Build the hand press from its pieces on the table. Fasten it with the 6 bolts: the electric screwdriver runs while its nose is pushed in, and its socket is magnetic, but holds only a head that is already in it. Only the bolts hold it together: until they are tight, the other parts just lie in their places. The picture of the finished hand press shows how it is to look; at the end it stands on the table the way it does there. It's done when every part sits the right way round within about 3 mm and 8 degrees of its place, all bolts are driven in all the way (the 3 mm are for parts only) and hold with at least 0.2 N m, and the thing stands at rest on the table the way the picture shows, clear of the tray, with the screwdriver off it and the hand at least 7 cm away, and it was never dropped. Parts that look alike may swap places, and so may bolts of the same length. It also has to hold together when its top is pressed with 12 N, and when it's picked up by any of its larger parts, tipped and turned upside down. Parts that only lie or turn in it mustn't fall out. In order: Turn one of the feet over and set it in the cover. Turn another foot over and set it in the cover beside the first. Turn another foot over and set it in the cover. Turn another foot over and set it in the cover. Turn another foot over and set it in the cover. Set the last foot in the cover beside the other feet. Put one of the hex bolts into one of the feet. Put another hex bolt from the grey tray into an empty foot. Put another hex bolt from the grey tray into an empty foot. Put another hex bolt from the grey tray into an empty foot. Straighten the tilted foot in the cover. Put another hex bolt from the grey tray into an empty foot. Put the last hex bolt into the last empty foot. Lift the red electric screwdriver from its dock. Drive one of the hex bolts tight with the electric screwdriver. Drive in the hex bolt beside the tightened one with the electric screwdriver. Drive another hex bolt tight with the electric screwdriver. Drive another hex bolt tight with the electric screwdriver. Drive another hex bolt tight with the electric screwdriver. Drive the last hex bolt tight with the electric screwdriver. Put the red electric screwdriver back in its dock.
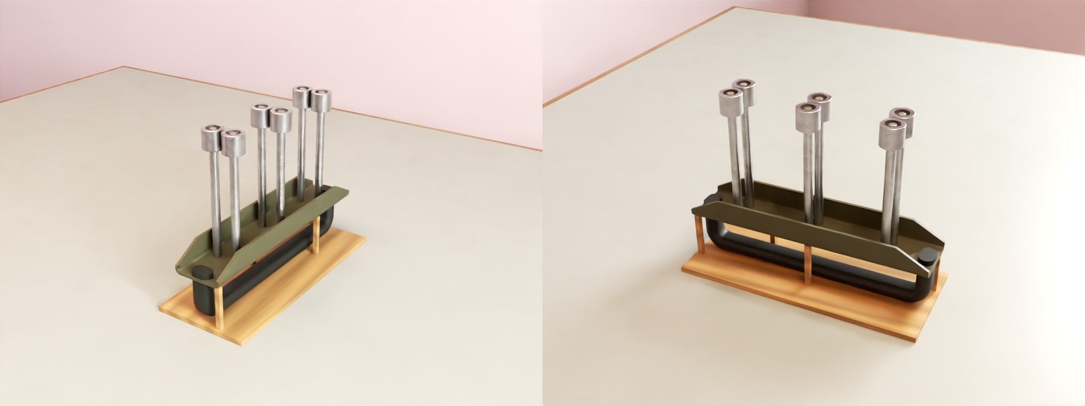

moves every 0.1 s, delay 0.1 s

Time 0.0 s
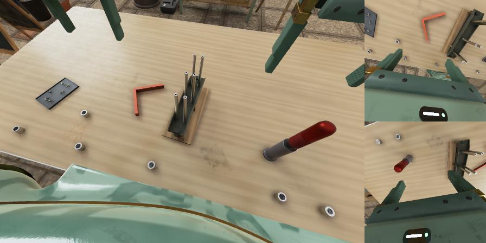C562 R556542296500600500404500526110e618497260 L458548329500600498597499474110e395514302

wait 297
R500501500e500496499 L500501500e499497499
hold
Re501492499 Le499493498
Re501490499
Re501488498
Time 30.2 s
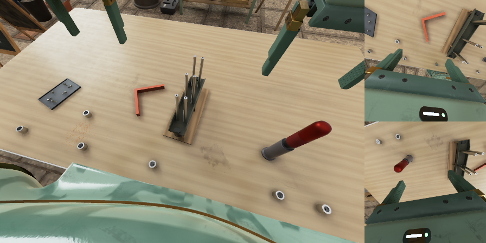C562 R556548299500600500404500526110e619499261 L459554332500600498597499474110e396516304

Re501490499
Re500490498
Re500489498 Le499493497
Re500489499 Le499491497
Re500489499 L500498499
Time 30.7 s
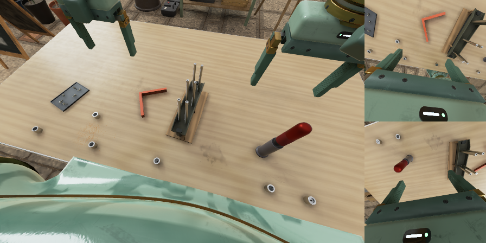C562 R558560304500600500404500526110e620505265 L460566337500600498597499474110e396523307

R500499498
Re500492499 Le499494497
hold
Re499492499 L500497500e500493497
R500499499
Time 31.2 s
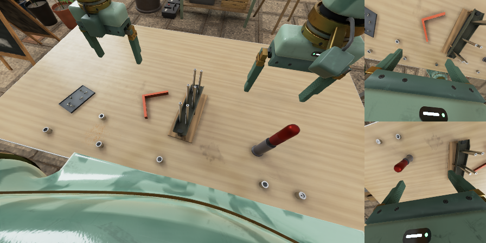C562 R558567306500600500403500526110e620507268 L461572339500600498597499474110e397526309

R500498499 L500498499
hold
hold
hold
hold
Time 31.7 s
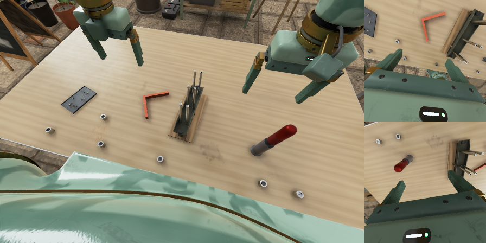C562 R558568307500600500404500526110e620509268 L461574340500600498597499474110e397527309

hold
hold
hold
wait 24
B500504500
B500514500
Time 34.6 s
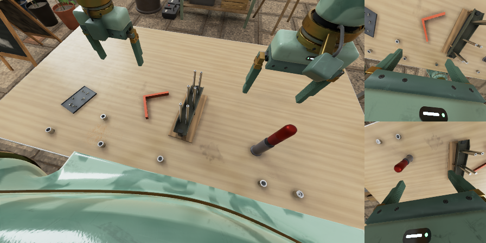C562 R558568307500600500404500526110e620509269 L461574340500600498597499474110e396527309

B499525500
B499535500
B499542499
B499546499
B499546500
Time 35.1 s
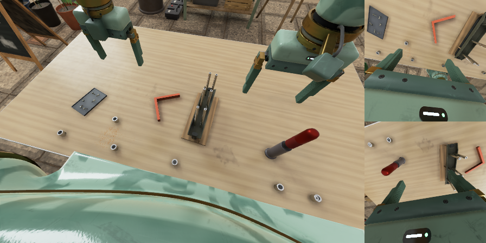C562 R558568307500600500404500526110e620509268 L461574340500600498597499474110e397527309

B499543500
B499537499
B500528499
B500516500
hold
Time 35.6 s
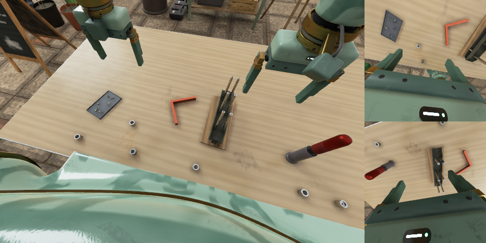C562 R559568307500600500404500526110e621509268 L461574340501600498597499474110e398527309

hold
hold
hold
hold
hold
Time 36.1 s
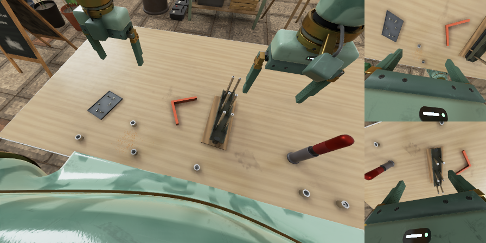C562 R558568307500600500404500526110e621509268 L461574340500600498597499474110e397527309

hold
hold
hold
hold
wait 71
R500500501500501502500 L503502497
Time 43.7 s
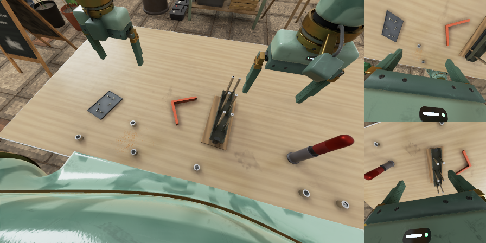C562 R558568307500600500404500526110e620509268 L461574340500600498597499474110e397527309

R500500502501503504492 L507505493500500500494
R499500503502507509500 L513511485499501500500
R498501503503510515493 L520517478498503501493
R497501504503512519500 L526523473497505502500
R497501505502513521492 L532527470496505501491
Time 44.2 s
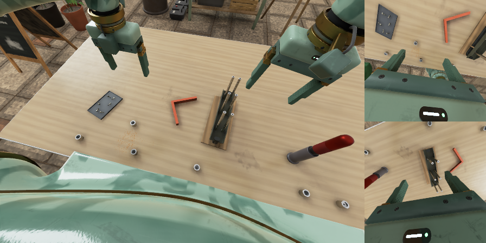C562 R557569309480598505410479539095e628517263 L469582331498600496595500470096e401529313

R497500506501514523500 L534528468496505501500
R497499507500514524493 L534528467496506501492
R497498506499514524500 L534527467496506501500
R497498506498513524492 L533528467496505502492
R497498505497511524500 L532528467496505501500
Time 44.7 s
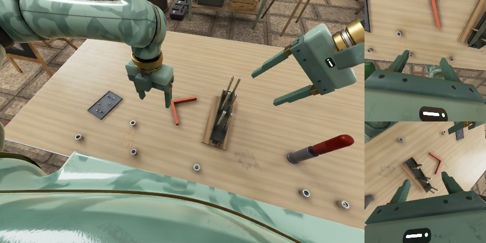C562 R556568313442580515440446560072e637531251 L488597313494599489592501460072e419536323

R497498505496511525493 L532529467496506501492e539524511
R497498506495510525500 L532529467496506501500
R498497506494509525493 L532529467496506501492
R499496506493508525500 L532529467496505501500
R499496506493507526492 L532528467496505501491
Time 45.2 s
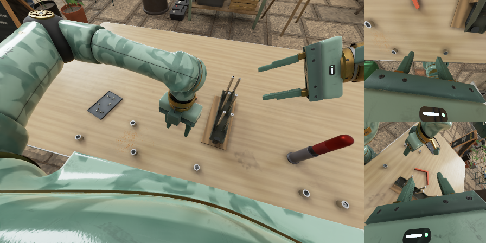C562 R554567316413545521485436575049e639543241 L507615293489598481587500450046e442549327

R499496505493506526500 L532527467496506501500e542528493
R499497505492505525494 L532527467497506501497
R500497505492504524500 L527527471498504500500
R501497504493502522500 L520528476498503500500
R500497504495501517500 L511525484
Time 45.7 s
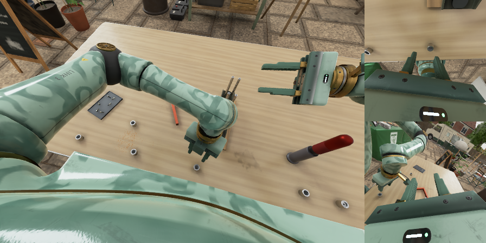C562 R554565319403507524517448584044e638554238 L521630278485596477582499443044e463563321

R500498503496501511500e498509502 L503518493
R500499501498500506500 L499510499
R500499500500500503503
hold
hold
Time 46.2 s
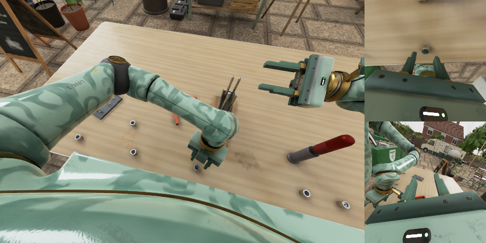C562 R554564319403500525522451585047e637557238 L521633277485596477582499443044e464566319

R499500500500500499495
hold
hold
hold
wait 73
L499501499
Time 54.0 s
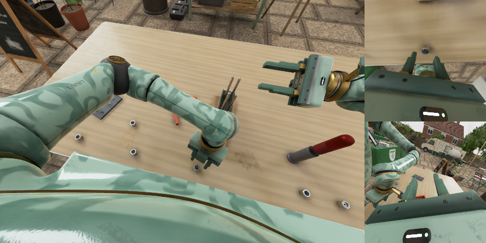C562 R554564319403501525521451585042e637556239 L521633277485596477582499443044e464566319

L499505498
L498510496
L497518495e496516492
L496525495
L496522495
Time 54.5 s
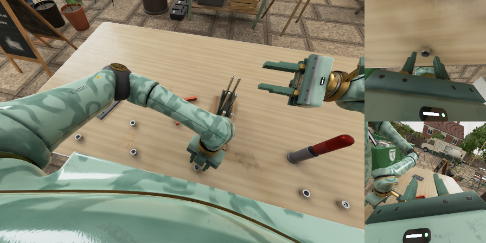C562 R554565320403501525521451585042e637557239 L520641275485596477582499443044e463572317

L497515495
L499507497
L500502499
hold
L500499500500500500460
L500499500500500500460
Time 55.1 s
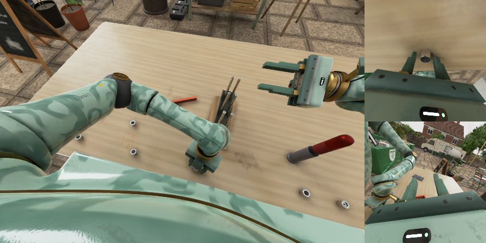C562 R554565320403501525521451585042e637557239 L519645274485596477582499443044e462575315

L500500500500500500461
hold
hold
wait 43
R496500500 L499496499
R491500501502499500500 L500490499
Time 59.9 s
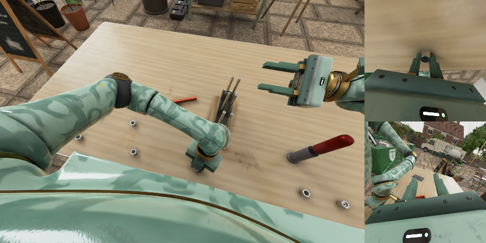C562 R553565320403501525521451585042e637557239 L519645274485596477582499443023e462575315

R481499504507499498500 L500479502499501497500
R470499507513500497500 L499467507497503494500
R459499510519500495500 L496461512496505488500
R454500512522500494500 L496460516494508481500e455492508
R454499512522501494500 L496460519494510477500
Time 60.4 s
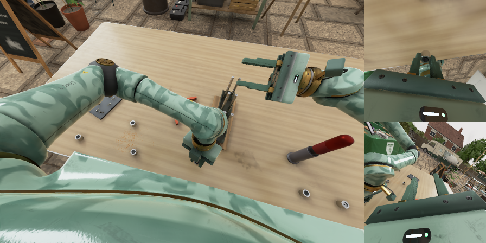C562 R536564324403500524517429569042e631563250 L518628279501596472575481437023e450568321

R459499511520501495500 L496461520495510476500
R469499507515500496500e485505521 L497460520496509475500
R480500504509500498500 L498457521497509474500
R489500501 L498456522498509473500
L498457522500508473500e461503485
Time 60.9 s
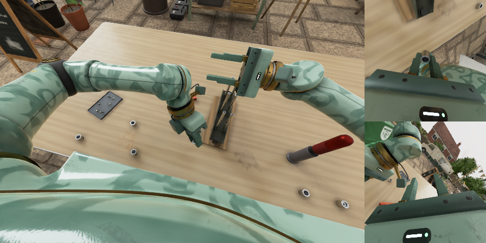C562 R521564328403500524513414550042e624567260 L517603292543582462542445428023e424566317

L496458523501507473500
L495460526502507473500
L494461529503506473500
L493462531504504473500
R500500500 L491464534505503473500
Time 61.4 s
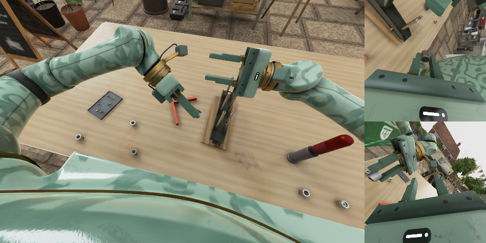C562 R521564328403500524513414550042e624567260 L514582307573555460504439421023e408568309

L490467536506503473500
L489471536506501474500
L489474535506500475500
L494479529505500481500
L502484521502499489500
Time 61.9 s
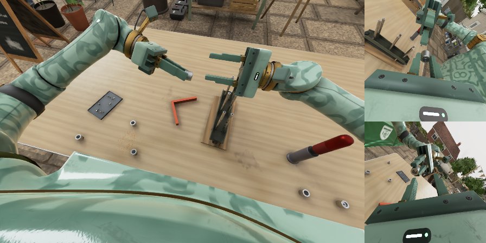C562 R521564328403500524513415550042e624567260 L509569324588527462479450416023e405573303

L508490512
L512495503
L510498499
hold
hold
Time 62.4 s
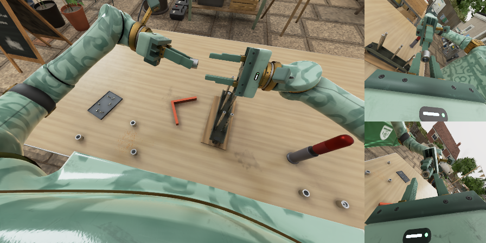C562 R521564328403500524513415550042e624567260 L514566327590524463478451415023e409574306

hold
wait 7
L500499499501500499500
hold
L500499499500500500500
hold
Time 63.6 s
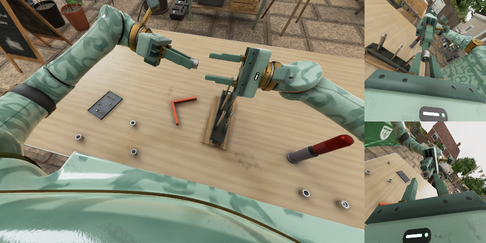C562 R521564328403500524513415550042e624567260 L514566327590524463478452415023e409574305

L500500500
R496499500 L500500500
R490499502500500500503
R485499504
R482499504501500500495
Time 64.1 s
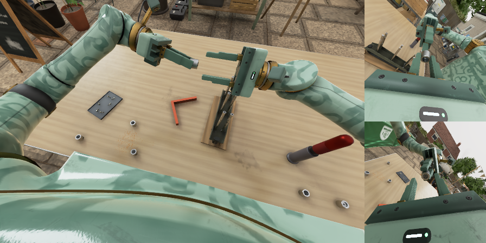C562 R517564329403500524513415550045e622567262 L514566327590524463478452415023e409574306

R484499503
R488499503
R494499501
hold
hold
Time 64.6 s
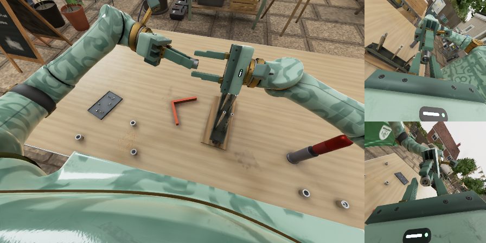C562 R512564330403500524513414550040e619568266 L514566327590524463478452415023e409574305

R500500500500500499460
hold
hold
hold
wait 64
L500499499500501500519
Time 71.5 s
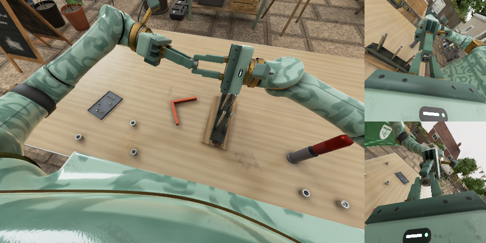C562 R512564331403500524512414550023e619567266 L514566327590524463478452415023e409574305

hold
L500500499500500500500
L497500500
L491499502
R503499498 L482502501500500502500
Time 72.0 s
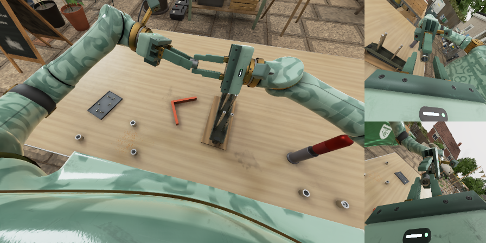C562 R512564331403500524512414550023e619567266 L513566327590524463478452415042e408574305

R510499497 L472506498500499504500
R516500499497500497500 L470512491500498510500
R520501503494500492500e515472499 L472519484500498518500
R521502508490501486500 L474524479500497523500
R521503512487501481500 L473527477500497526504
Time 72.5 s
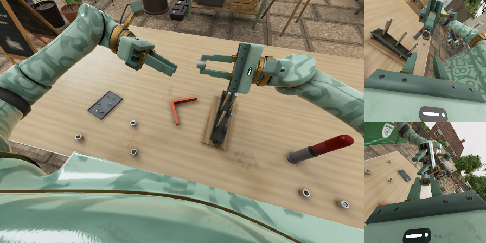C562 R520565331403510524505417555023e625556265 L498573323584541466491448415042e394565299

R521504514485502479500 L473529477499497527500
R522504515485503477500 L473531478499496527497
R523504514485504477500 L475534480500496527500
R524505513485505477500 L477534482500497527500
R525507513486506477500 L479534484499497527500
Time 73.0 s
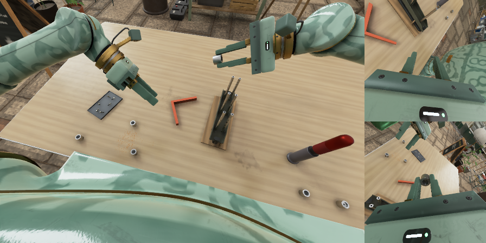C562 R532568339417553520479439576023e624529271 L484590311557577471523451416043e388556296

R525508514487507476500e480458513 L479535486499497527500
R524510513488507476500 L479536487499497527500
R523512513488507476500 L480536487500496527500
R522515512489508476500 L480535486501496527500
R521518510490508476500 L479535484500497527500
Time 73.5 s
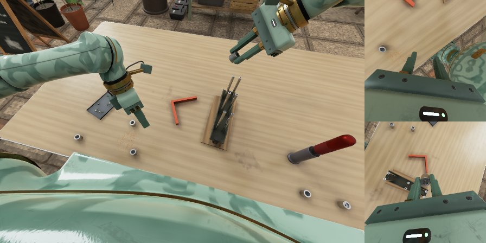C562 R547573345451586512471471591023e610510279 L472608303514595472550469419043e395558303

R520518509490509476500 L480534484499496527500
R519518509491509476500 L480533486500496526500
R516518508493508478500 L482532487500497522500
R513518506495506481500 L484531488500498517500e516514502
R509517503497504487500e482508511 L488525490500499510500
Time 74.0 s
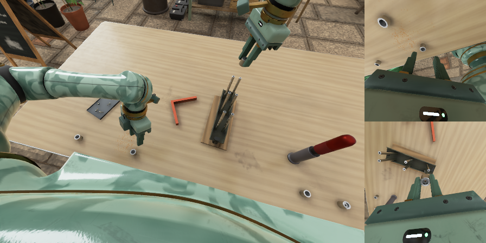C562 R559582350493600501481497598023e592506287 L461626295473592471564495423043e406564309

R504517500 L493517493
R501513499 L497509496
L499502499500500500500
R499501499 L500500499
hold
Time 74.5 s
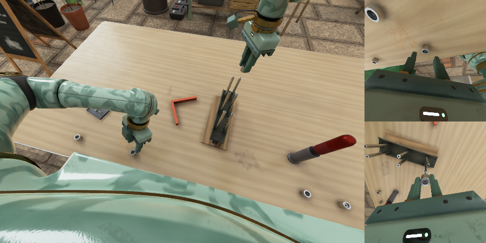C562 R561588351501600500483500599023e591509289 L458633293467590471564498423043e406567308

hold
hold
hold
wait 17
R500500499
R501503499
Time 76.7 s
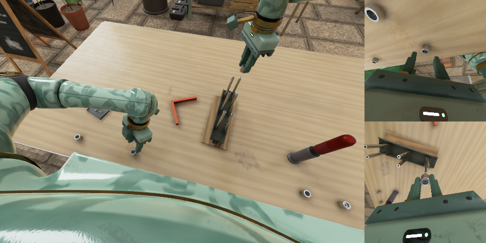C562 R561588351501600500483500599023e591509289 L458633293467590471564498423043e406567308

R501508498502500500500
R502514498503500500500
R502518497504500501500
R502517498505500501500
R501513499504500501500
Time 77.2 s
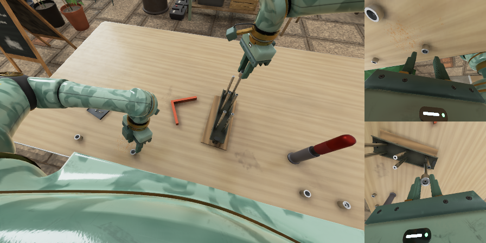C562 R562596350500600506483494598023e594512289 L458633293467590471564498423043e406567308

R500509500
R500507500501500500500
R500504500501500500500
R500502500
hold
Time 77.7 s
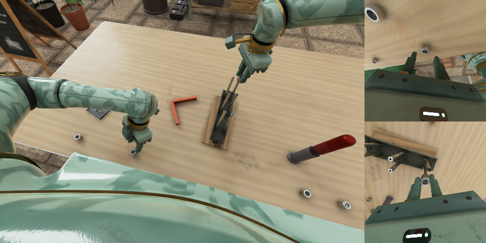C562 R562599350499600508483492598023e596513289 L458633293467590471564498423043e406567308

R499502502
R499502502499500500500
R500502501498500500500
R500500500497500499500
R499501500496500499500
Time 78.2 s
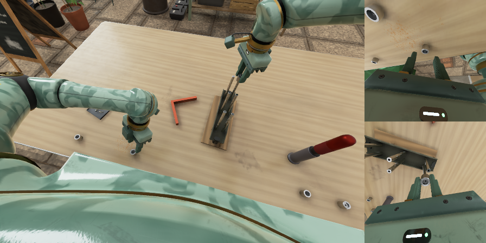C562 R562599351500600505483495598023e594515290 L458633293467590471564498423043e406567308

R499501499495500499500
R500501499496500499500
hold
hold
hold
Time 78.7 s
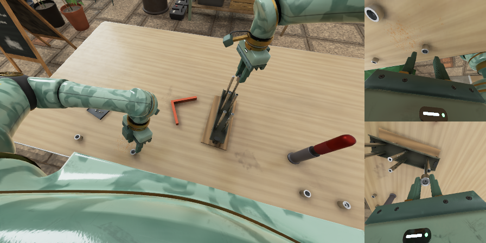C562 R562600351501600500483500599023e591516291 L458633293467590471564498423043e406567308

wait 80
L498503499
L497509497
L494516495
L492522493
L492521493
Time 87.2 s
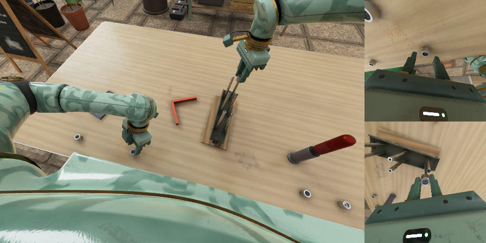C562 R562600351501600500483500599023e591516291 L455639291467590471564498423043e405571304

L495516494
L497508497
L499502499
hold
L500500499500500500460
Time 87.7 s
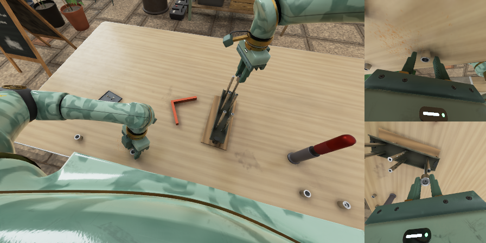C562 R562600351501600500483500599023e591516291 L454644289467590471564498423043e404573302

L500500499500500500460
L500500500500500500468
hold
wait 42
R499501500499500500514
R499501500499500500513
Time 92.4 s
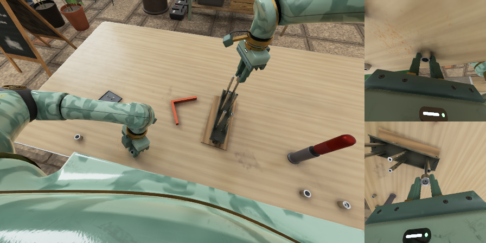C562 R562600351501600500483500599023e591516291 L454644289467590471564498423023e404573302

R499501499500500500500
R500500499
hold
R501495500 L500495500
R500488500 L501488500
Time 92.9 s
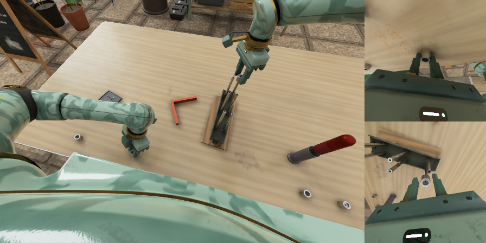C562 R562600351501600499483501599036e591516291 L454644289467590471564498423023e403572302

R497481498501502502500 L505478503500501497500
R494478495501505505500 L509469506499503494500
R491480494501511509500 L514468510497506488500
R488485493502516514504 L519470513496509482500
R486489492501518517500 L523471514497511478500
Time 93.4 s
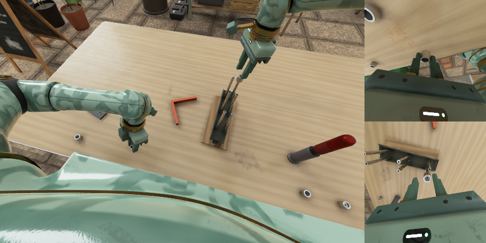C562 R558590349491600502495498600037e598511287 L459630293478593470558488419023e400565304

R485490491500519519500 L524470515499512476500
R484490490499520519500 L524470517500512475500
R483490491498519520500 L525469517501512475500e490497492
R483490491496518520500 L525469517503511475500
R484490491495518520503e521511487 L525469517504511476500
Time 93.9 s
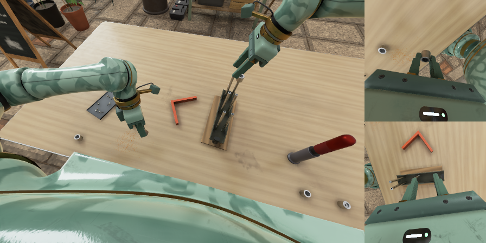C562 R548585343457589510534506594040e611516280 L473613303518594471524467409023e394562301

R485490491494517521500 L525468518505511476500
R486490491493516521496 L524467518507511476500
R485489490492516521500 L524466517508511476500
R484489489491515522500 L523466516509510476500
R485489490490513522500 L523466517511509476500
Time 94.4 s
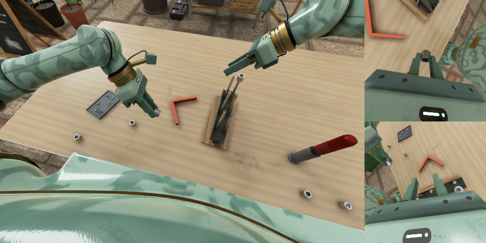C562 R540580338432571517553532579039e621523273 L486596312549583475493475404023e393562299

R486489491489512522500 L524466517512508476500
R486488491488511522500 L523465518513507476500
R485488490488510522505 L522464517513506477500
R485488490487509523500 L522465517514505478500
R487488490486507523500 L522466516515504479500
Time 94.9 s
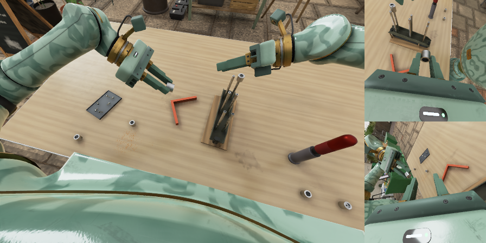C562 R531573332412543521547568556044e627537267 L499577323578560483475505403023e397567300

R488488489486506523500 L524471513512503483500
R487487489486505523500 L525476509509501488500
R488488490487503522500 L523484504505500493500
R489489490488502519503 L517493499
R490490491491501514500 L510498498
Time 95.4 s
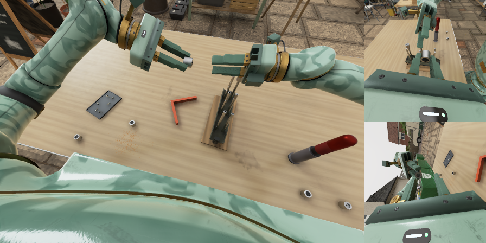C562 R523565326403508523514595528047e628553263 L513565328590543488475527407023e406573304

R491492492495500509495
R494495495498500505500
hold
hold
R500500499
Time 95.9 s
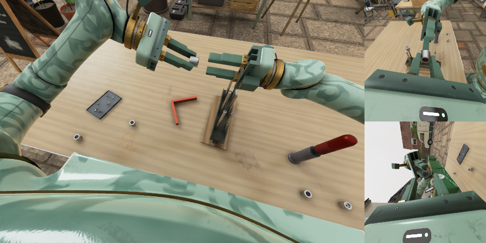C562 R520563324403501523506597523042e627557262 L514565328590543488475527407023e407573305

hold
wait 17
R497499500
R493499502
R488500503500500500503
R484500505
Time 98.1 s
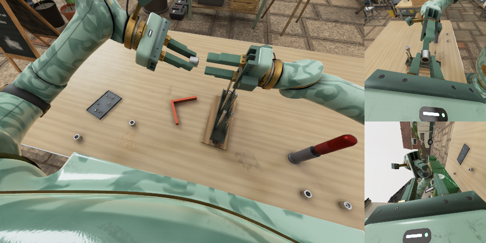C562 R518563325403500523506597524044e625557264 L514565328589543488475527407023e407573305

R484500505500500500495
R487500502
R492500501
R497499500
hold
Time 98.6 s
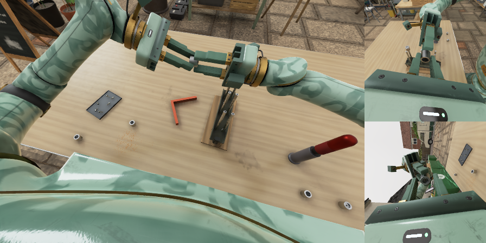C562 R512563327403500523506597524040e622558268 L514565328589543488475527407023e407573305

hold
R500500499500500500460
hold
hold
hold
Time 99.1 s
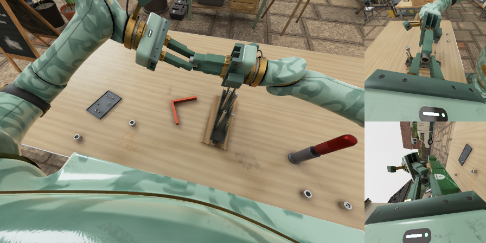C562 R512563327403500523506597523023e622558268 L514565328590543488475527407023e407573304

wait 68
L500500500500500500519
hold
hold
hold
L497499500
L492499501
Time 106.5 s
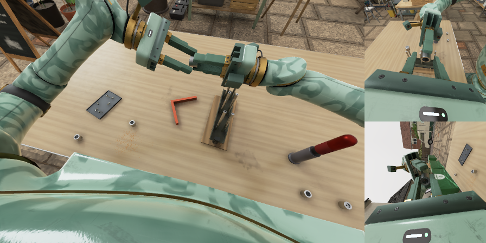C562 R512563327403500523506597523023e622558268 L513565328590543488475527407042e406573304

R503499499 L484502503501500501500
R509499498e505494494 L474508505501500502500
R514501499501499497500 L467518503502501507500
R516503502503496493500 L464532498503503515500
R516506506505492487500 L464541496504503521500
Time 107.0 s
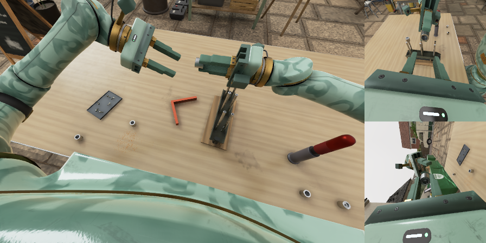C562 R517565327402505520510596525023e624554267 L499574330584554488470527409042e396569298

R515507509507489482500 L464544495505503523500
R514508510508487479500 L462544494505503524500
R514508510508487478500 L461543495505503523500e489492492
R516508511508487477500 L460542496505504523504
R516508510508487477500 L461541496505504523500
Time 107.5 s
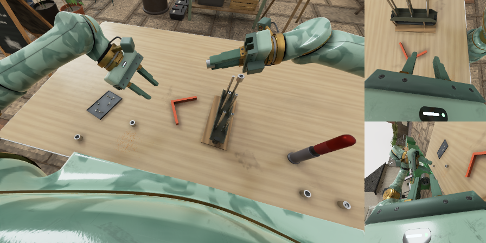C562 R527570332408539501536582544023e620536275 L477598328553584491455519413045e389563293

R516508510508486477500 L462540496505503524500
R517509510508486477500 L462540496505503524497
R517509511509486477500 L462539496505503523500
R517509511509487478500 L462539496505503523500
R517509511509487478500 L466538496505503520500
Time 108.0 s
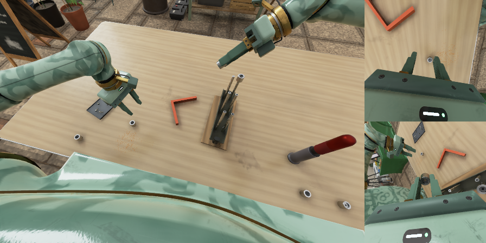C562 R537575339434574490551555566023e609522283 L455619326513599497444505417043e387562290

R518510510508486477500 L475536497504502515500
R518510511508486477500 L485530498502501509500
R517510512509486477500 L494520499
R517511513509486477500 L499511500
R517511512509486478500
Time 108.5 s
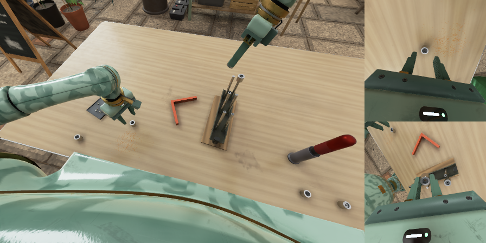C562 R550581347477597492546518587023e596512288 L447633325498600500442499418043e387567289

R516511512508487480500
R515511511507489482500
R511512508505492487500
R506513505503496493500
R502511502
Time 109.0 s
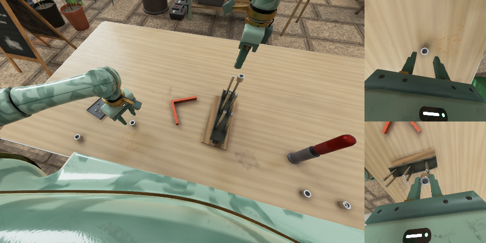C562 R556587352502600500535500594023e587510291 L448633325498600501442499418043e388567289

hold
hold
hold
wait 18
R500500499
R500504499501499500500
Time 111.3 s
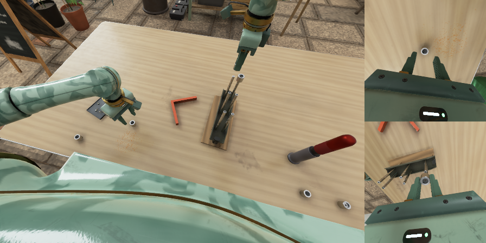C562 R556587352501600500535500594023e587511291 L448633325498600501442499418043e387567289

R500509498502499499500
R499514498503500499500e501501500
R499518498504501499500
R499517498504500499500
R500515500504500499500
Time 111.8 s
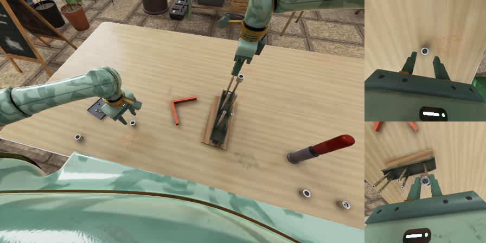C562 R556595352503600505535494593023e589514292 L448634326498600501442499418043e388567289

R501509501503500499500
R500506500
R500504500
hold
R500502501
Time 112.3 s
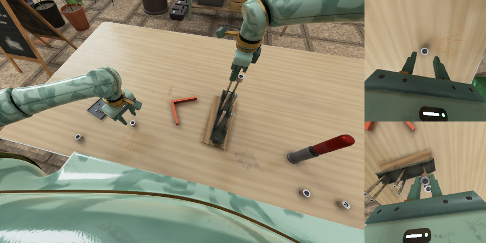C562 R556599352504600508535491593023e589515292 L448634326498600501442499418043e388567289

R500502502
R501502502499500500500
R501502501498500500500
R501502501497500501500
R499501500496500502500
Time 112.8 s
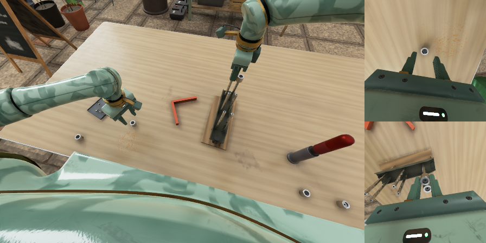C562 R556600352504600505535493593023e588516293 L448634326498600501442499418043e388567289

R499501500496500502500
R499501499497500502500
hold
hold
hold
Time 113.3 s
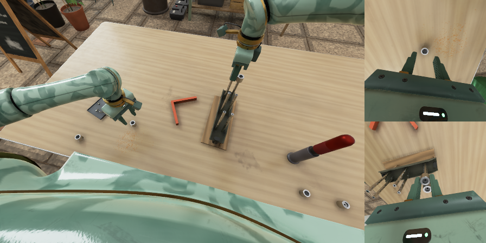C562 R556600352502600500535499594023e587518293 L448634326498600501442499418043e388567289

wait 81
L500504500
L500510500
L500517500
L499523500
L499522500
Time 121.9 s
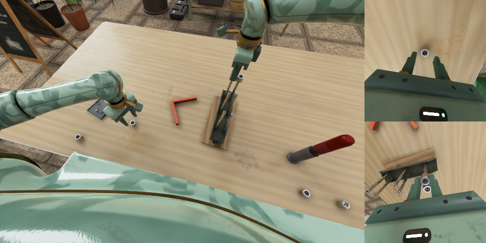C562 R556600352502600500535499594023e587518293 L448641326498600500442499418043e389571288

L499517500
L499509500
L500503499
hold
L500500500500500500460
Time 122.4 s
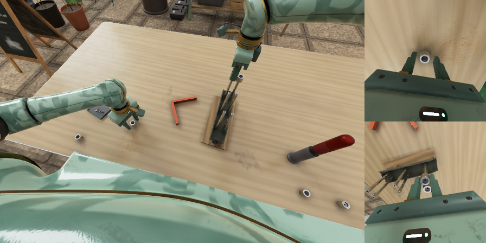C562 R556600352502600500535499594023e587518293 L447646326498600500442499418043e390573287

L499500500500500500460
L500499500500500500474
hold
hold
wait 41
R499501499499500500515
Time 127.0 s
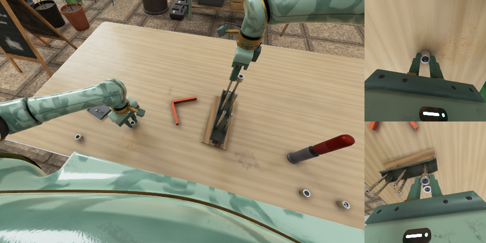C562 R556600352502600500535499594023e587518293 L447646326498600500442499418023e390573287

R499501499499500500513
R500501500
hold
R500497499 L500498500
R500492499 L500492500
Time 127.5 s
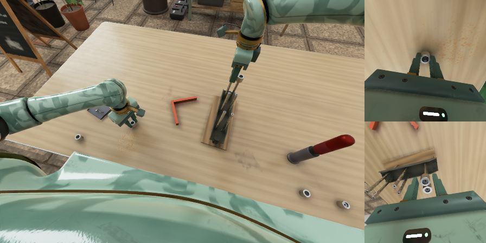C562 R556600352502600499535500594036e587518293 L447645326498600500442499418023e390573287

R499486499501500501500 L503484500500500499500
R496479496501501504500 L509472500500501495500
R493477493502504508500 L517464501500502490500
R488481491503507515500 L526462501499504482500e492490499
R485485489503509521504 L533462502499506476500
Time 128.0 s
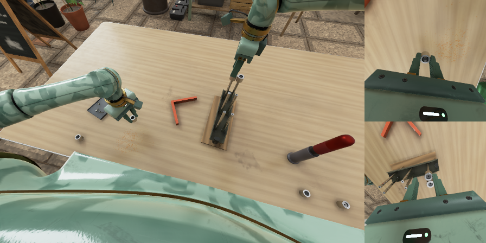C562 R553590350489599503540502591036e594513289 L455630327513599500440508420023e387567288

R483487488503510524500 L535461503499506473500
R481487487503510526500 L536459504499506472500
R480487486502510526500e535516481 L536458503499506472500
R481486486500510527500 L536458503499506472500
R482486486499509527500 L535458503499505473500
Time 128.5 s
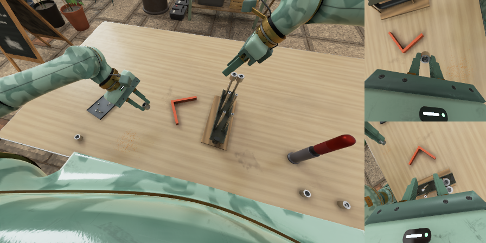C562 R542584343447584513552520583040e613520280 L475609328559581494443537427023e385565287

R482486486499509527500 L534458502499505473500
R482485486499508527500 L534457501499506472500
R483485485498507528500 L533457501499506472500
R483484485497506528500 L532457502499506472500
R484483486497505528500 L531456503499505472500
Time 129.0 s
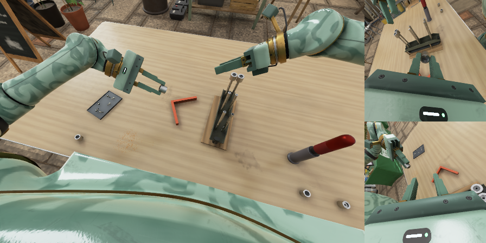C562 R531576335416550521546548575040e625537270 L494586329589542485460561432023e392574289

R484483486496504528500 L530456503499505472500
R486483486496503528504 L530459502499505474500
R488484487496502526500 L531466500500504480500
R489487489497502522500 L528475498500502487500
R491490490498501515500 L521487496500501493500
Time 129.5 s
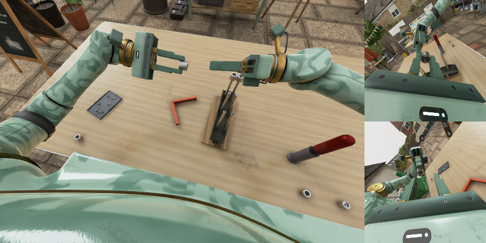C562 R522567328403508523522570568044e626559262 L511566330597504477481572433023e408586294

R493493491499500508500 L513496496
L506500498
R498499498500500502503
hold
R500500500500500500496
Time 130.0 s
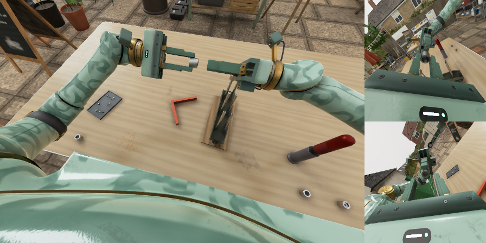C562 R521565325403501523517572568047e625563260 L515565329597502476482573433023e411588294

hold
hold
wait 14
R498499499
R494499500
R490499502500500500503
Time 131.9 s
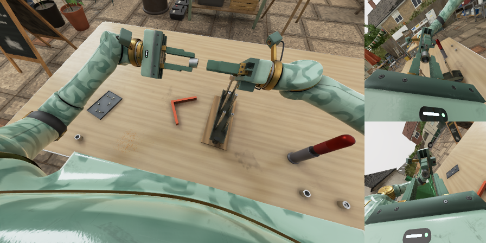C562 R520565326403501523517572568042e625563261 L515565329597502476482573433023e411588294

R485500504
R483500504
R485499504500500500496
R490499502 L500499499
R495500501
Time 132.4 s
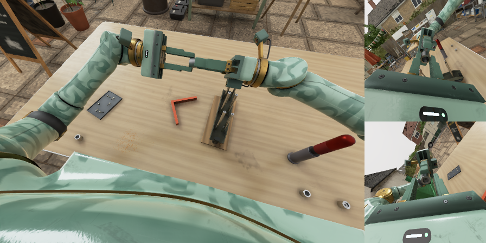C562 R512564328403501523517572567041e621564267 L515565329597502476482573433023e411588294

hold
hold
R500499499500500500460
hold
hold
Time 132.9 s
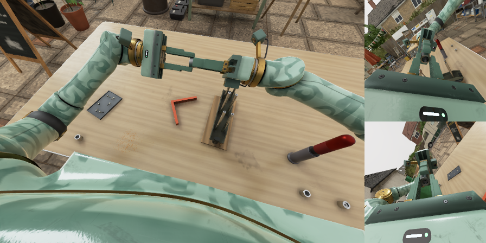C562 R512565328403501523517572567023e620564267 L515565329597502476482573433023e411588294

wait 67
L500500500500500500519
hold
hold
hold
L499499499
L494499501
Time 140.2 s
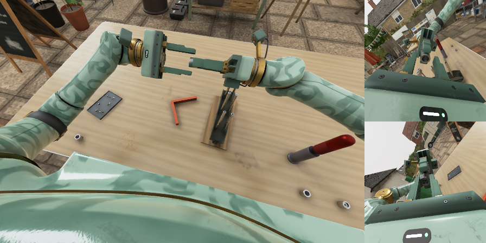C562 R512565328403501523517572567023e620564267 L515565329597502476482573433042e411588294

R501500499 L487501503
R506500498 L476503503500500501500
R512500496500500499500 L466507501502500503500
R515502496501498493500 L458515496506501509500
R516504498502495487500 L455522491510501514500
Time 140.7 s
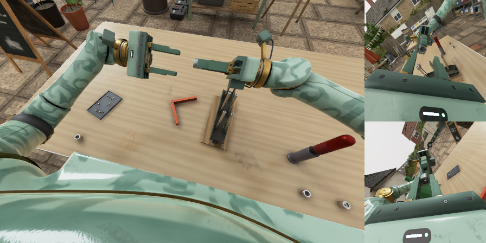C562 R516565327403505522519571568023e623561265 L500569330597509477478574436042e401584289

R516506500502493481500e510456508 L454526489512501517500
R517508500502492477500 L454528489512502518500
R518509500502492474500 L454529489512503518500
R519510501502491473500 L454529489512504518500
R518510500502491474500 L454529489512505519500e474463481
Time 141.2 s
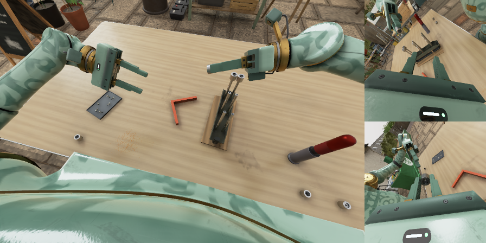C562 R528571327413548508537554576023e626537269 L472585324586547480449574456042e382568278

R519511501502491474500 L453529489512505519500
R519511501503491474500 L453528489511505519500
R519512501503491474500 L453527489511506519505
R519512501503491474500 L452526489511507519500
R519511502502491474500 L451526489510507519496
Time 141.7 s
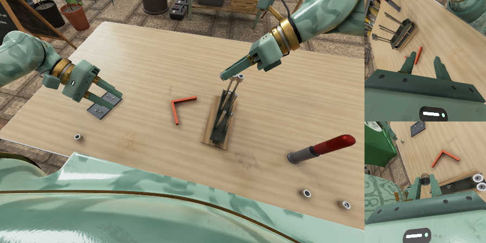C562 R539577328440580500544532584023e619520274 L448599320565574485425561475047e373555266

R519511502502491473500 L450527490510506520500
R519511501503491473500 L450527491509506520500
R519511501503491474500 L450526490508507520500
R519510502502492475500e471475510 L450526489508508520500
R516510502502493479500 L450525490508508521500
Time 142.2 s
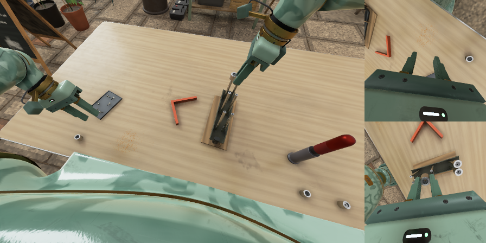C562 R552583330489599499539506592023e606506280 L418614314530595494405530496043e374563251

R512511501502494483500 L450525490507508521504
R507513500501496490500 L451525491506507520500
R503512500500498496500 L452525492505507518500e511520476
R501507499500499499500 L462526492503505513497
R500502499 L474525494502502508500
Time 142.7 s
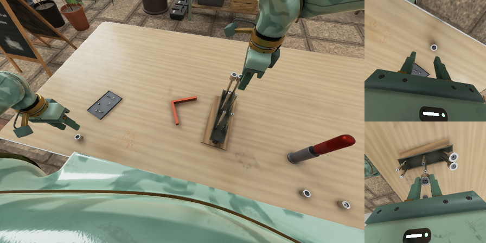C562 R555587330502600500535500594023e600504283 L395628310501600501400501508044e379571238

L487520497501501504500
L496514499
L500507500
L500502500
hold
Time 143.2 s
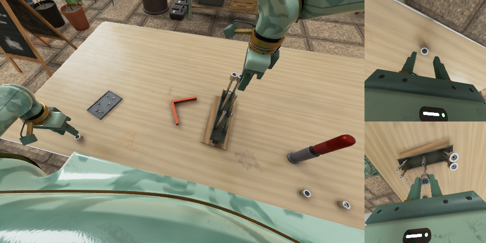C562 R555588330501600500535500594023e600504283 L393633310499600501400499509044e381575237

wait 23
R500501500
R500505499501500500500
R500510498502500499500
R500515498504500499500
R499518498505500499500
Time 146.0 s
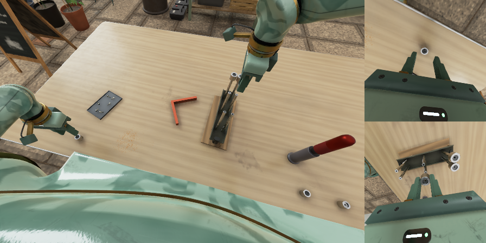C562 R555591330502600502535497594023e600505283 L392633310499600501400499509044e381575237

R500516500504500499500
R500513500503500499500
R499509500502500499500
R500506500
R500503499
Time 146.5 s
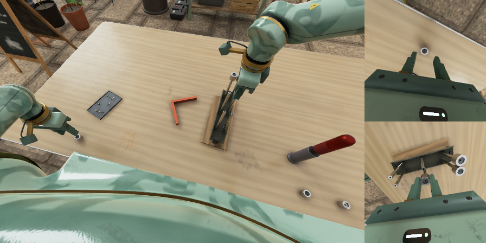C562 R555598330504600508535491593023e600508285 L393633310499600501400499509044e381575237

R500502500
hold
R501501501
hold
R502502501498500501500
R501502501496500501500
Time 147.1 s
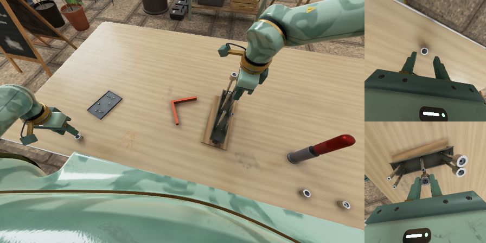C562 R555599330504600507535492593023e600509285 L393633310499600502400499509044e381575237

R500501501495500502500
R500501500496500502500
R500501500498500501500
R500502500499500500500
hold
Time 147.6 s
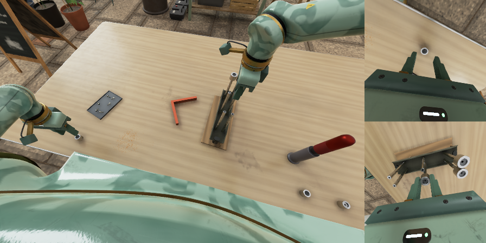C562 R555600331501600500535499594023e600511286 L393633310499600502400499509044e381575237

hold
hold
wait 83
L500504500
L501510500
L501517500
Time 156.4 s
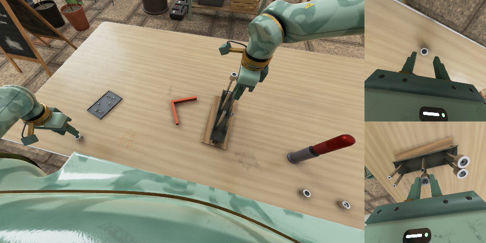C562 R555600331502600500535499594023e600511286 L393636310499600501400499509044e382576237

L501523500
L502524500e512517498
L502518501501500500500
L501510500
L500504500
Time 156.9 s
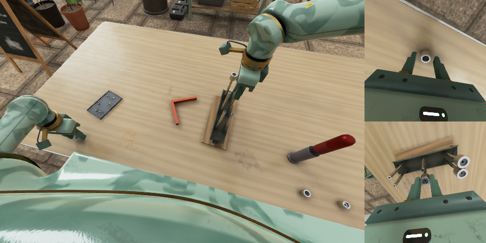C562 R555599330502600500535499594023e600511286 L393645310499600502400499509044e386582236

hold
L500499500500500500460
L500499500500500500460
L500500500500500500473
hold
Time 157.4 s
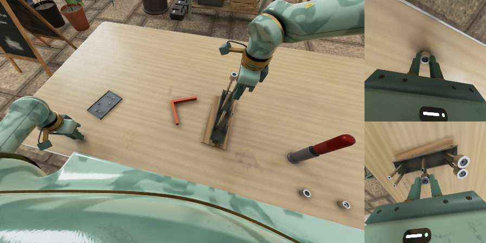C562 R555600331502600500535499594023e600511286 L393645310499600502400499509023e386582236

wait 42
R500501500500500500514
R500501500500500500513
L500500500
R500495499 L500495500
R500488499 L500489501
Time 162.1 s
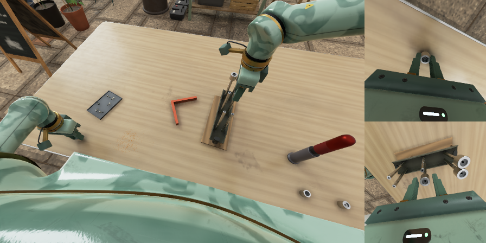C562 R555599330502600500535500594036e600510286 L393644310499600502400499509023e386582236

R498482499501501503500 L506480502500499499500
R495478499501503506500 L515472503499499497500
R492480498502506512500 L529469505497497492500
R488484498503508518505 L541470506496495486500
R485487498504509522500e530512483 L548471508495493482500e490487523
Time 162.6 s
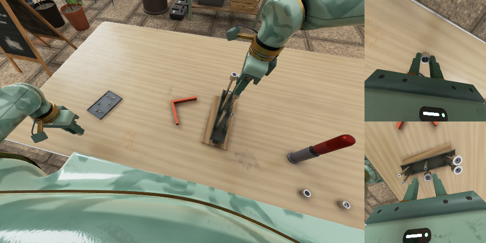C562 R552590330485599504542503591041e608509280 L405631312510599499401510504023e380574242

R483487498503510525497 L551471510493492481500
R482486498502510526500 L551471509492493480500
R482486498501510526500 L550471508492493480500
R481486497500510527500 L548470507492493480500
R482485497500509527500 L547469507492493481500e501498521
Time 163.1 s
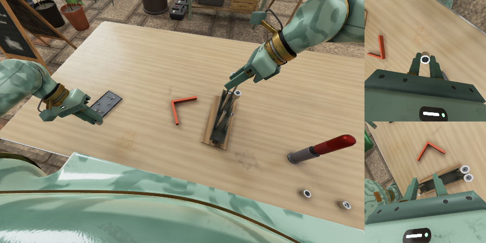C562 R541583328443581514553523582038e622521271 L432615316545589490411543487023e376567256

R482485497499508527500 L548469507491493481500
R482485498498507527505 L549469508491493480500
R483484498498507528500 L549468510490493480500
R484484497497506528500 L549467511490494481500
R485484496496504528500 L549467511490495481500
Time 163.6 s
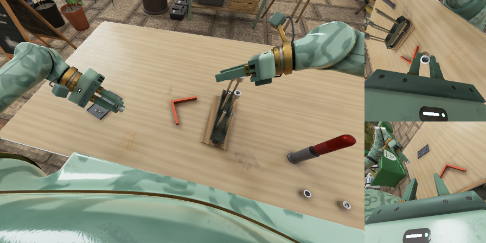C562 R530574327413545521544551574043e629540264 L459599321573566483432566468023e379568269

R485484497496504528500 L549466511489495481500
R486485497497503526500 L548466510488495481500
R487486497497502524500 L547466509489496481500
R489488498497501518503 L546467509488496481500
R492491498498501512500 L546467510488497481500
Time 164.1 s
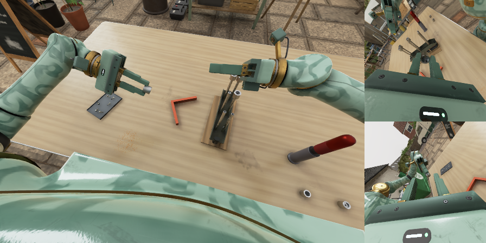C562 R522566325403506523521571568046e626561260 L485581325592533478460575448023e392580281

R495495498499500506496 L547466510488498482500
R498498498500500502500 L547465510488498482500
L544470508491498486500
L540479504494499491500
L531488501
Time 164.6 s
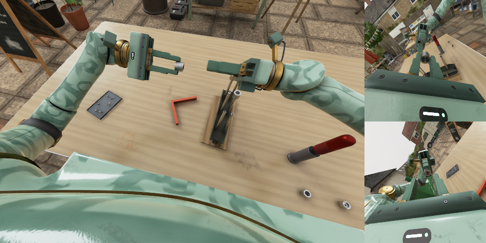C562 R521564325403501524517572567042e625564260 L510566329597504476481572434023e411591291

L520494499
L510498498500499499500
hold
hold
R500500500 L500499500
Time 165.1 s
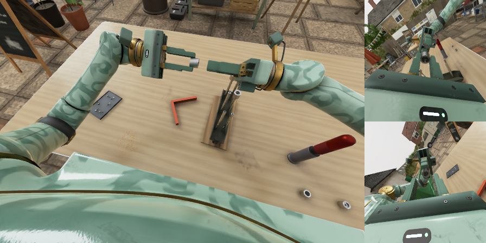C562 R521565325403501524517572567042e625564260 L515564329597502477483572433023e415592293

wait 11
R498500500
R494500502
R489499504500500500503
R485499505
R484500504500500500495
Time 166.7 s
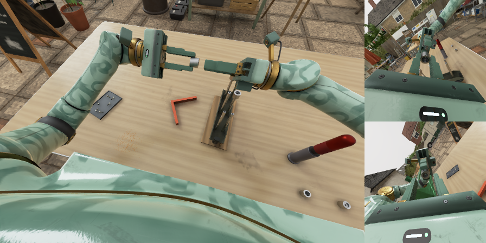C562 R516565327403501524517572567045e623564263 L515564329597502477483572433023e415592293

R487500503
R492500502
R497499501
hold
hold
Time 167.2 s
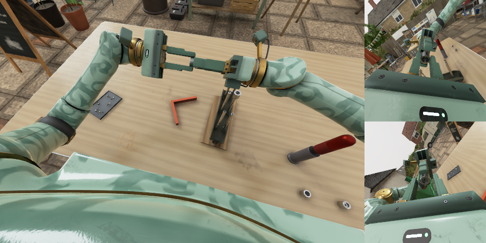C562 R512565328403501524517572567040e620565266 L515564329597502477483572433023e415592293

R500500499500500500460
hold
hold
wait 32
L500499500500500500519
hold
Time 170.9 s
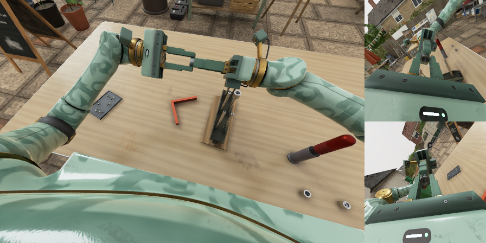C562 R512565328403501524517572567023e620565266 L515564329597502477482572433023e415592293

hold
R500499500 L500500499
hold
L496500500
L490500502
R503499499 L478500504
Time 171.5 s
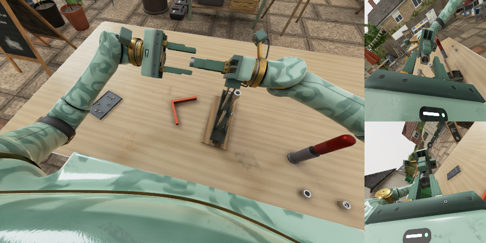C562 R512565328403501524517572567023e620565266 L514564329597502477482572433042e414592292

R509499498 L466500506
R513500497501499497500 L457500509
R514502497501497491500 L451500511
R514505499502494485500e510464506 L449500512
R513507501502492479500 L453499511
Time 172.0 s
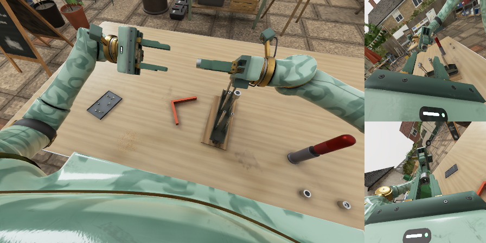C562 R518566327403510521522569569023e625556265 L493565334597502477483572433042e401586287

R514508502502492476500 L463498509
R514509501502492475500 L476498506e497498498
R515510501502491474500 L488499503
R516510502503491474500 L496500501e503504500
R516510502503491474500
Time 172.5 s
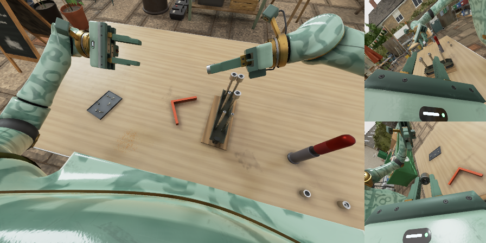C562 R528571328414551508538553576023e623534272 L478564338597502477483572433042e398584286

R516510503502492474500
R516510503502492474500
R515511502503491474500
R515512502503491474500
R515511502503491474500
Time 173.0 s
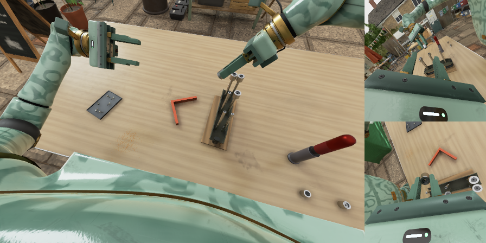C562 R538577330447585500545528585023e614516278 L478564338597502477482572433042e399584286

R515511502502491474500
R516511501502491474500
R515511502503491476500
R512511502503492479500
R508512501501495485500
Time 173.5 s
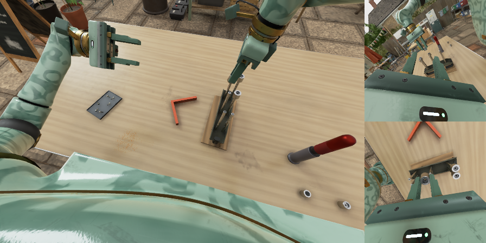C562 R548583332495600500537502593023e599505284 L478564338597502477482572433042e399584286

R504513499500497493500
R501509499
R500504499
hold
hold
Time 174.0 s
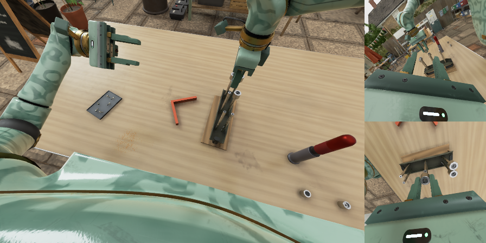C562 R550587332501600500535500594023e597506285 L478564338597502477482572433042e399584286

hold
hold
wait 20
R500504499501500499500
R500509498502500499500
R499515498503500499500
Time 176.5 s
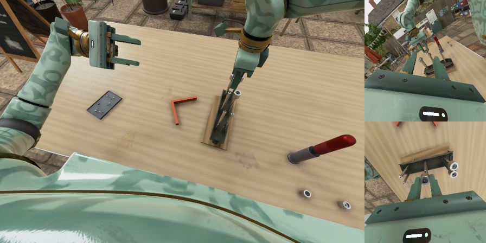C562 R550590332502600502535498594023e597506286 L478564338597502477482572433042e399584286

R500518499505500499500e498503502
R500517499505500499500
R499513500503500499500
R500509500502500499500
R500506500
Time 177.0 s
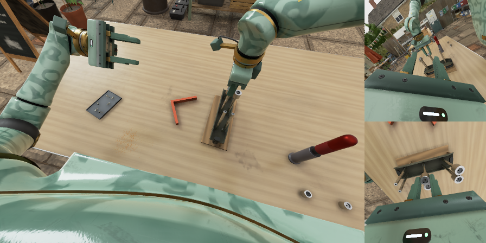C562 R549597332504600508535492593023e596508286 L478563338597502477482572433042e398584286

R500504500
R500503500
hold
R501502501
R501502502
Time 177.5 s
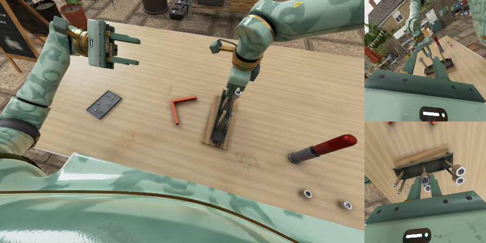C562 R549597332504600508535491593023e596508287 L478564338597502477482572433042e398584286

R502502502499500500500
R501503500497500501500
R500503499495500502500
R500503499495500502500
R500504499496500501500
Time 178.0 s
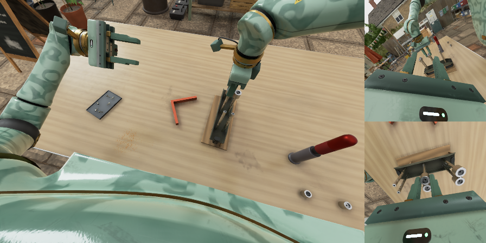C562 R550598332502600502535498594023e596510288 L478564338597502477482572433042e398584286

hold
hold
hold
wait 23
R500503499503500499500
R500501498507500498500
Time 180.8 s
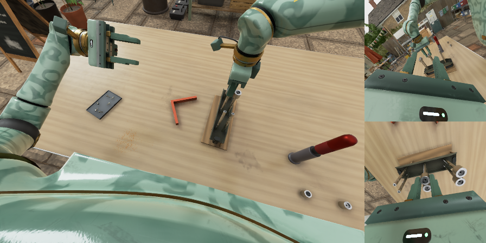C562 R550598332502600503535497594023e595510288 L478563338597502477482572433042e398584286

R500501498506500498500
R500501498503500499500
R500500500
hold
R500500501499500500500
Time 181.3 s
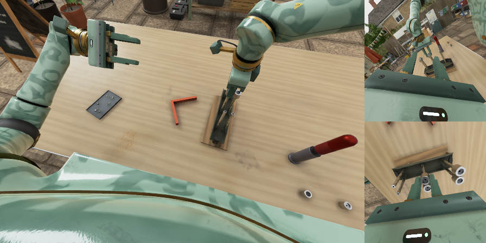C562 R550598332504600509535490593023e596508287 L478563338597502477482572433042e398584286

R501500500498500501500
R500500500497500501500
R500500500496500502500
R499501500496500502500
R500501500497500501500
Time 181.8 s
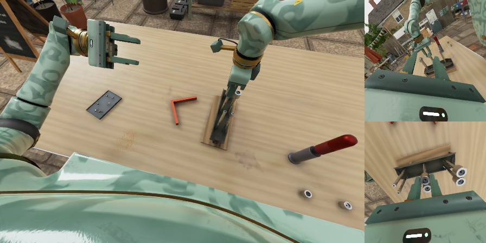C562 R550598332502600502535498594023e596510288 L478563338597502477482572433042e398584286

R500502500498500500500
hold
hold
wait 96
R500501500500500500514
hold
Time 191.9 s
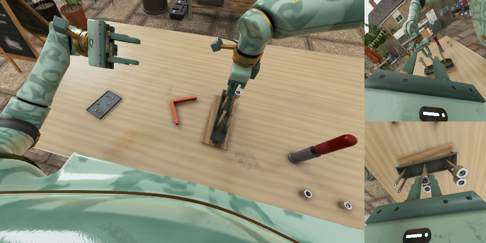C562 R550598332502600500535499594037e595511288 L478563338597502477482572433042e398584286

hold
R500496499
R500489499
R503484496
R507481492
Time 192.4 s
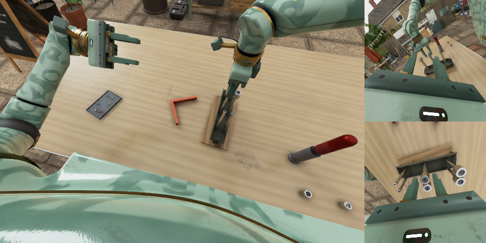C562 R550596332502600500535499594037e596508287 L478563338597502477482572433042e398584286

R515487482499501498500
R522498471497502496504
R529506464496503493500
R535509461496504491500
R536511459495504491500
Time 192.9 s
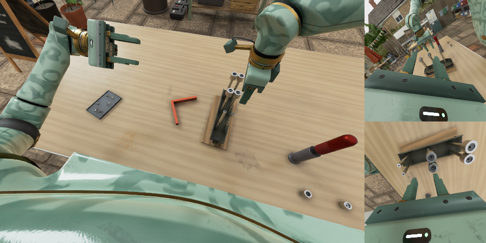C562 R561593318509600496538500592041e605503279 L478564338597502477482572433042e398584286

R536512458495504491500e524505485
R536515459495504491500e527513486
R535518459495504491500e526520487
R534521459495504490500e527527487
R534524460495504490504e526532485 Le499502501
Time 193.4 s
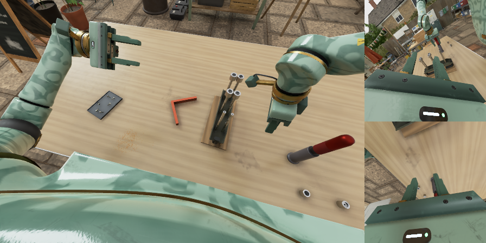C562 R581602297524596487545501589041e620512271 L478565338597502477482572433042e399584286

R532525461495504490500e523533485
R530527462495504490500e521536484
R530526464496504490500 Le500500500
R530528461495504491500e514527486
R529528463495504491500
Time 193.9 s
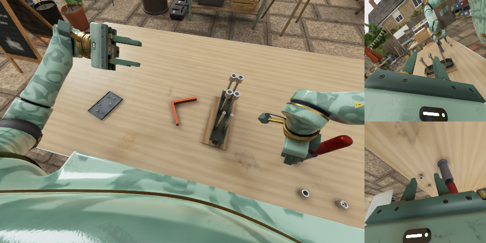C562 R598616276539589477552499586045e630529263 L478565338597502477482572433042e399585287

R529526465496504490503e508519488
R527526467496503492500
R524526471497502495496
R518522481499501497500e507518486
R511515491
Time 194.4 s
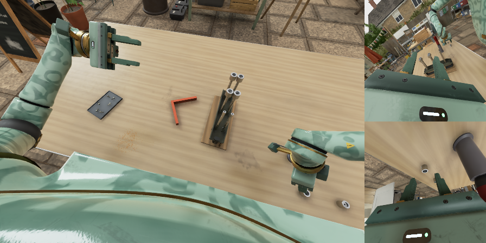C562 R613631258549581469556498583044e634538255 L478565338597502477482572433042e399585286

R505508496
hold
R500500499
hold
hold
hold
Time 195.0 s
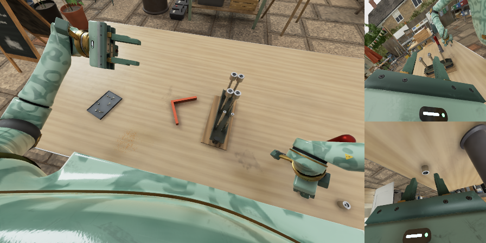C562 R614633257549581469556498583044e635540254 L478564338597502477482572433042e399584286

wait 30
R501501500
R503505498
R506511496
R510517493
R513520492e504515487
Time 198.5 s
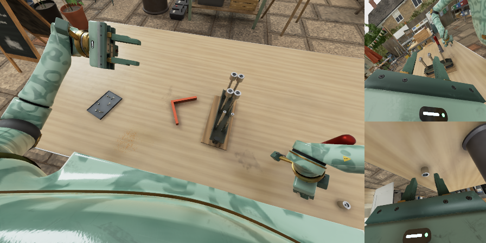C562 R617638256549581469556498583044e635542253 L478564338597502477482572433042e399584286

R511517493
R507512494e503510489
R503505497
R501501499
R500500500500500500500
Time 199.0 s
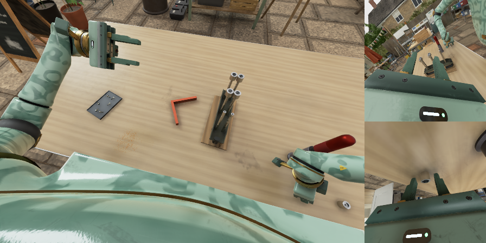C562 R620643253549581469556498583044e637547248 L478564338597502477482572433042e399584286

R500500500500500500460
R500499500500500500460
R500499500500500500473
hold
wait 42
R500495500 L506499498
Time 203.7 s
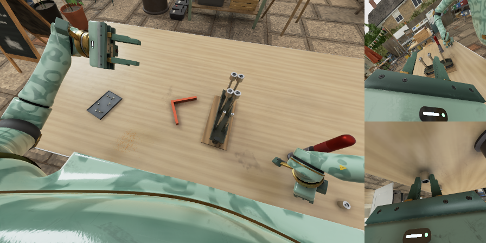C562 R620643253549581468556498582023e637547248 L478564338597502477482572433042e399584286

R499488500 L513499496499500501500
R495478499500501501500 L524498494495500502500
R489468498499502503500 L535497492491500502500
R479463497497505509500e508487479 L544497490488500502500
R469462496496508515500 L549498488486500503500
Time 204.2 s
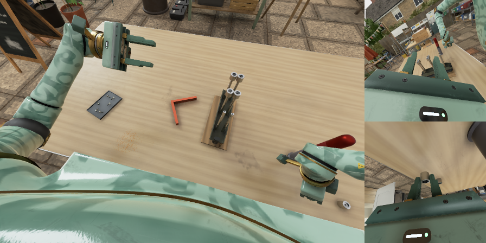C562 R615630253542584466559503580023e640540242 L494564334597502476480563425042e405587289

R464460494495509519500 L552498487486499504500
R463458494495509520500 L553499486486499504500
R463458496494510521500 L552500486486500504500
R463458500494510521500 L551500487486500504500
R463459508494510521500 L547502488487499503500
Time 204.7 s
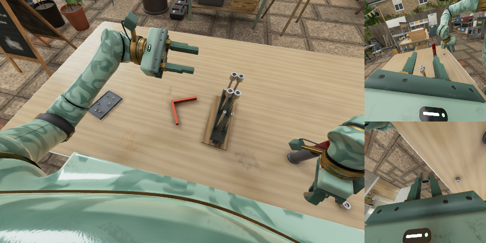C562 R593606251499588453565536567023e642535231 L525564326597502475476537410042e418591296

R463461515494510521500 L542503489489499503500
R465464523494510521500 L530503492493499502500
R466467530495511521500 L519502495496499501500
R468470537495511521500 L509501498
R471473542495510521500 L502500499
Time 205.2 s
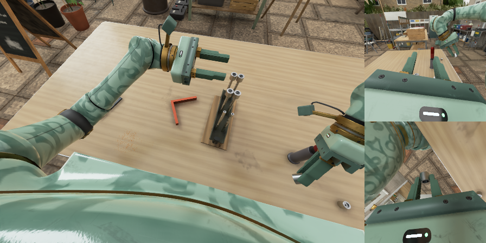C562 R576590264462577449558563552023e641533238 L536565323597502476476528407042e428593299

R474475545495510521500
R475476546496511521500
R476476546496511521500e490506526
R476477546495510521500
R476478547495510521500
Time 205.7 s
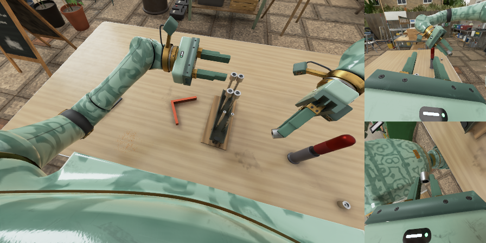C562 R562577288429551452537586536023e635536253 L536565323597502476476528407042e427593299

R477478548495511521500
R479477548496511521500
R481477546496511520500
R479482539497508515500e482510524
R476488531498505509500
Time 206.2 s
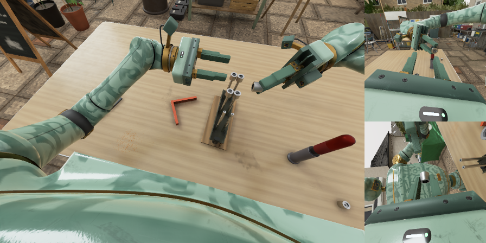C562 R550566312409519463510596525023e626543267 L536565323597502476476528407042e427593298

R478494519
R483498509
R491499503
hold
hold
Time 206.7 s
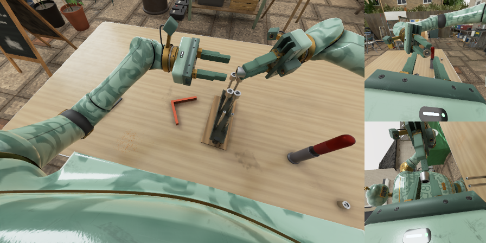C562 R542564318408516465508597524023e622545272 L536565323597502476476528407042e427593298

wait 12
L502499499
L505499497
L509500495500500500503
L513500493
L514499493
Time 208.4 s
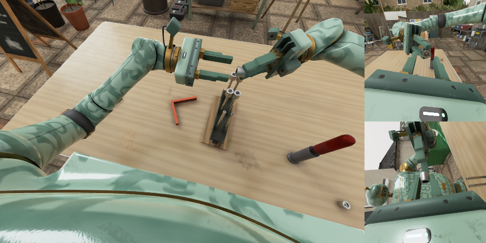C562 R542564318408516465508597524023e622545272 L539565322597502476476528407045e430593299

L512499495500500500496
L508499496
hold
hold
hold
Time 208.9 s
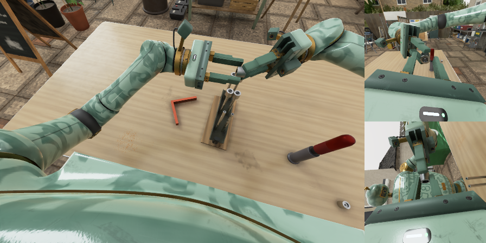C562 R542564318408516465508597524023e622545272 L544565320597502476476528407041e433594299

L500500500500500500460
hold
hold
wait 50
R500499499500500501519
hold
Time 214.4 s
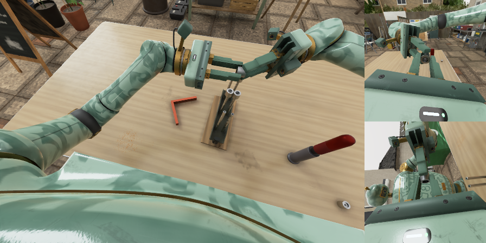C562 R543564318408516465507597524041e622545272 L544565320597502476476528407023e433594299

R499500499500500500500
hold
R502499499
R509499498
R518499495 L498499499
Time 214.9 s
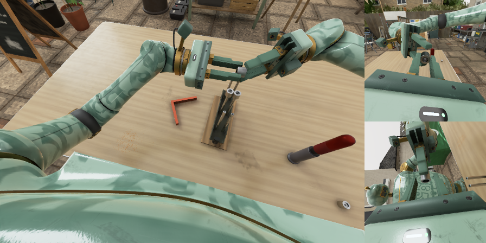C562 R544564317408516465508597523042e623545272 L544565320597502476476528407023e433594299

R528500489499500499500 L493499500
R536501483499501496500 L490501500501500501500
R540501477498503490500 L493505499501500505500
R542500472497505486500 L497508497501500511500
R545501468496506484500e524479456 L501509495503499517500
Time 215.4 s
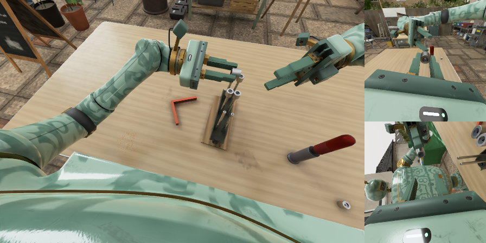C562 R563565308409527469521596520042e634540257 L541567320597511476474527407023e429591301

R546501466495506483500 L503511494504498522500
R545501466495506482500 L503512495504498525500
R544503467496505482500 L502513496504498526500
R544506468496505482500 L501512496505498526500
R544509469495506483500 L500512496505498526500
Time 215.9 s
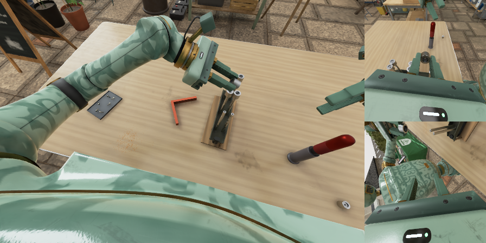C562 R590567288420555478555583507042e642533232 L541575317580557483466520408023e430573316

R544512469495506483500 L500511495504498526500
R543516469495505482504 L501510495504498526500
R542520469495505482500 L501510495504498526500
R541525470495506482500 L500510495504498526500
R540530472495506482497 L499509495504498526500
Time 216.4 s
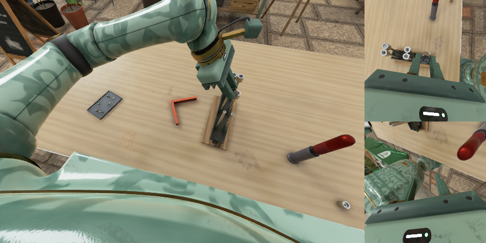C562 R611576274436574481576564494046e642534214 L540581315548587490463510408023e444551326

R538535474495506482500 L498507495505498526500
R535539476495506482500 L498507496505498526500
R532543477495506482500 L497507497504498524500
R531544478496505482500 L497506497503498521500
R529543480496505482500e497507487 L498506498503499515500
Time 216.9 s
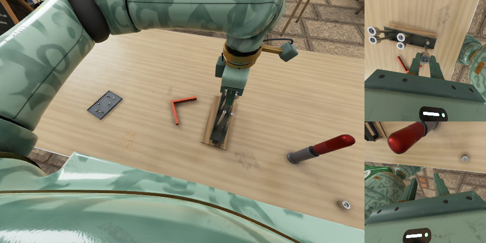C562 R630598261460589479591536480043e641536203 L538584314505600498464500407023e465532326

R528543481496506482500 L499509499502499508500
R528544481496507482500 L500509500
R528543482496506482500 L500503499500500501500
R526542482497505485500
R520539483498504489500 L500500499
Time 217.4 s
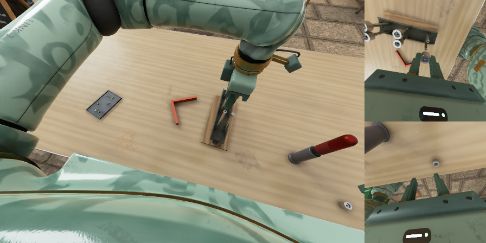C562 R646623249489596475594503467043e640537201 L538586313497600500465499406023e469529325

R513534486499502494500
R504524490
R500514494500500499500
hold
hold
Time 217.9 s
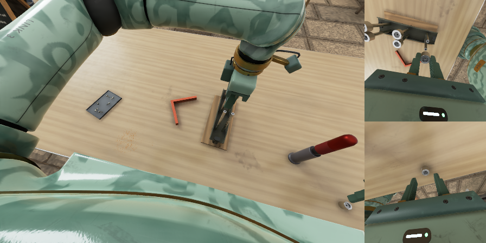C562 R648632245492596474594499466043e641538202 L538586313497600500465499406023e469530324

hold
hold
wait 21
L500503499501500499500
L500508498
L500514498503500499500
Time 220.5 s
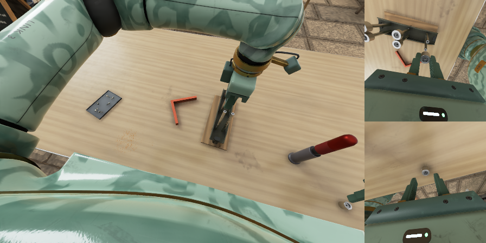C562 R648632246492596474594499466043e641538202 L538588312498600501465500406023e469531325

L501518498504500498500
L501518498504500498500
L500514500504500499500
L499510499
L499507499501500499500
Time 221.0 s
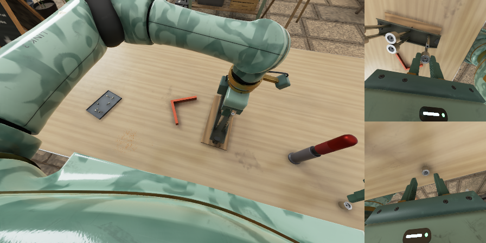C562 R648632245492596474594499466043e641538202 L538597312500600508465507407023e469536325

L500504500
L500502500
L500501500
L500501501
L500501502
R500500500 L501501502499500501500
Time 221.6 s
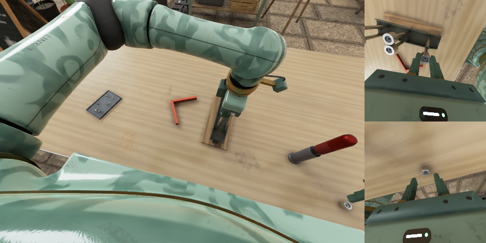C562 R648632246492596474594499466043e641538202 L538598312501600508465508407023e469537325

L501500500497500502500
L500500500496500501500
L500500500495500501500
L500500499496500501500
L500501499
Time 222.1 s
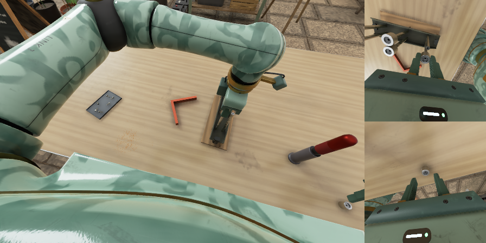C562 R648632245492596474594499466043e641538202 L538598312498600501465500406023e470538324

hold
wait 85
R500502499
R499507498
R499513496
R499520494
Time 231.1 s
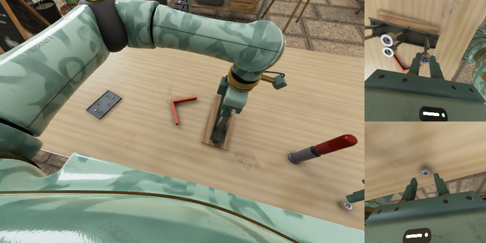C562 R648634245492596474594499466043e641539204 L538598312497600501465500406023e470538324

R499524494
R498520495
R499512496501500499500
R499505498
hold
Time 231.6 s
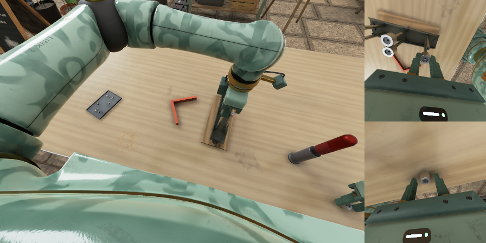C562 R648644242492596474594498466043e641540207 L538598312497600501465500406023e470538324

hold
R500499499500500500460
R500500500500500500460
R500500500500500500474
hold
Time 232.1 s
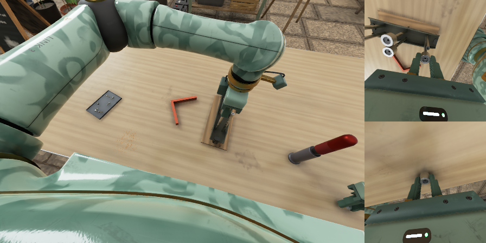C562 R648644242492596474594498466023e641540207 L539598312497600501465500406023e470538324

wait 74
L500501500499500500514
L500501500499500500513
L500500500500500500500
hold
R500497500 L500496499
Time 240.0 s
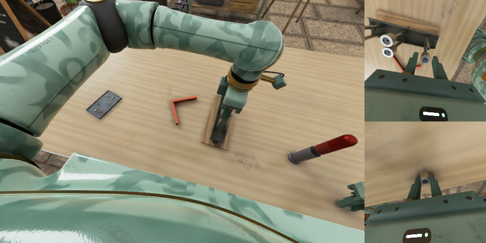C562 R648644242492596474594498466023e641540207 L539598312497600500465499406036e470538324

R500492501 L500491499
R501484505 L497486501
R503475512500502500500 L491483502
R505472523500504500500 L481487506500498500503
R506474537500507500500 L469500511500496500500
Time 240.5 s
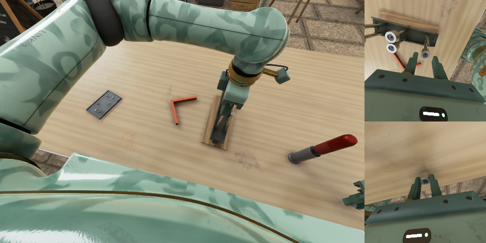C562 R649636246492596475593498464023e641539205 L536592313498600500465499406036e465533326

R508476547499511500500 L460511515500493500494e460509507
R508477549499513500500 L455517516500490500500
R508478549500514500500 L452518517500488500500
R506477548501514500500 L451517516500488501500
R502476547500514499500e498496537 L451517516500488501495
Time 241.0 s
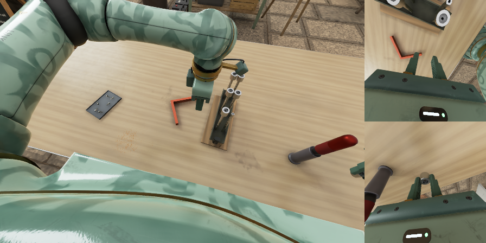C562 R652623271486596477583499444023e642540224 L513599321498600500482500402033e440538327

R495475546500514499500 L451517516500488500500
R486474544500514500500 L450517517500487500500
R475475539500514500500 L450517516500487501500
R467476532500514500500 L451517516500488501496
R459479523500514500500 L452517516500488500500
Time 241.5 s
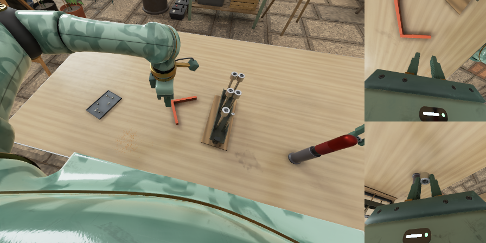C562 R644610295481596481565498424023e640537239 L486609330498600500505500400024e415543320

R453481515501514500500 L451518516500488500500
R448483508501514500500 L451518516500488500500
R446485504500514501500 L452518516500488500496
R446487503500514501500e499497502 L452517515500488501500
R446487504500514501500 L452516515500488501500
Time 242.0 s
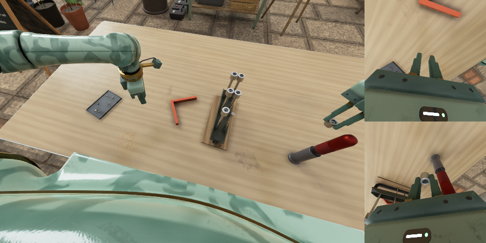C562 R614600303478597488540498408023e640536239 L457620339498600498530499405020e397546308

R446486505500514501500 L450515517501488500500
R446487505500514501500 L449515517501488500496
R447487505500514501500 L450516518500488500500
R446487504500514501500 L451517517500488500500
R445487504500514501500e491498525 L452517515501488500500
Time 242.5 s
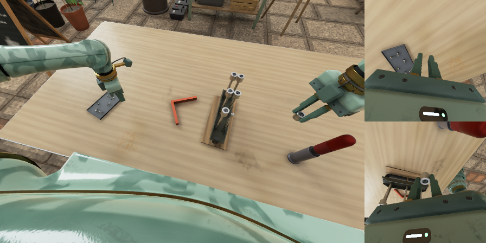C562 R588594306475597494517498401023e638537248 L433629348499600498549499413016e388548299

R446487503500514501500 L457519513501490500500
R448486502500514501500 L467524511500494501500
R450486503500514501500 L480524508501497501503
R451487505500513500500 L492519503
R455488506500510500500 L499512500500500500495
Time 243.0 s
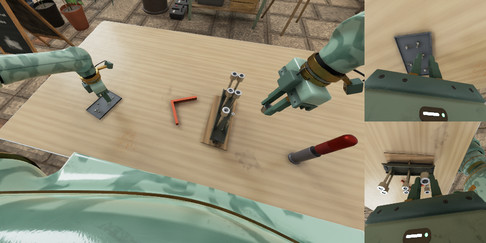C562 R559586308475597501490498400023e629535264 L415640353499600498560499420019e387551297

R463492504500506501500 L501505499
R474499502 L501501499
R487506500
R496508499
hold
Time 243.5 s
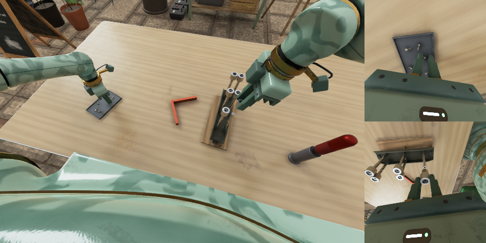C562 R544585310475597503483498402023e623537272 L415642353499600498560499420014e388551298

R500501499
hold
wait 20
R500503500
R499508501499500500500
R499513501497500500500
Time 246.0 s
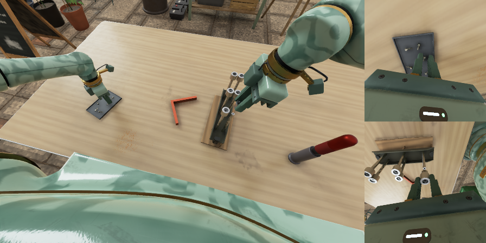C562 R544588310474597502483498402023e622538273 L415642353499600498560499420014e388552298

R500517501496500501500
R500517500496501501500
R499515499497500500500
R499511499498500500500
R499507499
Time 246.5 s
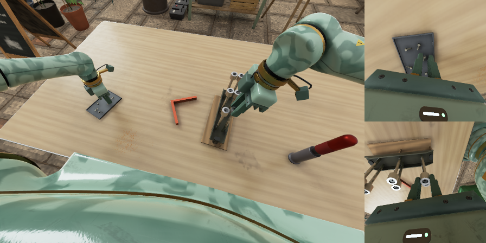C562 R544596310474596496483491402023e621542274 L415642353499600498560499420014e388551298

R500504499499500500500
R500503499
R500501498
hold
R500501498501500500500
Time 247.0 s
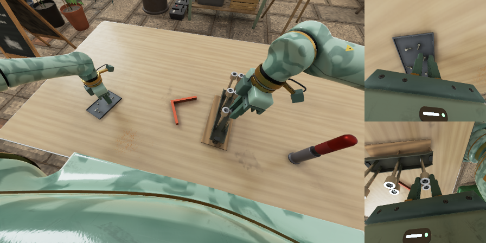C562 R544597310474596495483490402023e621543274 L415642353499600498560499420014e388552298

R499500498
R499500499503500500500
R499500499505500500500
R499500499505500499500
R499501500503500499500
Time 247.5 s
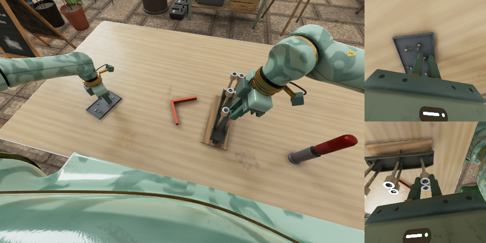C562 R544598310474597501482496402023e622543273 L415642353499600498560499420014e388552298

R499501500502500500500
hold
hold
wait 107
L500501500
L500502500
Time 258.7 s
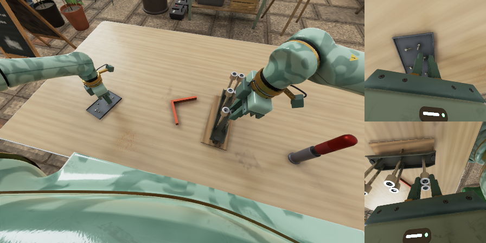C562 R544598310475597503482499402023e622544272 L415642353499600498560499420014e388552298

L500504500500499500500
L500505500
L500504500501499500500
L500504501
L500504501
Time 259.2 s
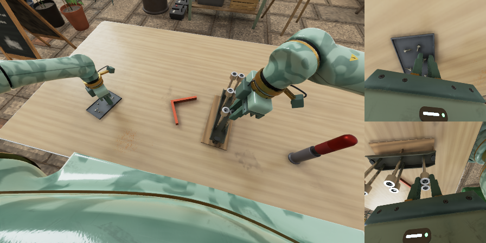C562 R544598310475597503482499402023e622544272 L415645353499600499561500421014e388553298

L500504500
L500504499
L500504499
L500503500
L500503500
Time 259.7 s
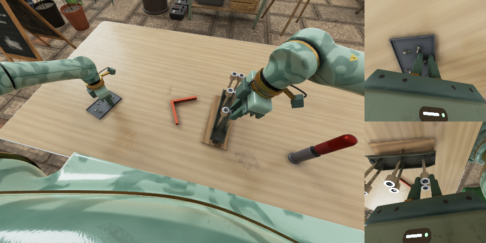C562 R544598310475597504482499402023e622544273 L415646353499600499561500421014e389554299

R500500500 L500500500
hold
hold
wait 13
L500500500500500500486
hold
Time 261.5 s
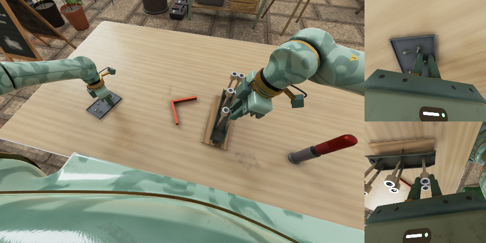C562 R544598310475597503482499402023e622544272 L416646353499600499561500421008e389554298

hold
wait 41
R500500500500500500515
R500500500500500500513
hold
hold
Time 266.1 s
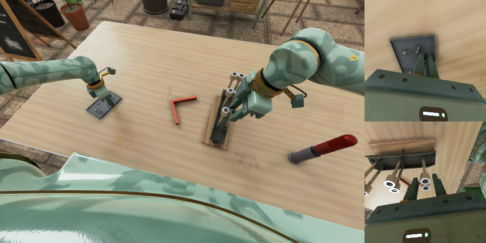C562 R544598310474597503482499402036e622544272 L416646353499600499561500421008e389553298

R499497499 L500498500
R499492499 L500493500
R502485499 L504485499
R509479497 L513478499500501499500
R519478494500498499503 L523474499501502496500
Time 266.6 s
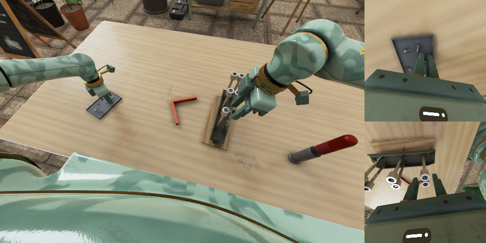C562 R546591309475597504483499402037e624540271 L419639353500600499560499420008e388551298

R533485489500496497500 L535474498502504492500
R543491485500494495504 L544475498503506488500
R549494482500493494500 L548475499503507485500
R551494482500493494503 L550473500504507484500
R551495483500493494500 L551472500504507484500
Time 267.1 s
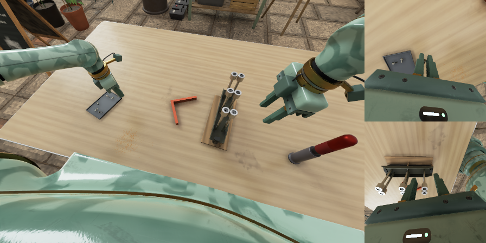C562 R571586301483599502494501400046e635534254 L444625353524597504550491414008e387549298

R550496483499493494503 L551472500504508485500
R551495483499493494500 L552473499504508485500
R552495483500493494503 L551473499504507484500e507499508
R552495482500492494500 L550474499504507484500
R552495482500492494503 L550475499505507484500
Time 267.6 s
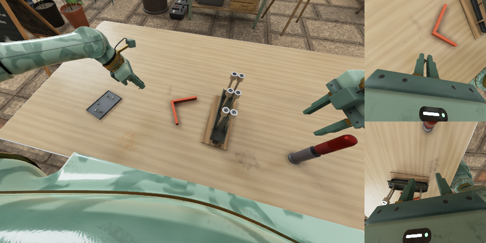C562 R596584292491600500506501400052e642532232 L469613353549587506535487407008e391549302

R551495483499493493500 L552477498505507484500
R548496484499494494500 L553478498504507485500
R540498488500496496500 L553478497504507485500
R529502492500497497500 L552478496504507484500
R515507496 L551481497504507484500
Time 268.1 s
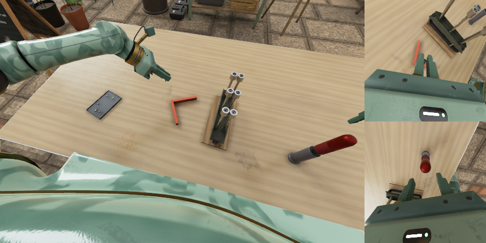C562 R619584285499600500517500401055e643533217 L502600352574567503516487402008e400555309

R505508498500500499504 L551483498504507484500e525515514
R501505499 L552484499505507485500
R500501499500500499497 L554484499505507485500
L554485498504507485500
R500500500 L554485497504507484500
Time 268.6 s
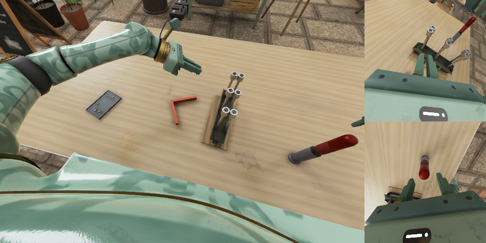C562 R620585284500600499516499401056e643533216 L528591351588547496500492400008e417564315

L553486497505507484500
L553487497505506485500
L551488497504505487500e548516500
L545492497503504490500
L533499497502502494500
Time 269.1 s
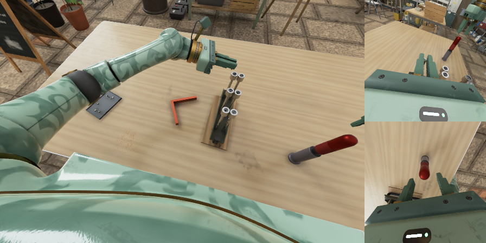C562 R620585285500600499516499401056e643533216 L557585350596523488487500401008e442575316

L521506498501501497500
L509511498
L502511498
L499507500
hold
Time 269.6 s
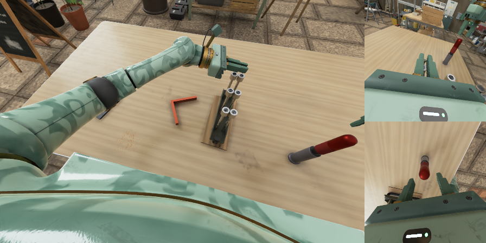C562 R620585285500600499516499401056e643533216 L563589349597521487486502401008e449578315

L500500499
hold
hold
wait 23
L500502500
L501504499
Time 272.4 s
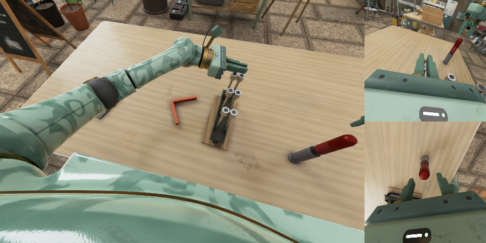C562 R620585285500600499516499401056e643533216 L563589349597521487486502401008e449579314

L501504499
L500504499
L500505499
L500504500
L500503500
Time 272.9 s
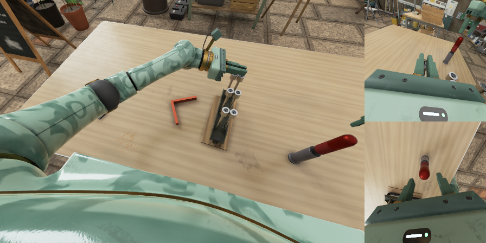C562 R620585285500600499516499401056e643533216 L563592349597521487486502401008e450580314

hold
L499500500
hold
L499500499
hold
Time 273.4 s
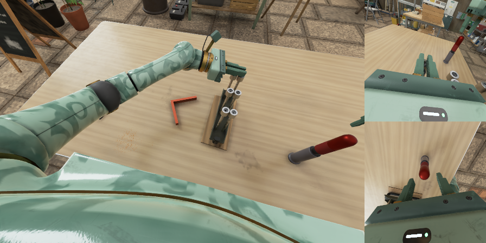C562 R620585285500600499516499401056e643533216 L563593349597521487486502401008e450580313

L500499499
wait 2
L500500500
hold
L500501500
hold
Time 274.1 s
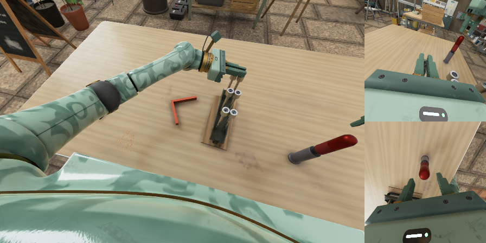C562 R620585285500600499516499401056e643533216 L563593349597521487486502401008e450580313

L500501499
L499501499
L499501500
hold
hold
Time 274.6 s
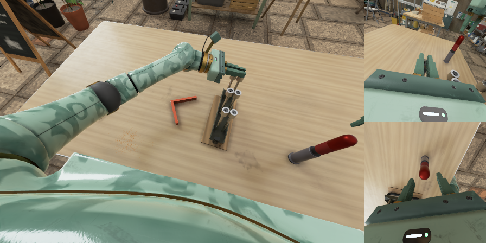C562 R620585285500600499516499401056e643533216 L563594349597521487486502401008e450581313

L500500499
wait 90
L500499500500500500514
L500499500500500500507
L499499500
L497495500
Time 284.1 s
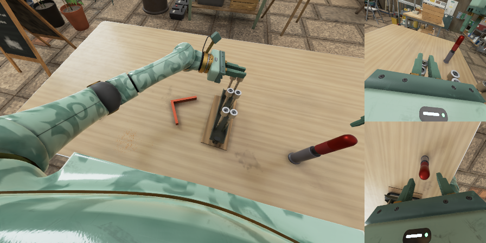C562 R620585285500600499516499401056e643533216 L563593349597521487486502401015e450581313

L495490500
L487488500e485493505
L478490500500500501500
L467498500502502504500
L459507499504504507500
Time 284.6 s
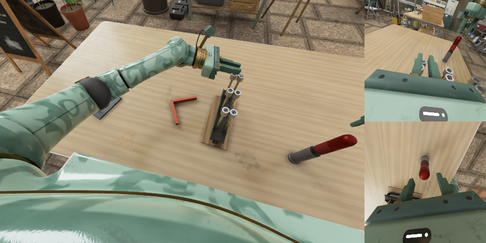C562 R620585285500600499516499401056e643533216 L553590349596524487486503401015e440578315

L453513499505505510500
L449516499506506512500
L448516499506507513500e465484499
L448517499506507513500
L448517500507507513500
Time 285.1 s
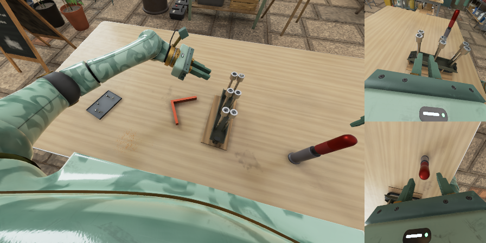C562 R620585285500600499516499401056e643533216 L526598349587545481475509404015e421571314

L447519501507507514500
L447518500506506514500
L447517499506506514500
L447518499507507513500
L447519499507507513500e477486492
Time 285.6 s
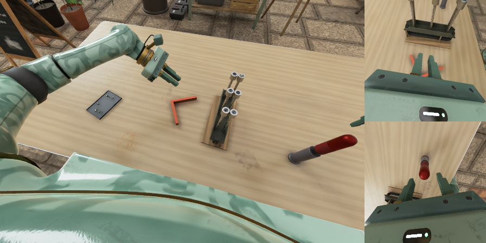C562 R620585285500600499516499401056e643533216 L493609349569570480460513409015e406565309

L446518500506506514500
L446516501506506514500
L446516501506507514500
L447516502507507513500
L447516502507506514500
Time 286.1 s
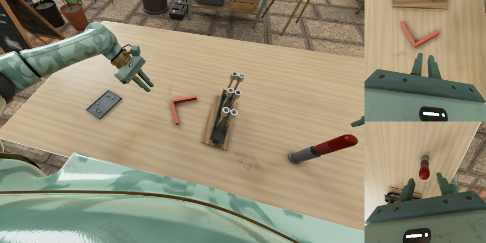C562 R620585284500600499516499401056e643533216 L464617350547586483447512416015e395558303

L446516501506506514500
L447516501506506514500
L449515502507506513500
L448515501507506513500
L447515500506506514500
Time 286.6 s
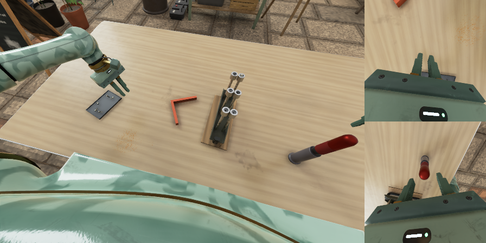C562 R620585284500600499516499401056e643533216 L438625351525596490437508423015e388555296

L445515501506506514500
L445515501507506513500
L446514502507505512500
L448513502505505511500
L460517501503503508500
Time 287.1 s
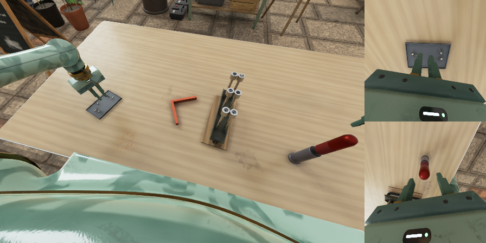C562 R620585284500600499516499401056e643533216 L408632353502600499428501431015e382552289

L474522500502502504500e500501498
L488521499
L496515500501500501500
L500508499
hold
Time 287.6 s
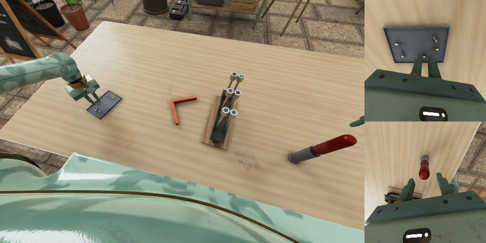C562 R620586285500600499516499401056e643533216 L401642353498600501427499432015e383554289

hold
hold
L500500500
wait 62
L500501500
L500503500500501500500
L501505500500502500500
L501505500500502500500
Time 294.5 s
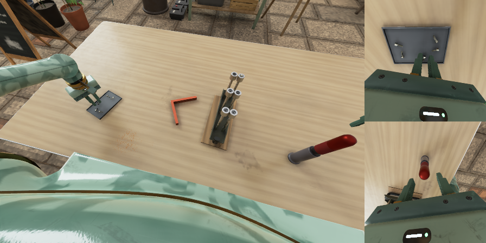C562 R620586285500600499516499401056e643533216 L401643353498600501426499433015e383555290

L501505500
L500504500
L500504500
L500505500
L500505500
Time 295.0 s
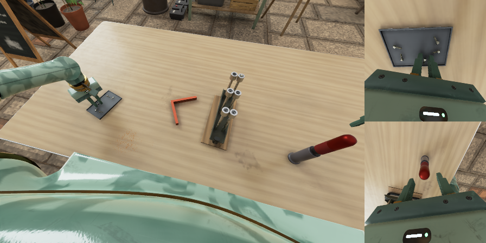C562 R620586285500600499516499401056e643533216 L401646353498600501425499434015e384557290

L500503499
L500501499
L500500500
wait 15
L500500499500500500485
hold
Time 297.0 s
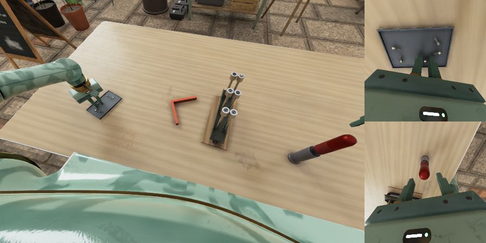C562 R620586285500600499516499401056e643533216 L401647353498600501425499434015e384557291

hold
hold
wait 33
L500497500
L500492499
L505486499
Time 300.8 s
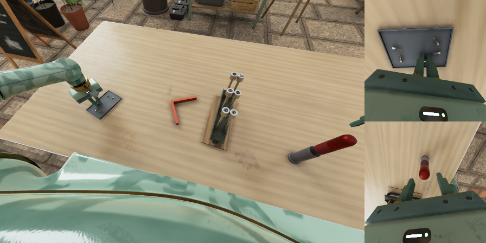C562 R620586285500600499516499401056e643533216 L401645353498600501425499434008e384556290

L515480498500500499500
L527478496498499496500
L540479492495497492500
L550480491493496489500
L553481490492496488500
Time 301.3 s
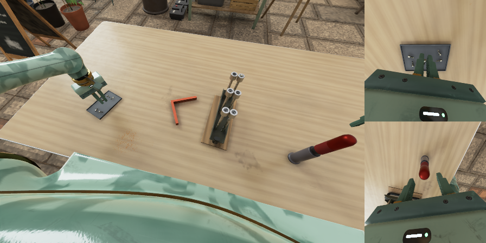C562 R620586285500600499516499401056e643533216 L418635350508600496428503431008e384554291

L553481491491496487500
L553481491491496486500
L554480492491496486500
L555479491491496486500
L556479491491496486500
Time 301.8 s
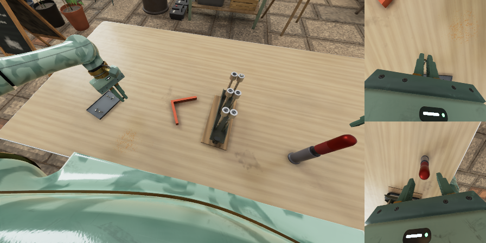C562 R620586285500600499516499401056e643533216 L448625345532593482435508425008e389556297

L557480491492496486500e514505513
L556480491492495486500
L555479491492495487500
L555478491491496487500
L555478491491496486500
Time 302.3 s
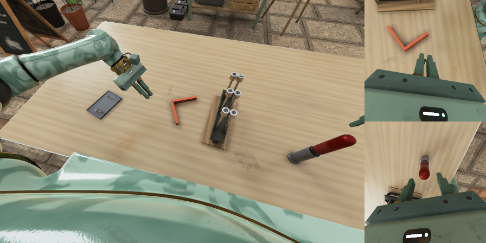C562 R620586285500600499516499401056e643533217 L479614340555578472443510418008e398561304

L554478492492495486500
L554479492492495486500
L554480492492496487500e522512511
L554479494492496487500
L554478494492495486500
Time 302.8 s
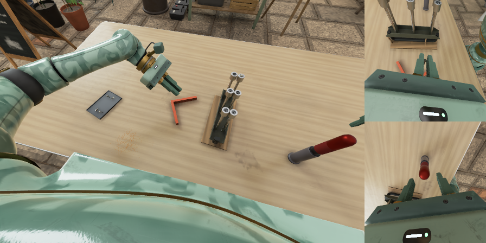C562 R620586285500600499516499401056e643533216 L509602335575557466453510413008e410567310

L553478492492495486500
L552478491492495487500
L553478492492495487500e531514504
L552478494493495487500
L549480494493495488500
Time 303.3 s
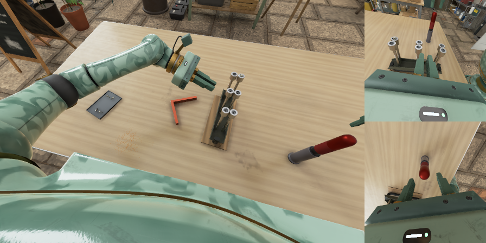C562 R620586285500600499516499401056e643533216 L539590331588532466462506408008e427575313

L544484495494496490500
L535493497497497494500
L523502498
L511510499
L504511500
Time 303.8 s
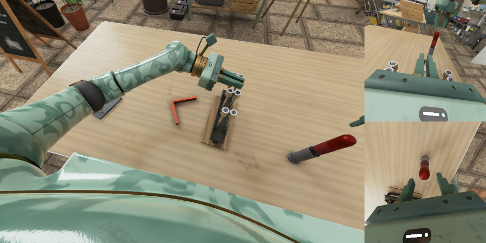C562 R620586285500600499516499401056e643533216 L555588329592521468466504406008e440580313

L501506500
hold
hold
L499500499
hold
hold
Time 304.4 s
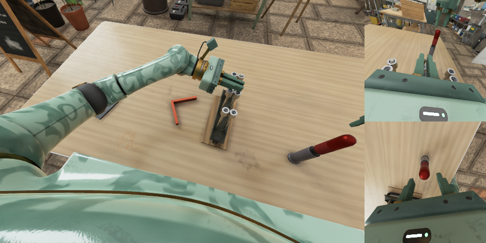C562 R620586285500600499516499401056e643533216 L555590329592521468466505406008e440581312

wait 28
L500500500
L500502500
L501503500
L501504499e500500501
L500505499
L499504500
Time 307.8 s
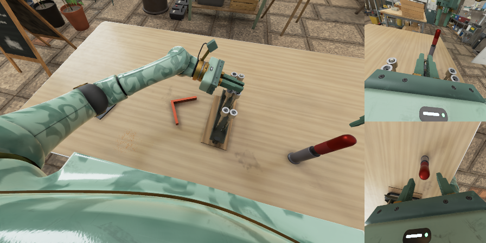C562 R620586285500600499516499401056e643533216 L556591329592521468466505406008e440581312

L499504500
L500503499
L500502500
hold
L499500499
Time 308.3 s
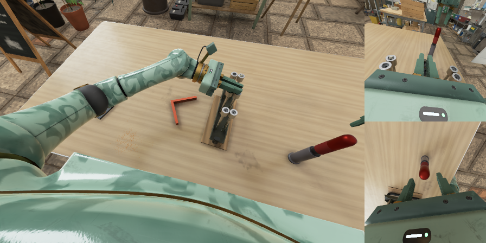C562 R620586285500600499516499401056e643533216 L556593329592521468466505406008e441582312

hold
hold
L500499499
hold
hold
L500500500
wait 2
L500501499
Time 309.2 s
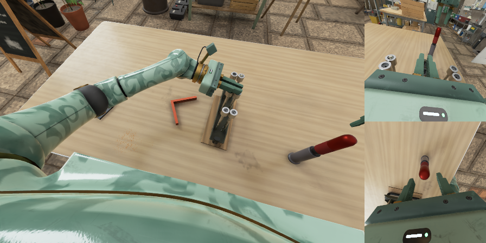C562 R620586285500600499516499401056e643533216 L556593329592521468466505406008e440582312

hold
L499501500
L500501500
hold
hold
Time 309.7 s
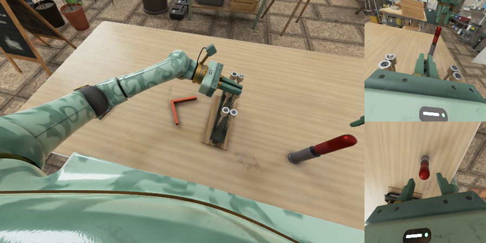C562 R620586285500600499516499401056e643533216 L556594329592521468466505406008e441583311

hold
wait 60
L499500499500500500514
L499500499500500500507
hold
L500499500
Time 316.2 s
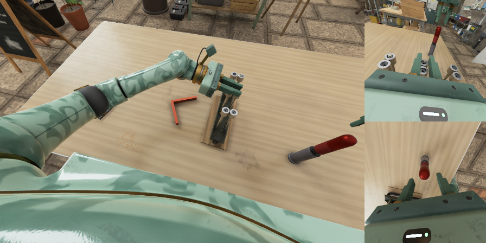C562 R620586285500600499516499401056e643533216 L556594328592521468466505406015e441583311

L499497501
L497493501
L492489502
L484486505499499500500
L475488508497496501500
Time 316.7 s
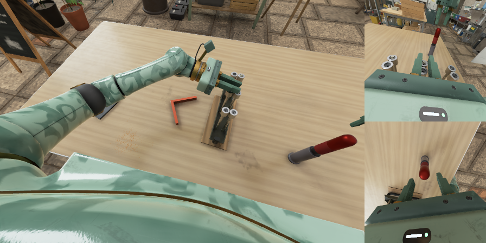C562 R620586285500600499516499401056e643533216 L552590330592521468467504406015e437581312

L467496511493490503500
L462504512489485505500e456492492
L460507512486483506500
L460507512485482506500
L460508512485481506500
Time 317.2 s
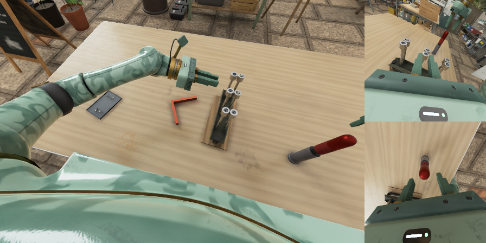C562 R620586285500600499516499401056e643533216 L530591337596527493498479402015e414575308

L460507512485480506500
L462507512486481506500e465470492
L464507512487482506500
L465507512487483506500
L466507511487484506500
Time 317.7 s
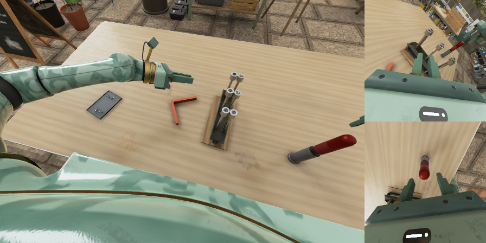C562 R620586285500600499516499401056e643533216 L511595343591537516531459415015e396560303

L466509511487484506500
L466510511487483506500
L466510510487483506500
L466510510488484506500
L465512509487483506500
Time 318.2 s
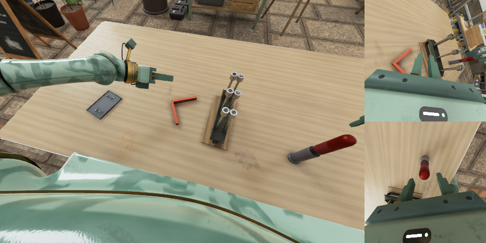C562 R620586285500600499516499401056e643533216 L493600349579552532560446440015e387552297

L462513509486482506500
L460514509485481506500
L459515510485480507500
L459516510485480507500
L459516510485480507500
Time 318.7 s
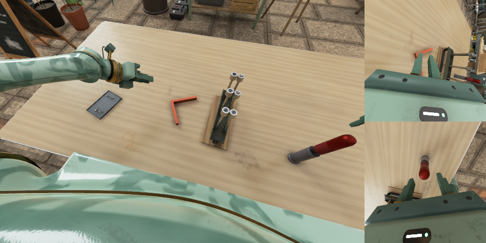C562 R620586285500600499516499401056e643533216 L471608354558571540581444482015e382548291

L459516509485480507500
L459517508485480507500
L459519508485480507500
L460519508485480507500
L461518507485480507500
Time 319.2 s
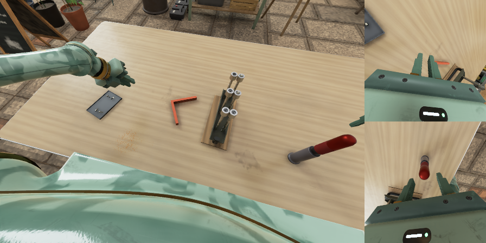C562 R620586285500600499516499401056e643533216 L449618359534587535585456529015e381547290

L461517506485481507500
L461517506485481508500e506499510
L461517506485480508500
L461516506485480507500
L460516504485481507500
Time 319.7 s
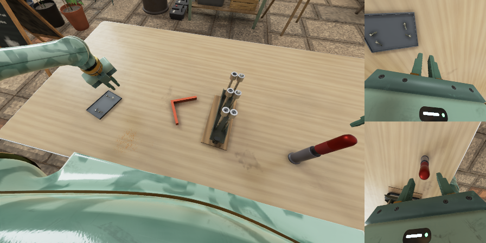C562 R620585285500600499516499401056e643533216 L428627362512598516570480568015e385548295

L460517505486482507500
L464519505489484506500
L472524505493490504500
L482525504497495502500
L492520501
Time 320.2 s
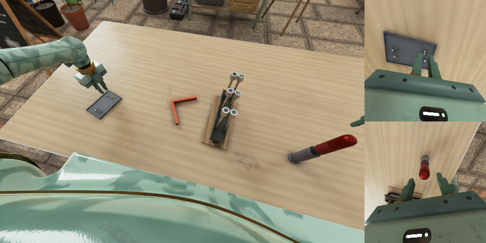C562 R620585285500600499516499401056e643533216 L411639365502600499553499585015e392553302

L498513500
hold
hold
hold
hold
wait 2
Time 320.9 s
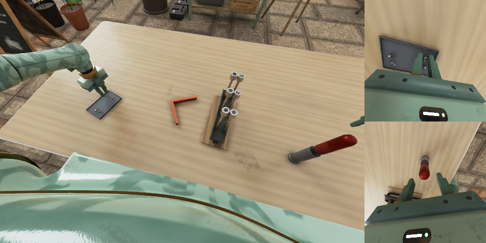C562 R620585285500600499516499401056e643533216 L410642365502600500553499585015e393555302

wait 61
L500501500
L500502501
L500503501500499500500
L501505500
L501505500
L500505500
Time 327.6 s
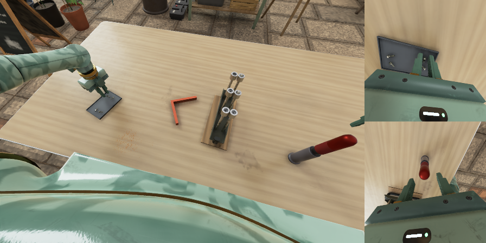C562 R620585285500600499516499401056e643533216 L411644365502600500552499585015e394556303

L500505500
L500504500
L500503500
hold
hold
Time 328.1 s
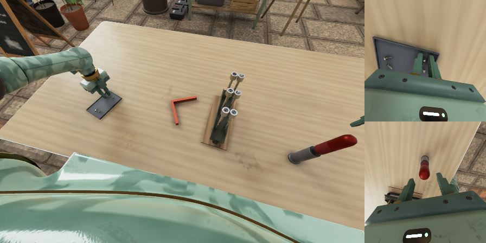C562 R620585285500600499516499401056e643533216 L411646366502600500552499585015e395557303

hold
hold
hold
hold
hold
hold
hold
hold
hold
hold
hold
hold
L499500500500500500485
hold
L500501499
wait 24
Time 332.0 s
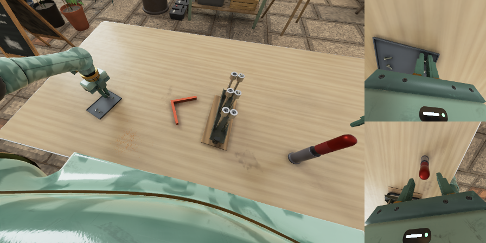C562 R620585285500600499516499401056e643533216 L410646366502600500552499585008e395557303

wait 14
L500496500
L500491499
L506483497500501500500
L515477493500503498500
L526475489500508495500
L535477486501516491500
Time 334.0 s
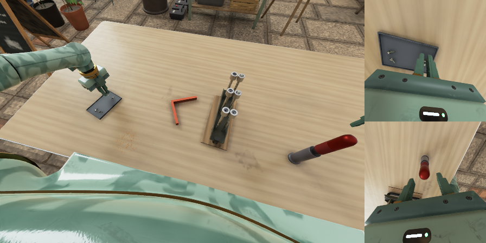C562 R620585285500600499516499401056e643533216 L417637363505600501557497582008e390552301

L539478484502521489500
L540477484503523487500
L540477484504523487500
L541477483506523487500
L541476483507523487500e493492493
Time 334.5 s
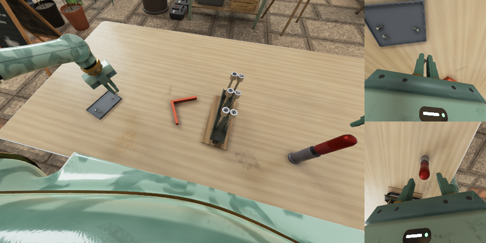C562 R620585285500600499516499401056e643533216 L436626355524597502581479555008e385549295

L542476484508523487500
L542477484509523487500
L543478483510522487500
L542477483511521487500
L542477484512521487500
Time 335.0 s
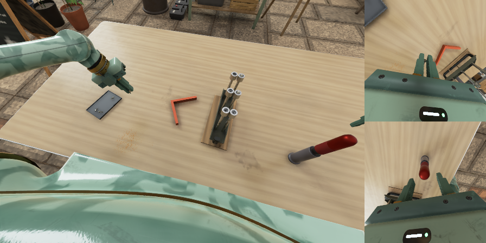C562 R620585285500600499516499401056e643533216 L458613345546588503588454513008e383547293

L542479484514520487500
L543481483515519488500
L542483483515518488500
L541483483516518488500
L541483483517517488500
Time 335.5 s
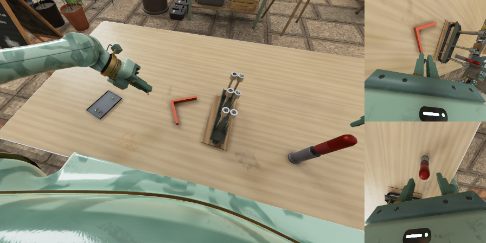C562 R620585285500600499516499401056e643533216 L481603336566575504572438468008e385550295

L542482483518516488500
L543484482519515488500
L544485480520515488500e513513511
L544486481520514488500
L544486482520512488500
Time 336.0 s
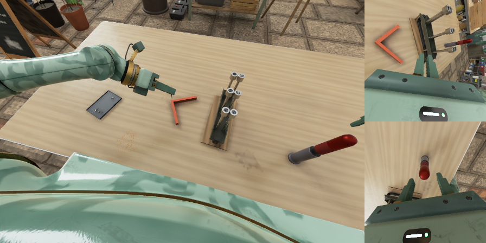C562 R620585284500600499516499401056e643533216 L507594326583555505540447425008e392557300

L544487482521511489500
L543489482522510489500
L543489482523509488500
L543488482523508488500
L542489481522507489500
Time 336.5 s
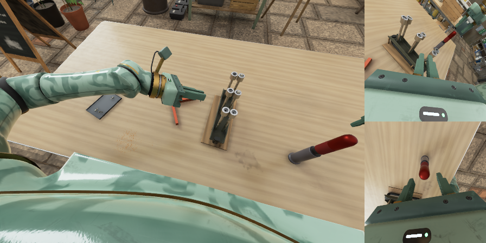C562 R620585284500600499516499401056e643533216 L528588318593535507517474405008e406572304

L541490481521505490500
L537494484516503493500
L529501489509501496500
L518508493
L507512497501500500500
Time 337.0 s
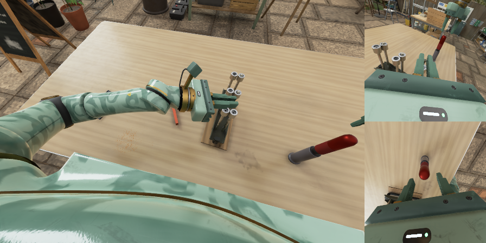C562 R620585284500600499516499401056e642533216 L548586310598520507508500400008e422587302

L501510499
hold
hold
hold
hold
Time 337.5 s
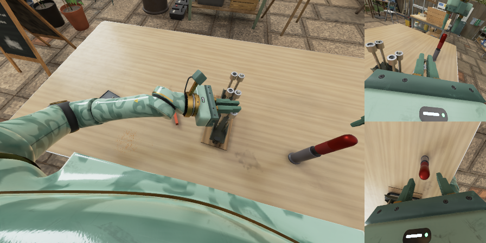C562 R620585284500600499516499401056e643533216 L549589310598521507508500400008e422588302

hold
hold
L500500500
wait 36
L500502499
L500503499
L500504500
L500505500
L500505499
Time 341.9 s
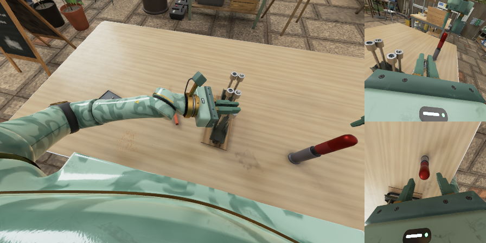C562 R620585284500600499516499401056e643533216 L549591310598521507508500400008e422588301

L500503499
L501502500
hold
hold
L499500500
L499500499
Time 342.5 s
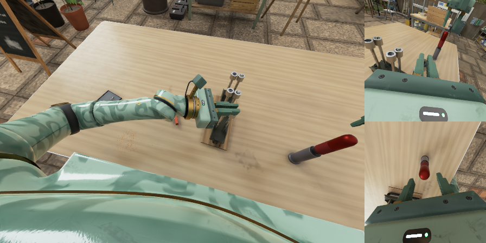C562 R620585284500600499516499401056e643533216 L549592310598521507508500400008e422589301

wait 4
L500500500
hold
L500501500
hold
L499501500
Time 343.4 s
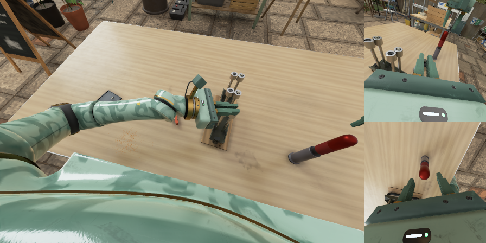C562 R620585284500600499516499401056e643533216 L549593310598521507508500400008e422589301

L499501500
L499501500
hold
hold
hold
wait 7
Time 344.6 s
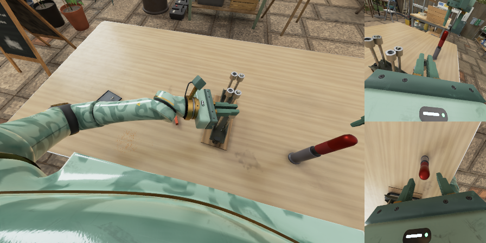C562 R620585284500600499516499401056e643533216 L549593310598521507507500400008e422589301

hold
hold
hold
hold
hold
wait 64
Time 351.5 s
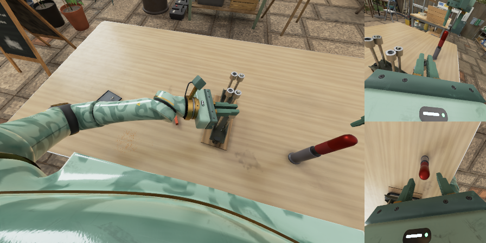C562 R620585284500600499516499401056e643533216 L549593310598521507507500400008e422589301

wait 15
L499500500500500500514
L499500500500500500507
hold
L500499499
hold
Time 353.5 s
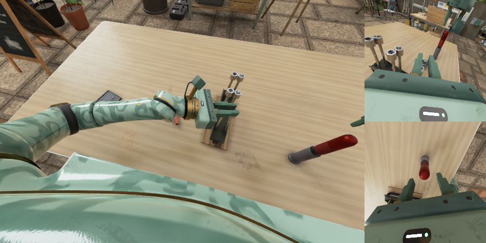C562 R620585284500600499516499401056e643533216 L549593310598521507507500400015e422589301

L498495499
L495489500
L488488503
L480491506499499502500
L469501512497498506500
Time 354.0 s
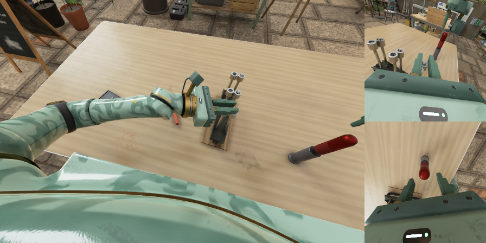C562 R620585284500600499516499401056e643533216 L545589311597521508508500400015e417585302

L461511517496496509500
L456518520495495512500
L453520521494494515500
L452520521493494516500
L452519521493494516500
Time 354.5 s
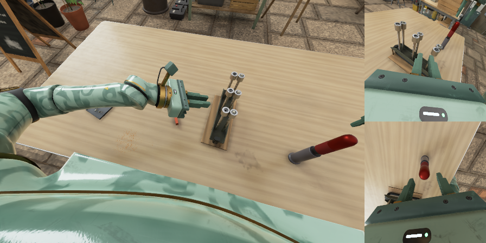C562 R620585284500600499516499401056e643533216 L522597320590542513518494402015e399568301

L451520523493493516500
L450520523493493516500
L449520522493494516500
L450520521493494516500
L450520521493493516500
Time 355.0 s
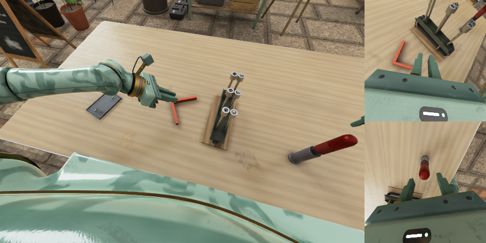C562 R620585284500600499516499401056e643533216 L495607332572568516532488406015e388554297

L450521521493493517500
L449520521493494517500
L448519521494494516500
L449519520494494516500
L450519519493493517500
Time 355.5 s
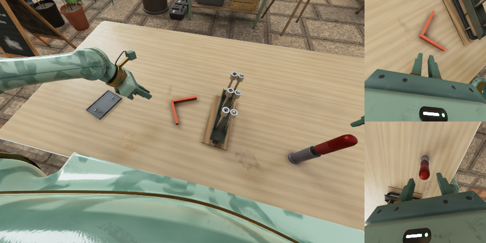C562 R620585284500600499516499401056e643533216 L464619344544589513548489413015e384549294

L450519519493493517500
L449519520493493517500
L448519519493493516500
L448518519494494516500
L449518520494494516500e511501512
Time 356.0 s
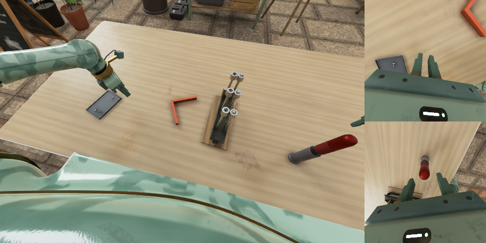C562 R620585284500600499516499401056e643533216 L439628353519598506560493420015e387550297

L452518519494494515500
L461521515496496511500
L473525510498498507500
L485523506
L494517502
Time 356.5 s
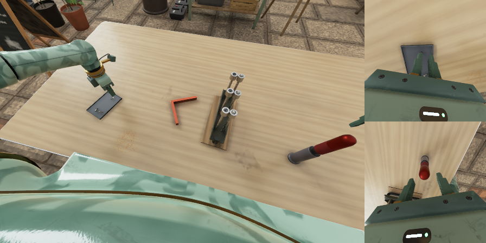C562 R620586285500600499516499401056e643533216 L418639361499600498567499425015e393554302

L499509501
L500503500
hold
hold
hold
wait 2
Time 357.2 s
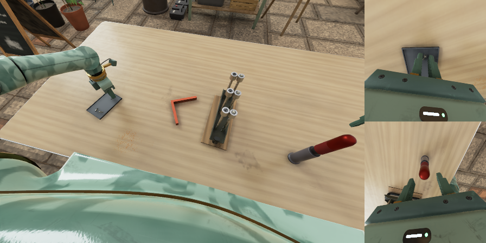C562 R620586285500600499516499401056e643533216 L417643361499600499566500425015e393556302

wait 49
L500500500
L501502500500499500500
L501504501
L501505501500499500500
L501505501500499500500
L500505500
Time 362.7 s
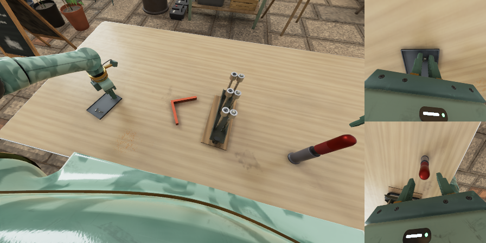C562 R620586285500600499516499401056e643533216 L418645362499600498568500426015e395557303

L500504500
L500504500
L500504500
hold
hold
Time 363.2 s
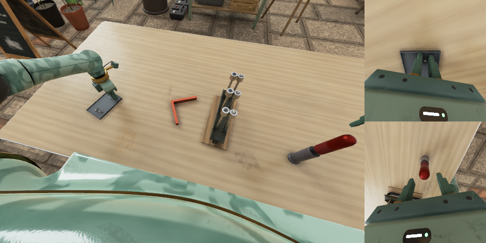C562 R620586285500600499516499401056e643533217 L418647362499600498568500426015e395558304

hold
hold
hold
hold
hold
hold
hold
hold
hold
hold
hold
hold
hold
L500501500500500500485
hold
L500501500
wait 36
L500497500
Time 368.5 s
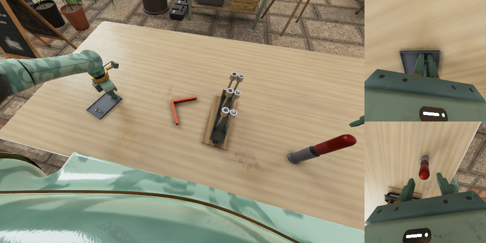C562 R620586285500600499516499401056e643533217 L418647362499600498568500426008e395558304

L501490500
L508483499500500499500
L518479498501500498500
L532477498502502494500
L545478497503504489500
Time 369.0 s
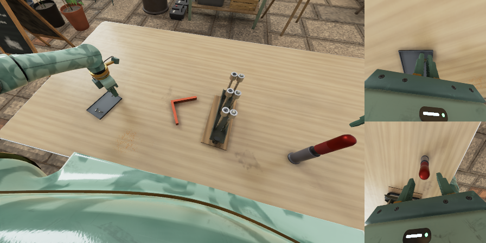C562 R620586285500600499516499401056e643533216 L426638362503600500567498426008e393555303

L551479496504505486500
L553479496505505484500
L554479496505505483500e500498501
L554480496505505483500
L554480496505506483500
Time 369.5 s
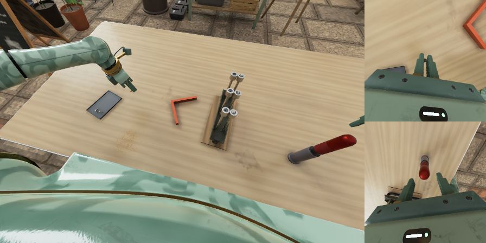C562 R620586285500600499516499401056e643533216 L455627360531595508558488419008e393554303

L554480496505506483500
L554478496506506483500
L553477495505505484500
L554478494505505484500
L553478495506505483500
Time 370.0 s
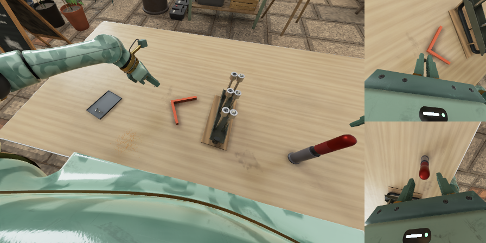C562 R620586285500600499516499401056e643533216 L485616358559580511544480412008e398558306

L552477496506506483500e514509508
L551475496505506483500
L552474497505505484500
L553475496505505484500
L552475495506505483500
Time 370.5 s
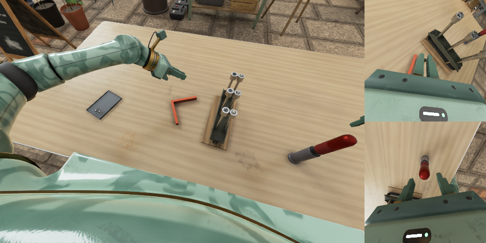C562 R620586285500600499516499401056e643533216 L514603356581558510528478406008e409564311

L551476495506505483500
L550476495505505483500
L550477494505505484500
L549477493505504485500
L548478492505504486500
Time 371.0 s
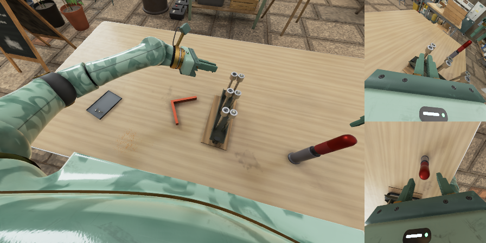C562 R620586285500600499516499401056e643533216 L542590353595530506512482402008e426575314

L540486494503503490500e533511501
L529496496502501495500
L516504499
L507511500
L502509500
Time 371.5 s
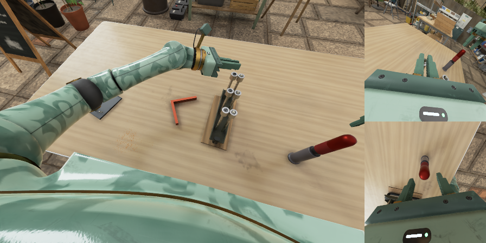C562 R620586285500600499516499401056e643533216 L556588351598521504507484402008e439579313

hold
hold
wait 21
L500501500
L501503500
L501505500
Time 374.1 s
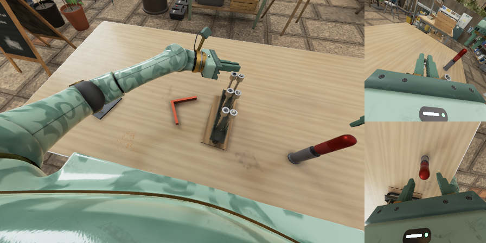C562 R620586285500600499516499401056e643533216 L557590351598521504508484402008e439580313

L501505500
L500505500
L500505499
L500504499
L500502500
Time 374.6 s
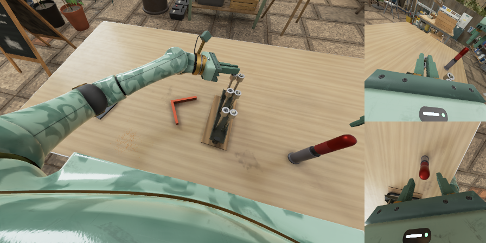C562 R620586285500600499516499401056e643533216 L557593351598521504508484402008e440582312

L499501501
hold
hold
L499500499
hold
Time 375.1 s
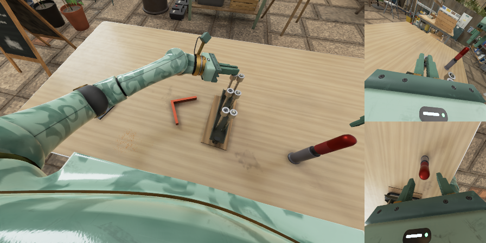C562 R620586285500600499516499401056e643533216 L557593351598521504508484402008e440582311

L500500499
hold
L500500500
L500500500
hold
L500501500
hold
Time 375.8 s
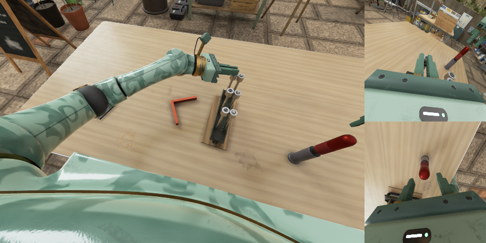C562 R620586285500600499516499401056e643533216 L557594351598521504508484402008e440582311

hold
L499500500
hold
hold
hold
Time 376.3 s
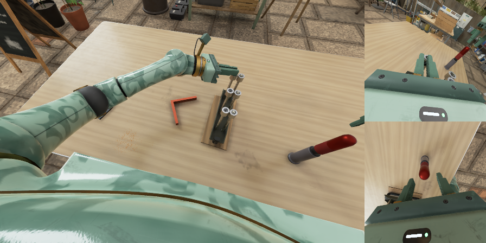C562 R620586285500600499516499401056e643533216 L557594352598521504508484402008e440583311

hold
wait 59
L500500500500500500514
L500500500500500500507
hold
L498494499
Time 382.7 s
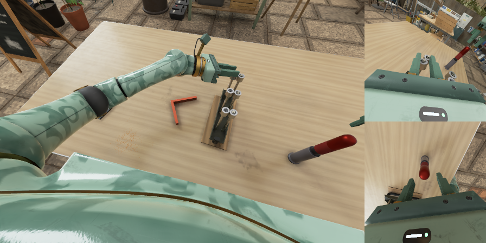C562 R620586285500600499516499401056e643533216 L557594352598521504508484402015e441583311

L495488499
L487487499499500500500
L479489497497500501500
L470497497492498504500
L463507497486497507500
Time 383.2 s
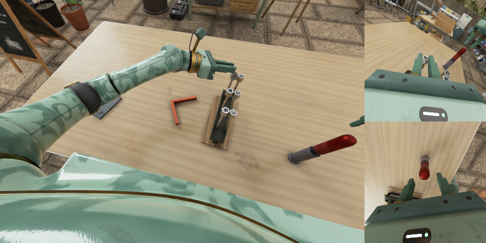C562 R620586285500600499516499401056e643533216 L550589351597523504509481402015e431578312

L460513498481495509500
L460515498478494510500e465477501
L459515497477492511500
L458515497477491511500
L458516497478490511500
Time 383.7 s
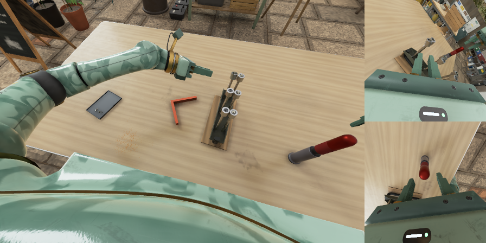C562 R620586285500600499516499401056e643533216 L528596349591541504527449418015e412567312

L458517496478490511500
L458516496478489511500
L458515495479488511500
L457514495480486512500
L457513497480485512500
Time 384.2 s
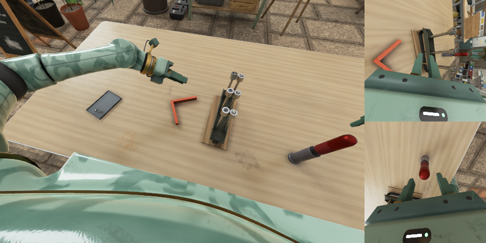C562 R620586285500600499516499401056e643533216 L505604347580560503553431452015e398557307

L458514497481485511500
L459514497482484512500
L458514497483483512500
L458514497483483512500e487485490
L458514497484482511500
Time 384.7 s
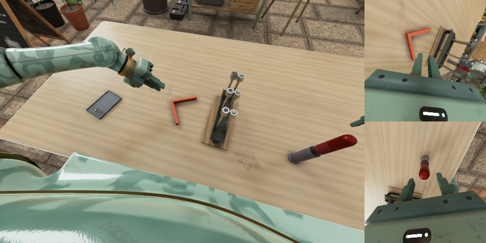C562 R620586285500600499516499401056e643533216 L482611345565576502576435496015e390549301

L458514497486481512500
L457515496487481512500
L457514497487480512500
L457514498488479512500
L458513497489479512500
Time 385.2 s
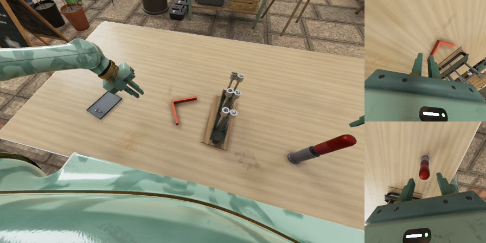C562 R620586285500600499516499401056e643533216 L457620344544590501580460545015e384545295

L459513496490478512500
L459513496492478512500
L457513496493478512500
L455512496493477512500
L456512496494477512500
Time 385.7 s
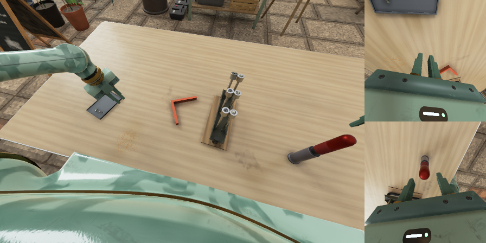C562 R620586285500600499516499401056e643533216 L437627343525597501562483577015e380544290

L457512497496477512500
L457511497497478512500
L457511496498479511500
L464516496499485508500
L473521498500492505500
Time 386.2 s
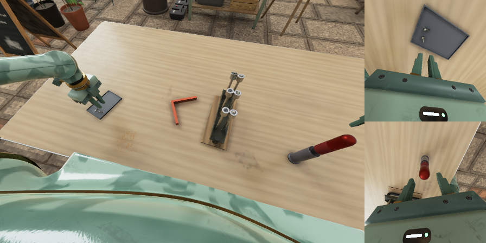C562 R620586285500600499516499401056e643533217 L412635342504600501526499597015e378543286

L485521499500496502500
L495516500
L500509500
L500503500
hold
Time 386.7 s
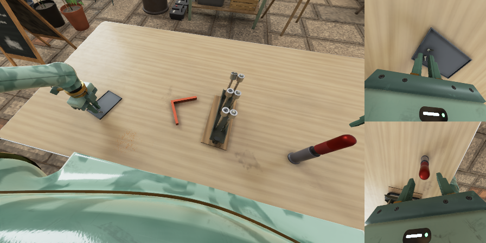C562 R620586285500600499516499401056e643533216 L408643342502600500522499597015e379546287

hold
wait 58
R497499503
R492498507500500500503
R484496515500502500500
R477494522500504500493
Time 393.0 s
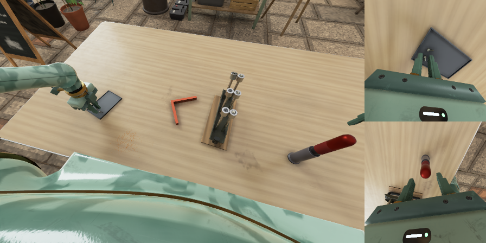C562 R618585287500600499516499401059e643533221 L408642342502600501522499597015e379546287

R470494528500507500500
R465494532500508500500
R464495534500508500500
R465495535501509500496
R465496535501509501500
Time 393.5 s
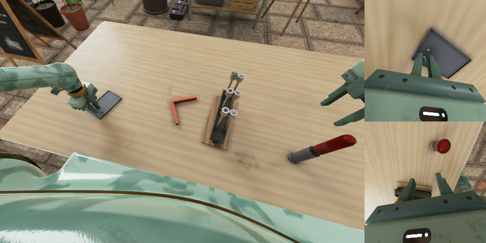C562 R598582306501600499501499400048e638531246 L408643342502600501522499597015e379546287

R465497535500509501500
R465498535500509500500
R464499536501508500496
R464500537501508500500
R465502537501509500500
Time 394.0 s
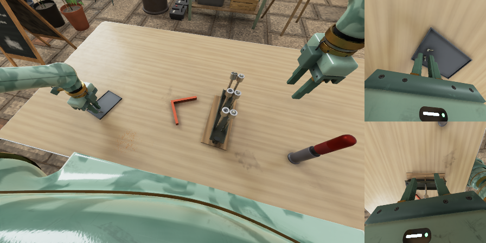C562 R581581324500600499486499401044e625530270 L408643342502600501522499597015e379546287

R464503536501509500500
R464502534501508500496
R464501534501508500500
R465501533501508500500
R471503529501506500500
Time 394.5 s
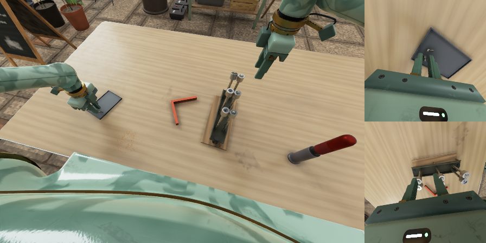C562 R561583343501600498470498405040e603531288 L408642342502600501522499597015e379546287

R478505522502504500500
R488507514
R496509506
R500507501
R500503500
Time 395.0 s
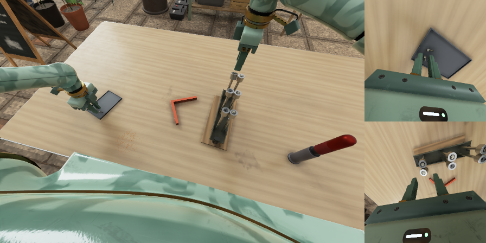C562 R552587351501600499465500406040e595534292 L408643342502600501522499597015e379546287

hold
hold
hold
hold
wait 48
R501504500
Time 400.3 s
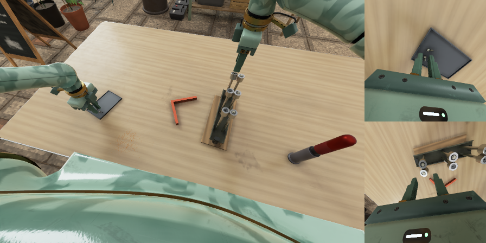C562 R552587352501600500465500406040e595534292 L408643342502600501522499597015e380546287

R502509500
R502514501
R502517501
R501516500
R500513500
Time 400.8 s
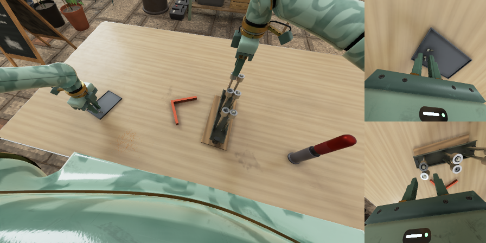C562 R553594352501600499465500406040e595538292 L408643342502600501522499597015e379546287

R500510500
R500508499
hold
R500501499
hold
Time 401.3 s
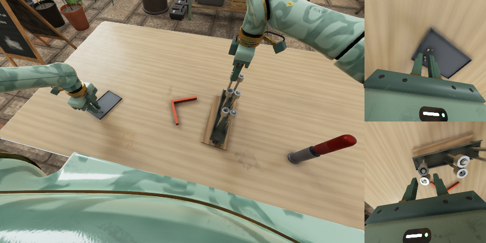C562 R553598352501600500465500406040e595540292 L408643342502600501522499597015e379546287

R500500499500500500490
hold
R500499500
hold
R500499500500500500470
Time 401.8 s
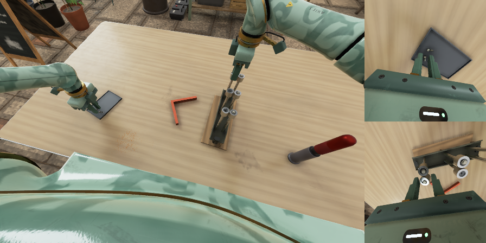C562 R553598352501600500465500406030e595540292 L408643342502600501522499597015e379546287

hold
R500500499
hold
hold
hold
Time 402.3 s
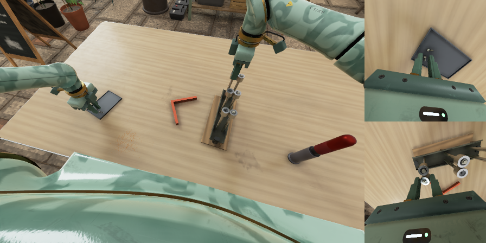C562 R553598352501600500465500406025e595540292 L408643342502600501522499597015e380546287

hold
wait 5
R500501499
hold
R499502499
hold
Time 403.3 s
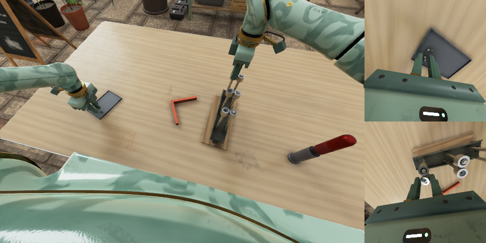C562 R553598352501600500465500406025e595540292 L408643342502600501522499597015e380546287

hold
R499502498
hold
hold
R499503499
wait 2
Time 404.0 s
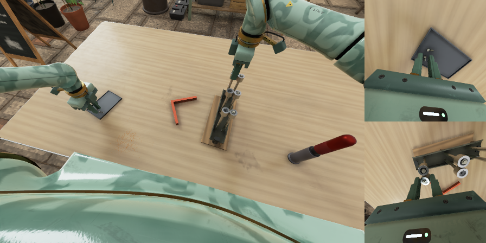C562 R553598352501600500465500406025e595540292 L408643342502600501522499597015e379546287

hold
R499502499
hold
hold
hold
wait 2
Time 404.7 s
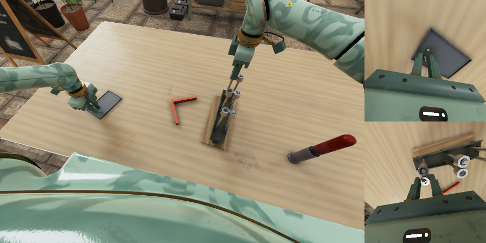C562 R553598352501600500465500406025e595540292 L408642342502600501522499597015e379546287

hold
hold
hold
hold
hold
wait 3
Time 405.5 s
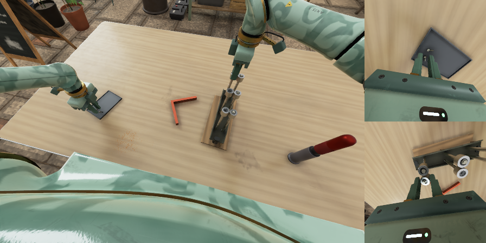C562 R553598352501600500465500406025e595540292 L408642342502600501522499597015e379546287

hold
hold
hold
hold
hold
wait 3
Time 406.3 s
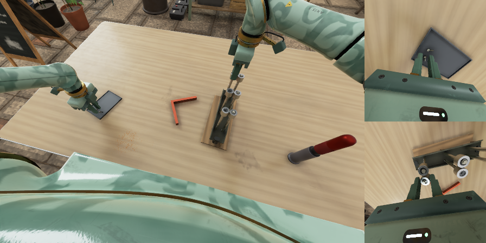C562 R553598352501600500465500406025e595540292 L408642342502600501522499597015e379546287

hold
hold
hold
hold
hold
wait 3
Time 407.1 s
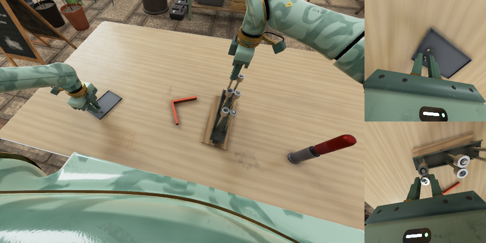C562 R553598352501600500465500406025e595540292 L408642342502600501522499597015e379546287

hold
hold
hold
hold
hold
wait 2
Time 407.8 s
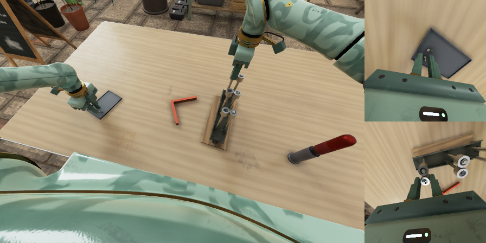C562 R553598352501600500465500406025e595540292 L408642342502600501522499597015e379546287

hold
hold
hold
hold
hold
hold
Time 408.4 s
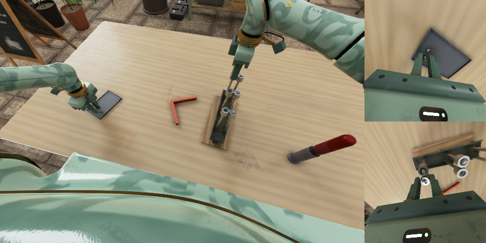C562 R553598352501600500465500406025e595540292 L408642342502600501522499597015e379546287

hold
hold
hold
hold
hold
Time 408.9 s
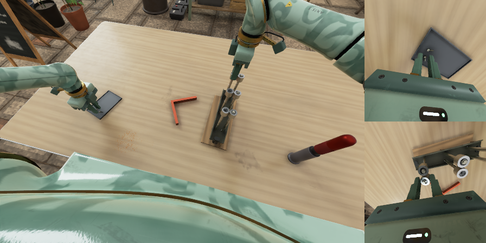C562 R553598352501600500465500406025e595540292 L408642342502600501522499597015e379546287

hold
hold
L500501500
L500502501
L500504501
L500505500
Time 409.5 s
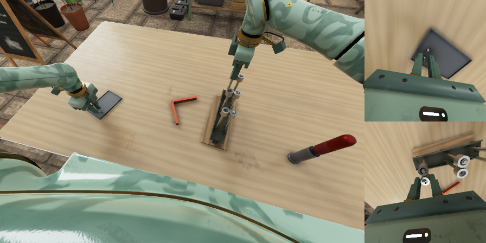C562 R553598352501600500465500406025e595540292 L408644342502600501522499597015e380546288

L500505500
L500505500e502499505
L500505500
L501505500
L500504499
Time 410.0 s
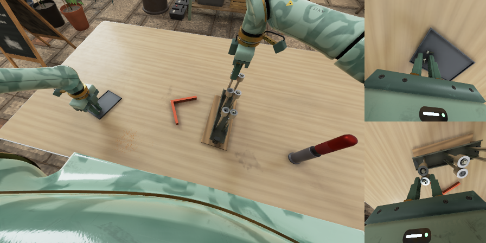C562 R553598352501600500465500406024e595540292 L408646342502600501522499597015e381546289

hold
L499501500
hold
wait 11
L500501500500499501485
hold
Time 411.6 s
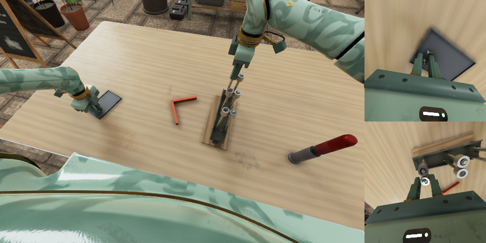C562 R553598352501600500465500406024e595540292 L408646342502600500522499598014e381546290

L500501500500500500500
hold
hold
hold
hold
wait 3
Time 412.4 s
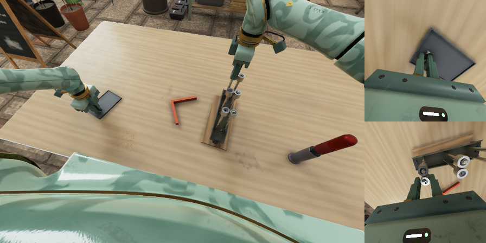C562 R553598352501600500465500406024e595540292 L408646342501600500522499598008e381546290

hold
hold
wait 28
R499501500500500501514
R499501500500500501512
hold
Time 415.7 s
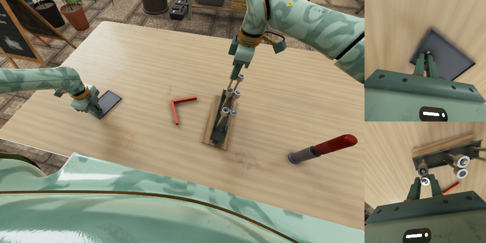C562 R553598352500600500465500406039e595541292 L408646342501600500522499598008e381546290

hold
hold
R500495499 L500497500
R500489499 L500491499
R504482496 L507484499500502499500
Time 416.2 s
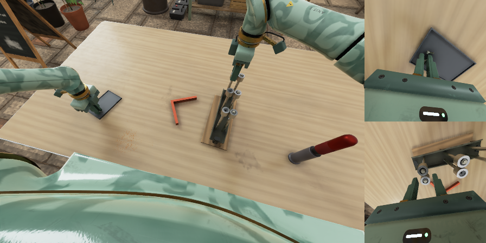C562 R553596352500600500465500406036e595539292 L408645341501600500522499598008e380545289

R509478491500500500505 L517478498500504498500
R519481483500497500500 L527478497500510496500
R529488473499494500500 L534483496500517493500
R535493466499492500500 L537486496501522490500
R537497462500491500503 L536488497501524489500
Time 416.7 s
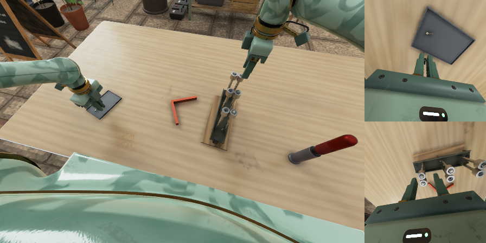C562 R562588343500600500471500404041e610534284 L421635340509600500540496591008e380543288

R538497460500491500500 L536488497502524489500
R539497460499491500500 L537487497504524489500
R540496460499490500500 L537486498505524489500
R540495460499490500505 L536487499505524489500
R540495459499491500500 L536487498506523488500
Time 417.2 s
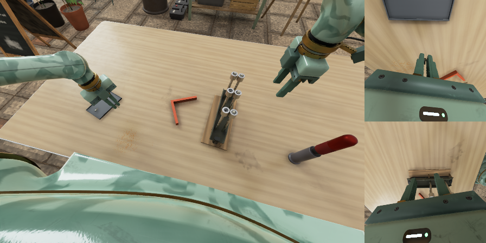C562 R585586319500600500490500401049e631533262 L442627338530595497577477560008e381544291

R540496459499491499503e524492451 L535486497507523488500
R540496460499490499500 L535485497509523488500
R539496460499490500503 L535486497509522489500
R540497461499491500500 L535487497510522489500
R540497462499491500500 L536486496511522488500
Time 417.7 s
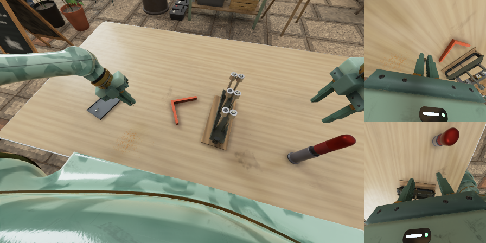C562 R605585300500600500506500400055e642532234 L459621337547588495587456522008e384546294

R535498466499492500500 L535486497512521488500
R528499472499494499500 L535486498513520488500
R518503481 L535485499514520488500
R509507491499499500500 L535485498514520488500
R504507497 L535485497515519488500
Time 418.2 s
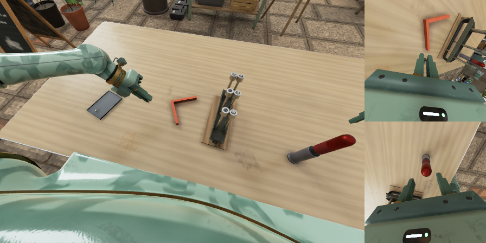C562 R620585285500600499516499401055e643533217 L478614335563578493574438476008e388550299

L535486497516517487500e509507509
L535485498517517487500
L534484498517517488500
L534485497518516488500
L534485497518514487500
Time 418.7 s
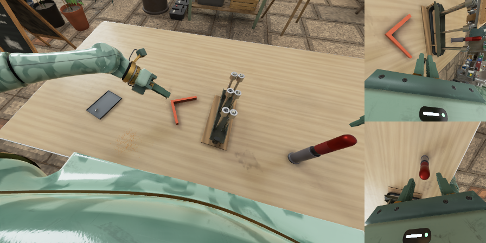C562 R620586285500600499516499401055e643533217 L497606334576564492545438436008e394555303

L534484497519514487500
L534485497520513488500
L534485497520512488500
L535485496521512487500
L534485496521511487500
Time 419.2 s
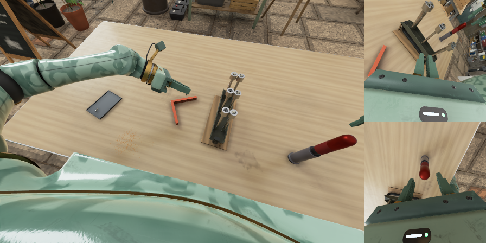C562 R620586285500600499516499401055e643533217 L516598333587548491512461409008e403565307

L534484497522509487500
L534484498522508487500e523517505
L535485498522508487500
L535485498522507488500
L536485497521505489500
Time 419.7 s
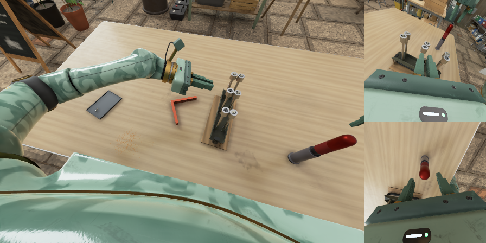C562 R620586285500600499516499401055e643533217 L538590332596528491489506401008e417575309

L533489497516503491500
L526496497509502495500
L516504498504501498500
L507510499
L501510500
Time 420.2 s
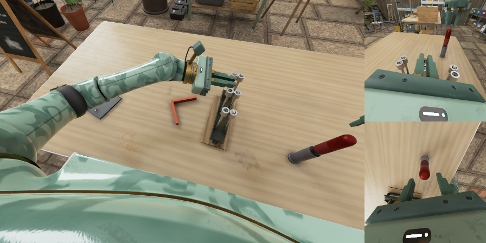C562 R620586285500600499516499401055e643533217 L550588332597521491486523404008e428582309

hold
hold
hold
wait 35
L500501499
L500502499
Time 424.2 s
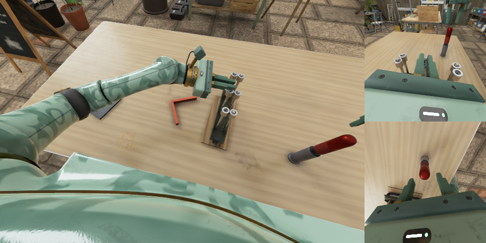C562 R620586285500600499516499401055e643533217 L550590332597521491486523404008e428583309

L500504499
L500505499
L500505499
L500504500
L500503500
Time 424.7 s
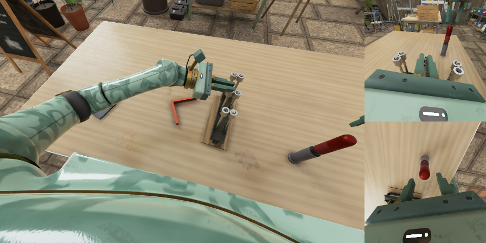C562 R620586285500600499516499401055e643533217 L550593332597521491486523404008e429584307

L500502500
hold
hold
L499500499
hold
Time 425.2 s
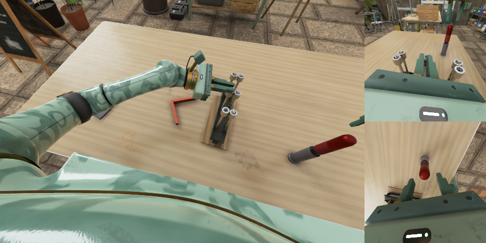C562 R620586285500600499516499401055e643533217 L550594332597521491486523404008e429585307

hold
L500500499
hold
L500500500
hold
L500500500
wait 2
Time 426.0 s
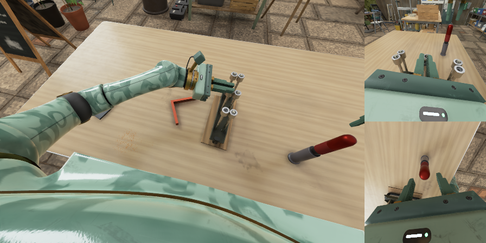C562 R620586285500600499516499401055e643533217 L550594332597521491486523404008e429585307

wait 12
L500500499
hold
hold
hold
L499499500
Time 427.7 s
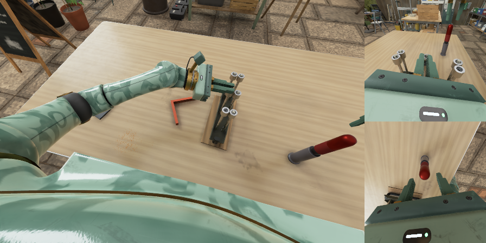C562 R620586285500600499516499401055e643533217 L550594331597521491486523404008e429585307

hold
L500500500
hold
hold
hold
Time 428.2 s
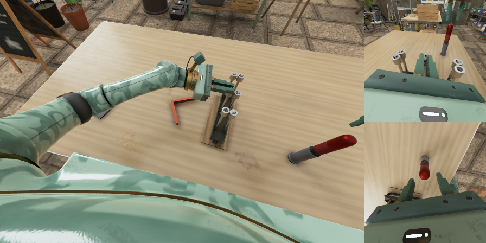C562 R620586285500600499516499401055e643533217 L550594332597521491486523404008e429585307

hold
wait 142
L500500500498500500500
L500499500496500501500
L499499500496500501500
hold
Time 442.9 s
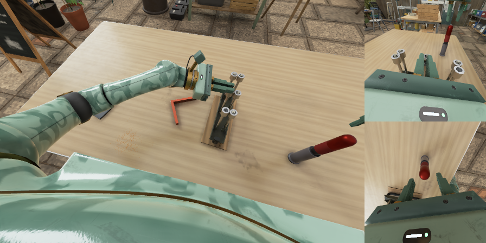C562 R620586285500600499516499401055e643533217 L550594332597521490486518403008e429584307

L500499500499500500500
hold
hold
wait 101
L500500500500500500514
L500500500500500500507
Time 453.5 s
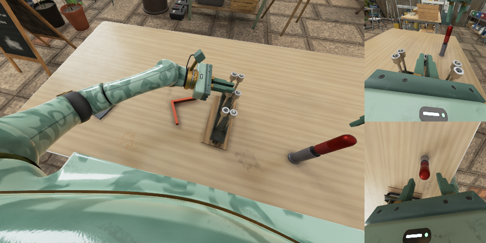C562 R620586285500600499516499401055e643533217 L550594332597521490486517402019e429584308

hold
L499500500
L498498499
L497493499
L493488500
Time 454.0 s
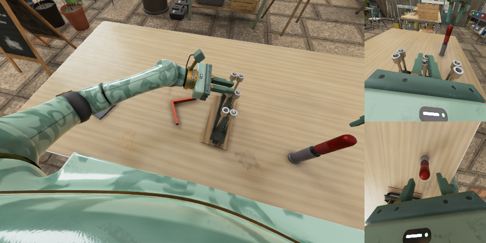C562 R620586285500600499516499401055e643533217 L549593332597521490486517402015e428584308

L485487501
L474492501502503502500
L464503500506507504500e474490497
L456512501509511506500
L452516502512514509500
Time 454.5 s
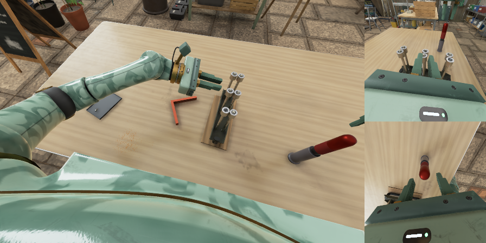C562 R620586285500600499516499401055e643533217 L531593332594530482474525407015e417579307

L450517502514515510500
L449517501514516510500
L448518501513516510500
L447519502514516511500
L447520502514516511500
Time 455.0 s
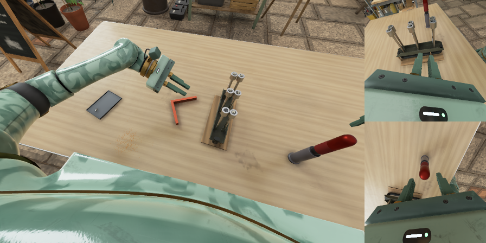C562 R620586285500600499516499401055e643533217 L505602334580551469446539425015e405571304

L447520502513516511500e483483496
L446520502514516511500
L446519502514516511500
L446520502513516511500
L446519503513516511500
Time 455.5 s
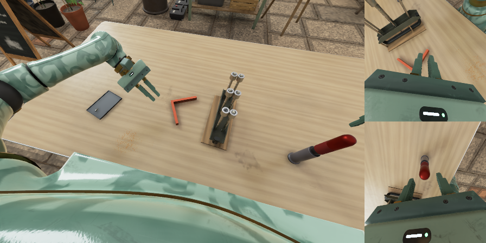C562 R620586285500600499516499401055e643533217 L473613336556575465419540458015e396564301

L446519504514516511500
L446518506514516511500
L447517506514516511500
L446517506514516511500
L446517505514516511500
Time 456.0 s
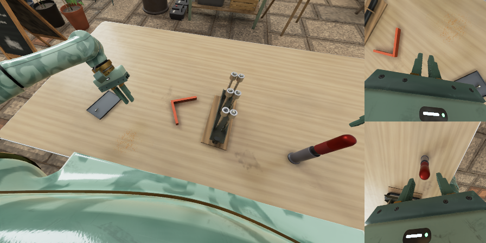C562 R620586285500600499516499401055e643533217 L447622339532591473405531490015e388559295

L446517505514515511500
L446516505514515511500
L446516507514515511500
L446516507513515510500
L446515507512514510500
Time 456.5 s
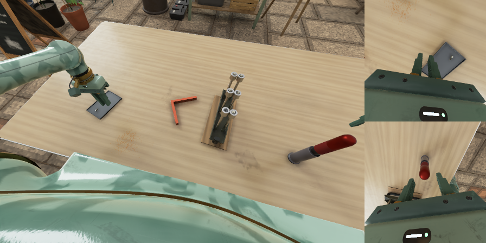C562 R620586285500600499516499401055e643533217 L418630343509599491403510523015e380554285

L452516506511512508500
L465521503507507505500
L479524501503503503500
L491520500
L498513499501500500500
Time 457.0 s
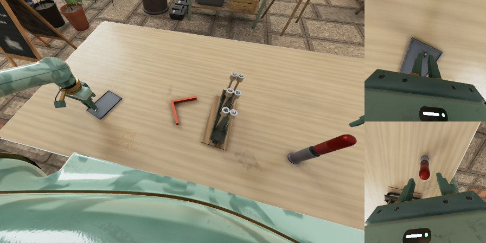C562 R620586285500600499516499401055e643533217 L401641345499600501406499535015e378554282

L500506499
R500500499
hold
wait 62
L500501499
L500503499
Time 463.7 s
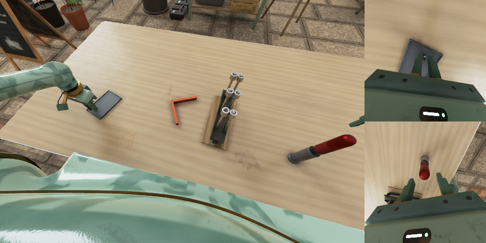C562 R620586285500600499516499401055e643533217 L401643345500600502406499535015e379554282

L500505499
L500505499e501499502
L500505499
L500505500
L500505499
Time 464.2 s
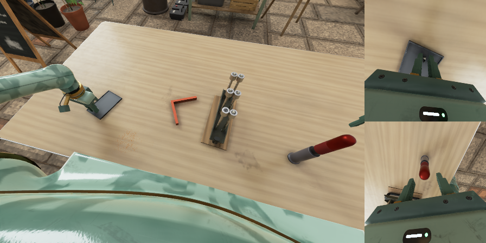C562 R620586285500600499516499401055e643533217 L401646344500600502406499535015e379555283

L500504499
L501503499
hold
hold
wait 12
L500500500500499500485
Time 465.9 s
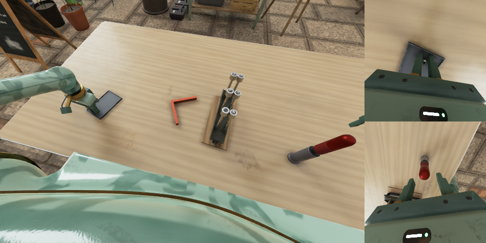C562 R620586285500600499516499401055e643533217 L401647344500600502406499535015e379556283

hold
L500500500500500500500
hold
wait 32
L500496500
L500491499
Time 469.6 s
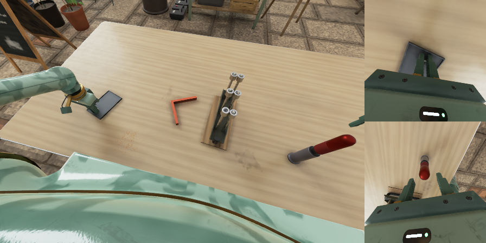C562 R620586285500600499516499401055e643533217 L402647344500600502406499535008e379555283

L507484498
L516479495498499499500
L529478492494495497500
L543481489490491494500
L550483487487488492500
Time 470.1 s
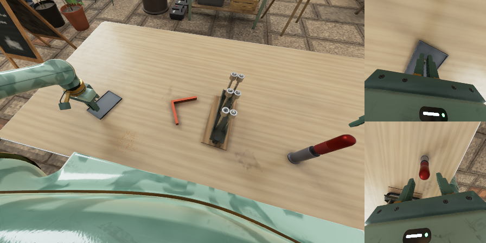C562 R620586285500600499516499401055e643533217 L411637342503600497405504530008e379553284

L551482486485487492500
L552481485485487492500
L553480486485486491500
L553479487485486491500
L552479487484487491500
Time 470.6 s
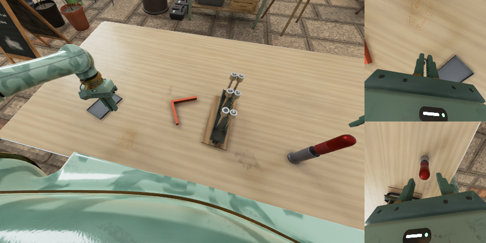C562 R620586285500600499516499401055e643533217 L439628334521594475403522502008e385558292

L552479487484487491500
L552479488485486491500
L552479488485486491500
L551478489485486491500
L551479489485486491500
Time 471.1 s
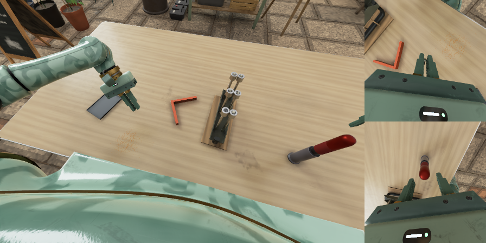C562 R620586285500600499516499401055e643533217 L467617327544579458411533469008e393563299

L552480489486486491500e512508509
L551479489486486491500
L550476489486486491500
L551476490485486490500
L550477492485486490500
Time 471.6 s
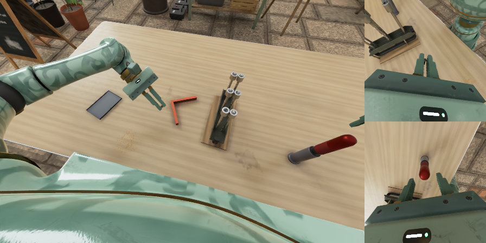C562 R620586285500600499516499401055e643533217 L495605320567559454428534439008e401568303

L550478493486486491500
L551478492486486491500
L551478491486485491500
L550478491486485491500e520515503
L547480493487487492500
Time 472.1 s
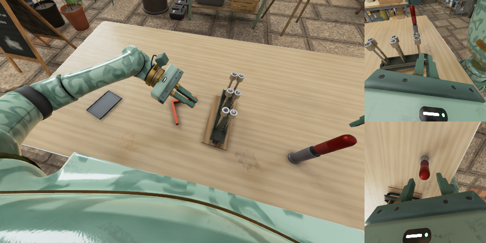C562 R620586285500600499516499401055e643533217 L523593315585534461452524416008e411577305

L544482494489489493500
L536489494492492495500
L525497495
L514505497499498499500
L506511498
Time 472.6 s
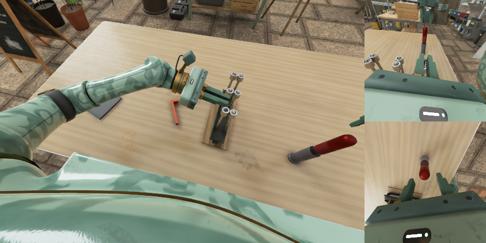C562 R620586285500600499516499401055e643533217 L542587312593521469466514407008e422582307

L501509499
hold
hold
L500500499
hold
hold
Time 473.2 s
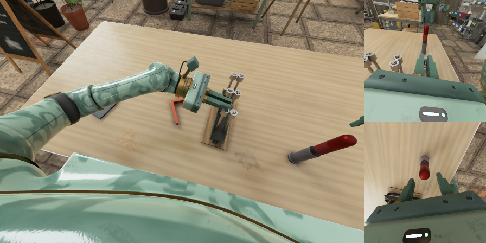C562 R620586285500600499516499401055e643533217 L543590312593521470466514407008e422583306

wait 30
L500502499
L500504498
L499505498
L499505499
L499505500
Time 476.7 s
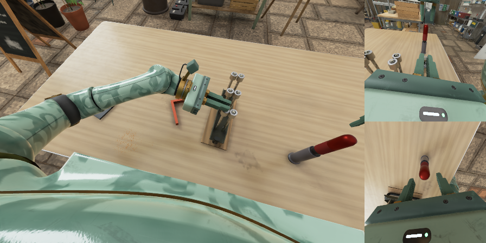C562 R620586285500600499516499401055e643533217 L543592311593521470466514407008e422585305

L500503500
L500502500
hold
L500501499
hold
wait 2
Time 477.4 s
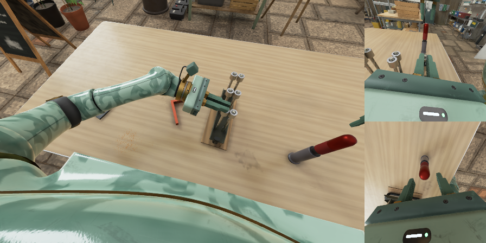C562 R620586285500600499516499401055e643533217 L543593311593521470466514407008e422585304

L500501498
hold
L500500500
hold
L499500500
hold
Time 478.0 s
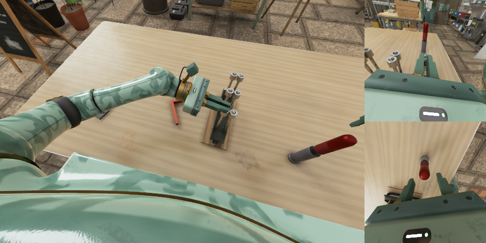C562 R620586285500600499516499401055e643533217 L543594311593521470466514407008e422585304

L500501499
hold
hold
L499500500
hold
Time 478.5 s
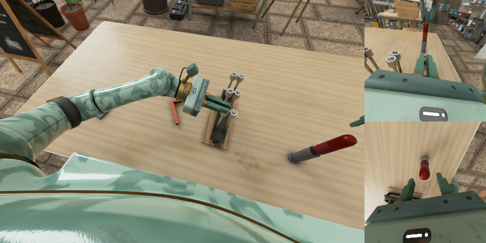C562 R620586285500600499516499401055e643533217 L543594311593521470466514407008e422586304

hold
hold
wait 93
L500499500
hold
hold
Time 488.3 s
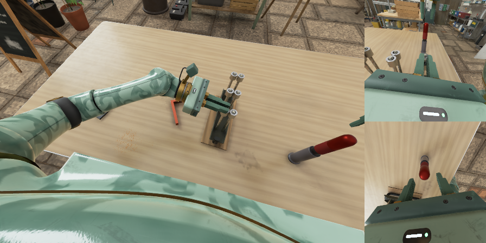C562 R620586285500600499516499401055e643533217 L543594311593521470466514407008e422586304

L500499499500500500514
L500499499500500500507
hold
hold
R499501500 L499498500
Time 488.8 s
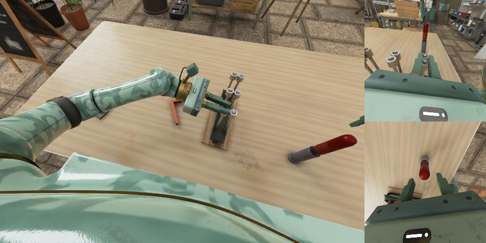C562 R620586285500600499516499401055e643533217 L543594311593521470466514407015e422585304

R499504500 L497493501
R498510501 L493488503
R498518501 L486485507500499501500e487486506
R498524501500500500503 L479484513500499503505
R499526500 L469491522500497507500
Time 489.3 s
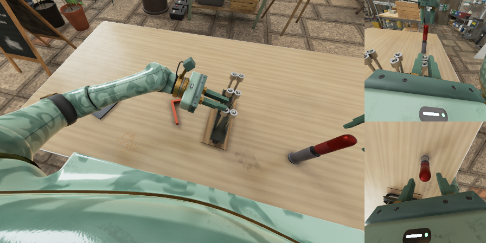C562 R619593285500600499516499401057e643535218 L537588315593523471467513406020e417580306

R499526500500500500496 L463497528500496510504
R499526500 L460498530500495511500
R499524500 L459498531501494511504
R500517499 L458500532501495511500
R501510499 L458500532500495512504e481474498
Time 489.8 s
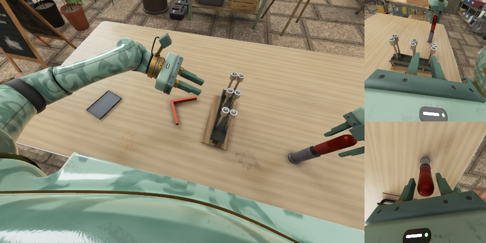C562 R619606285500600498517498401053e643537219 L517587329589540479474509404028e403567305

R501504499 L459500533500494512500
R500501499 L459500533500495512505
L457498534500495512500
L457497533500494512504
L457498533500494512500
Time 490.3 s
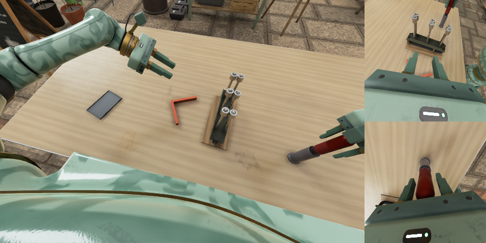C562 R619608285500600498517499401053e643538219 L491587349579560489484503401041e396556305

L458498532500495511500
L462499529501496510500
L469499524501496508500
L480500517
L489500510500499502506
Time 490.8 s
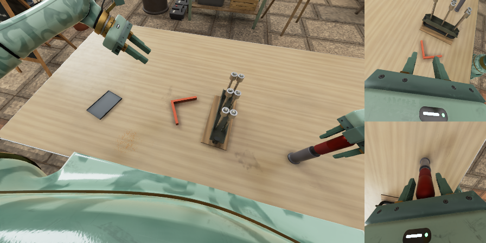C562 R619608285500600499517499401053e643538219 L473586363570571495491501400041e395551306

L496500504
L499500501500500500496
hold
R500499500500500500460
R500499500500500500460
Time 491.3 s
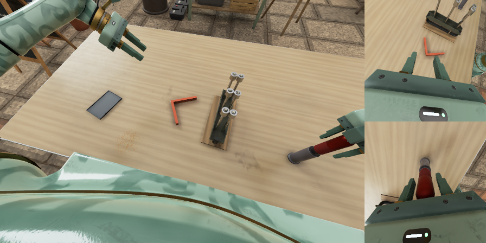C562 R620608285500600498517498401051e643538219 L471586365569572495491501400043e395551306

R500500499501500500460
R499500499500500500490
R500500499500500500490
R500500499500500500490
hold
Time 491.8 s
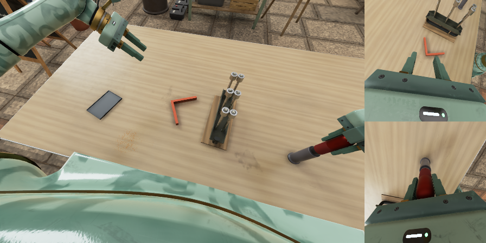C562 R619608285500600499517499401034e643537219 L471586365569572495491501400043e395551306

hold
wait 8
R500497499 L501497500
R500491499e499494500 L501491500
R500482499e499488499 L500483499
R499475499e498483499 L499476498501500500500e505487497
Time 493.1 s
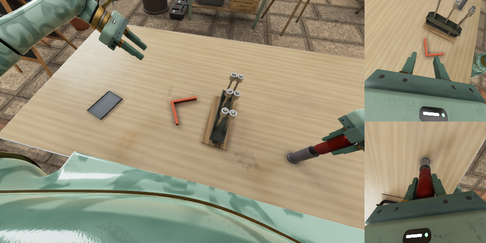C562 R620607286500600499516499401034e643538219 L471585366569572495491501400043e396550307

R499471500e498479498 L499473499e507486497
R500468500e497475498 L499470500e508478497
R500467500e497473498 L500468500e509473496
R499466500e497473499 L500467499e510472496
R499467500e496474499 L500469500e511472495
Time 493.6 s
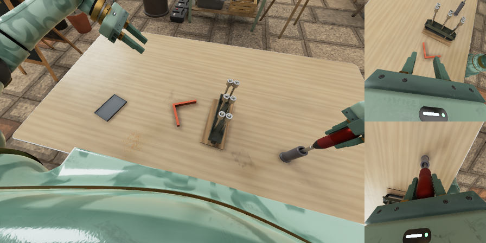C562 R621603290500600499517499401034e643537223 L472581370569572495491502400043e400552310

R500470500e496476498 L500472500e512474495
R500475500e496480498 L500476500e512477494
R500481500e496486499 L500482499500500500500e512482494
R500487500 L499488499e511488494
Re496498499 Le510495495
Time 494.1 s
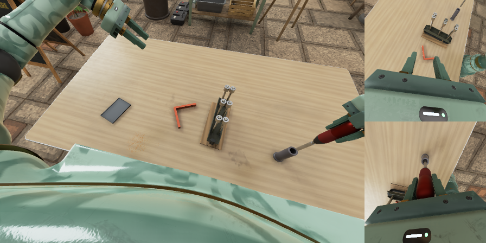C562 R621604294500600499517499401034e643540226 L473582373569572494491501400043e403554313

hold
L500501500
hold
hold
hold
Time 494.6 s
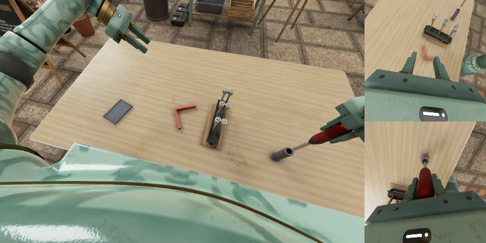C562 R622607294500600499516499401034e643544226 L473586374569572495491501400043e405558313

hold
hold
hold
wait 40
R496497500
R491495502500498500500
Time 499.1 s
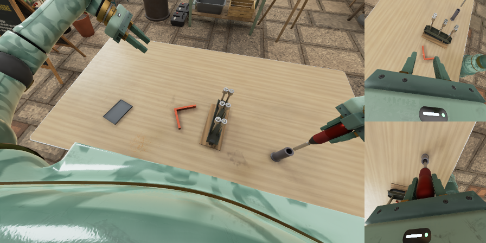C562 R621606295500600499517499401034e643544226 L473585374569572495491501400043e405558313

R483492505500493500500
R476491507500486500500
R472489508500480500500
R470488509500477500500
R469486509500475500500
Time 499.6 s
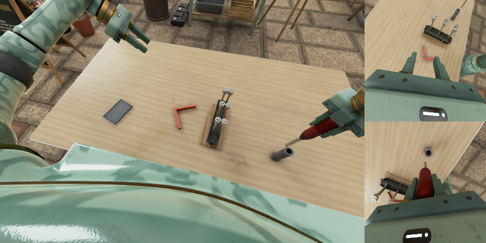C562 R609602298500600499544499410034e642546234 L473585374569572495491501400043e405558313

R469486509500474500500
R468486509500475500500
R467487508500475500500
R468488508500475500500
R469488508500474501500
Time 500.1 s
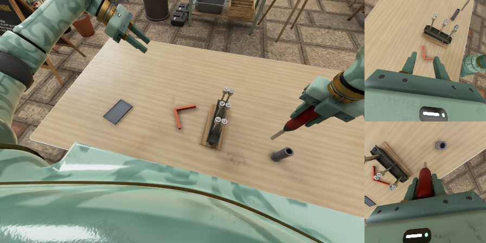C562 R592596303501600499581498441034e638545249 L473585374569572495491501400043e405558313

R470487508500474501500
R470486508500475500500
R470486508500475500500
R469486509500475500500
R468487509500475500500
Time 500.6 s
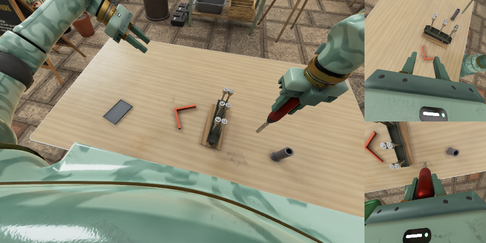C562 R577589307502600499599498486034e631541264 L473585374569572495491501400043e405558313

R468487509501475501500
R469486509501475501500
R470486508500475500500
R471488508500476500500
R470489509500477500500
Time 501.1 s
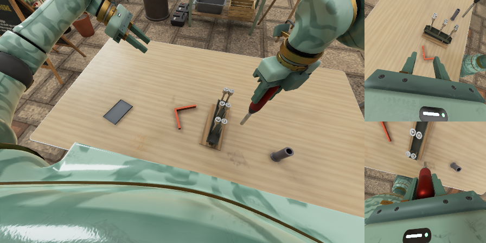C562 R561583313502600499594499533034e620535277 L473585374569572495491501400043e405558313

R473494508500483500500
R479501506501491501500
R487507503501496501500
R495510500
R500507499
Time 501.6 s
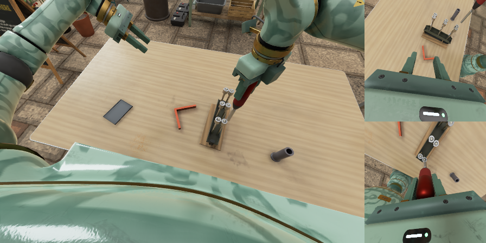C562 R551584316501600500587499549034e613535284 L473585374569572495491501400043e405558313

R500502499
hold
hold
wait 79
R500500500
R498501502
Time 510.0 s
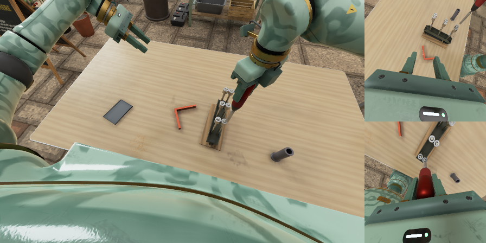C562 R551585316501600500587499549034e613536284 L473585374569572495491501400043e405558313

R497502504
R496503505
R496503503
R498501501
R500500500
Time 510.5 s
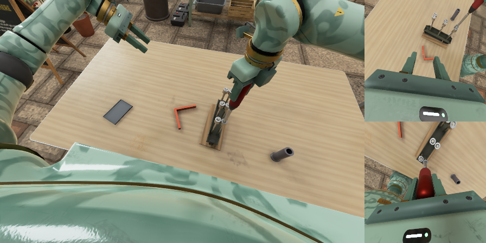C562 R550587318501600500587499549034e612537285 L473585374569572495491501400043e405558313

R500500499
R500500499
R500500499
R500501499
R500501499
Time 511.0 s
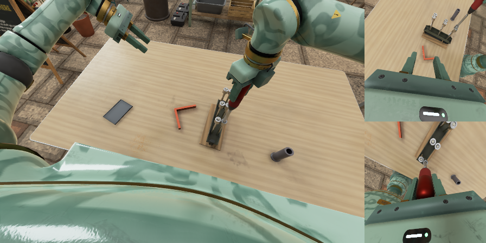C562 R550588318501600500587499549034e612537285 L473585374569572495491501400043e405558313

R500500499500494500500
R500500500500480500500
R500500500500468500500
R500501499500464500500
R501501499500464500500
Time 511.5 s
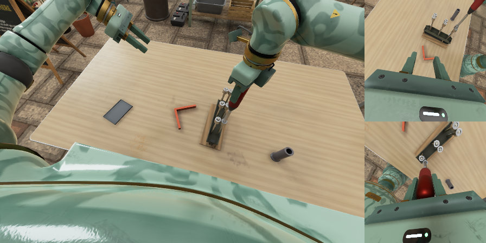C562 R550588319502600500565499576034e612534285 L473585374569572495491501400043e405558313

R501501500500464501500
R501500500500463501500
R501500500501463500500
R500500500501464500500e500496500
R500499500501464500500 L500499499
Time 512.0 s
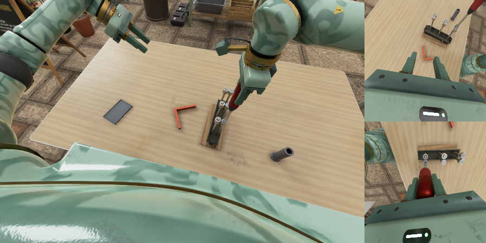C562 R550589320500600501502499600034e612530284 L473585374569572495491501400043e405558313

R500498500500469499500
R500498500500483499500
hold
hold
hold
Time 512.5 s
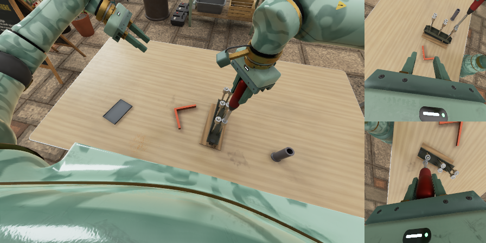C562 R550588320501600501467500594034e612528284 L473585374569572495491501400043e405557313

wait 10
R501500499
R501503499
R501505499
R501506499
hold
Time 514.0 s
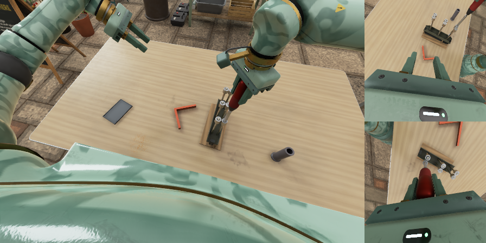C562 R550589320500600501467499594034e612528284 L473585374569572495491502400043e405557313

hold
hold
R501504500
hold
hold
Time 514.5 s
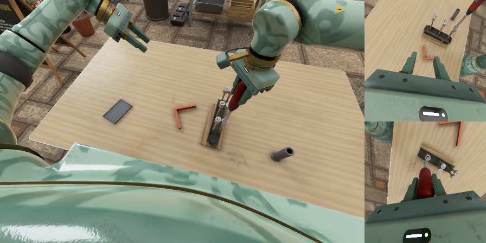C562 R550589321500600501467499594034e612529285 L473585374569572495491502400043e405557313

R501504499
hold
R501504499
R501504500
hold
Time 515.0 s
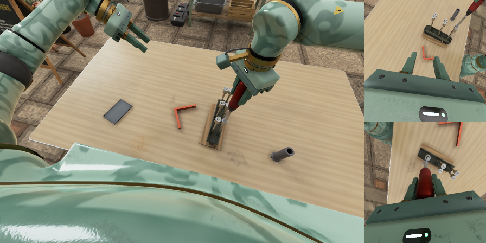C562 R550590321500600501467499594034e612529285 L473585374569572495491502400043e405557313

R501504499
R501505499
hold
hold
hold
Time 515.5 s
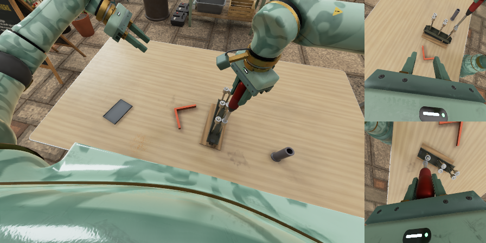C562 R550590320500600501467499594034e612529285 L473584374569572495491502400043e405557313

hold
hold
R501504500
R501505500
hold
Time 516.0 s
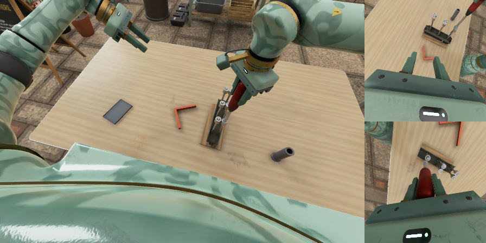C562 R550590321500600501467499594034e612529285 L473584374569572495491502400043e405557313

hold
hold
R501504499
hold
R501505499
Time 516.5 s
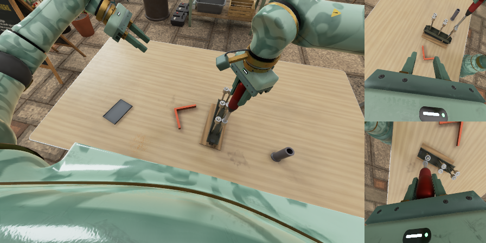C562 R550590320500600501467499594034e612529285 L473584374569572495491502400043e405557313

hold
hold
hold
hold
hold
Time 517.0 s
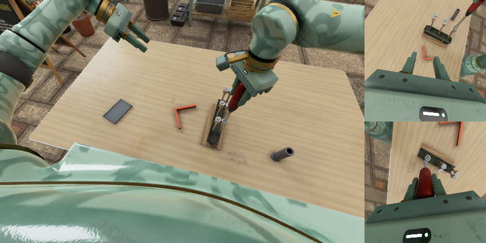C562 R550591320500600501467499594034e612529285 L473584374569572495491502400043e405557313

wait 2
Re496477500
R501503500
R501500500
R501496499
R501490500
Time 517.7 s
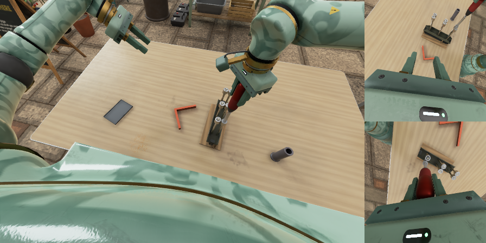C562 R550591320500600501467499594034e611524284 L473586374569572495491501400043e405558313

R499485500
R495485502
R491490505
R491496506
R494499505
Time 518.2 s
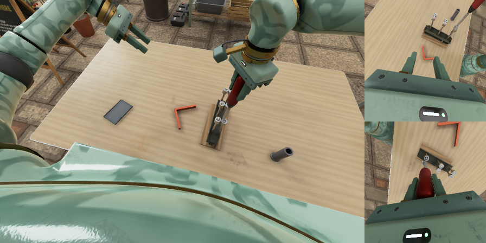C562 R547586323501600501467500594034e608521286 L473586374569572495491501400043e405558313

R497499502
hold
hold
hold
R500499500
hold
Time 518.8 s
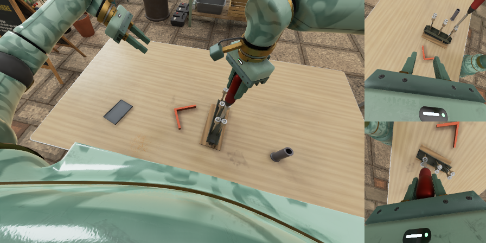C562 R547586323501600501467500594034e607521287 L473586374569572495491501400043e405558313

hold
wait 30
R498499499
R496501498
R494502498
R493502498
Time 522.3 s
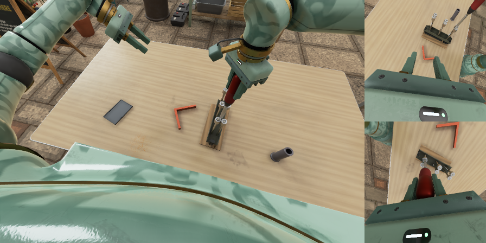C562 R545587323501600501467500594034e606521287 L473586374569572495491501400043e405558313

R495501498
R498501499
hold
R500500500
R500500500
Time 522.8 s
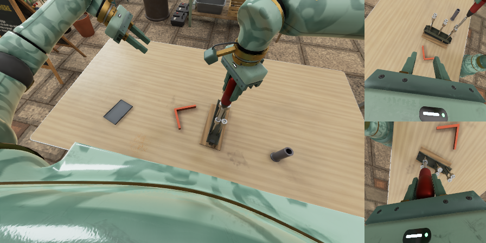C562 R544588323501600501467500594034e605522288 L473586374569572495491501400043e405558313

R500500499
R500500499
R500500499
R500500500500508500500
R500500500500523500500
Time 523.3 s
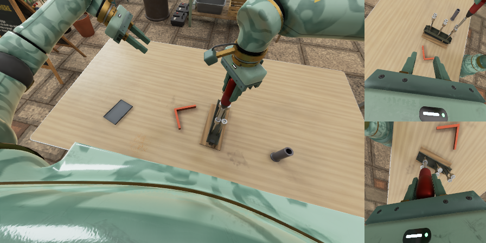C562 R544589323501600501468500595034e605523288 L473586374569572495491502400043e405558313

R500500500500533500500
R501500500501536500500
R501500500501537500500
R500501500500537500500
R500501500500537500500
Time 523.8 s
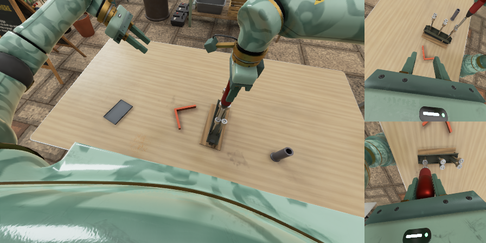C562 R544589322501600500537499593034e606526288 L473586374569572495491502400043e405558313

R500501500500536500500
R501501500500536500500
R501501499500537499500
R501501499500528499500
R501501499500513499500
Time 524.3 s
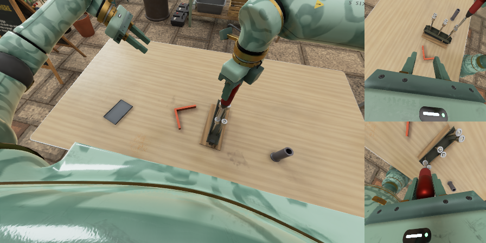C562 R544589321501600500584499554034e607530288 L473586374569572495491501400043e405558313

hold
hold
hold
hold
hold
hold
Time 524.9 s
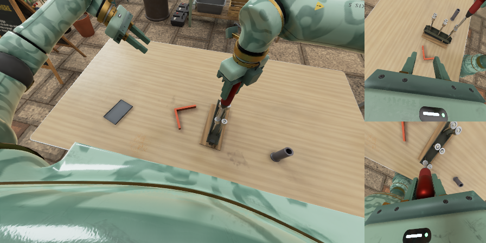C562 R544589321500600500587500549034e607530288 L473586374569572495491501400043e405558313

hold
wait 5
R502499499
R503499498
hold
R501500499500500499500
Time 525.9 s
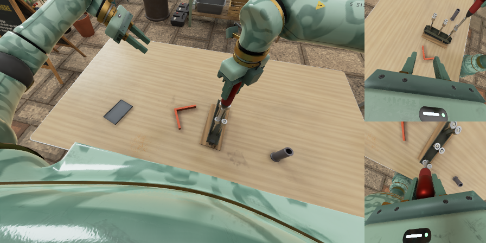C562 R545589321501600500587499549034e607529288 L473586374569572495491501400043e405558313

hold
hold
R500501500
hold
hold
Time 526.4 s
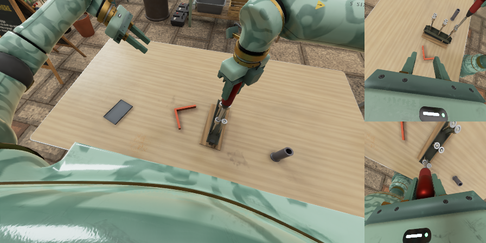C562 R545589321501600500587499549034e607529288 L473586374569572495491502400043e405558313

hold
hold
hold
hold
hold
hold
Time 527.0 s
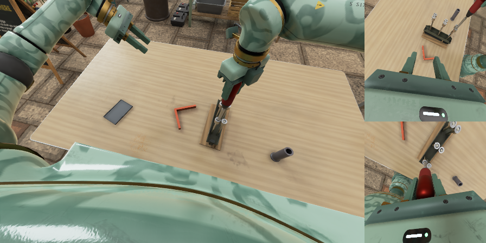C562 R545589321501600500587499549034e607529288 L473586374569572495491502400043e405558313

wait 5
R500498500
R500494500
R500489499
R500486497
R501490495
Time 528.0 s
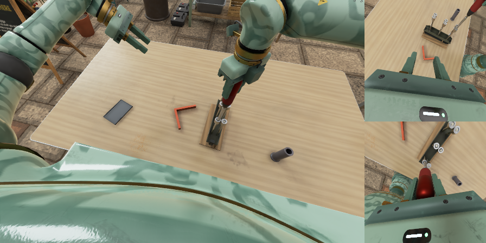C562 R545586320502600500587499549034e607527288 L473586374569572495491501400043e405558313

R501497494
R501500496
R501499498
hold
hold
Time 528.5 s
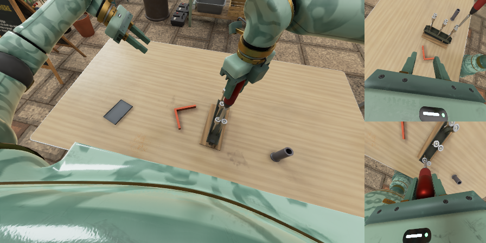C562 R545585319501600500587499549034e608527287 L473586374569572495491501400043e405558313

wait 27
R499501501
R498503503
R497505504
R497505504
R498503503
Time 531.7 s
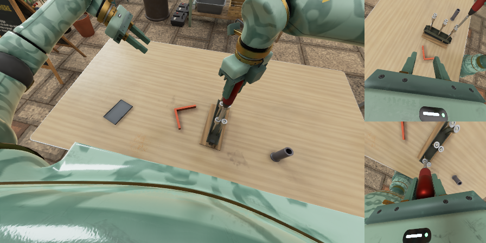C562 R544587320501600500587499549034e607528288 L473586374569572495491501400043e405558313

hold
hold
hold
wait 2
R500500499 L500501499e501505501
R500502499e499494500 L500503499e503511501
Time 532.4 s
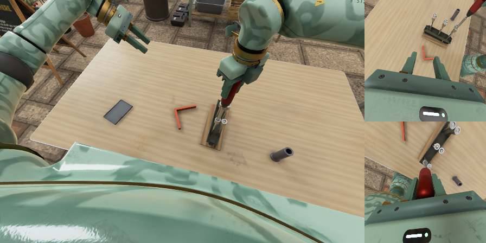C562 R544588321501600500587499549034e606529288 L473586374569572495491502400043e405559313

R500503499e498488500 L500504500e504512501
Re498488499
L500499499e502503500
Re499497501
R500500499
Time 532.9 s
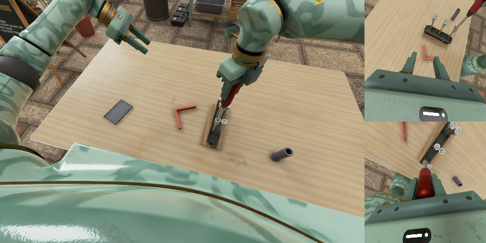C562 R544588321501600500587499549034e606524288 L473586374569572495491501400043e406561313

hold
hold
R500500500502499500500
R500500500501488500500
R500500500501473500500
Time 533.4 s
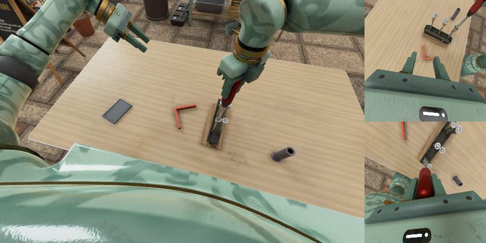C562 R544586320502600499586499552034e605522288 L473584374569572495491502400043e406560313

R500500500501465500500
R500500500501463500500
R499500500501463500500
R499501500501464500500
R500501500501464501500
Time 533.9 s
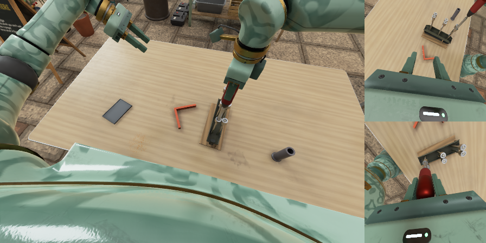C562 R544586321502600500536500593034e604518288 L473584374569572495491502400043e406560313

R500500500501463501500
R500500500501463501500
R500501500501465500500
R500501500501476500500
hold
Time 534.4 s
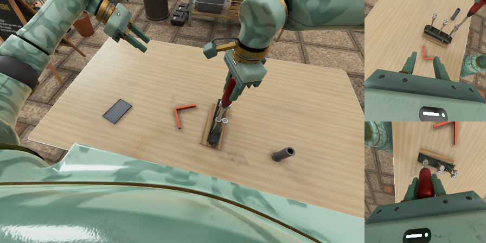C562 R544587322501600500471501596034e604516287 L473584374569572495491502400043e406560313

R500500501
hold
hold
R499500501502500500500
hold
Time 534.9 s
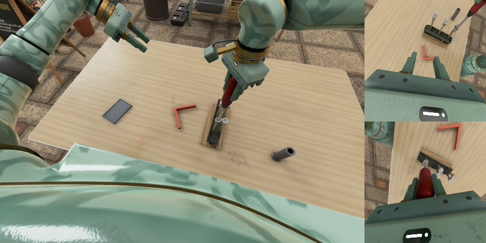C562 R543587322501600500467501594034e604516287 L473584374569572495491502400043e406560313

hold
hold
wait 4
R500500502
R500500503
R500500503
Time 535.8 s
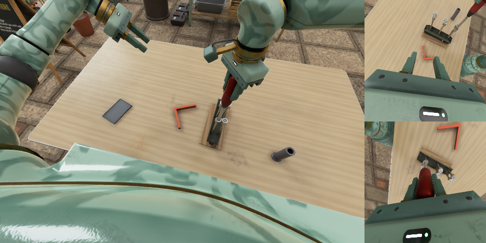C562 R543586322501600500467500594034e604516288 L473584374569572495491502400043e406560313

hold
hold
hold
R500501500
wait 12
R500499500
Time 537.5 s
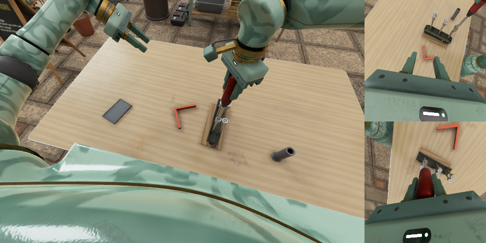C562 R543586323501600500467500594034e604516288 L473584374569572495491502400043e406560313

R500495500
R500491500
R501487500
R503489499
R506494500
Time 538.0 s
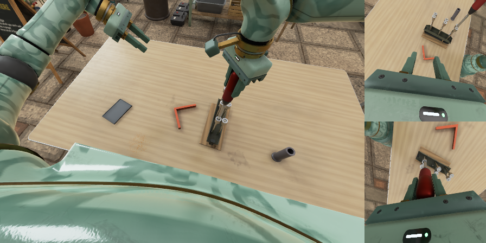C562 R544582323501600501467499594034e604514286 L473584374569572495491501400043e406560313

R507498500
hold
hold
hold
hold
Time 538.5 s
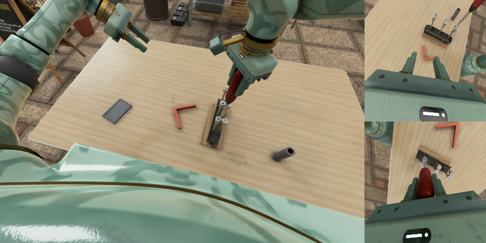C562 R546582323501600501467499594034e606514286 L473584374569572495491501400043e406560313

R500499500
hold
hold
hold
hold
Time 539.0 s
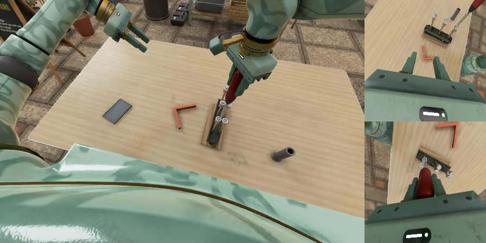C562 R546582323501600501467499594034e605514286 L473584374569572495491501400043e406560313

hold
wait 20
R499500498
R497502497
R495504497
R494505497
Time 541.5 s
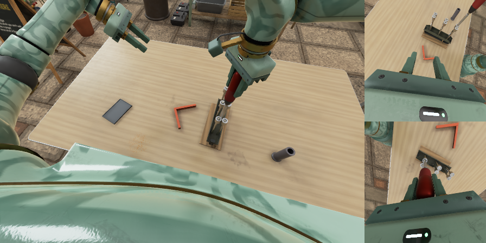C562 R545584323501600501467499594034e605514286 L473584374569572495491501400043e406560313

R495505497
hold
hold
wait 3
R500499499 L500500499
R500502499 L500502499
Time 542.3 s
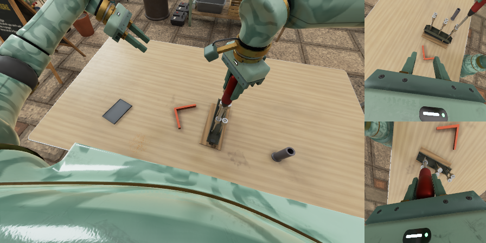C562 R543585322501600501467499594034e604515287 L473585374569572495491501400043e406560312

R500503499 L500504499
Re499498500
R500500499
hold
L500500500
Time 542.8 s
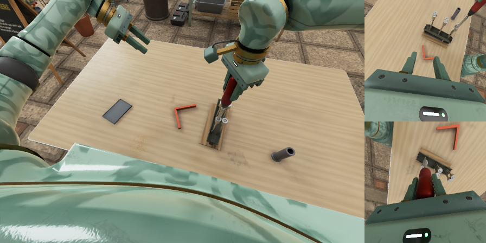C562 R543586322501600501467499594034e604515287 L473586374569572495491501400043e406561312

R500500500
hold
hold
R500498499500503500500
R500498499500517500500
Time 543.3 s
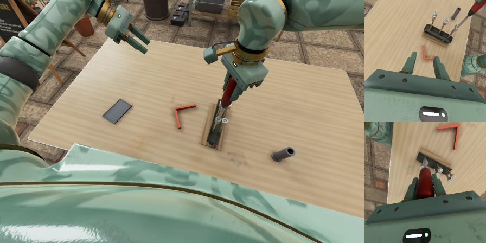C562 R543587322501600501467499595034e604515287 L473586374569572495491501400043e406561312

R500499499500531501500
R500499500500536501500
R500499500500536500500
R500499500500536500500
R500499500500536500500
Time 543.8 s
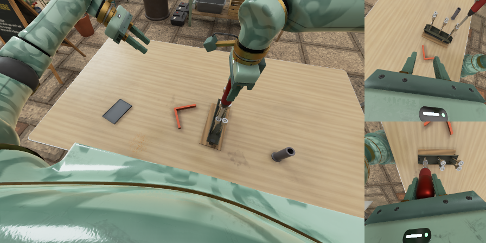C562 R544587321501600501525499597034e605518287 L473586374569572495491501400043e406561312

R500499500500537500500
R500499499500536500500
R500499500500536500500
R500499500500533500500
R500499500500520500500
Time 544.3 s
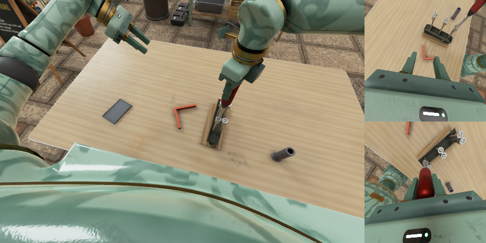C562 R544587320502600500581499559034e605521288 L473586374569572495491501400043e406561312

hold
R500499499
hold
hold
hold
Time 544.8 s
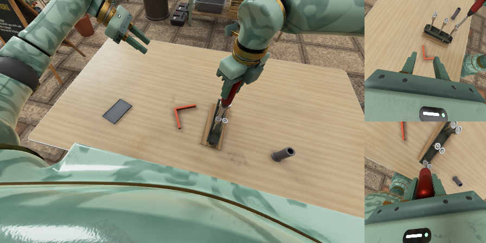C562 R544587320502600500587498550034e605521288 L473586374569572495491501400043e406561312

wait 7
R500501499
R501503499
R501505500
hold
R500504500
hold
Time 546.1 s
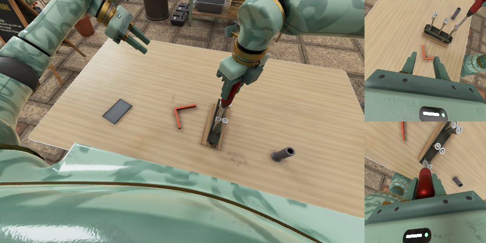C562 R544588320502600500587499550034e605522288 L473586374569572495491502400043e406561313

R500504499
R501504499
hold
R501504500
hold
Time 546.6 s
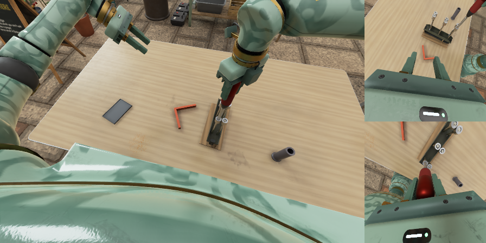C562 R544588320502600500587499550034e605522288 L473586374569572495491502400043e406561313

R500504499
R500505499
hold
hold
hold
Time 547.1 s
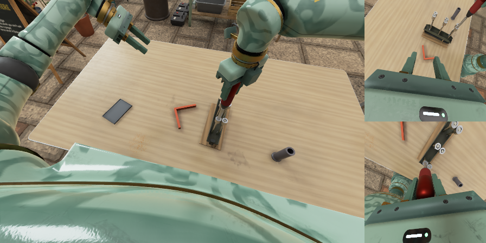C562 R544589320502600500587498550034e605522288 L473586374569572495491502400043e406561313

hold
R501504500
R501505500
hold
hold
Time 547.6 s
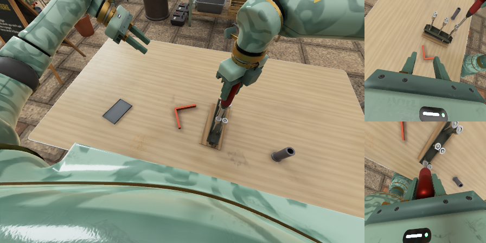C562 R544589320502600500587499550034e605522288 L473586374569572495491502400043e406561313

hold
hold
hold
R500505499
hold
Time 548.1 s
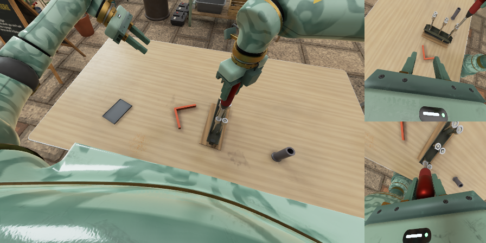C562 R544589320502600500587498550034e605522288 L473586374569572495491502400043e406561313

hold
hold
hold
R501505500
hold
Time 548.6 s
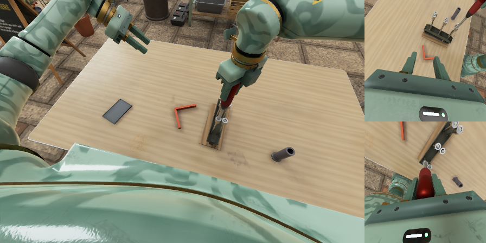C562 R544589320502600500586499551034e605522288 L473586374569572495491502400043e406561313

hold
R500505500500501500500
hold
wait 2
Re500499500
Le501503501
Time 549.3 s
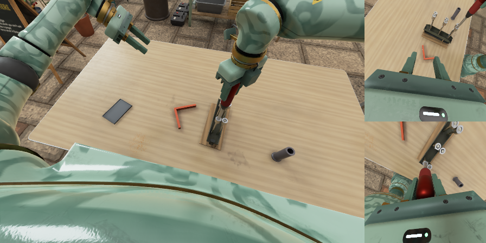C562 R544589320502600500587498549034e605522288 L473586374569572495491502400043e406561313

R501503499
R501499499
R501493500
R501486501
R502481505
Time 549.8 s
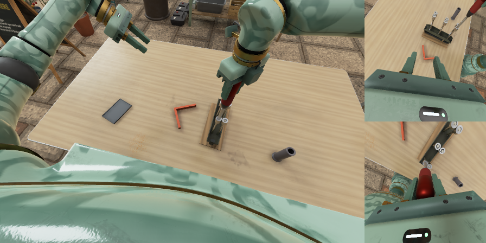C562 R544586320501600500587499549034e605520287 L473585374569572495491501400043e406561312

R507485515
R512493525
R515498532
R516500534
R511500525
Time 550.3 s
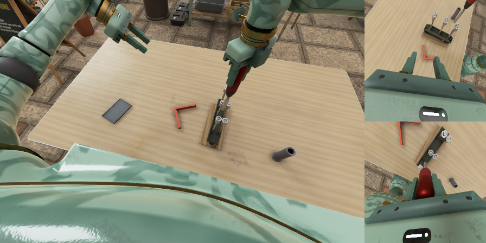C562 R549582332501600499587499549034e603518288 L473585374569572495491501400043e406561312

R506499515
R503499506
hold
hold
hold
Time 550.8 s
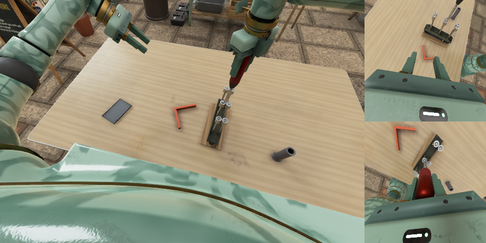C562 R552583338502600500587499549034e602518289 L473585374569572495491501400043e406561312

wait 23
R498500501
R497502503
R497503504
R497503504
R498502502
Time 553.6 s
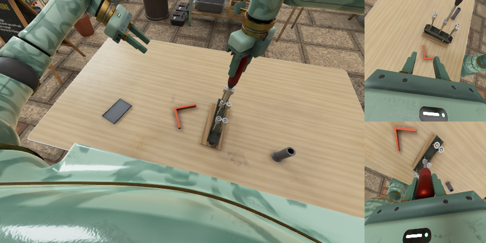C562 R551584340502600500587499549034e600519290 L473585374569572495491501400043e406561312

hold
R500500499
R500500499
R500500500
R500500500
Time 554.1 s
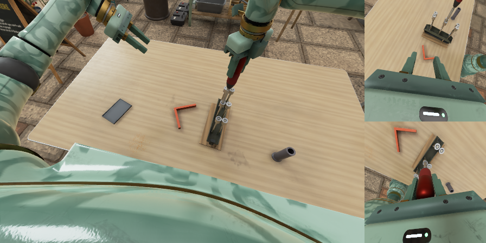C562 R551586340502600500587499549034e600520291 L473585374569572495491501400043e406561312

R500500499
R500500499500499500500
R500500499500486500500
R500500499501471500500
R500500499501465500500
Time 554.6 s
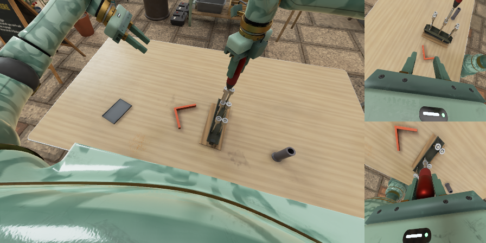C562 R551586340501600500579499562034e600519291 L473585374569572495491501400043e406561312

R500501499500464500500
R500501499500463500500
R500501499500463500500
R500500500501464500500
R500501500501464500500
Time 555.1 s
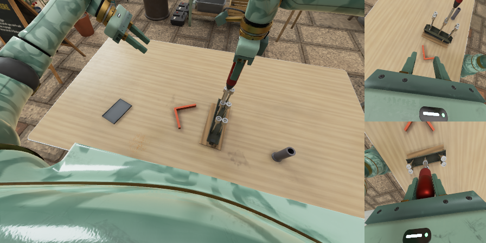C562 R551586341501600500521500598034e599518290 L473585374569572495491501400043e406561312

R500501500501463500500
R500501500501465500500
R500501500501477500500
hold
hold
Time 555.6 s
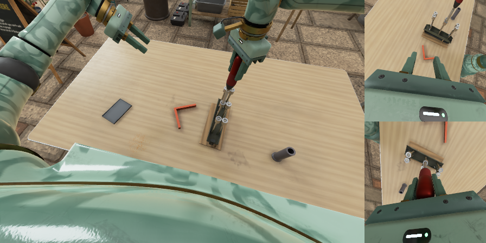C562 R550586342501600500466500594034e599516290 L473585374569572495491502400043e406561313

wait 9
R501500501
R500499501
R500499502
hold
hold
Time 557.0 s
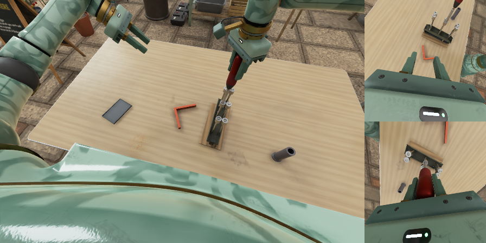C562 R550586342501600500467500594034e598516290 L473585374569572495491501400043e406561312

R500500500
R500501500
hold
R501501499
hold
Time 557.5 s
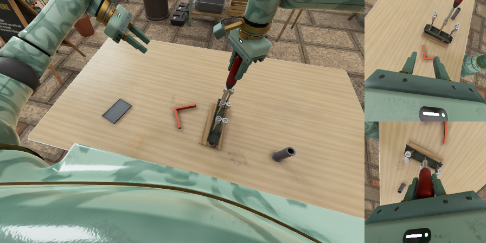C562 R550586342501600501467500594034e599516290 L473585374569572495491502400043e406561312

hold
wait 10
R500498500
R501494500
R501489500
R502486499
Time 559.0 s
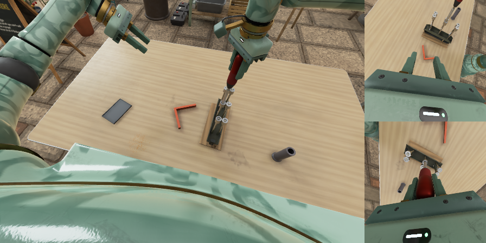C562 R551584342501600501467499594034e599515290 L473585374569572495491501400043e406561312

R504491499
R506497500
hold
R502499500
hold
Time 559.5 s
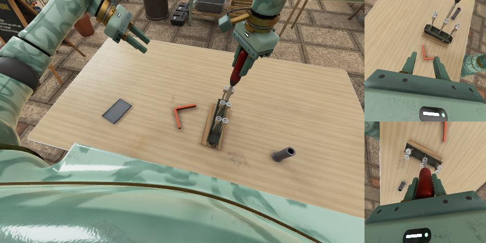C562 R553582342501600501467499594034e600514289 L473585374569572495491501400043e406561312

hold
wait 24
R499499499
R497501498
R495504497
R495505497
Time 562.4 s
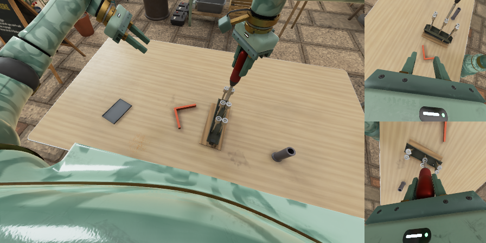C562 R552583342501600501467499594034e600515289 L473585374569572495491501400043e406561312

R495505497
hold
hold
hold
hold
hold
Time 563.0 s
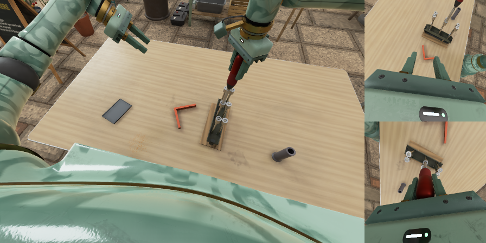C562 R550585341501600501467499594034e599516290 L473585374569572495491501400043e406561312

hold
R500500499 L500501499
R500502499 L500503499
R500503499 L500503499
hold
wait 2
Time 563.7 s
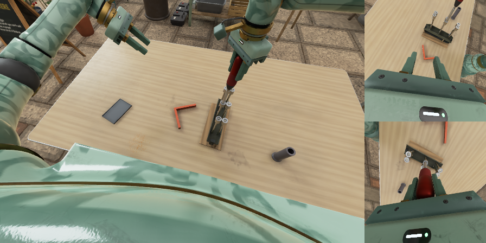C562 R550586341501600501467499594034e599516290 L473587374569572495491501400043e406562312

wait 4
R500500500499511500500
R500500500499526500500
R500500500500534500500
R500500500501536500500
R500500500501537500500
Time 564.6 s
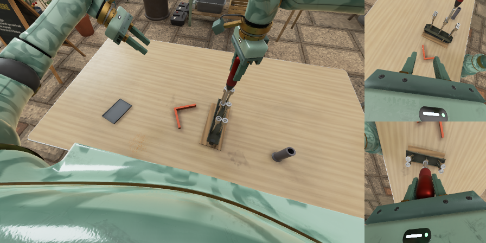C562 R551586341501600500506500600034e599517290 L473587374569572495491501400043e406562312

R500500501501537500500
R500499501501536499500
R501499501501536499500
R501500501501537499500
R501500501501536499500
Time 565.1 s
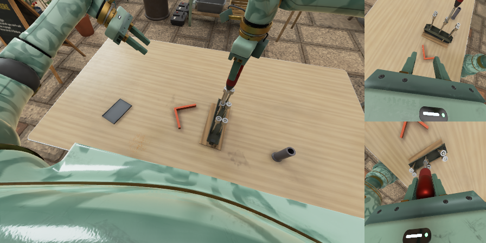C562 R551586340501600499569500573034e600519290 L473586374569572495491501400043e406562312

R501500501501525499500
R501500501502511500500
hold
hold
R500500501501499499500
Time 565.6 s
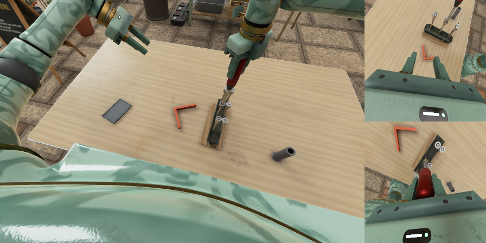C562 R551586339501600499587500548034e600520291 L473586374569572495491502400043e406562312

hold
hold
hold
hold
hold
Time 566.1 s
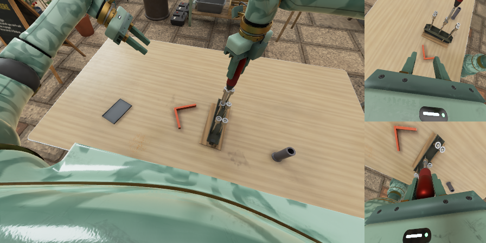C562 R551586339501600498587499549034e600520291 L473586374569572495491502400043e406562312

hold
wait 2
R501500501
R501499502
R501499503
R501499502
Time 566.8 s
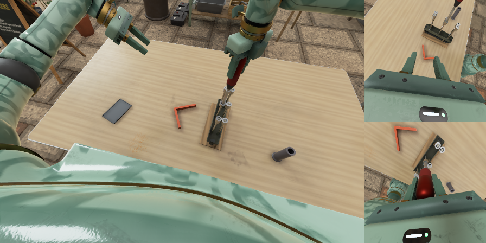C562 R551586340501600499587500549034e600520291 L473586374569572495491502400043e406562312

R501500501
hold
hold
R500502499
hold
hold
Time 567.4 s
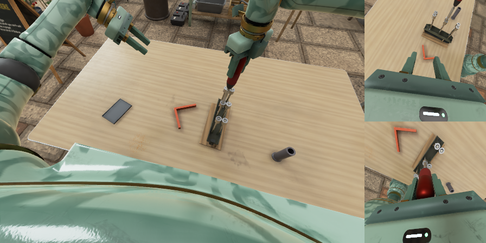C562 R551586340501600499587499549034e600520291 L473586374569572495491502400043e406562312

hold
hold
hold
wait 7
R501499500
R500495500
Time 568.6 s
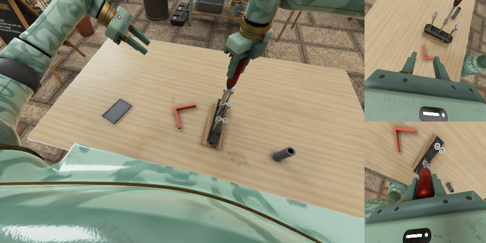C562 R551586340501600499587499549034e600520291 L473586374569572495491502400043e406562312

R500491499
R500488497
R501490495
R502495493
R502498494
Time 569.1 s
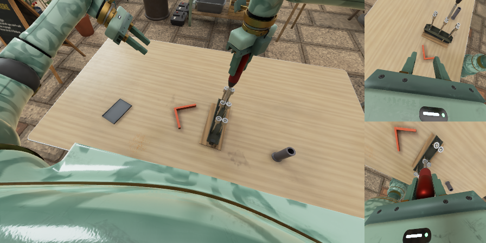C562 R552582338502600500587498549034e601517289 L473586374569572495491501400043e406562312

hold
hold
R500499499
hold
hold
R500498499
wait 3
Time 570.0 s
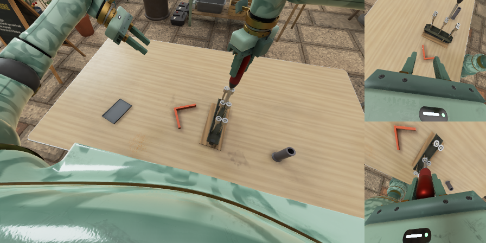C562 R552582338502600500587499549034e601517289 L473587374569572495491501400043e406562312

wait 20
R499500501
R498503503
R497504504
R497504505
R498503503
hold
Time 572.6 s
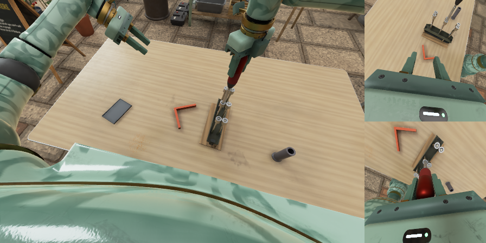C562 R551585340502600499587499549034e599519290 L473587373569572495491501400043e406562312

hold
R500498499
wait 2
R500499499 L500500499
R500502499 L500503499
R500503499 L500504499
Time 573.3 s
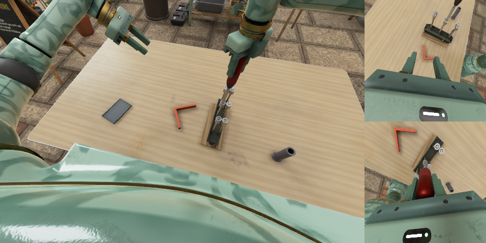C562 R551586340502600500587499549034e599519291 L473587373569572495491501400043e406562312

hold
hold
Re500497499
hold
hold
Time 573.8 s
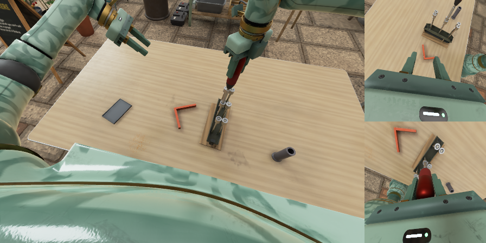C562 R551586340502600500587498549034e599519291 L473588373569572495491501400043e406562312

hold
hold
R500500500500489500500
R500500499500474500500
R500500499500465500500
R500500499500463500500
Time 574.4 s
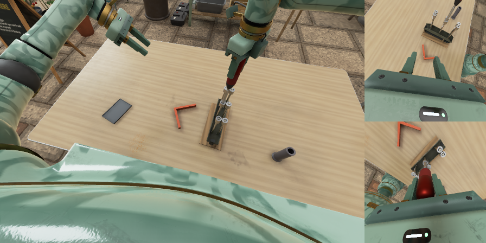C562 R551586341502600500561499579034e599518290 L473588373569572495491501400043e406562312

R500501499500464500500
R500501498500464500500
R500500498500463500500
R500500498499463500500
R500501499499464500500
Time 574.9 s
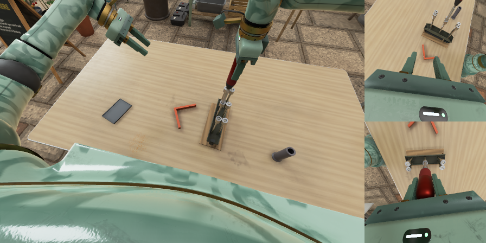C562 R551586341501600501503499600034e599516290 L473588373569572495491501400043e406562312

R500501499499464500500
R500500499500474500500
hold
hold
hold
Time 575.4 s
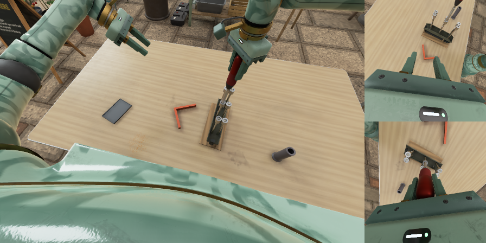C562 R550586342501600501467499594034e599515290 L473588373569572495491501400043e406562312

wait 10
R501499499
R501496499
R501491500
R500487500
R501488500
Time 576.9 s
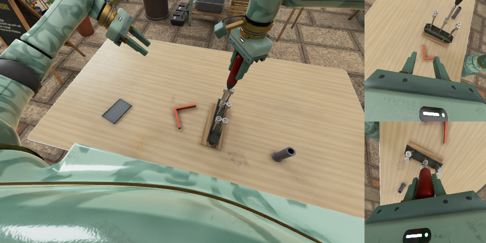C562 R550583342501600501467499594034e599514289 L473588373569572495491501400043e406562312

R505494501
R507498502
hold
hold
hold
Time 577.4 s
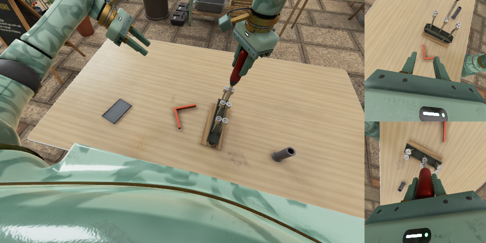C562 R553582342500600501467499594034e599513289 L473588373569572495491501400043e406562312

hold
hold
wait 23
R500499499
R499501499
R497503498
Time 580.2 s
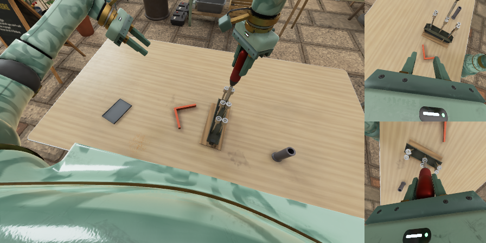C562 R552582342501600501467499594034e600514289 L473588373569572495491501400043e406562312

R495504497
R495505497
R496503498
hold
hold
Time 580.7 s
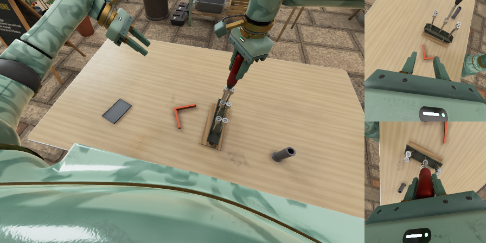C562 R550585342501600501467499594034e599515290 L473588373569572495491501400043e406562312

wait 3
R500499499 L500500500
R500501499 L500502500
R500503499 L500504499
hold
Le500504501
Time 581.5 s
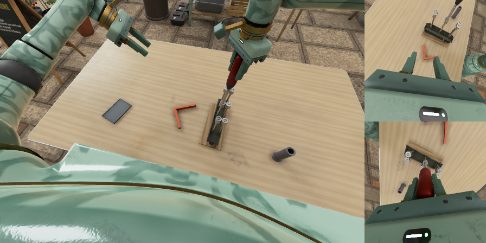C562 R550586342501600501467499594034e599515290 L473589373569572495491501400043e406563312

hold
hold
R500499500
hold
hold
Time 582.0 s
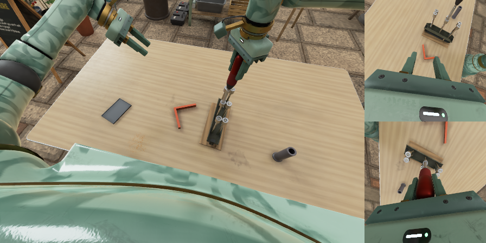C562 R550585341501600501467500594034e599515289 L473588373569572495491501400043e406562312

R499497499500502500500
R500497499500515500500
R500497499500529500500
R500498499500535500500
R499499499500537500500
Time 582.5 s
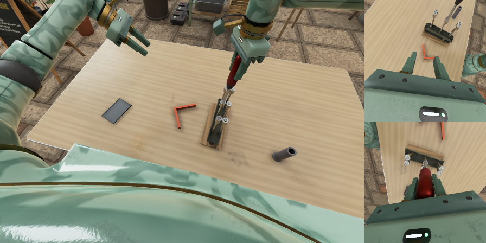C562 R551585341501600501496499600034e599516290 L473588373569572495491501400043e406563312

R500499500500537500500
R500498500500536500500
R500498499500536500500
R500498499500537500500
R500499499500537500500
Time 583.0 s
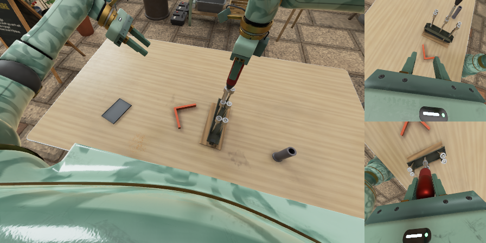C562 R551585340502600500561499579034e599517290 L473588373569572495491501400043e406563312

R500499499500534500500
R500499499500521500500
hold
hold
hold
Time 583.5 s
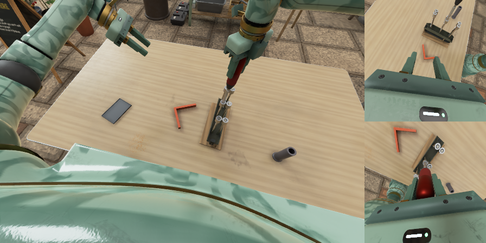C562 R550585339502600500587498549034e599518290 L473588373569572495491501400043e406563312

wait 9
R500501499
R500504499
R500506499
hold
R501504500
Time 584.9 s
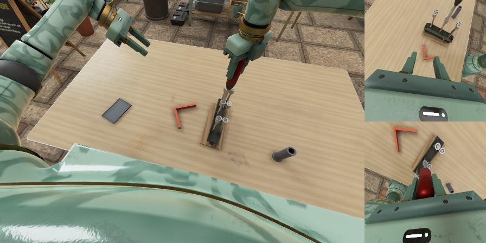C562 R550586340502600500587498550034e599518290 L473588373569572495491502400043e406563312

hold
R500504499
R500505499
hold
hold
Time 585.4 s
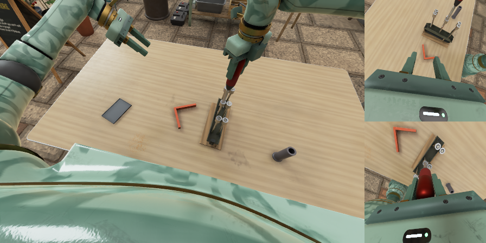C562 R550587340502600500587498550034e599519291 L473588373569572495491502400043e406563312

hold
R501505499
hold
hold
R500505500
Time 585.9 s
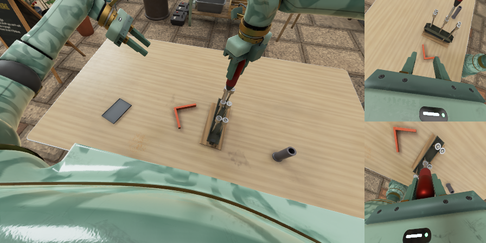C562 R551587340502600500587498550034e600519291 L473588373569572495491502400043e406563312

hold
R500505499
hold
hold
R501505500
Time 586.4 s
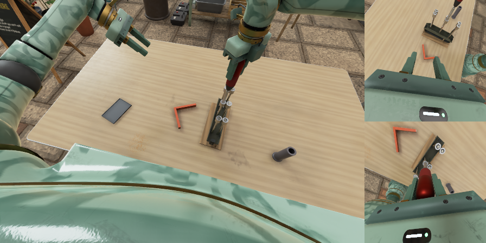C562 R550587340502600500587498550034e599519291 L473588373569572495491502400043e406563312

hold
R500505499
R500505499
hold
R501506500
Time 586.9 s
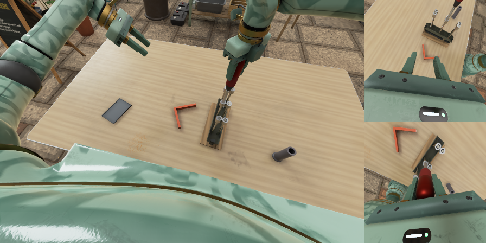C562 R550588340502600500587498550034e599519291 L473588373569572495491502400043e406563312

hold
hold
R500505499
hold
hold
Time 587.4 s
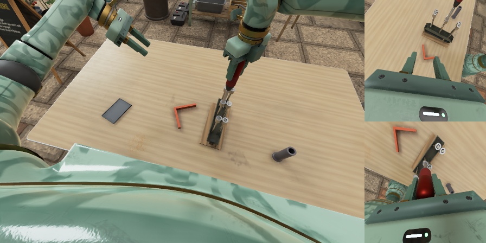C562 R550588340502600500587498550034e600519291 L473588373569572495491502400043e406563312

R500506500
hold
hold
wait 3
Re500500500
R501505499
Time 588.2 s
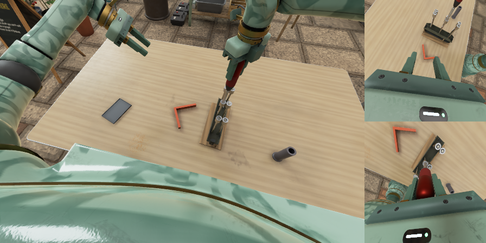C562 R550588340502600500587498550034e599519291 L473588373569572495491502400043e406562312

R501501499
R501496499
R502489499
R503484498
R508483493
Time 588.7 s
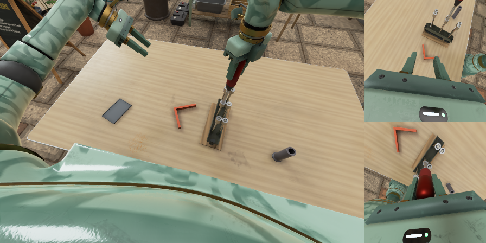C562 R551585339501600500587499550034e600517289 L473589373569572495491501400043e406563311

R514491489
R517497490
R514499492
R507499495
hold
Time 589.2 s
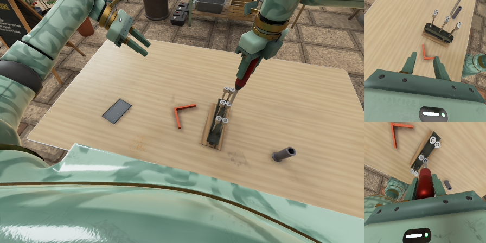C562 R558582335502600500587499549034e606515285 L473588373569572495491501400043e406563312

hold
hold
hold
hold
hold
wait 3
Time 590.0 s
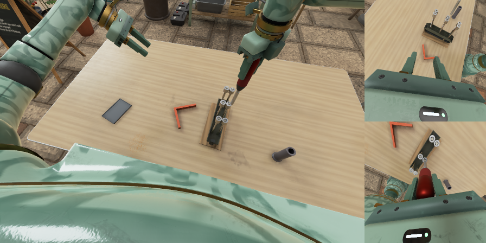C562 R558583335502600500587498550034e606515285 L473589373569572495491501400043e406563312

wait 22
R499500501
R499502503
R498503504
R498503504500501500500
R498502502
hold
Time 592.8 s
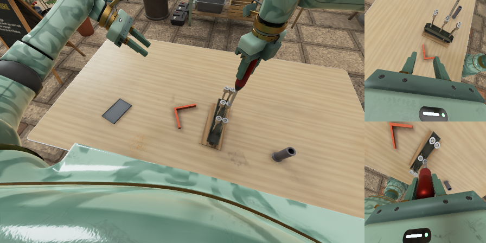C562 R557585337502600500587499549034e605516287 L473589373569572495491501400043e406563312

R500500500
hold
R500500499
hold
R500500499
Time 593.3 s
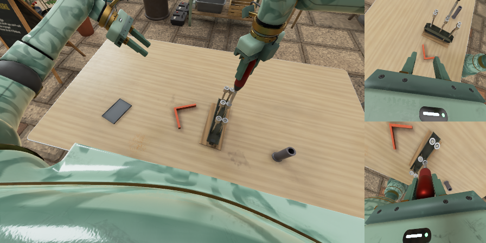C562 R557585337502600500587499549034e605517287 L473589373569572495491501400043e406563312

R500501499500498500500
R499501499500486500500
R499501499499472500500
R500501499499464500500
R500501499499463500500
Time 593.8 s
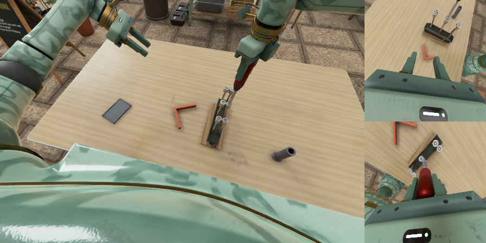C562 R557585338501600500570499571034e604516287 L473589373569572495491501400043e406563312

R501501498500463500500
R501501498500464499500
R501501499500464499500
R501501499500463499500
R501501499500463499500
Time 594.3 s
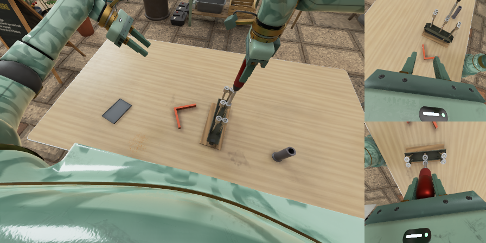C562 R557586339500600501507499600034e605515287 L473589373569572495491501400043e407563312

R501501499500465498500
R501501500500478499500
R501501501500492499500
R501501500
hold
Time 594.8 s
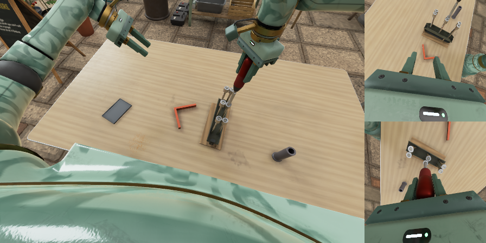C562 R556586339500600500466500594034e604515287 L473589373569572495491501400043e407563312

hold
hold
hold
hold
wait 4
R502500501
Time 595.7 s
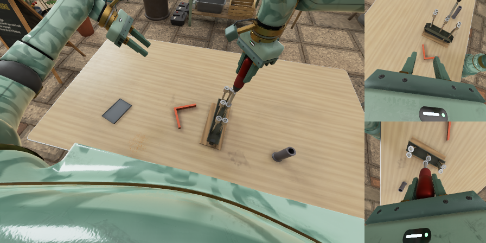C562 R556586339500600500466500594034e604515287 L473589373569572495491501400043e407563312

R503499503
hold
R502500503
hold
hold
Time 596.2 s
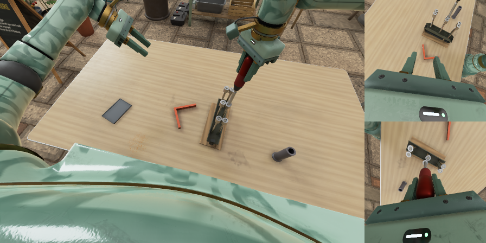C562 R557585340500600499466501594034e604515287 L473589373569572495491502400043e407563312

R501501500
hold
hold
R501501500
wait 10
R501500500
R501496500
R501492500
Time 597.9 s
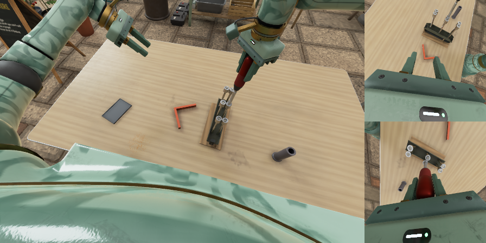C562 R557585340500600500466500594034e604514287 L473589373569572495491501400043e407563312

R500488500501500499500
R501488499
R504493499
R505497500
R503499500
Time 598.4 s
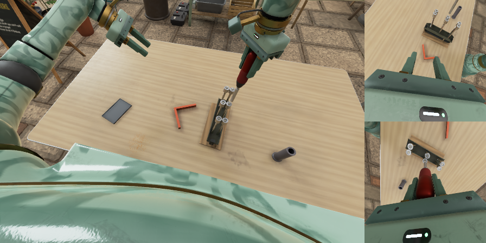C562 R559582340501600501467500594034e604512286 L473588373569572495491501400043e406563312

R501499500
hold
hold
hold
hold
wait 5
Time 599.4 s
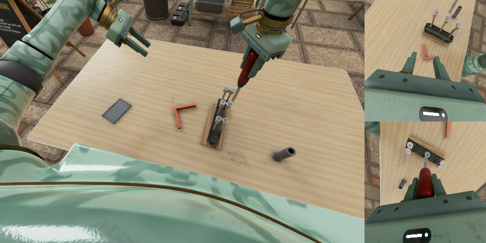C562 R559582340501600501467500594034e604512286 L473589373569572495491501400043e406563312

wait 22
R498500498
R496502497
R495504497
R495504498
R496502498
hold
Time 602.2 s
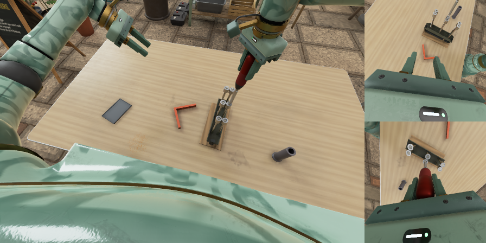C562 R557584339501600501467500594034e604513286 L473589373569572495491501400043e406563312

hold
R500499499
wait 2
R500499499
R500502499 L500502499
R500503499e501507501 L500504499e499506501
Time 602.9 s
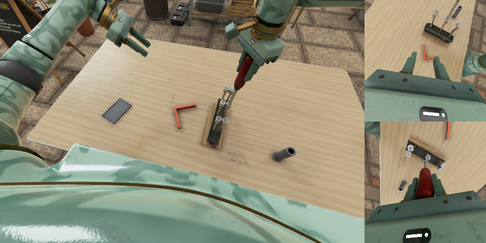C562 R556585339501600501467500594034e604514287 L473589373569572495491501400043e406563312

R500502499
R500500500
hold
L500500499
hold
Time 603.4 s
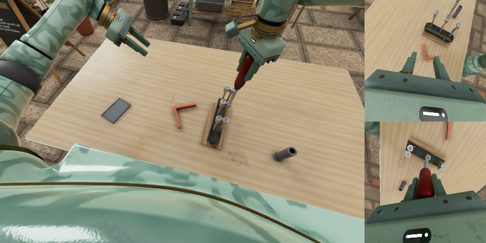C562 R556584339501600501467500594034e604513287 L473588373569572495491501400043e406563312

hold
hold
R500500499500505500500
R500500499500519500500
R500500500500531500500
R500500500500536500500
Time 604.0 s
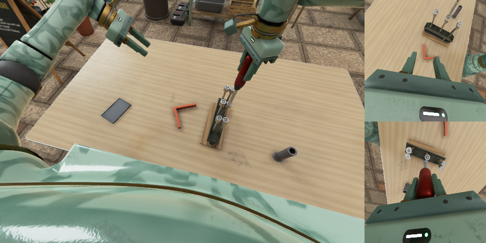C562 R557584339501600500492500600034e604514287 L473588373569572495491501400043e406563312

R500500500500537500500
R500500500500536500500
R500498500500536500500
R500498499500537500500
R501499499500537500500
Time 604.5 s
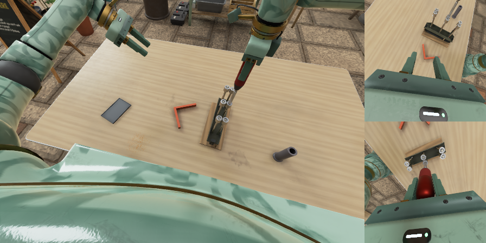C562 R557584338501600500558499581034e604516287 L473588373569572495491501400043e406563311

R501499499500536500500
R500499499500531500500
R500499499500518499500
hold
hold
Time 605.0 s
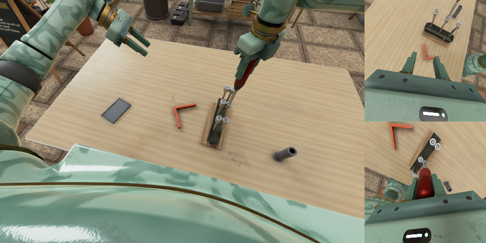C562 R557584337502600500587499549034e605517287 L473588373569572495491501400043e406563311

hold
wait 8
R500502499
R501504499
R501506499
R501506499
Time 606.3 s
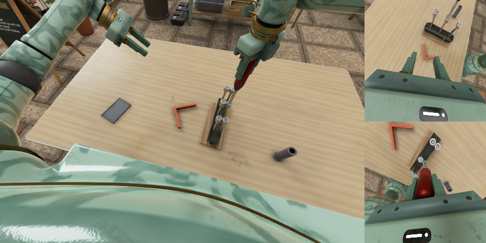C562 R557585337501600500587499549034e605517287 L473588373569572495491502400043e406563312

hold
hold
R501505499
hold
R501505499
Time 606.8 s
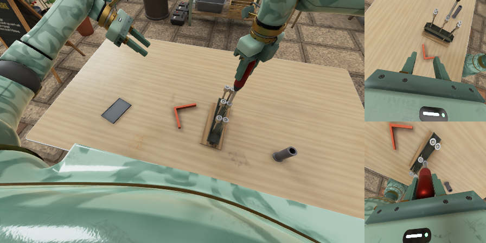C562 R557585337501600500587499549034e605518287 L473588373569572495491502400043e406563312

hold
R501505499
hold
R501505499
R501506499
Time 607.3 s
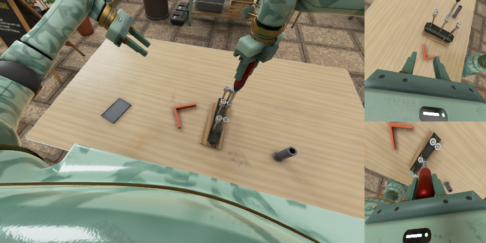C562 R557586337501600500587499549034e605518287 L473588373569572495491502400043e406563312

hold
hold
hold
hold
hold
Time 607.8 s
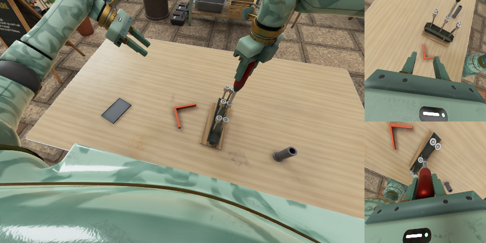C562 R557586337501600500587499549034e605518287 L473588373569572495491502400043e406563312

R501505499
hold
R501506499
hold
hold
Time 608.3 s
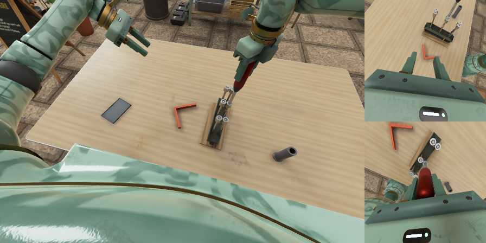C562 R557586337501600500587499549034e605518287 L473588373569572495491502400043e406563312

hold
hold
hold
R501505499
hold
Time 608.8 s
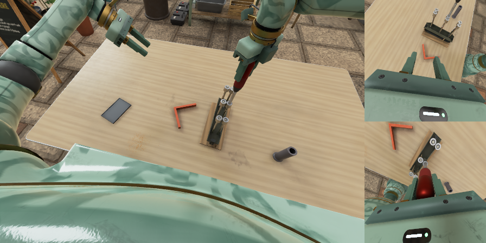C562 R557587337501600500587499549034e605518287 L473588373569572495491502400043e406563312

R501506499
hold
hold
hold
hold
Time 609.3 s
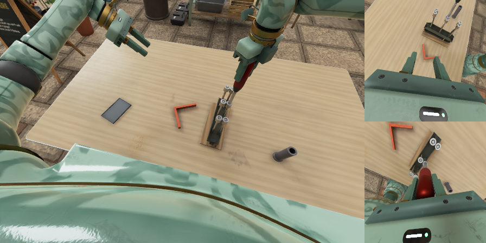C562 R557587337501600500587499549034e605518287 L473588373569572495491502400043e406563312

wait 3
R501505499
R501501500
R500495500
R501488501
R502482503
R507483512
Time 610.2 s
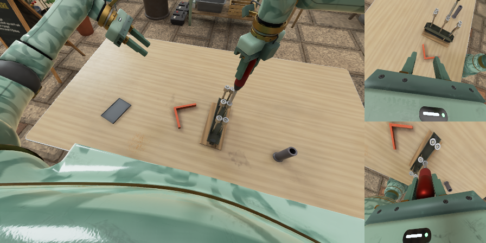C562 R557582338502600499587499549034e604516287 L473588373569572495491501400043e406563311

R510492523
R514498531
R516499534
R513499526
R508499516
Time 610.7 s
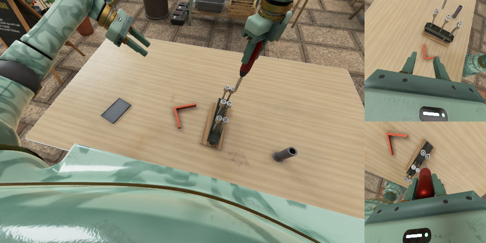C562 R564581352502600499587499549034e597517291 L473588373569572495491501400043e406563311

R504499507501500500500
hold
R500498500
hold
hold
hold
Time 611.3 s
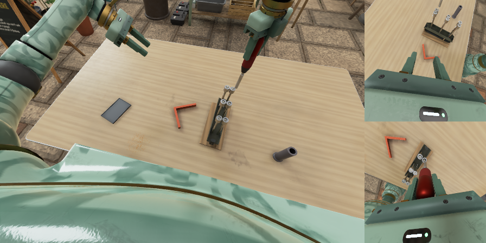C562 R565581355502600500587499549034e596517292 L473588373569572495491501400043e406563311

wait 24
R499499500
R498501502
R496503503
R496503504
R497502503
R498501501
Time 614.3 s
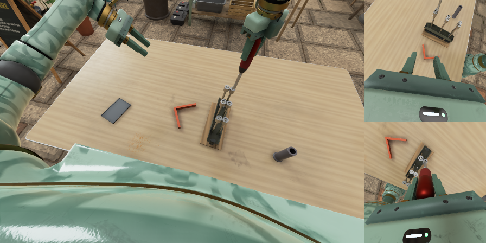C562 R564582356502600499587499549034e593519293 L473588373569572495491501400043e406563311

hold
R500500499
R500500499
R500500499
R500500499
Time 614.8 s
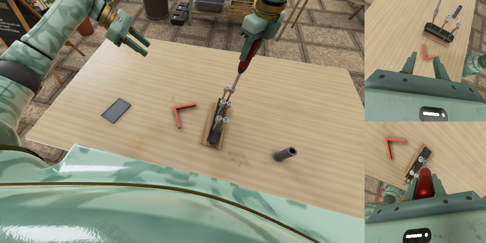C562 R563583357502600500587499549034e593520293 L473588373569572495491501400043e406563311

hold
R500500499500495500500
R500500499500480500500
R500499499500468500500
R499498498500464500500
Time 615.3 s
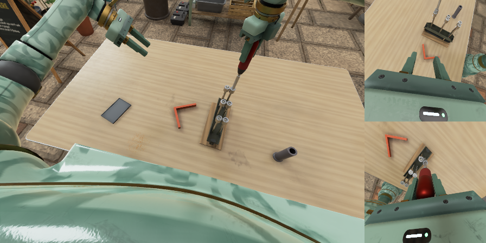C562 R564584357502600500575499566034e593520293 L473588373569572495491501400043e406563311

R499498498500463500500
R500498498500464500500
R500498498499464500500
R500498499499464500500
R500499498499463500500
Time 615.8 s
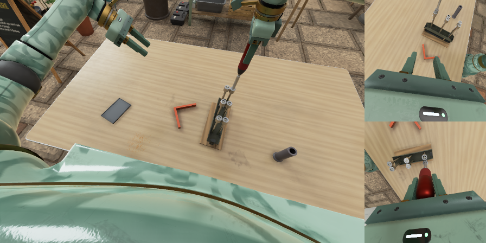C562 R563584358501600500516499599034e593519293 L473588373569572495491501400043e406563311

R500499498499463500500
R500499498500469500500
R500499498499484500500
hold
hold
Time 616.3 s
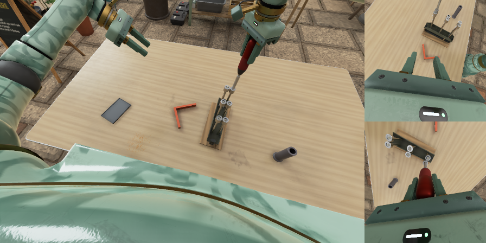C562 R563584359501600500467500594034e593518293 L473588373569572495491501400043e406563311

R500499499500500500500
hold
hold
hold
hold
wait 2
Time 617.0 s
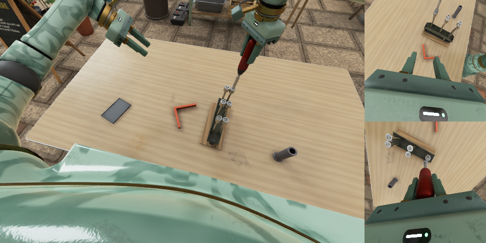C562 R563584359501600501467500594034e593518293 L473588373569572495491501400043e406563311

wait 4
R499501499
R499503499
R500505499
R500505499
hold
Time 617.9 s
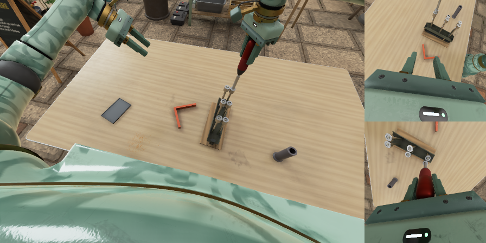C562 R563585359501600501467500594034e593519293 L473588373569572495491502400043e406563312

R500504499
hold
R500505499
hold
R500504499499500501500
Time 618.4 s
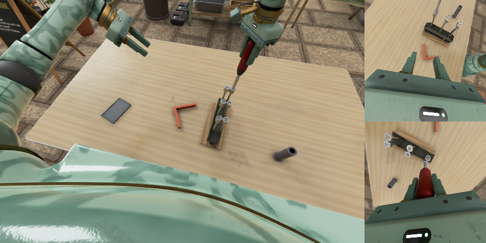C562 R563586359501600501467500594034e593519293 L473588373569572495491502400043e406563312

R500504499
R500505499
hold
hold
R500505499
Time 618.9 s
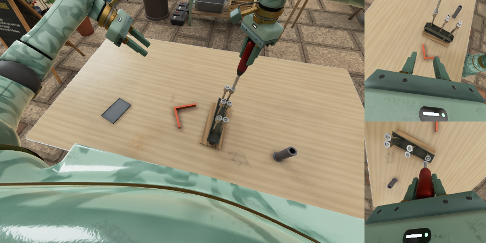C562 R563586359501600501467500594034e593519294 L473588373569572495491502400043e406563312

hold
hold
hold
R500505499
hold
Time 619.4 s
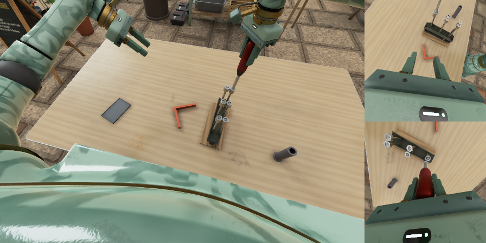C562 R563586359501600501467500594034e593520294 L473588373569572495491502400043e406563312

R500505498
hold
R500505499
hold
R499505499
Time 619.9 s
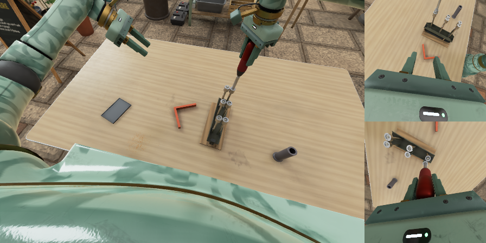C562 R563586359501600501467500594034e593520294 L473588373569572495491502400043e406563312

hold
R500505499
R500505499
hold
R500506498
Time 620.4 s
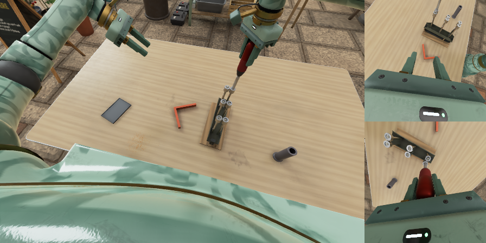C562 R563587359501600501466500594034e593520294 L473588373569572495491502400043e406563312

hold
R500505499
hold
hold
hold
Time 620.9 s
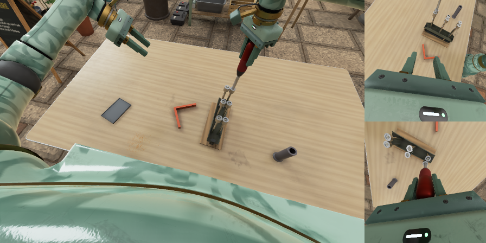C562 R563587359501600501467500594034e593520294 L473588373569572495491502400043e406563312

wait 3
R500504499
R500500498
R500495498
R499489498
R498484500
R493484502
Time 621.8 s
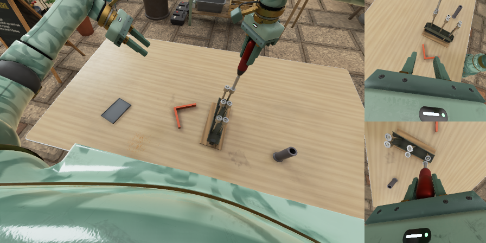C562 R563583359500600500467500594034e592518293 L473588373569572495491501400043e406563311

R490491504
R491496506
R494499505
R497500502
hold
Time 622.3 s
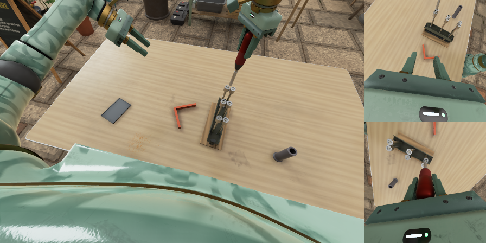C562 R559581361501600500467500594034e587518295 L473588373569572495491501400043e406563311

hold
hold
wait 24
R499499499
R498501499
R497502499
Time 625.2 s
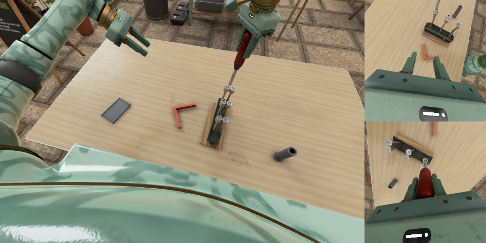C562 R559581361500600500467500594034e587518295 L473588373569572495491501400043e406563311

R496501498
R496501498
hold
R500500499
R500500500
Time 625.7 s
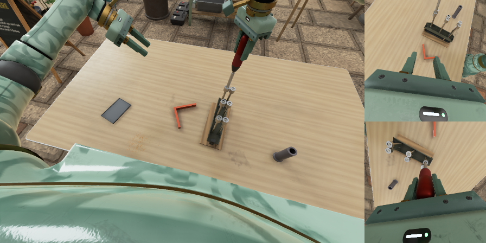C562 R557583361501600500467500594034e587519295 L473588373569572495491501400043e406563311

R500500500
R500500499
R500500499
R500500499
R500500499501507500500
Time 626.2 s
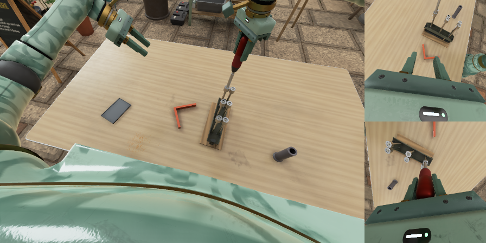C562 R557584361500600500467500594034e587519295 L473588373569572495491501400043e406563311

R501500500501521500500
R501500500500532500500
R501500501500536500500
R500499501500537499500
R501498500500537499500
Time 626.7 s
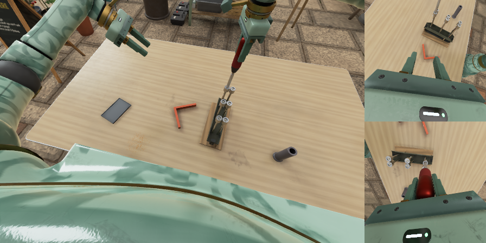C562 R558584361500600500515500599034e587520295 L473588373569572495491501400043e406563311

R501498499501536499500
R501498499501536499500
R501498500500537499500
R501499500500537499500
R501499499501529499500
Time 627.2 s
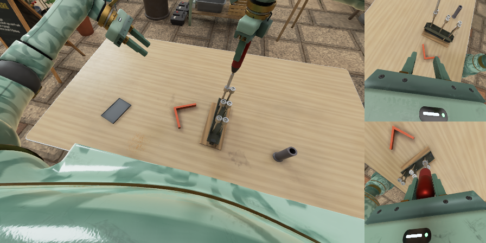C562 R558584360501600499580500560034e587520296 L473588373569572495491501400043e406563311

R501499499501515499500
hold
hold
hold
hold
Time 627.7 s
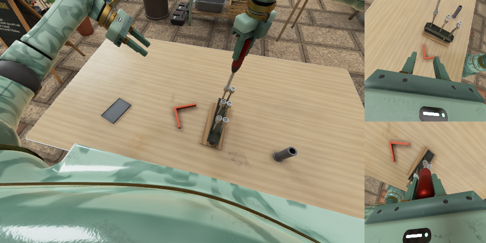C562 R558584359501600500587499549034e588520295 L473588373569572495491501400043e406563311

hold
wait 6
R500501499
R500504499
R501506500500500499500
R501505500
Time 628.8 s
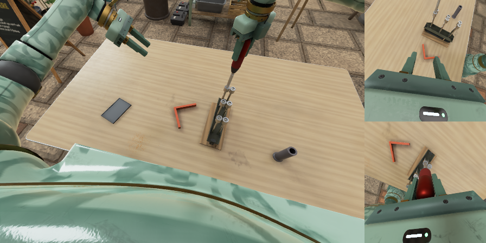C562 R558585359501600500587499549034e588521296 L473588373569572495491502400043e406563312

hold
R501504500
R501505500
hold
hold
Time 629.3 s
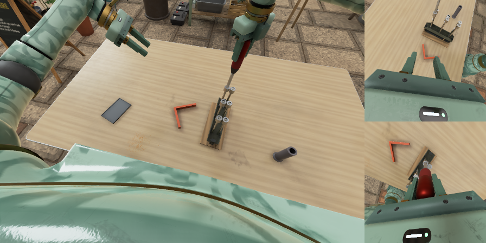C562 R558585359501600500587499549034e588521296 L473588373569572495491502400043e406563312

R501505500
hold
R501505500
hold
R501505500
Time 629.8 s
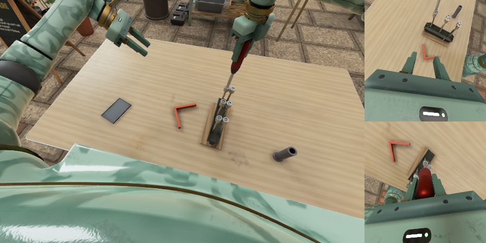C562 R558586359501600500587499549034e588522296 L473588373569572495491502400043e406563312

hold
R501506500
hold
hold
hold
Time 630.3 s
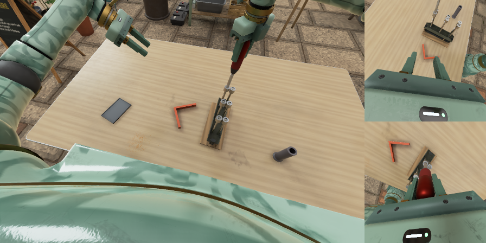C562 R558586360501600500587499549034e588522296 L473588373569572495491502400043e406563312

hold
hold
R501506500
hold
hold
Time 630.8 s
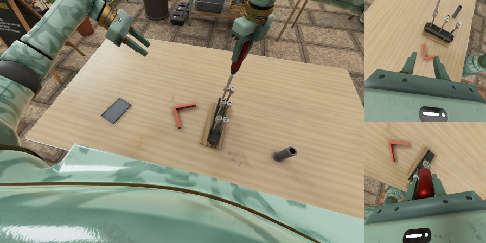C562 R558586360501600500587499549034e588522296 L473588373569572495491502400043e406563312

hold
hold
R501506500
hold
hold
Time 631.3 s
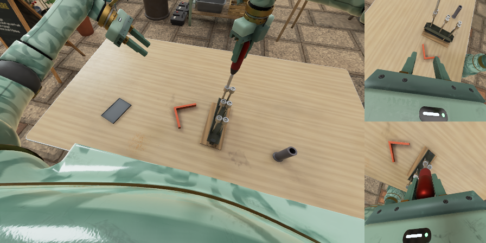C562 R558587360501600500587499549034e588522296 L473588373569572495491502400043e406563312

hold
hold
R501506500
hold
hold
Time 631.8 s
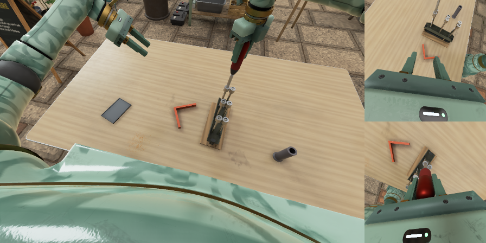C562 R558587360501600500587499549034e588522296 L473588373569572495491502400043e406563312

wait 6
R501505500
R501500500
R501493499
R505486495500501499500
R511480489500503499500
R519484479500510499500e524482486
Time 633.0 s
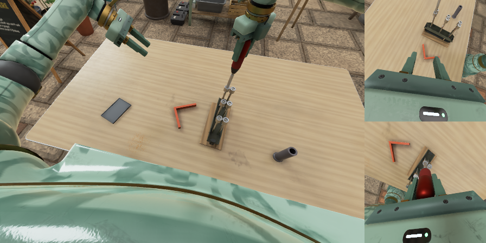C562 R559583358501600500588499548034e591518293 L473588373569572495491501400043e406562311

R525494473500518500500 Le500500501
R530501470499523500500
R531501469499526500500e540498477
R531506467499527501500 Le501501500
R531505468500528501500e535502473
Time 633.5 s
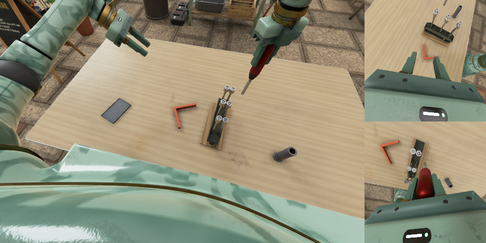C562 R573583343502600500599498512034e612517282 L473589373569572495491502400043e406564312

R531508468499528500500
R530504469499527500500 L499497501500500500500
R530506467499527500500
R530505467500527500500
R530506468500527500500
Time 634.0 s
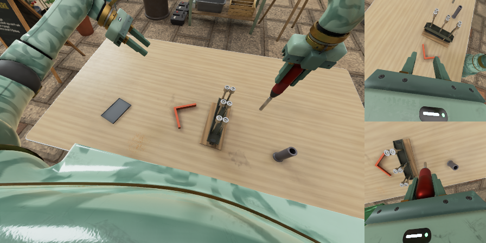C562 R589586326501600499592498461034e628517265 L473588373569572494491501400043e406562312

R530508468499528500500
R530509469499528500500
R530510470499527500500
R530511470500527500500
R530511469500527500500
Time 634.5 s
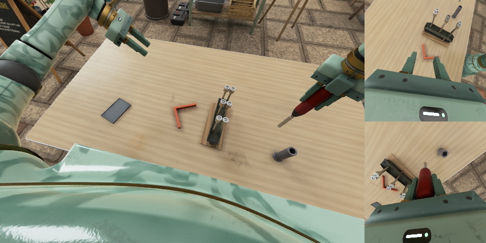C562 R605591309501600499560499420034e639523245 L473588373569572494491501400043e406562312

R530511469499527500500
R528511471499525500500
R524514475500520500500
R520518480500513500500
R512518489
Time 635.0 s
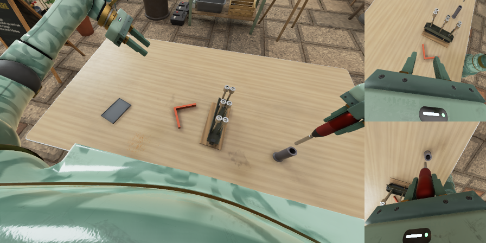C562 R620600294500600499518499402034e643531227 L473588373569572494491501400043e406562312

R504514496499502500500
R500507500
R499501500
R499499499
hold
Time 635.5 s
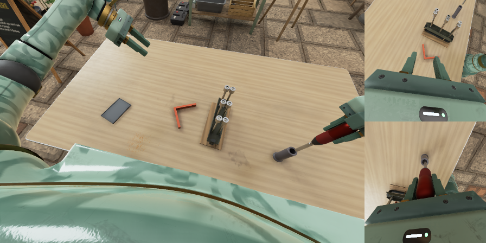C562 R622605293500600498517498401034e643532227 L473588373569572494491501400043e406562312

hold
hold
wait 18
R500500500
R500505500
R500512499
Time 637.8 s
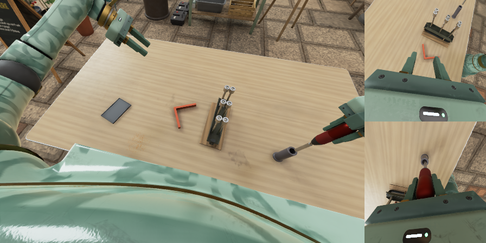C562 R622606293500600498517498401034e643532228 L473588373569572494491501400043e406562312

R500520500
R500526501
R500530500
R499531499e499505510
R500531499
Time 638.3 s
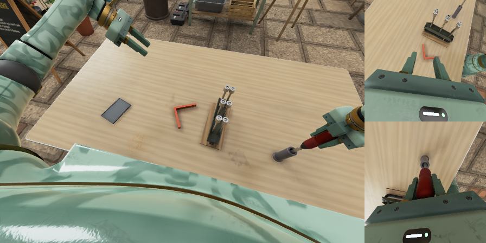C562 R622623293500600498517498401034e642535232 L473588373569572494491501400043e406562312

R500528500
R500521500
R499512500
R500504499
hold
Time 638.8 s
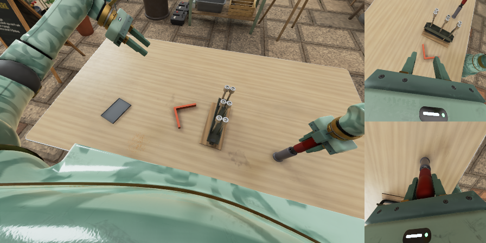C562 R622632293500600498517498401034e642538236 L473588373569572494491501400043e406562312

hold
R499498500
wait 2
R500500500
R500502500
R499502499
R499501499
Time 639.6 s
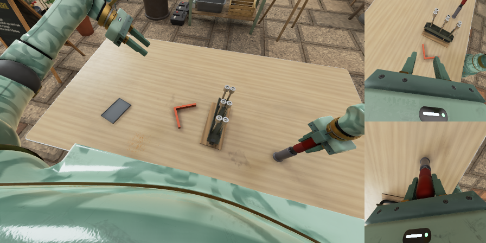C562 R622632294500600498517498401034e642539236 L473588373569572494491501400043e406562312

R500501499
R500501500
R500501500
R500501500
R500501499
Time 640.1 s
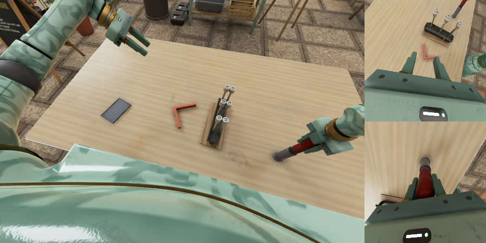C562 R622634293500600498517498401034e642539237 L473588373569572494491501400043e406562312

R500501499
hold
hold
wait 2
Re500515492
R500500500500500500518
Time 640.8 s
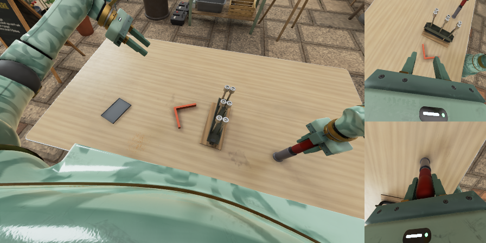C562 R622634294500600498517498401034e642542235 L473588373569572494491501400043e406562312

R500501499
hold
R499498500
R500493500
R500485500
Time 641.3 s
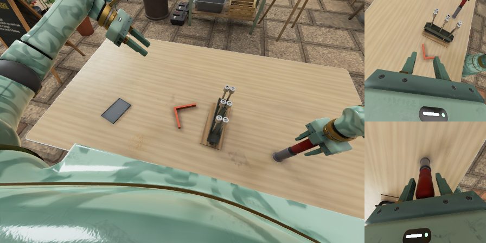C562 R622634294500600498517498401052e642543234 L473588373569572494491501400043e406562312

R500477501
R499468501
R500462500
R500462500
R500466499
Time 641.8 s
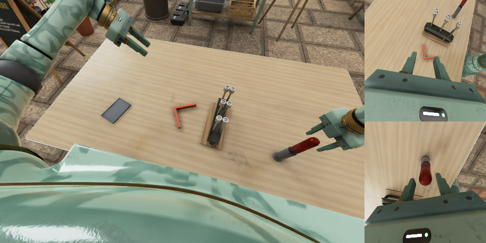C562 R622616294500600499517499401052e643538229 L473588373569572494491501400043e406562312

R500475499
R500484499
R500492500
R500497500
hold
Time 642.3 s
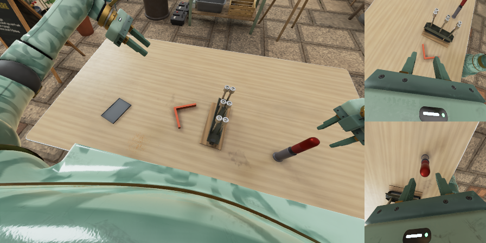C562 R622609294499600498517498401052e643536228 L473588373569572494491501400043e406562312

hold
hold
hold
hold
hold
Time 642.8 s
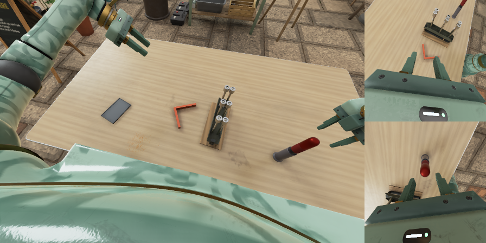C562 R622609294499600498517498401052e643536228 L473588373569572494491501400043e406562312

hold
hold
hold
hold
hold
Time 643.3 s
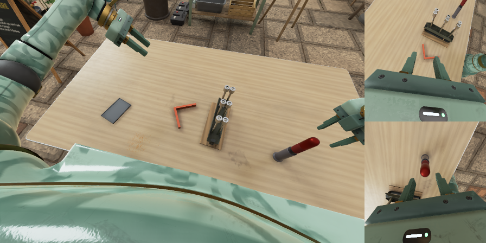C562 R622609294499600498517498401052e643536228 L473588373569572494491501400043e406562312

done
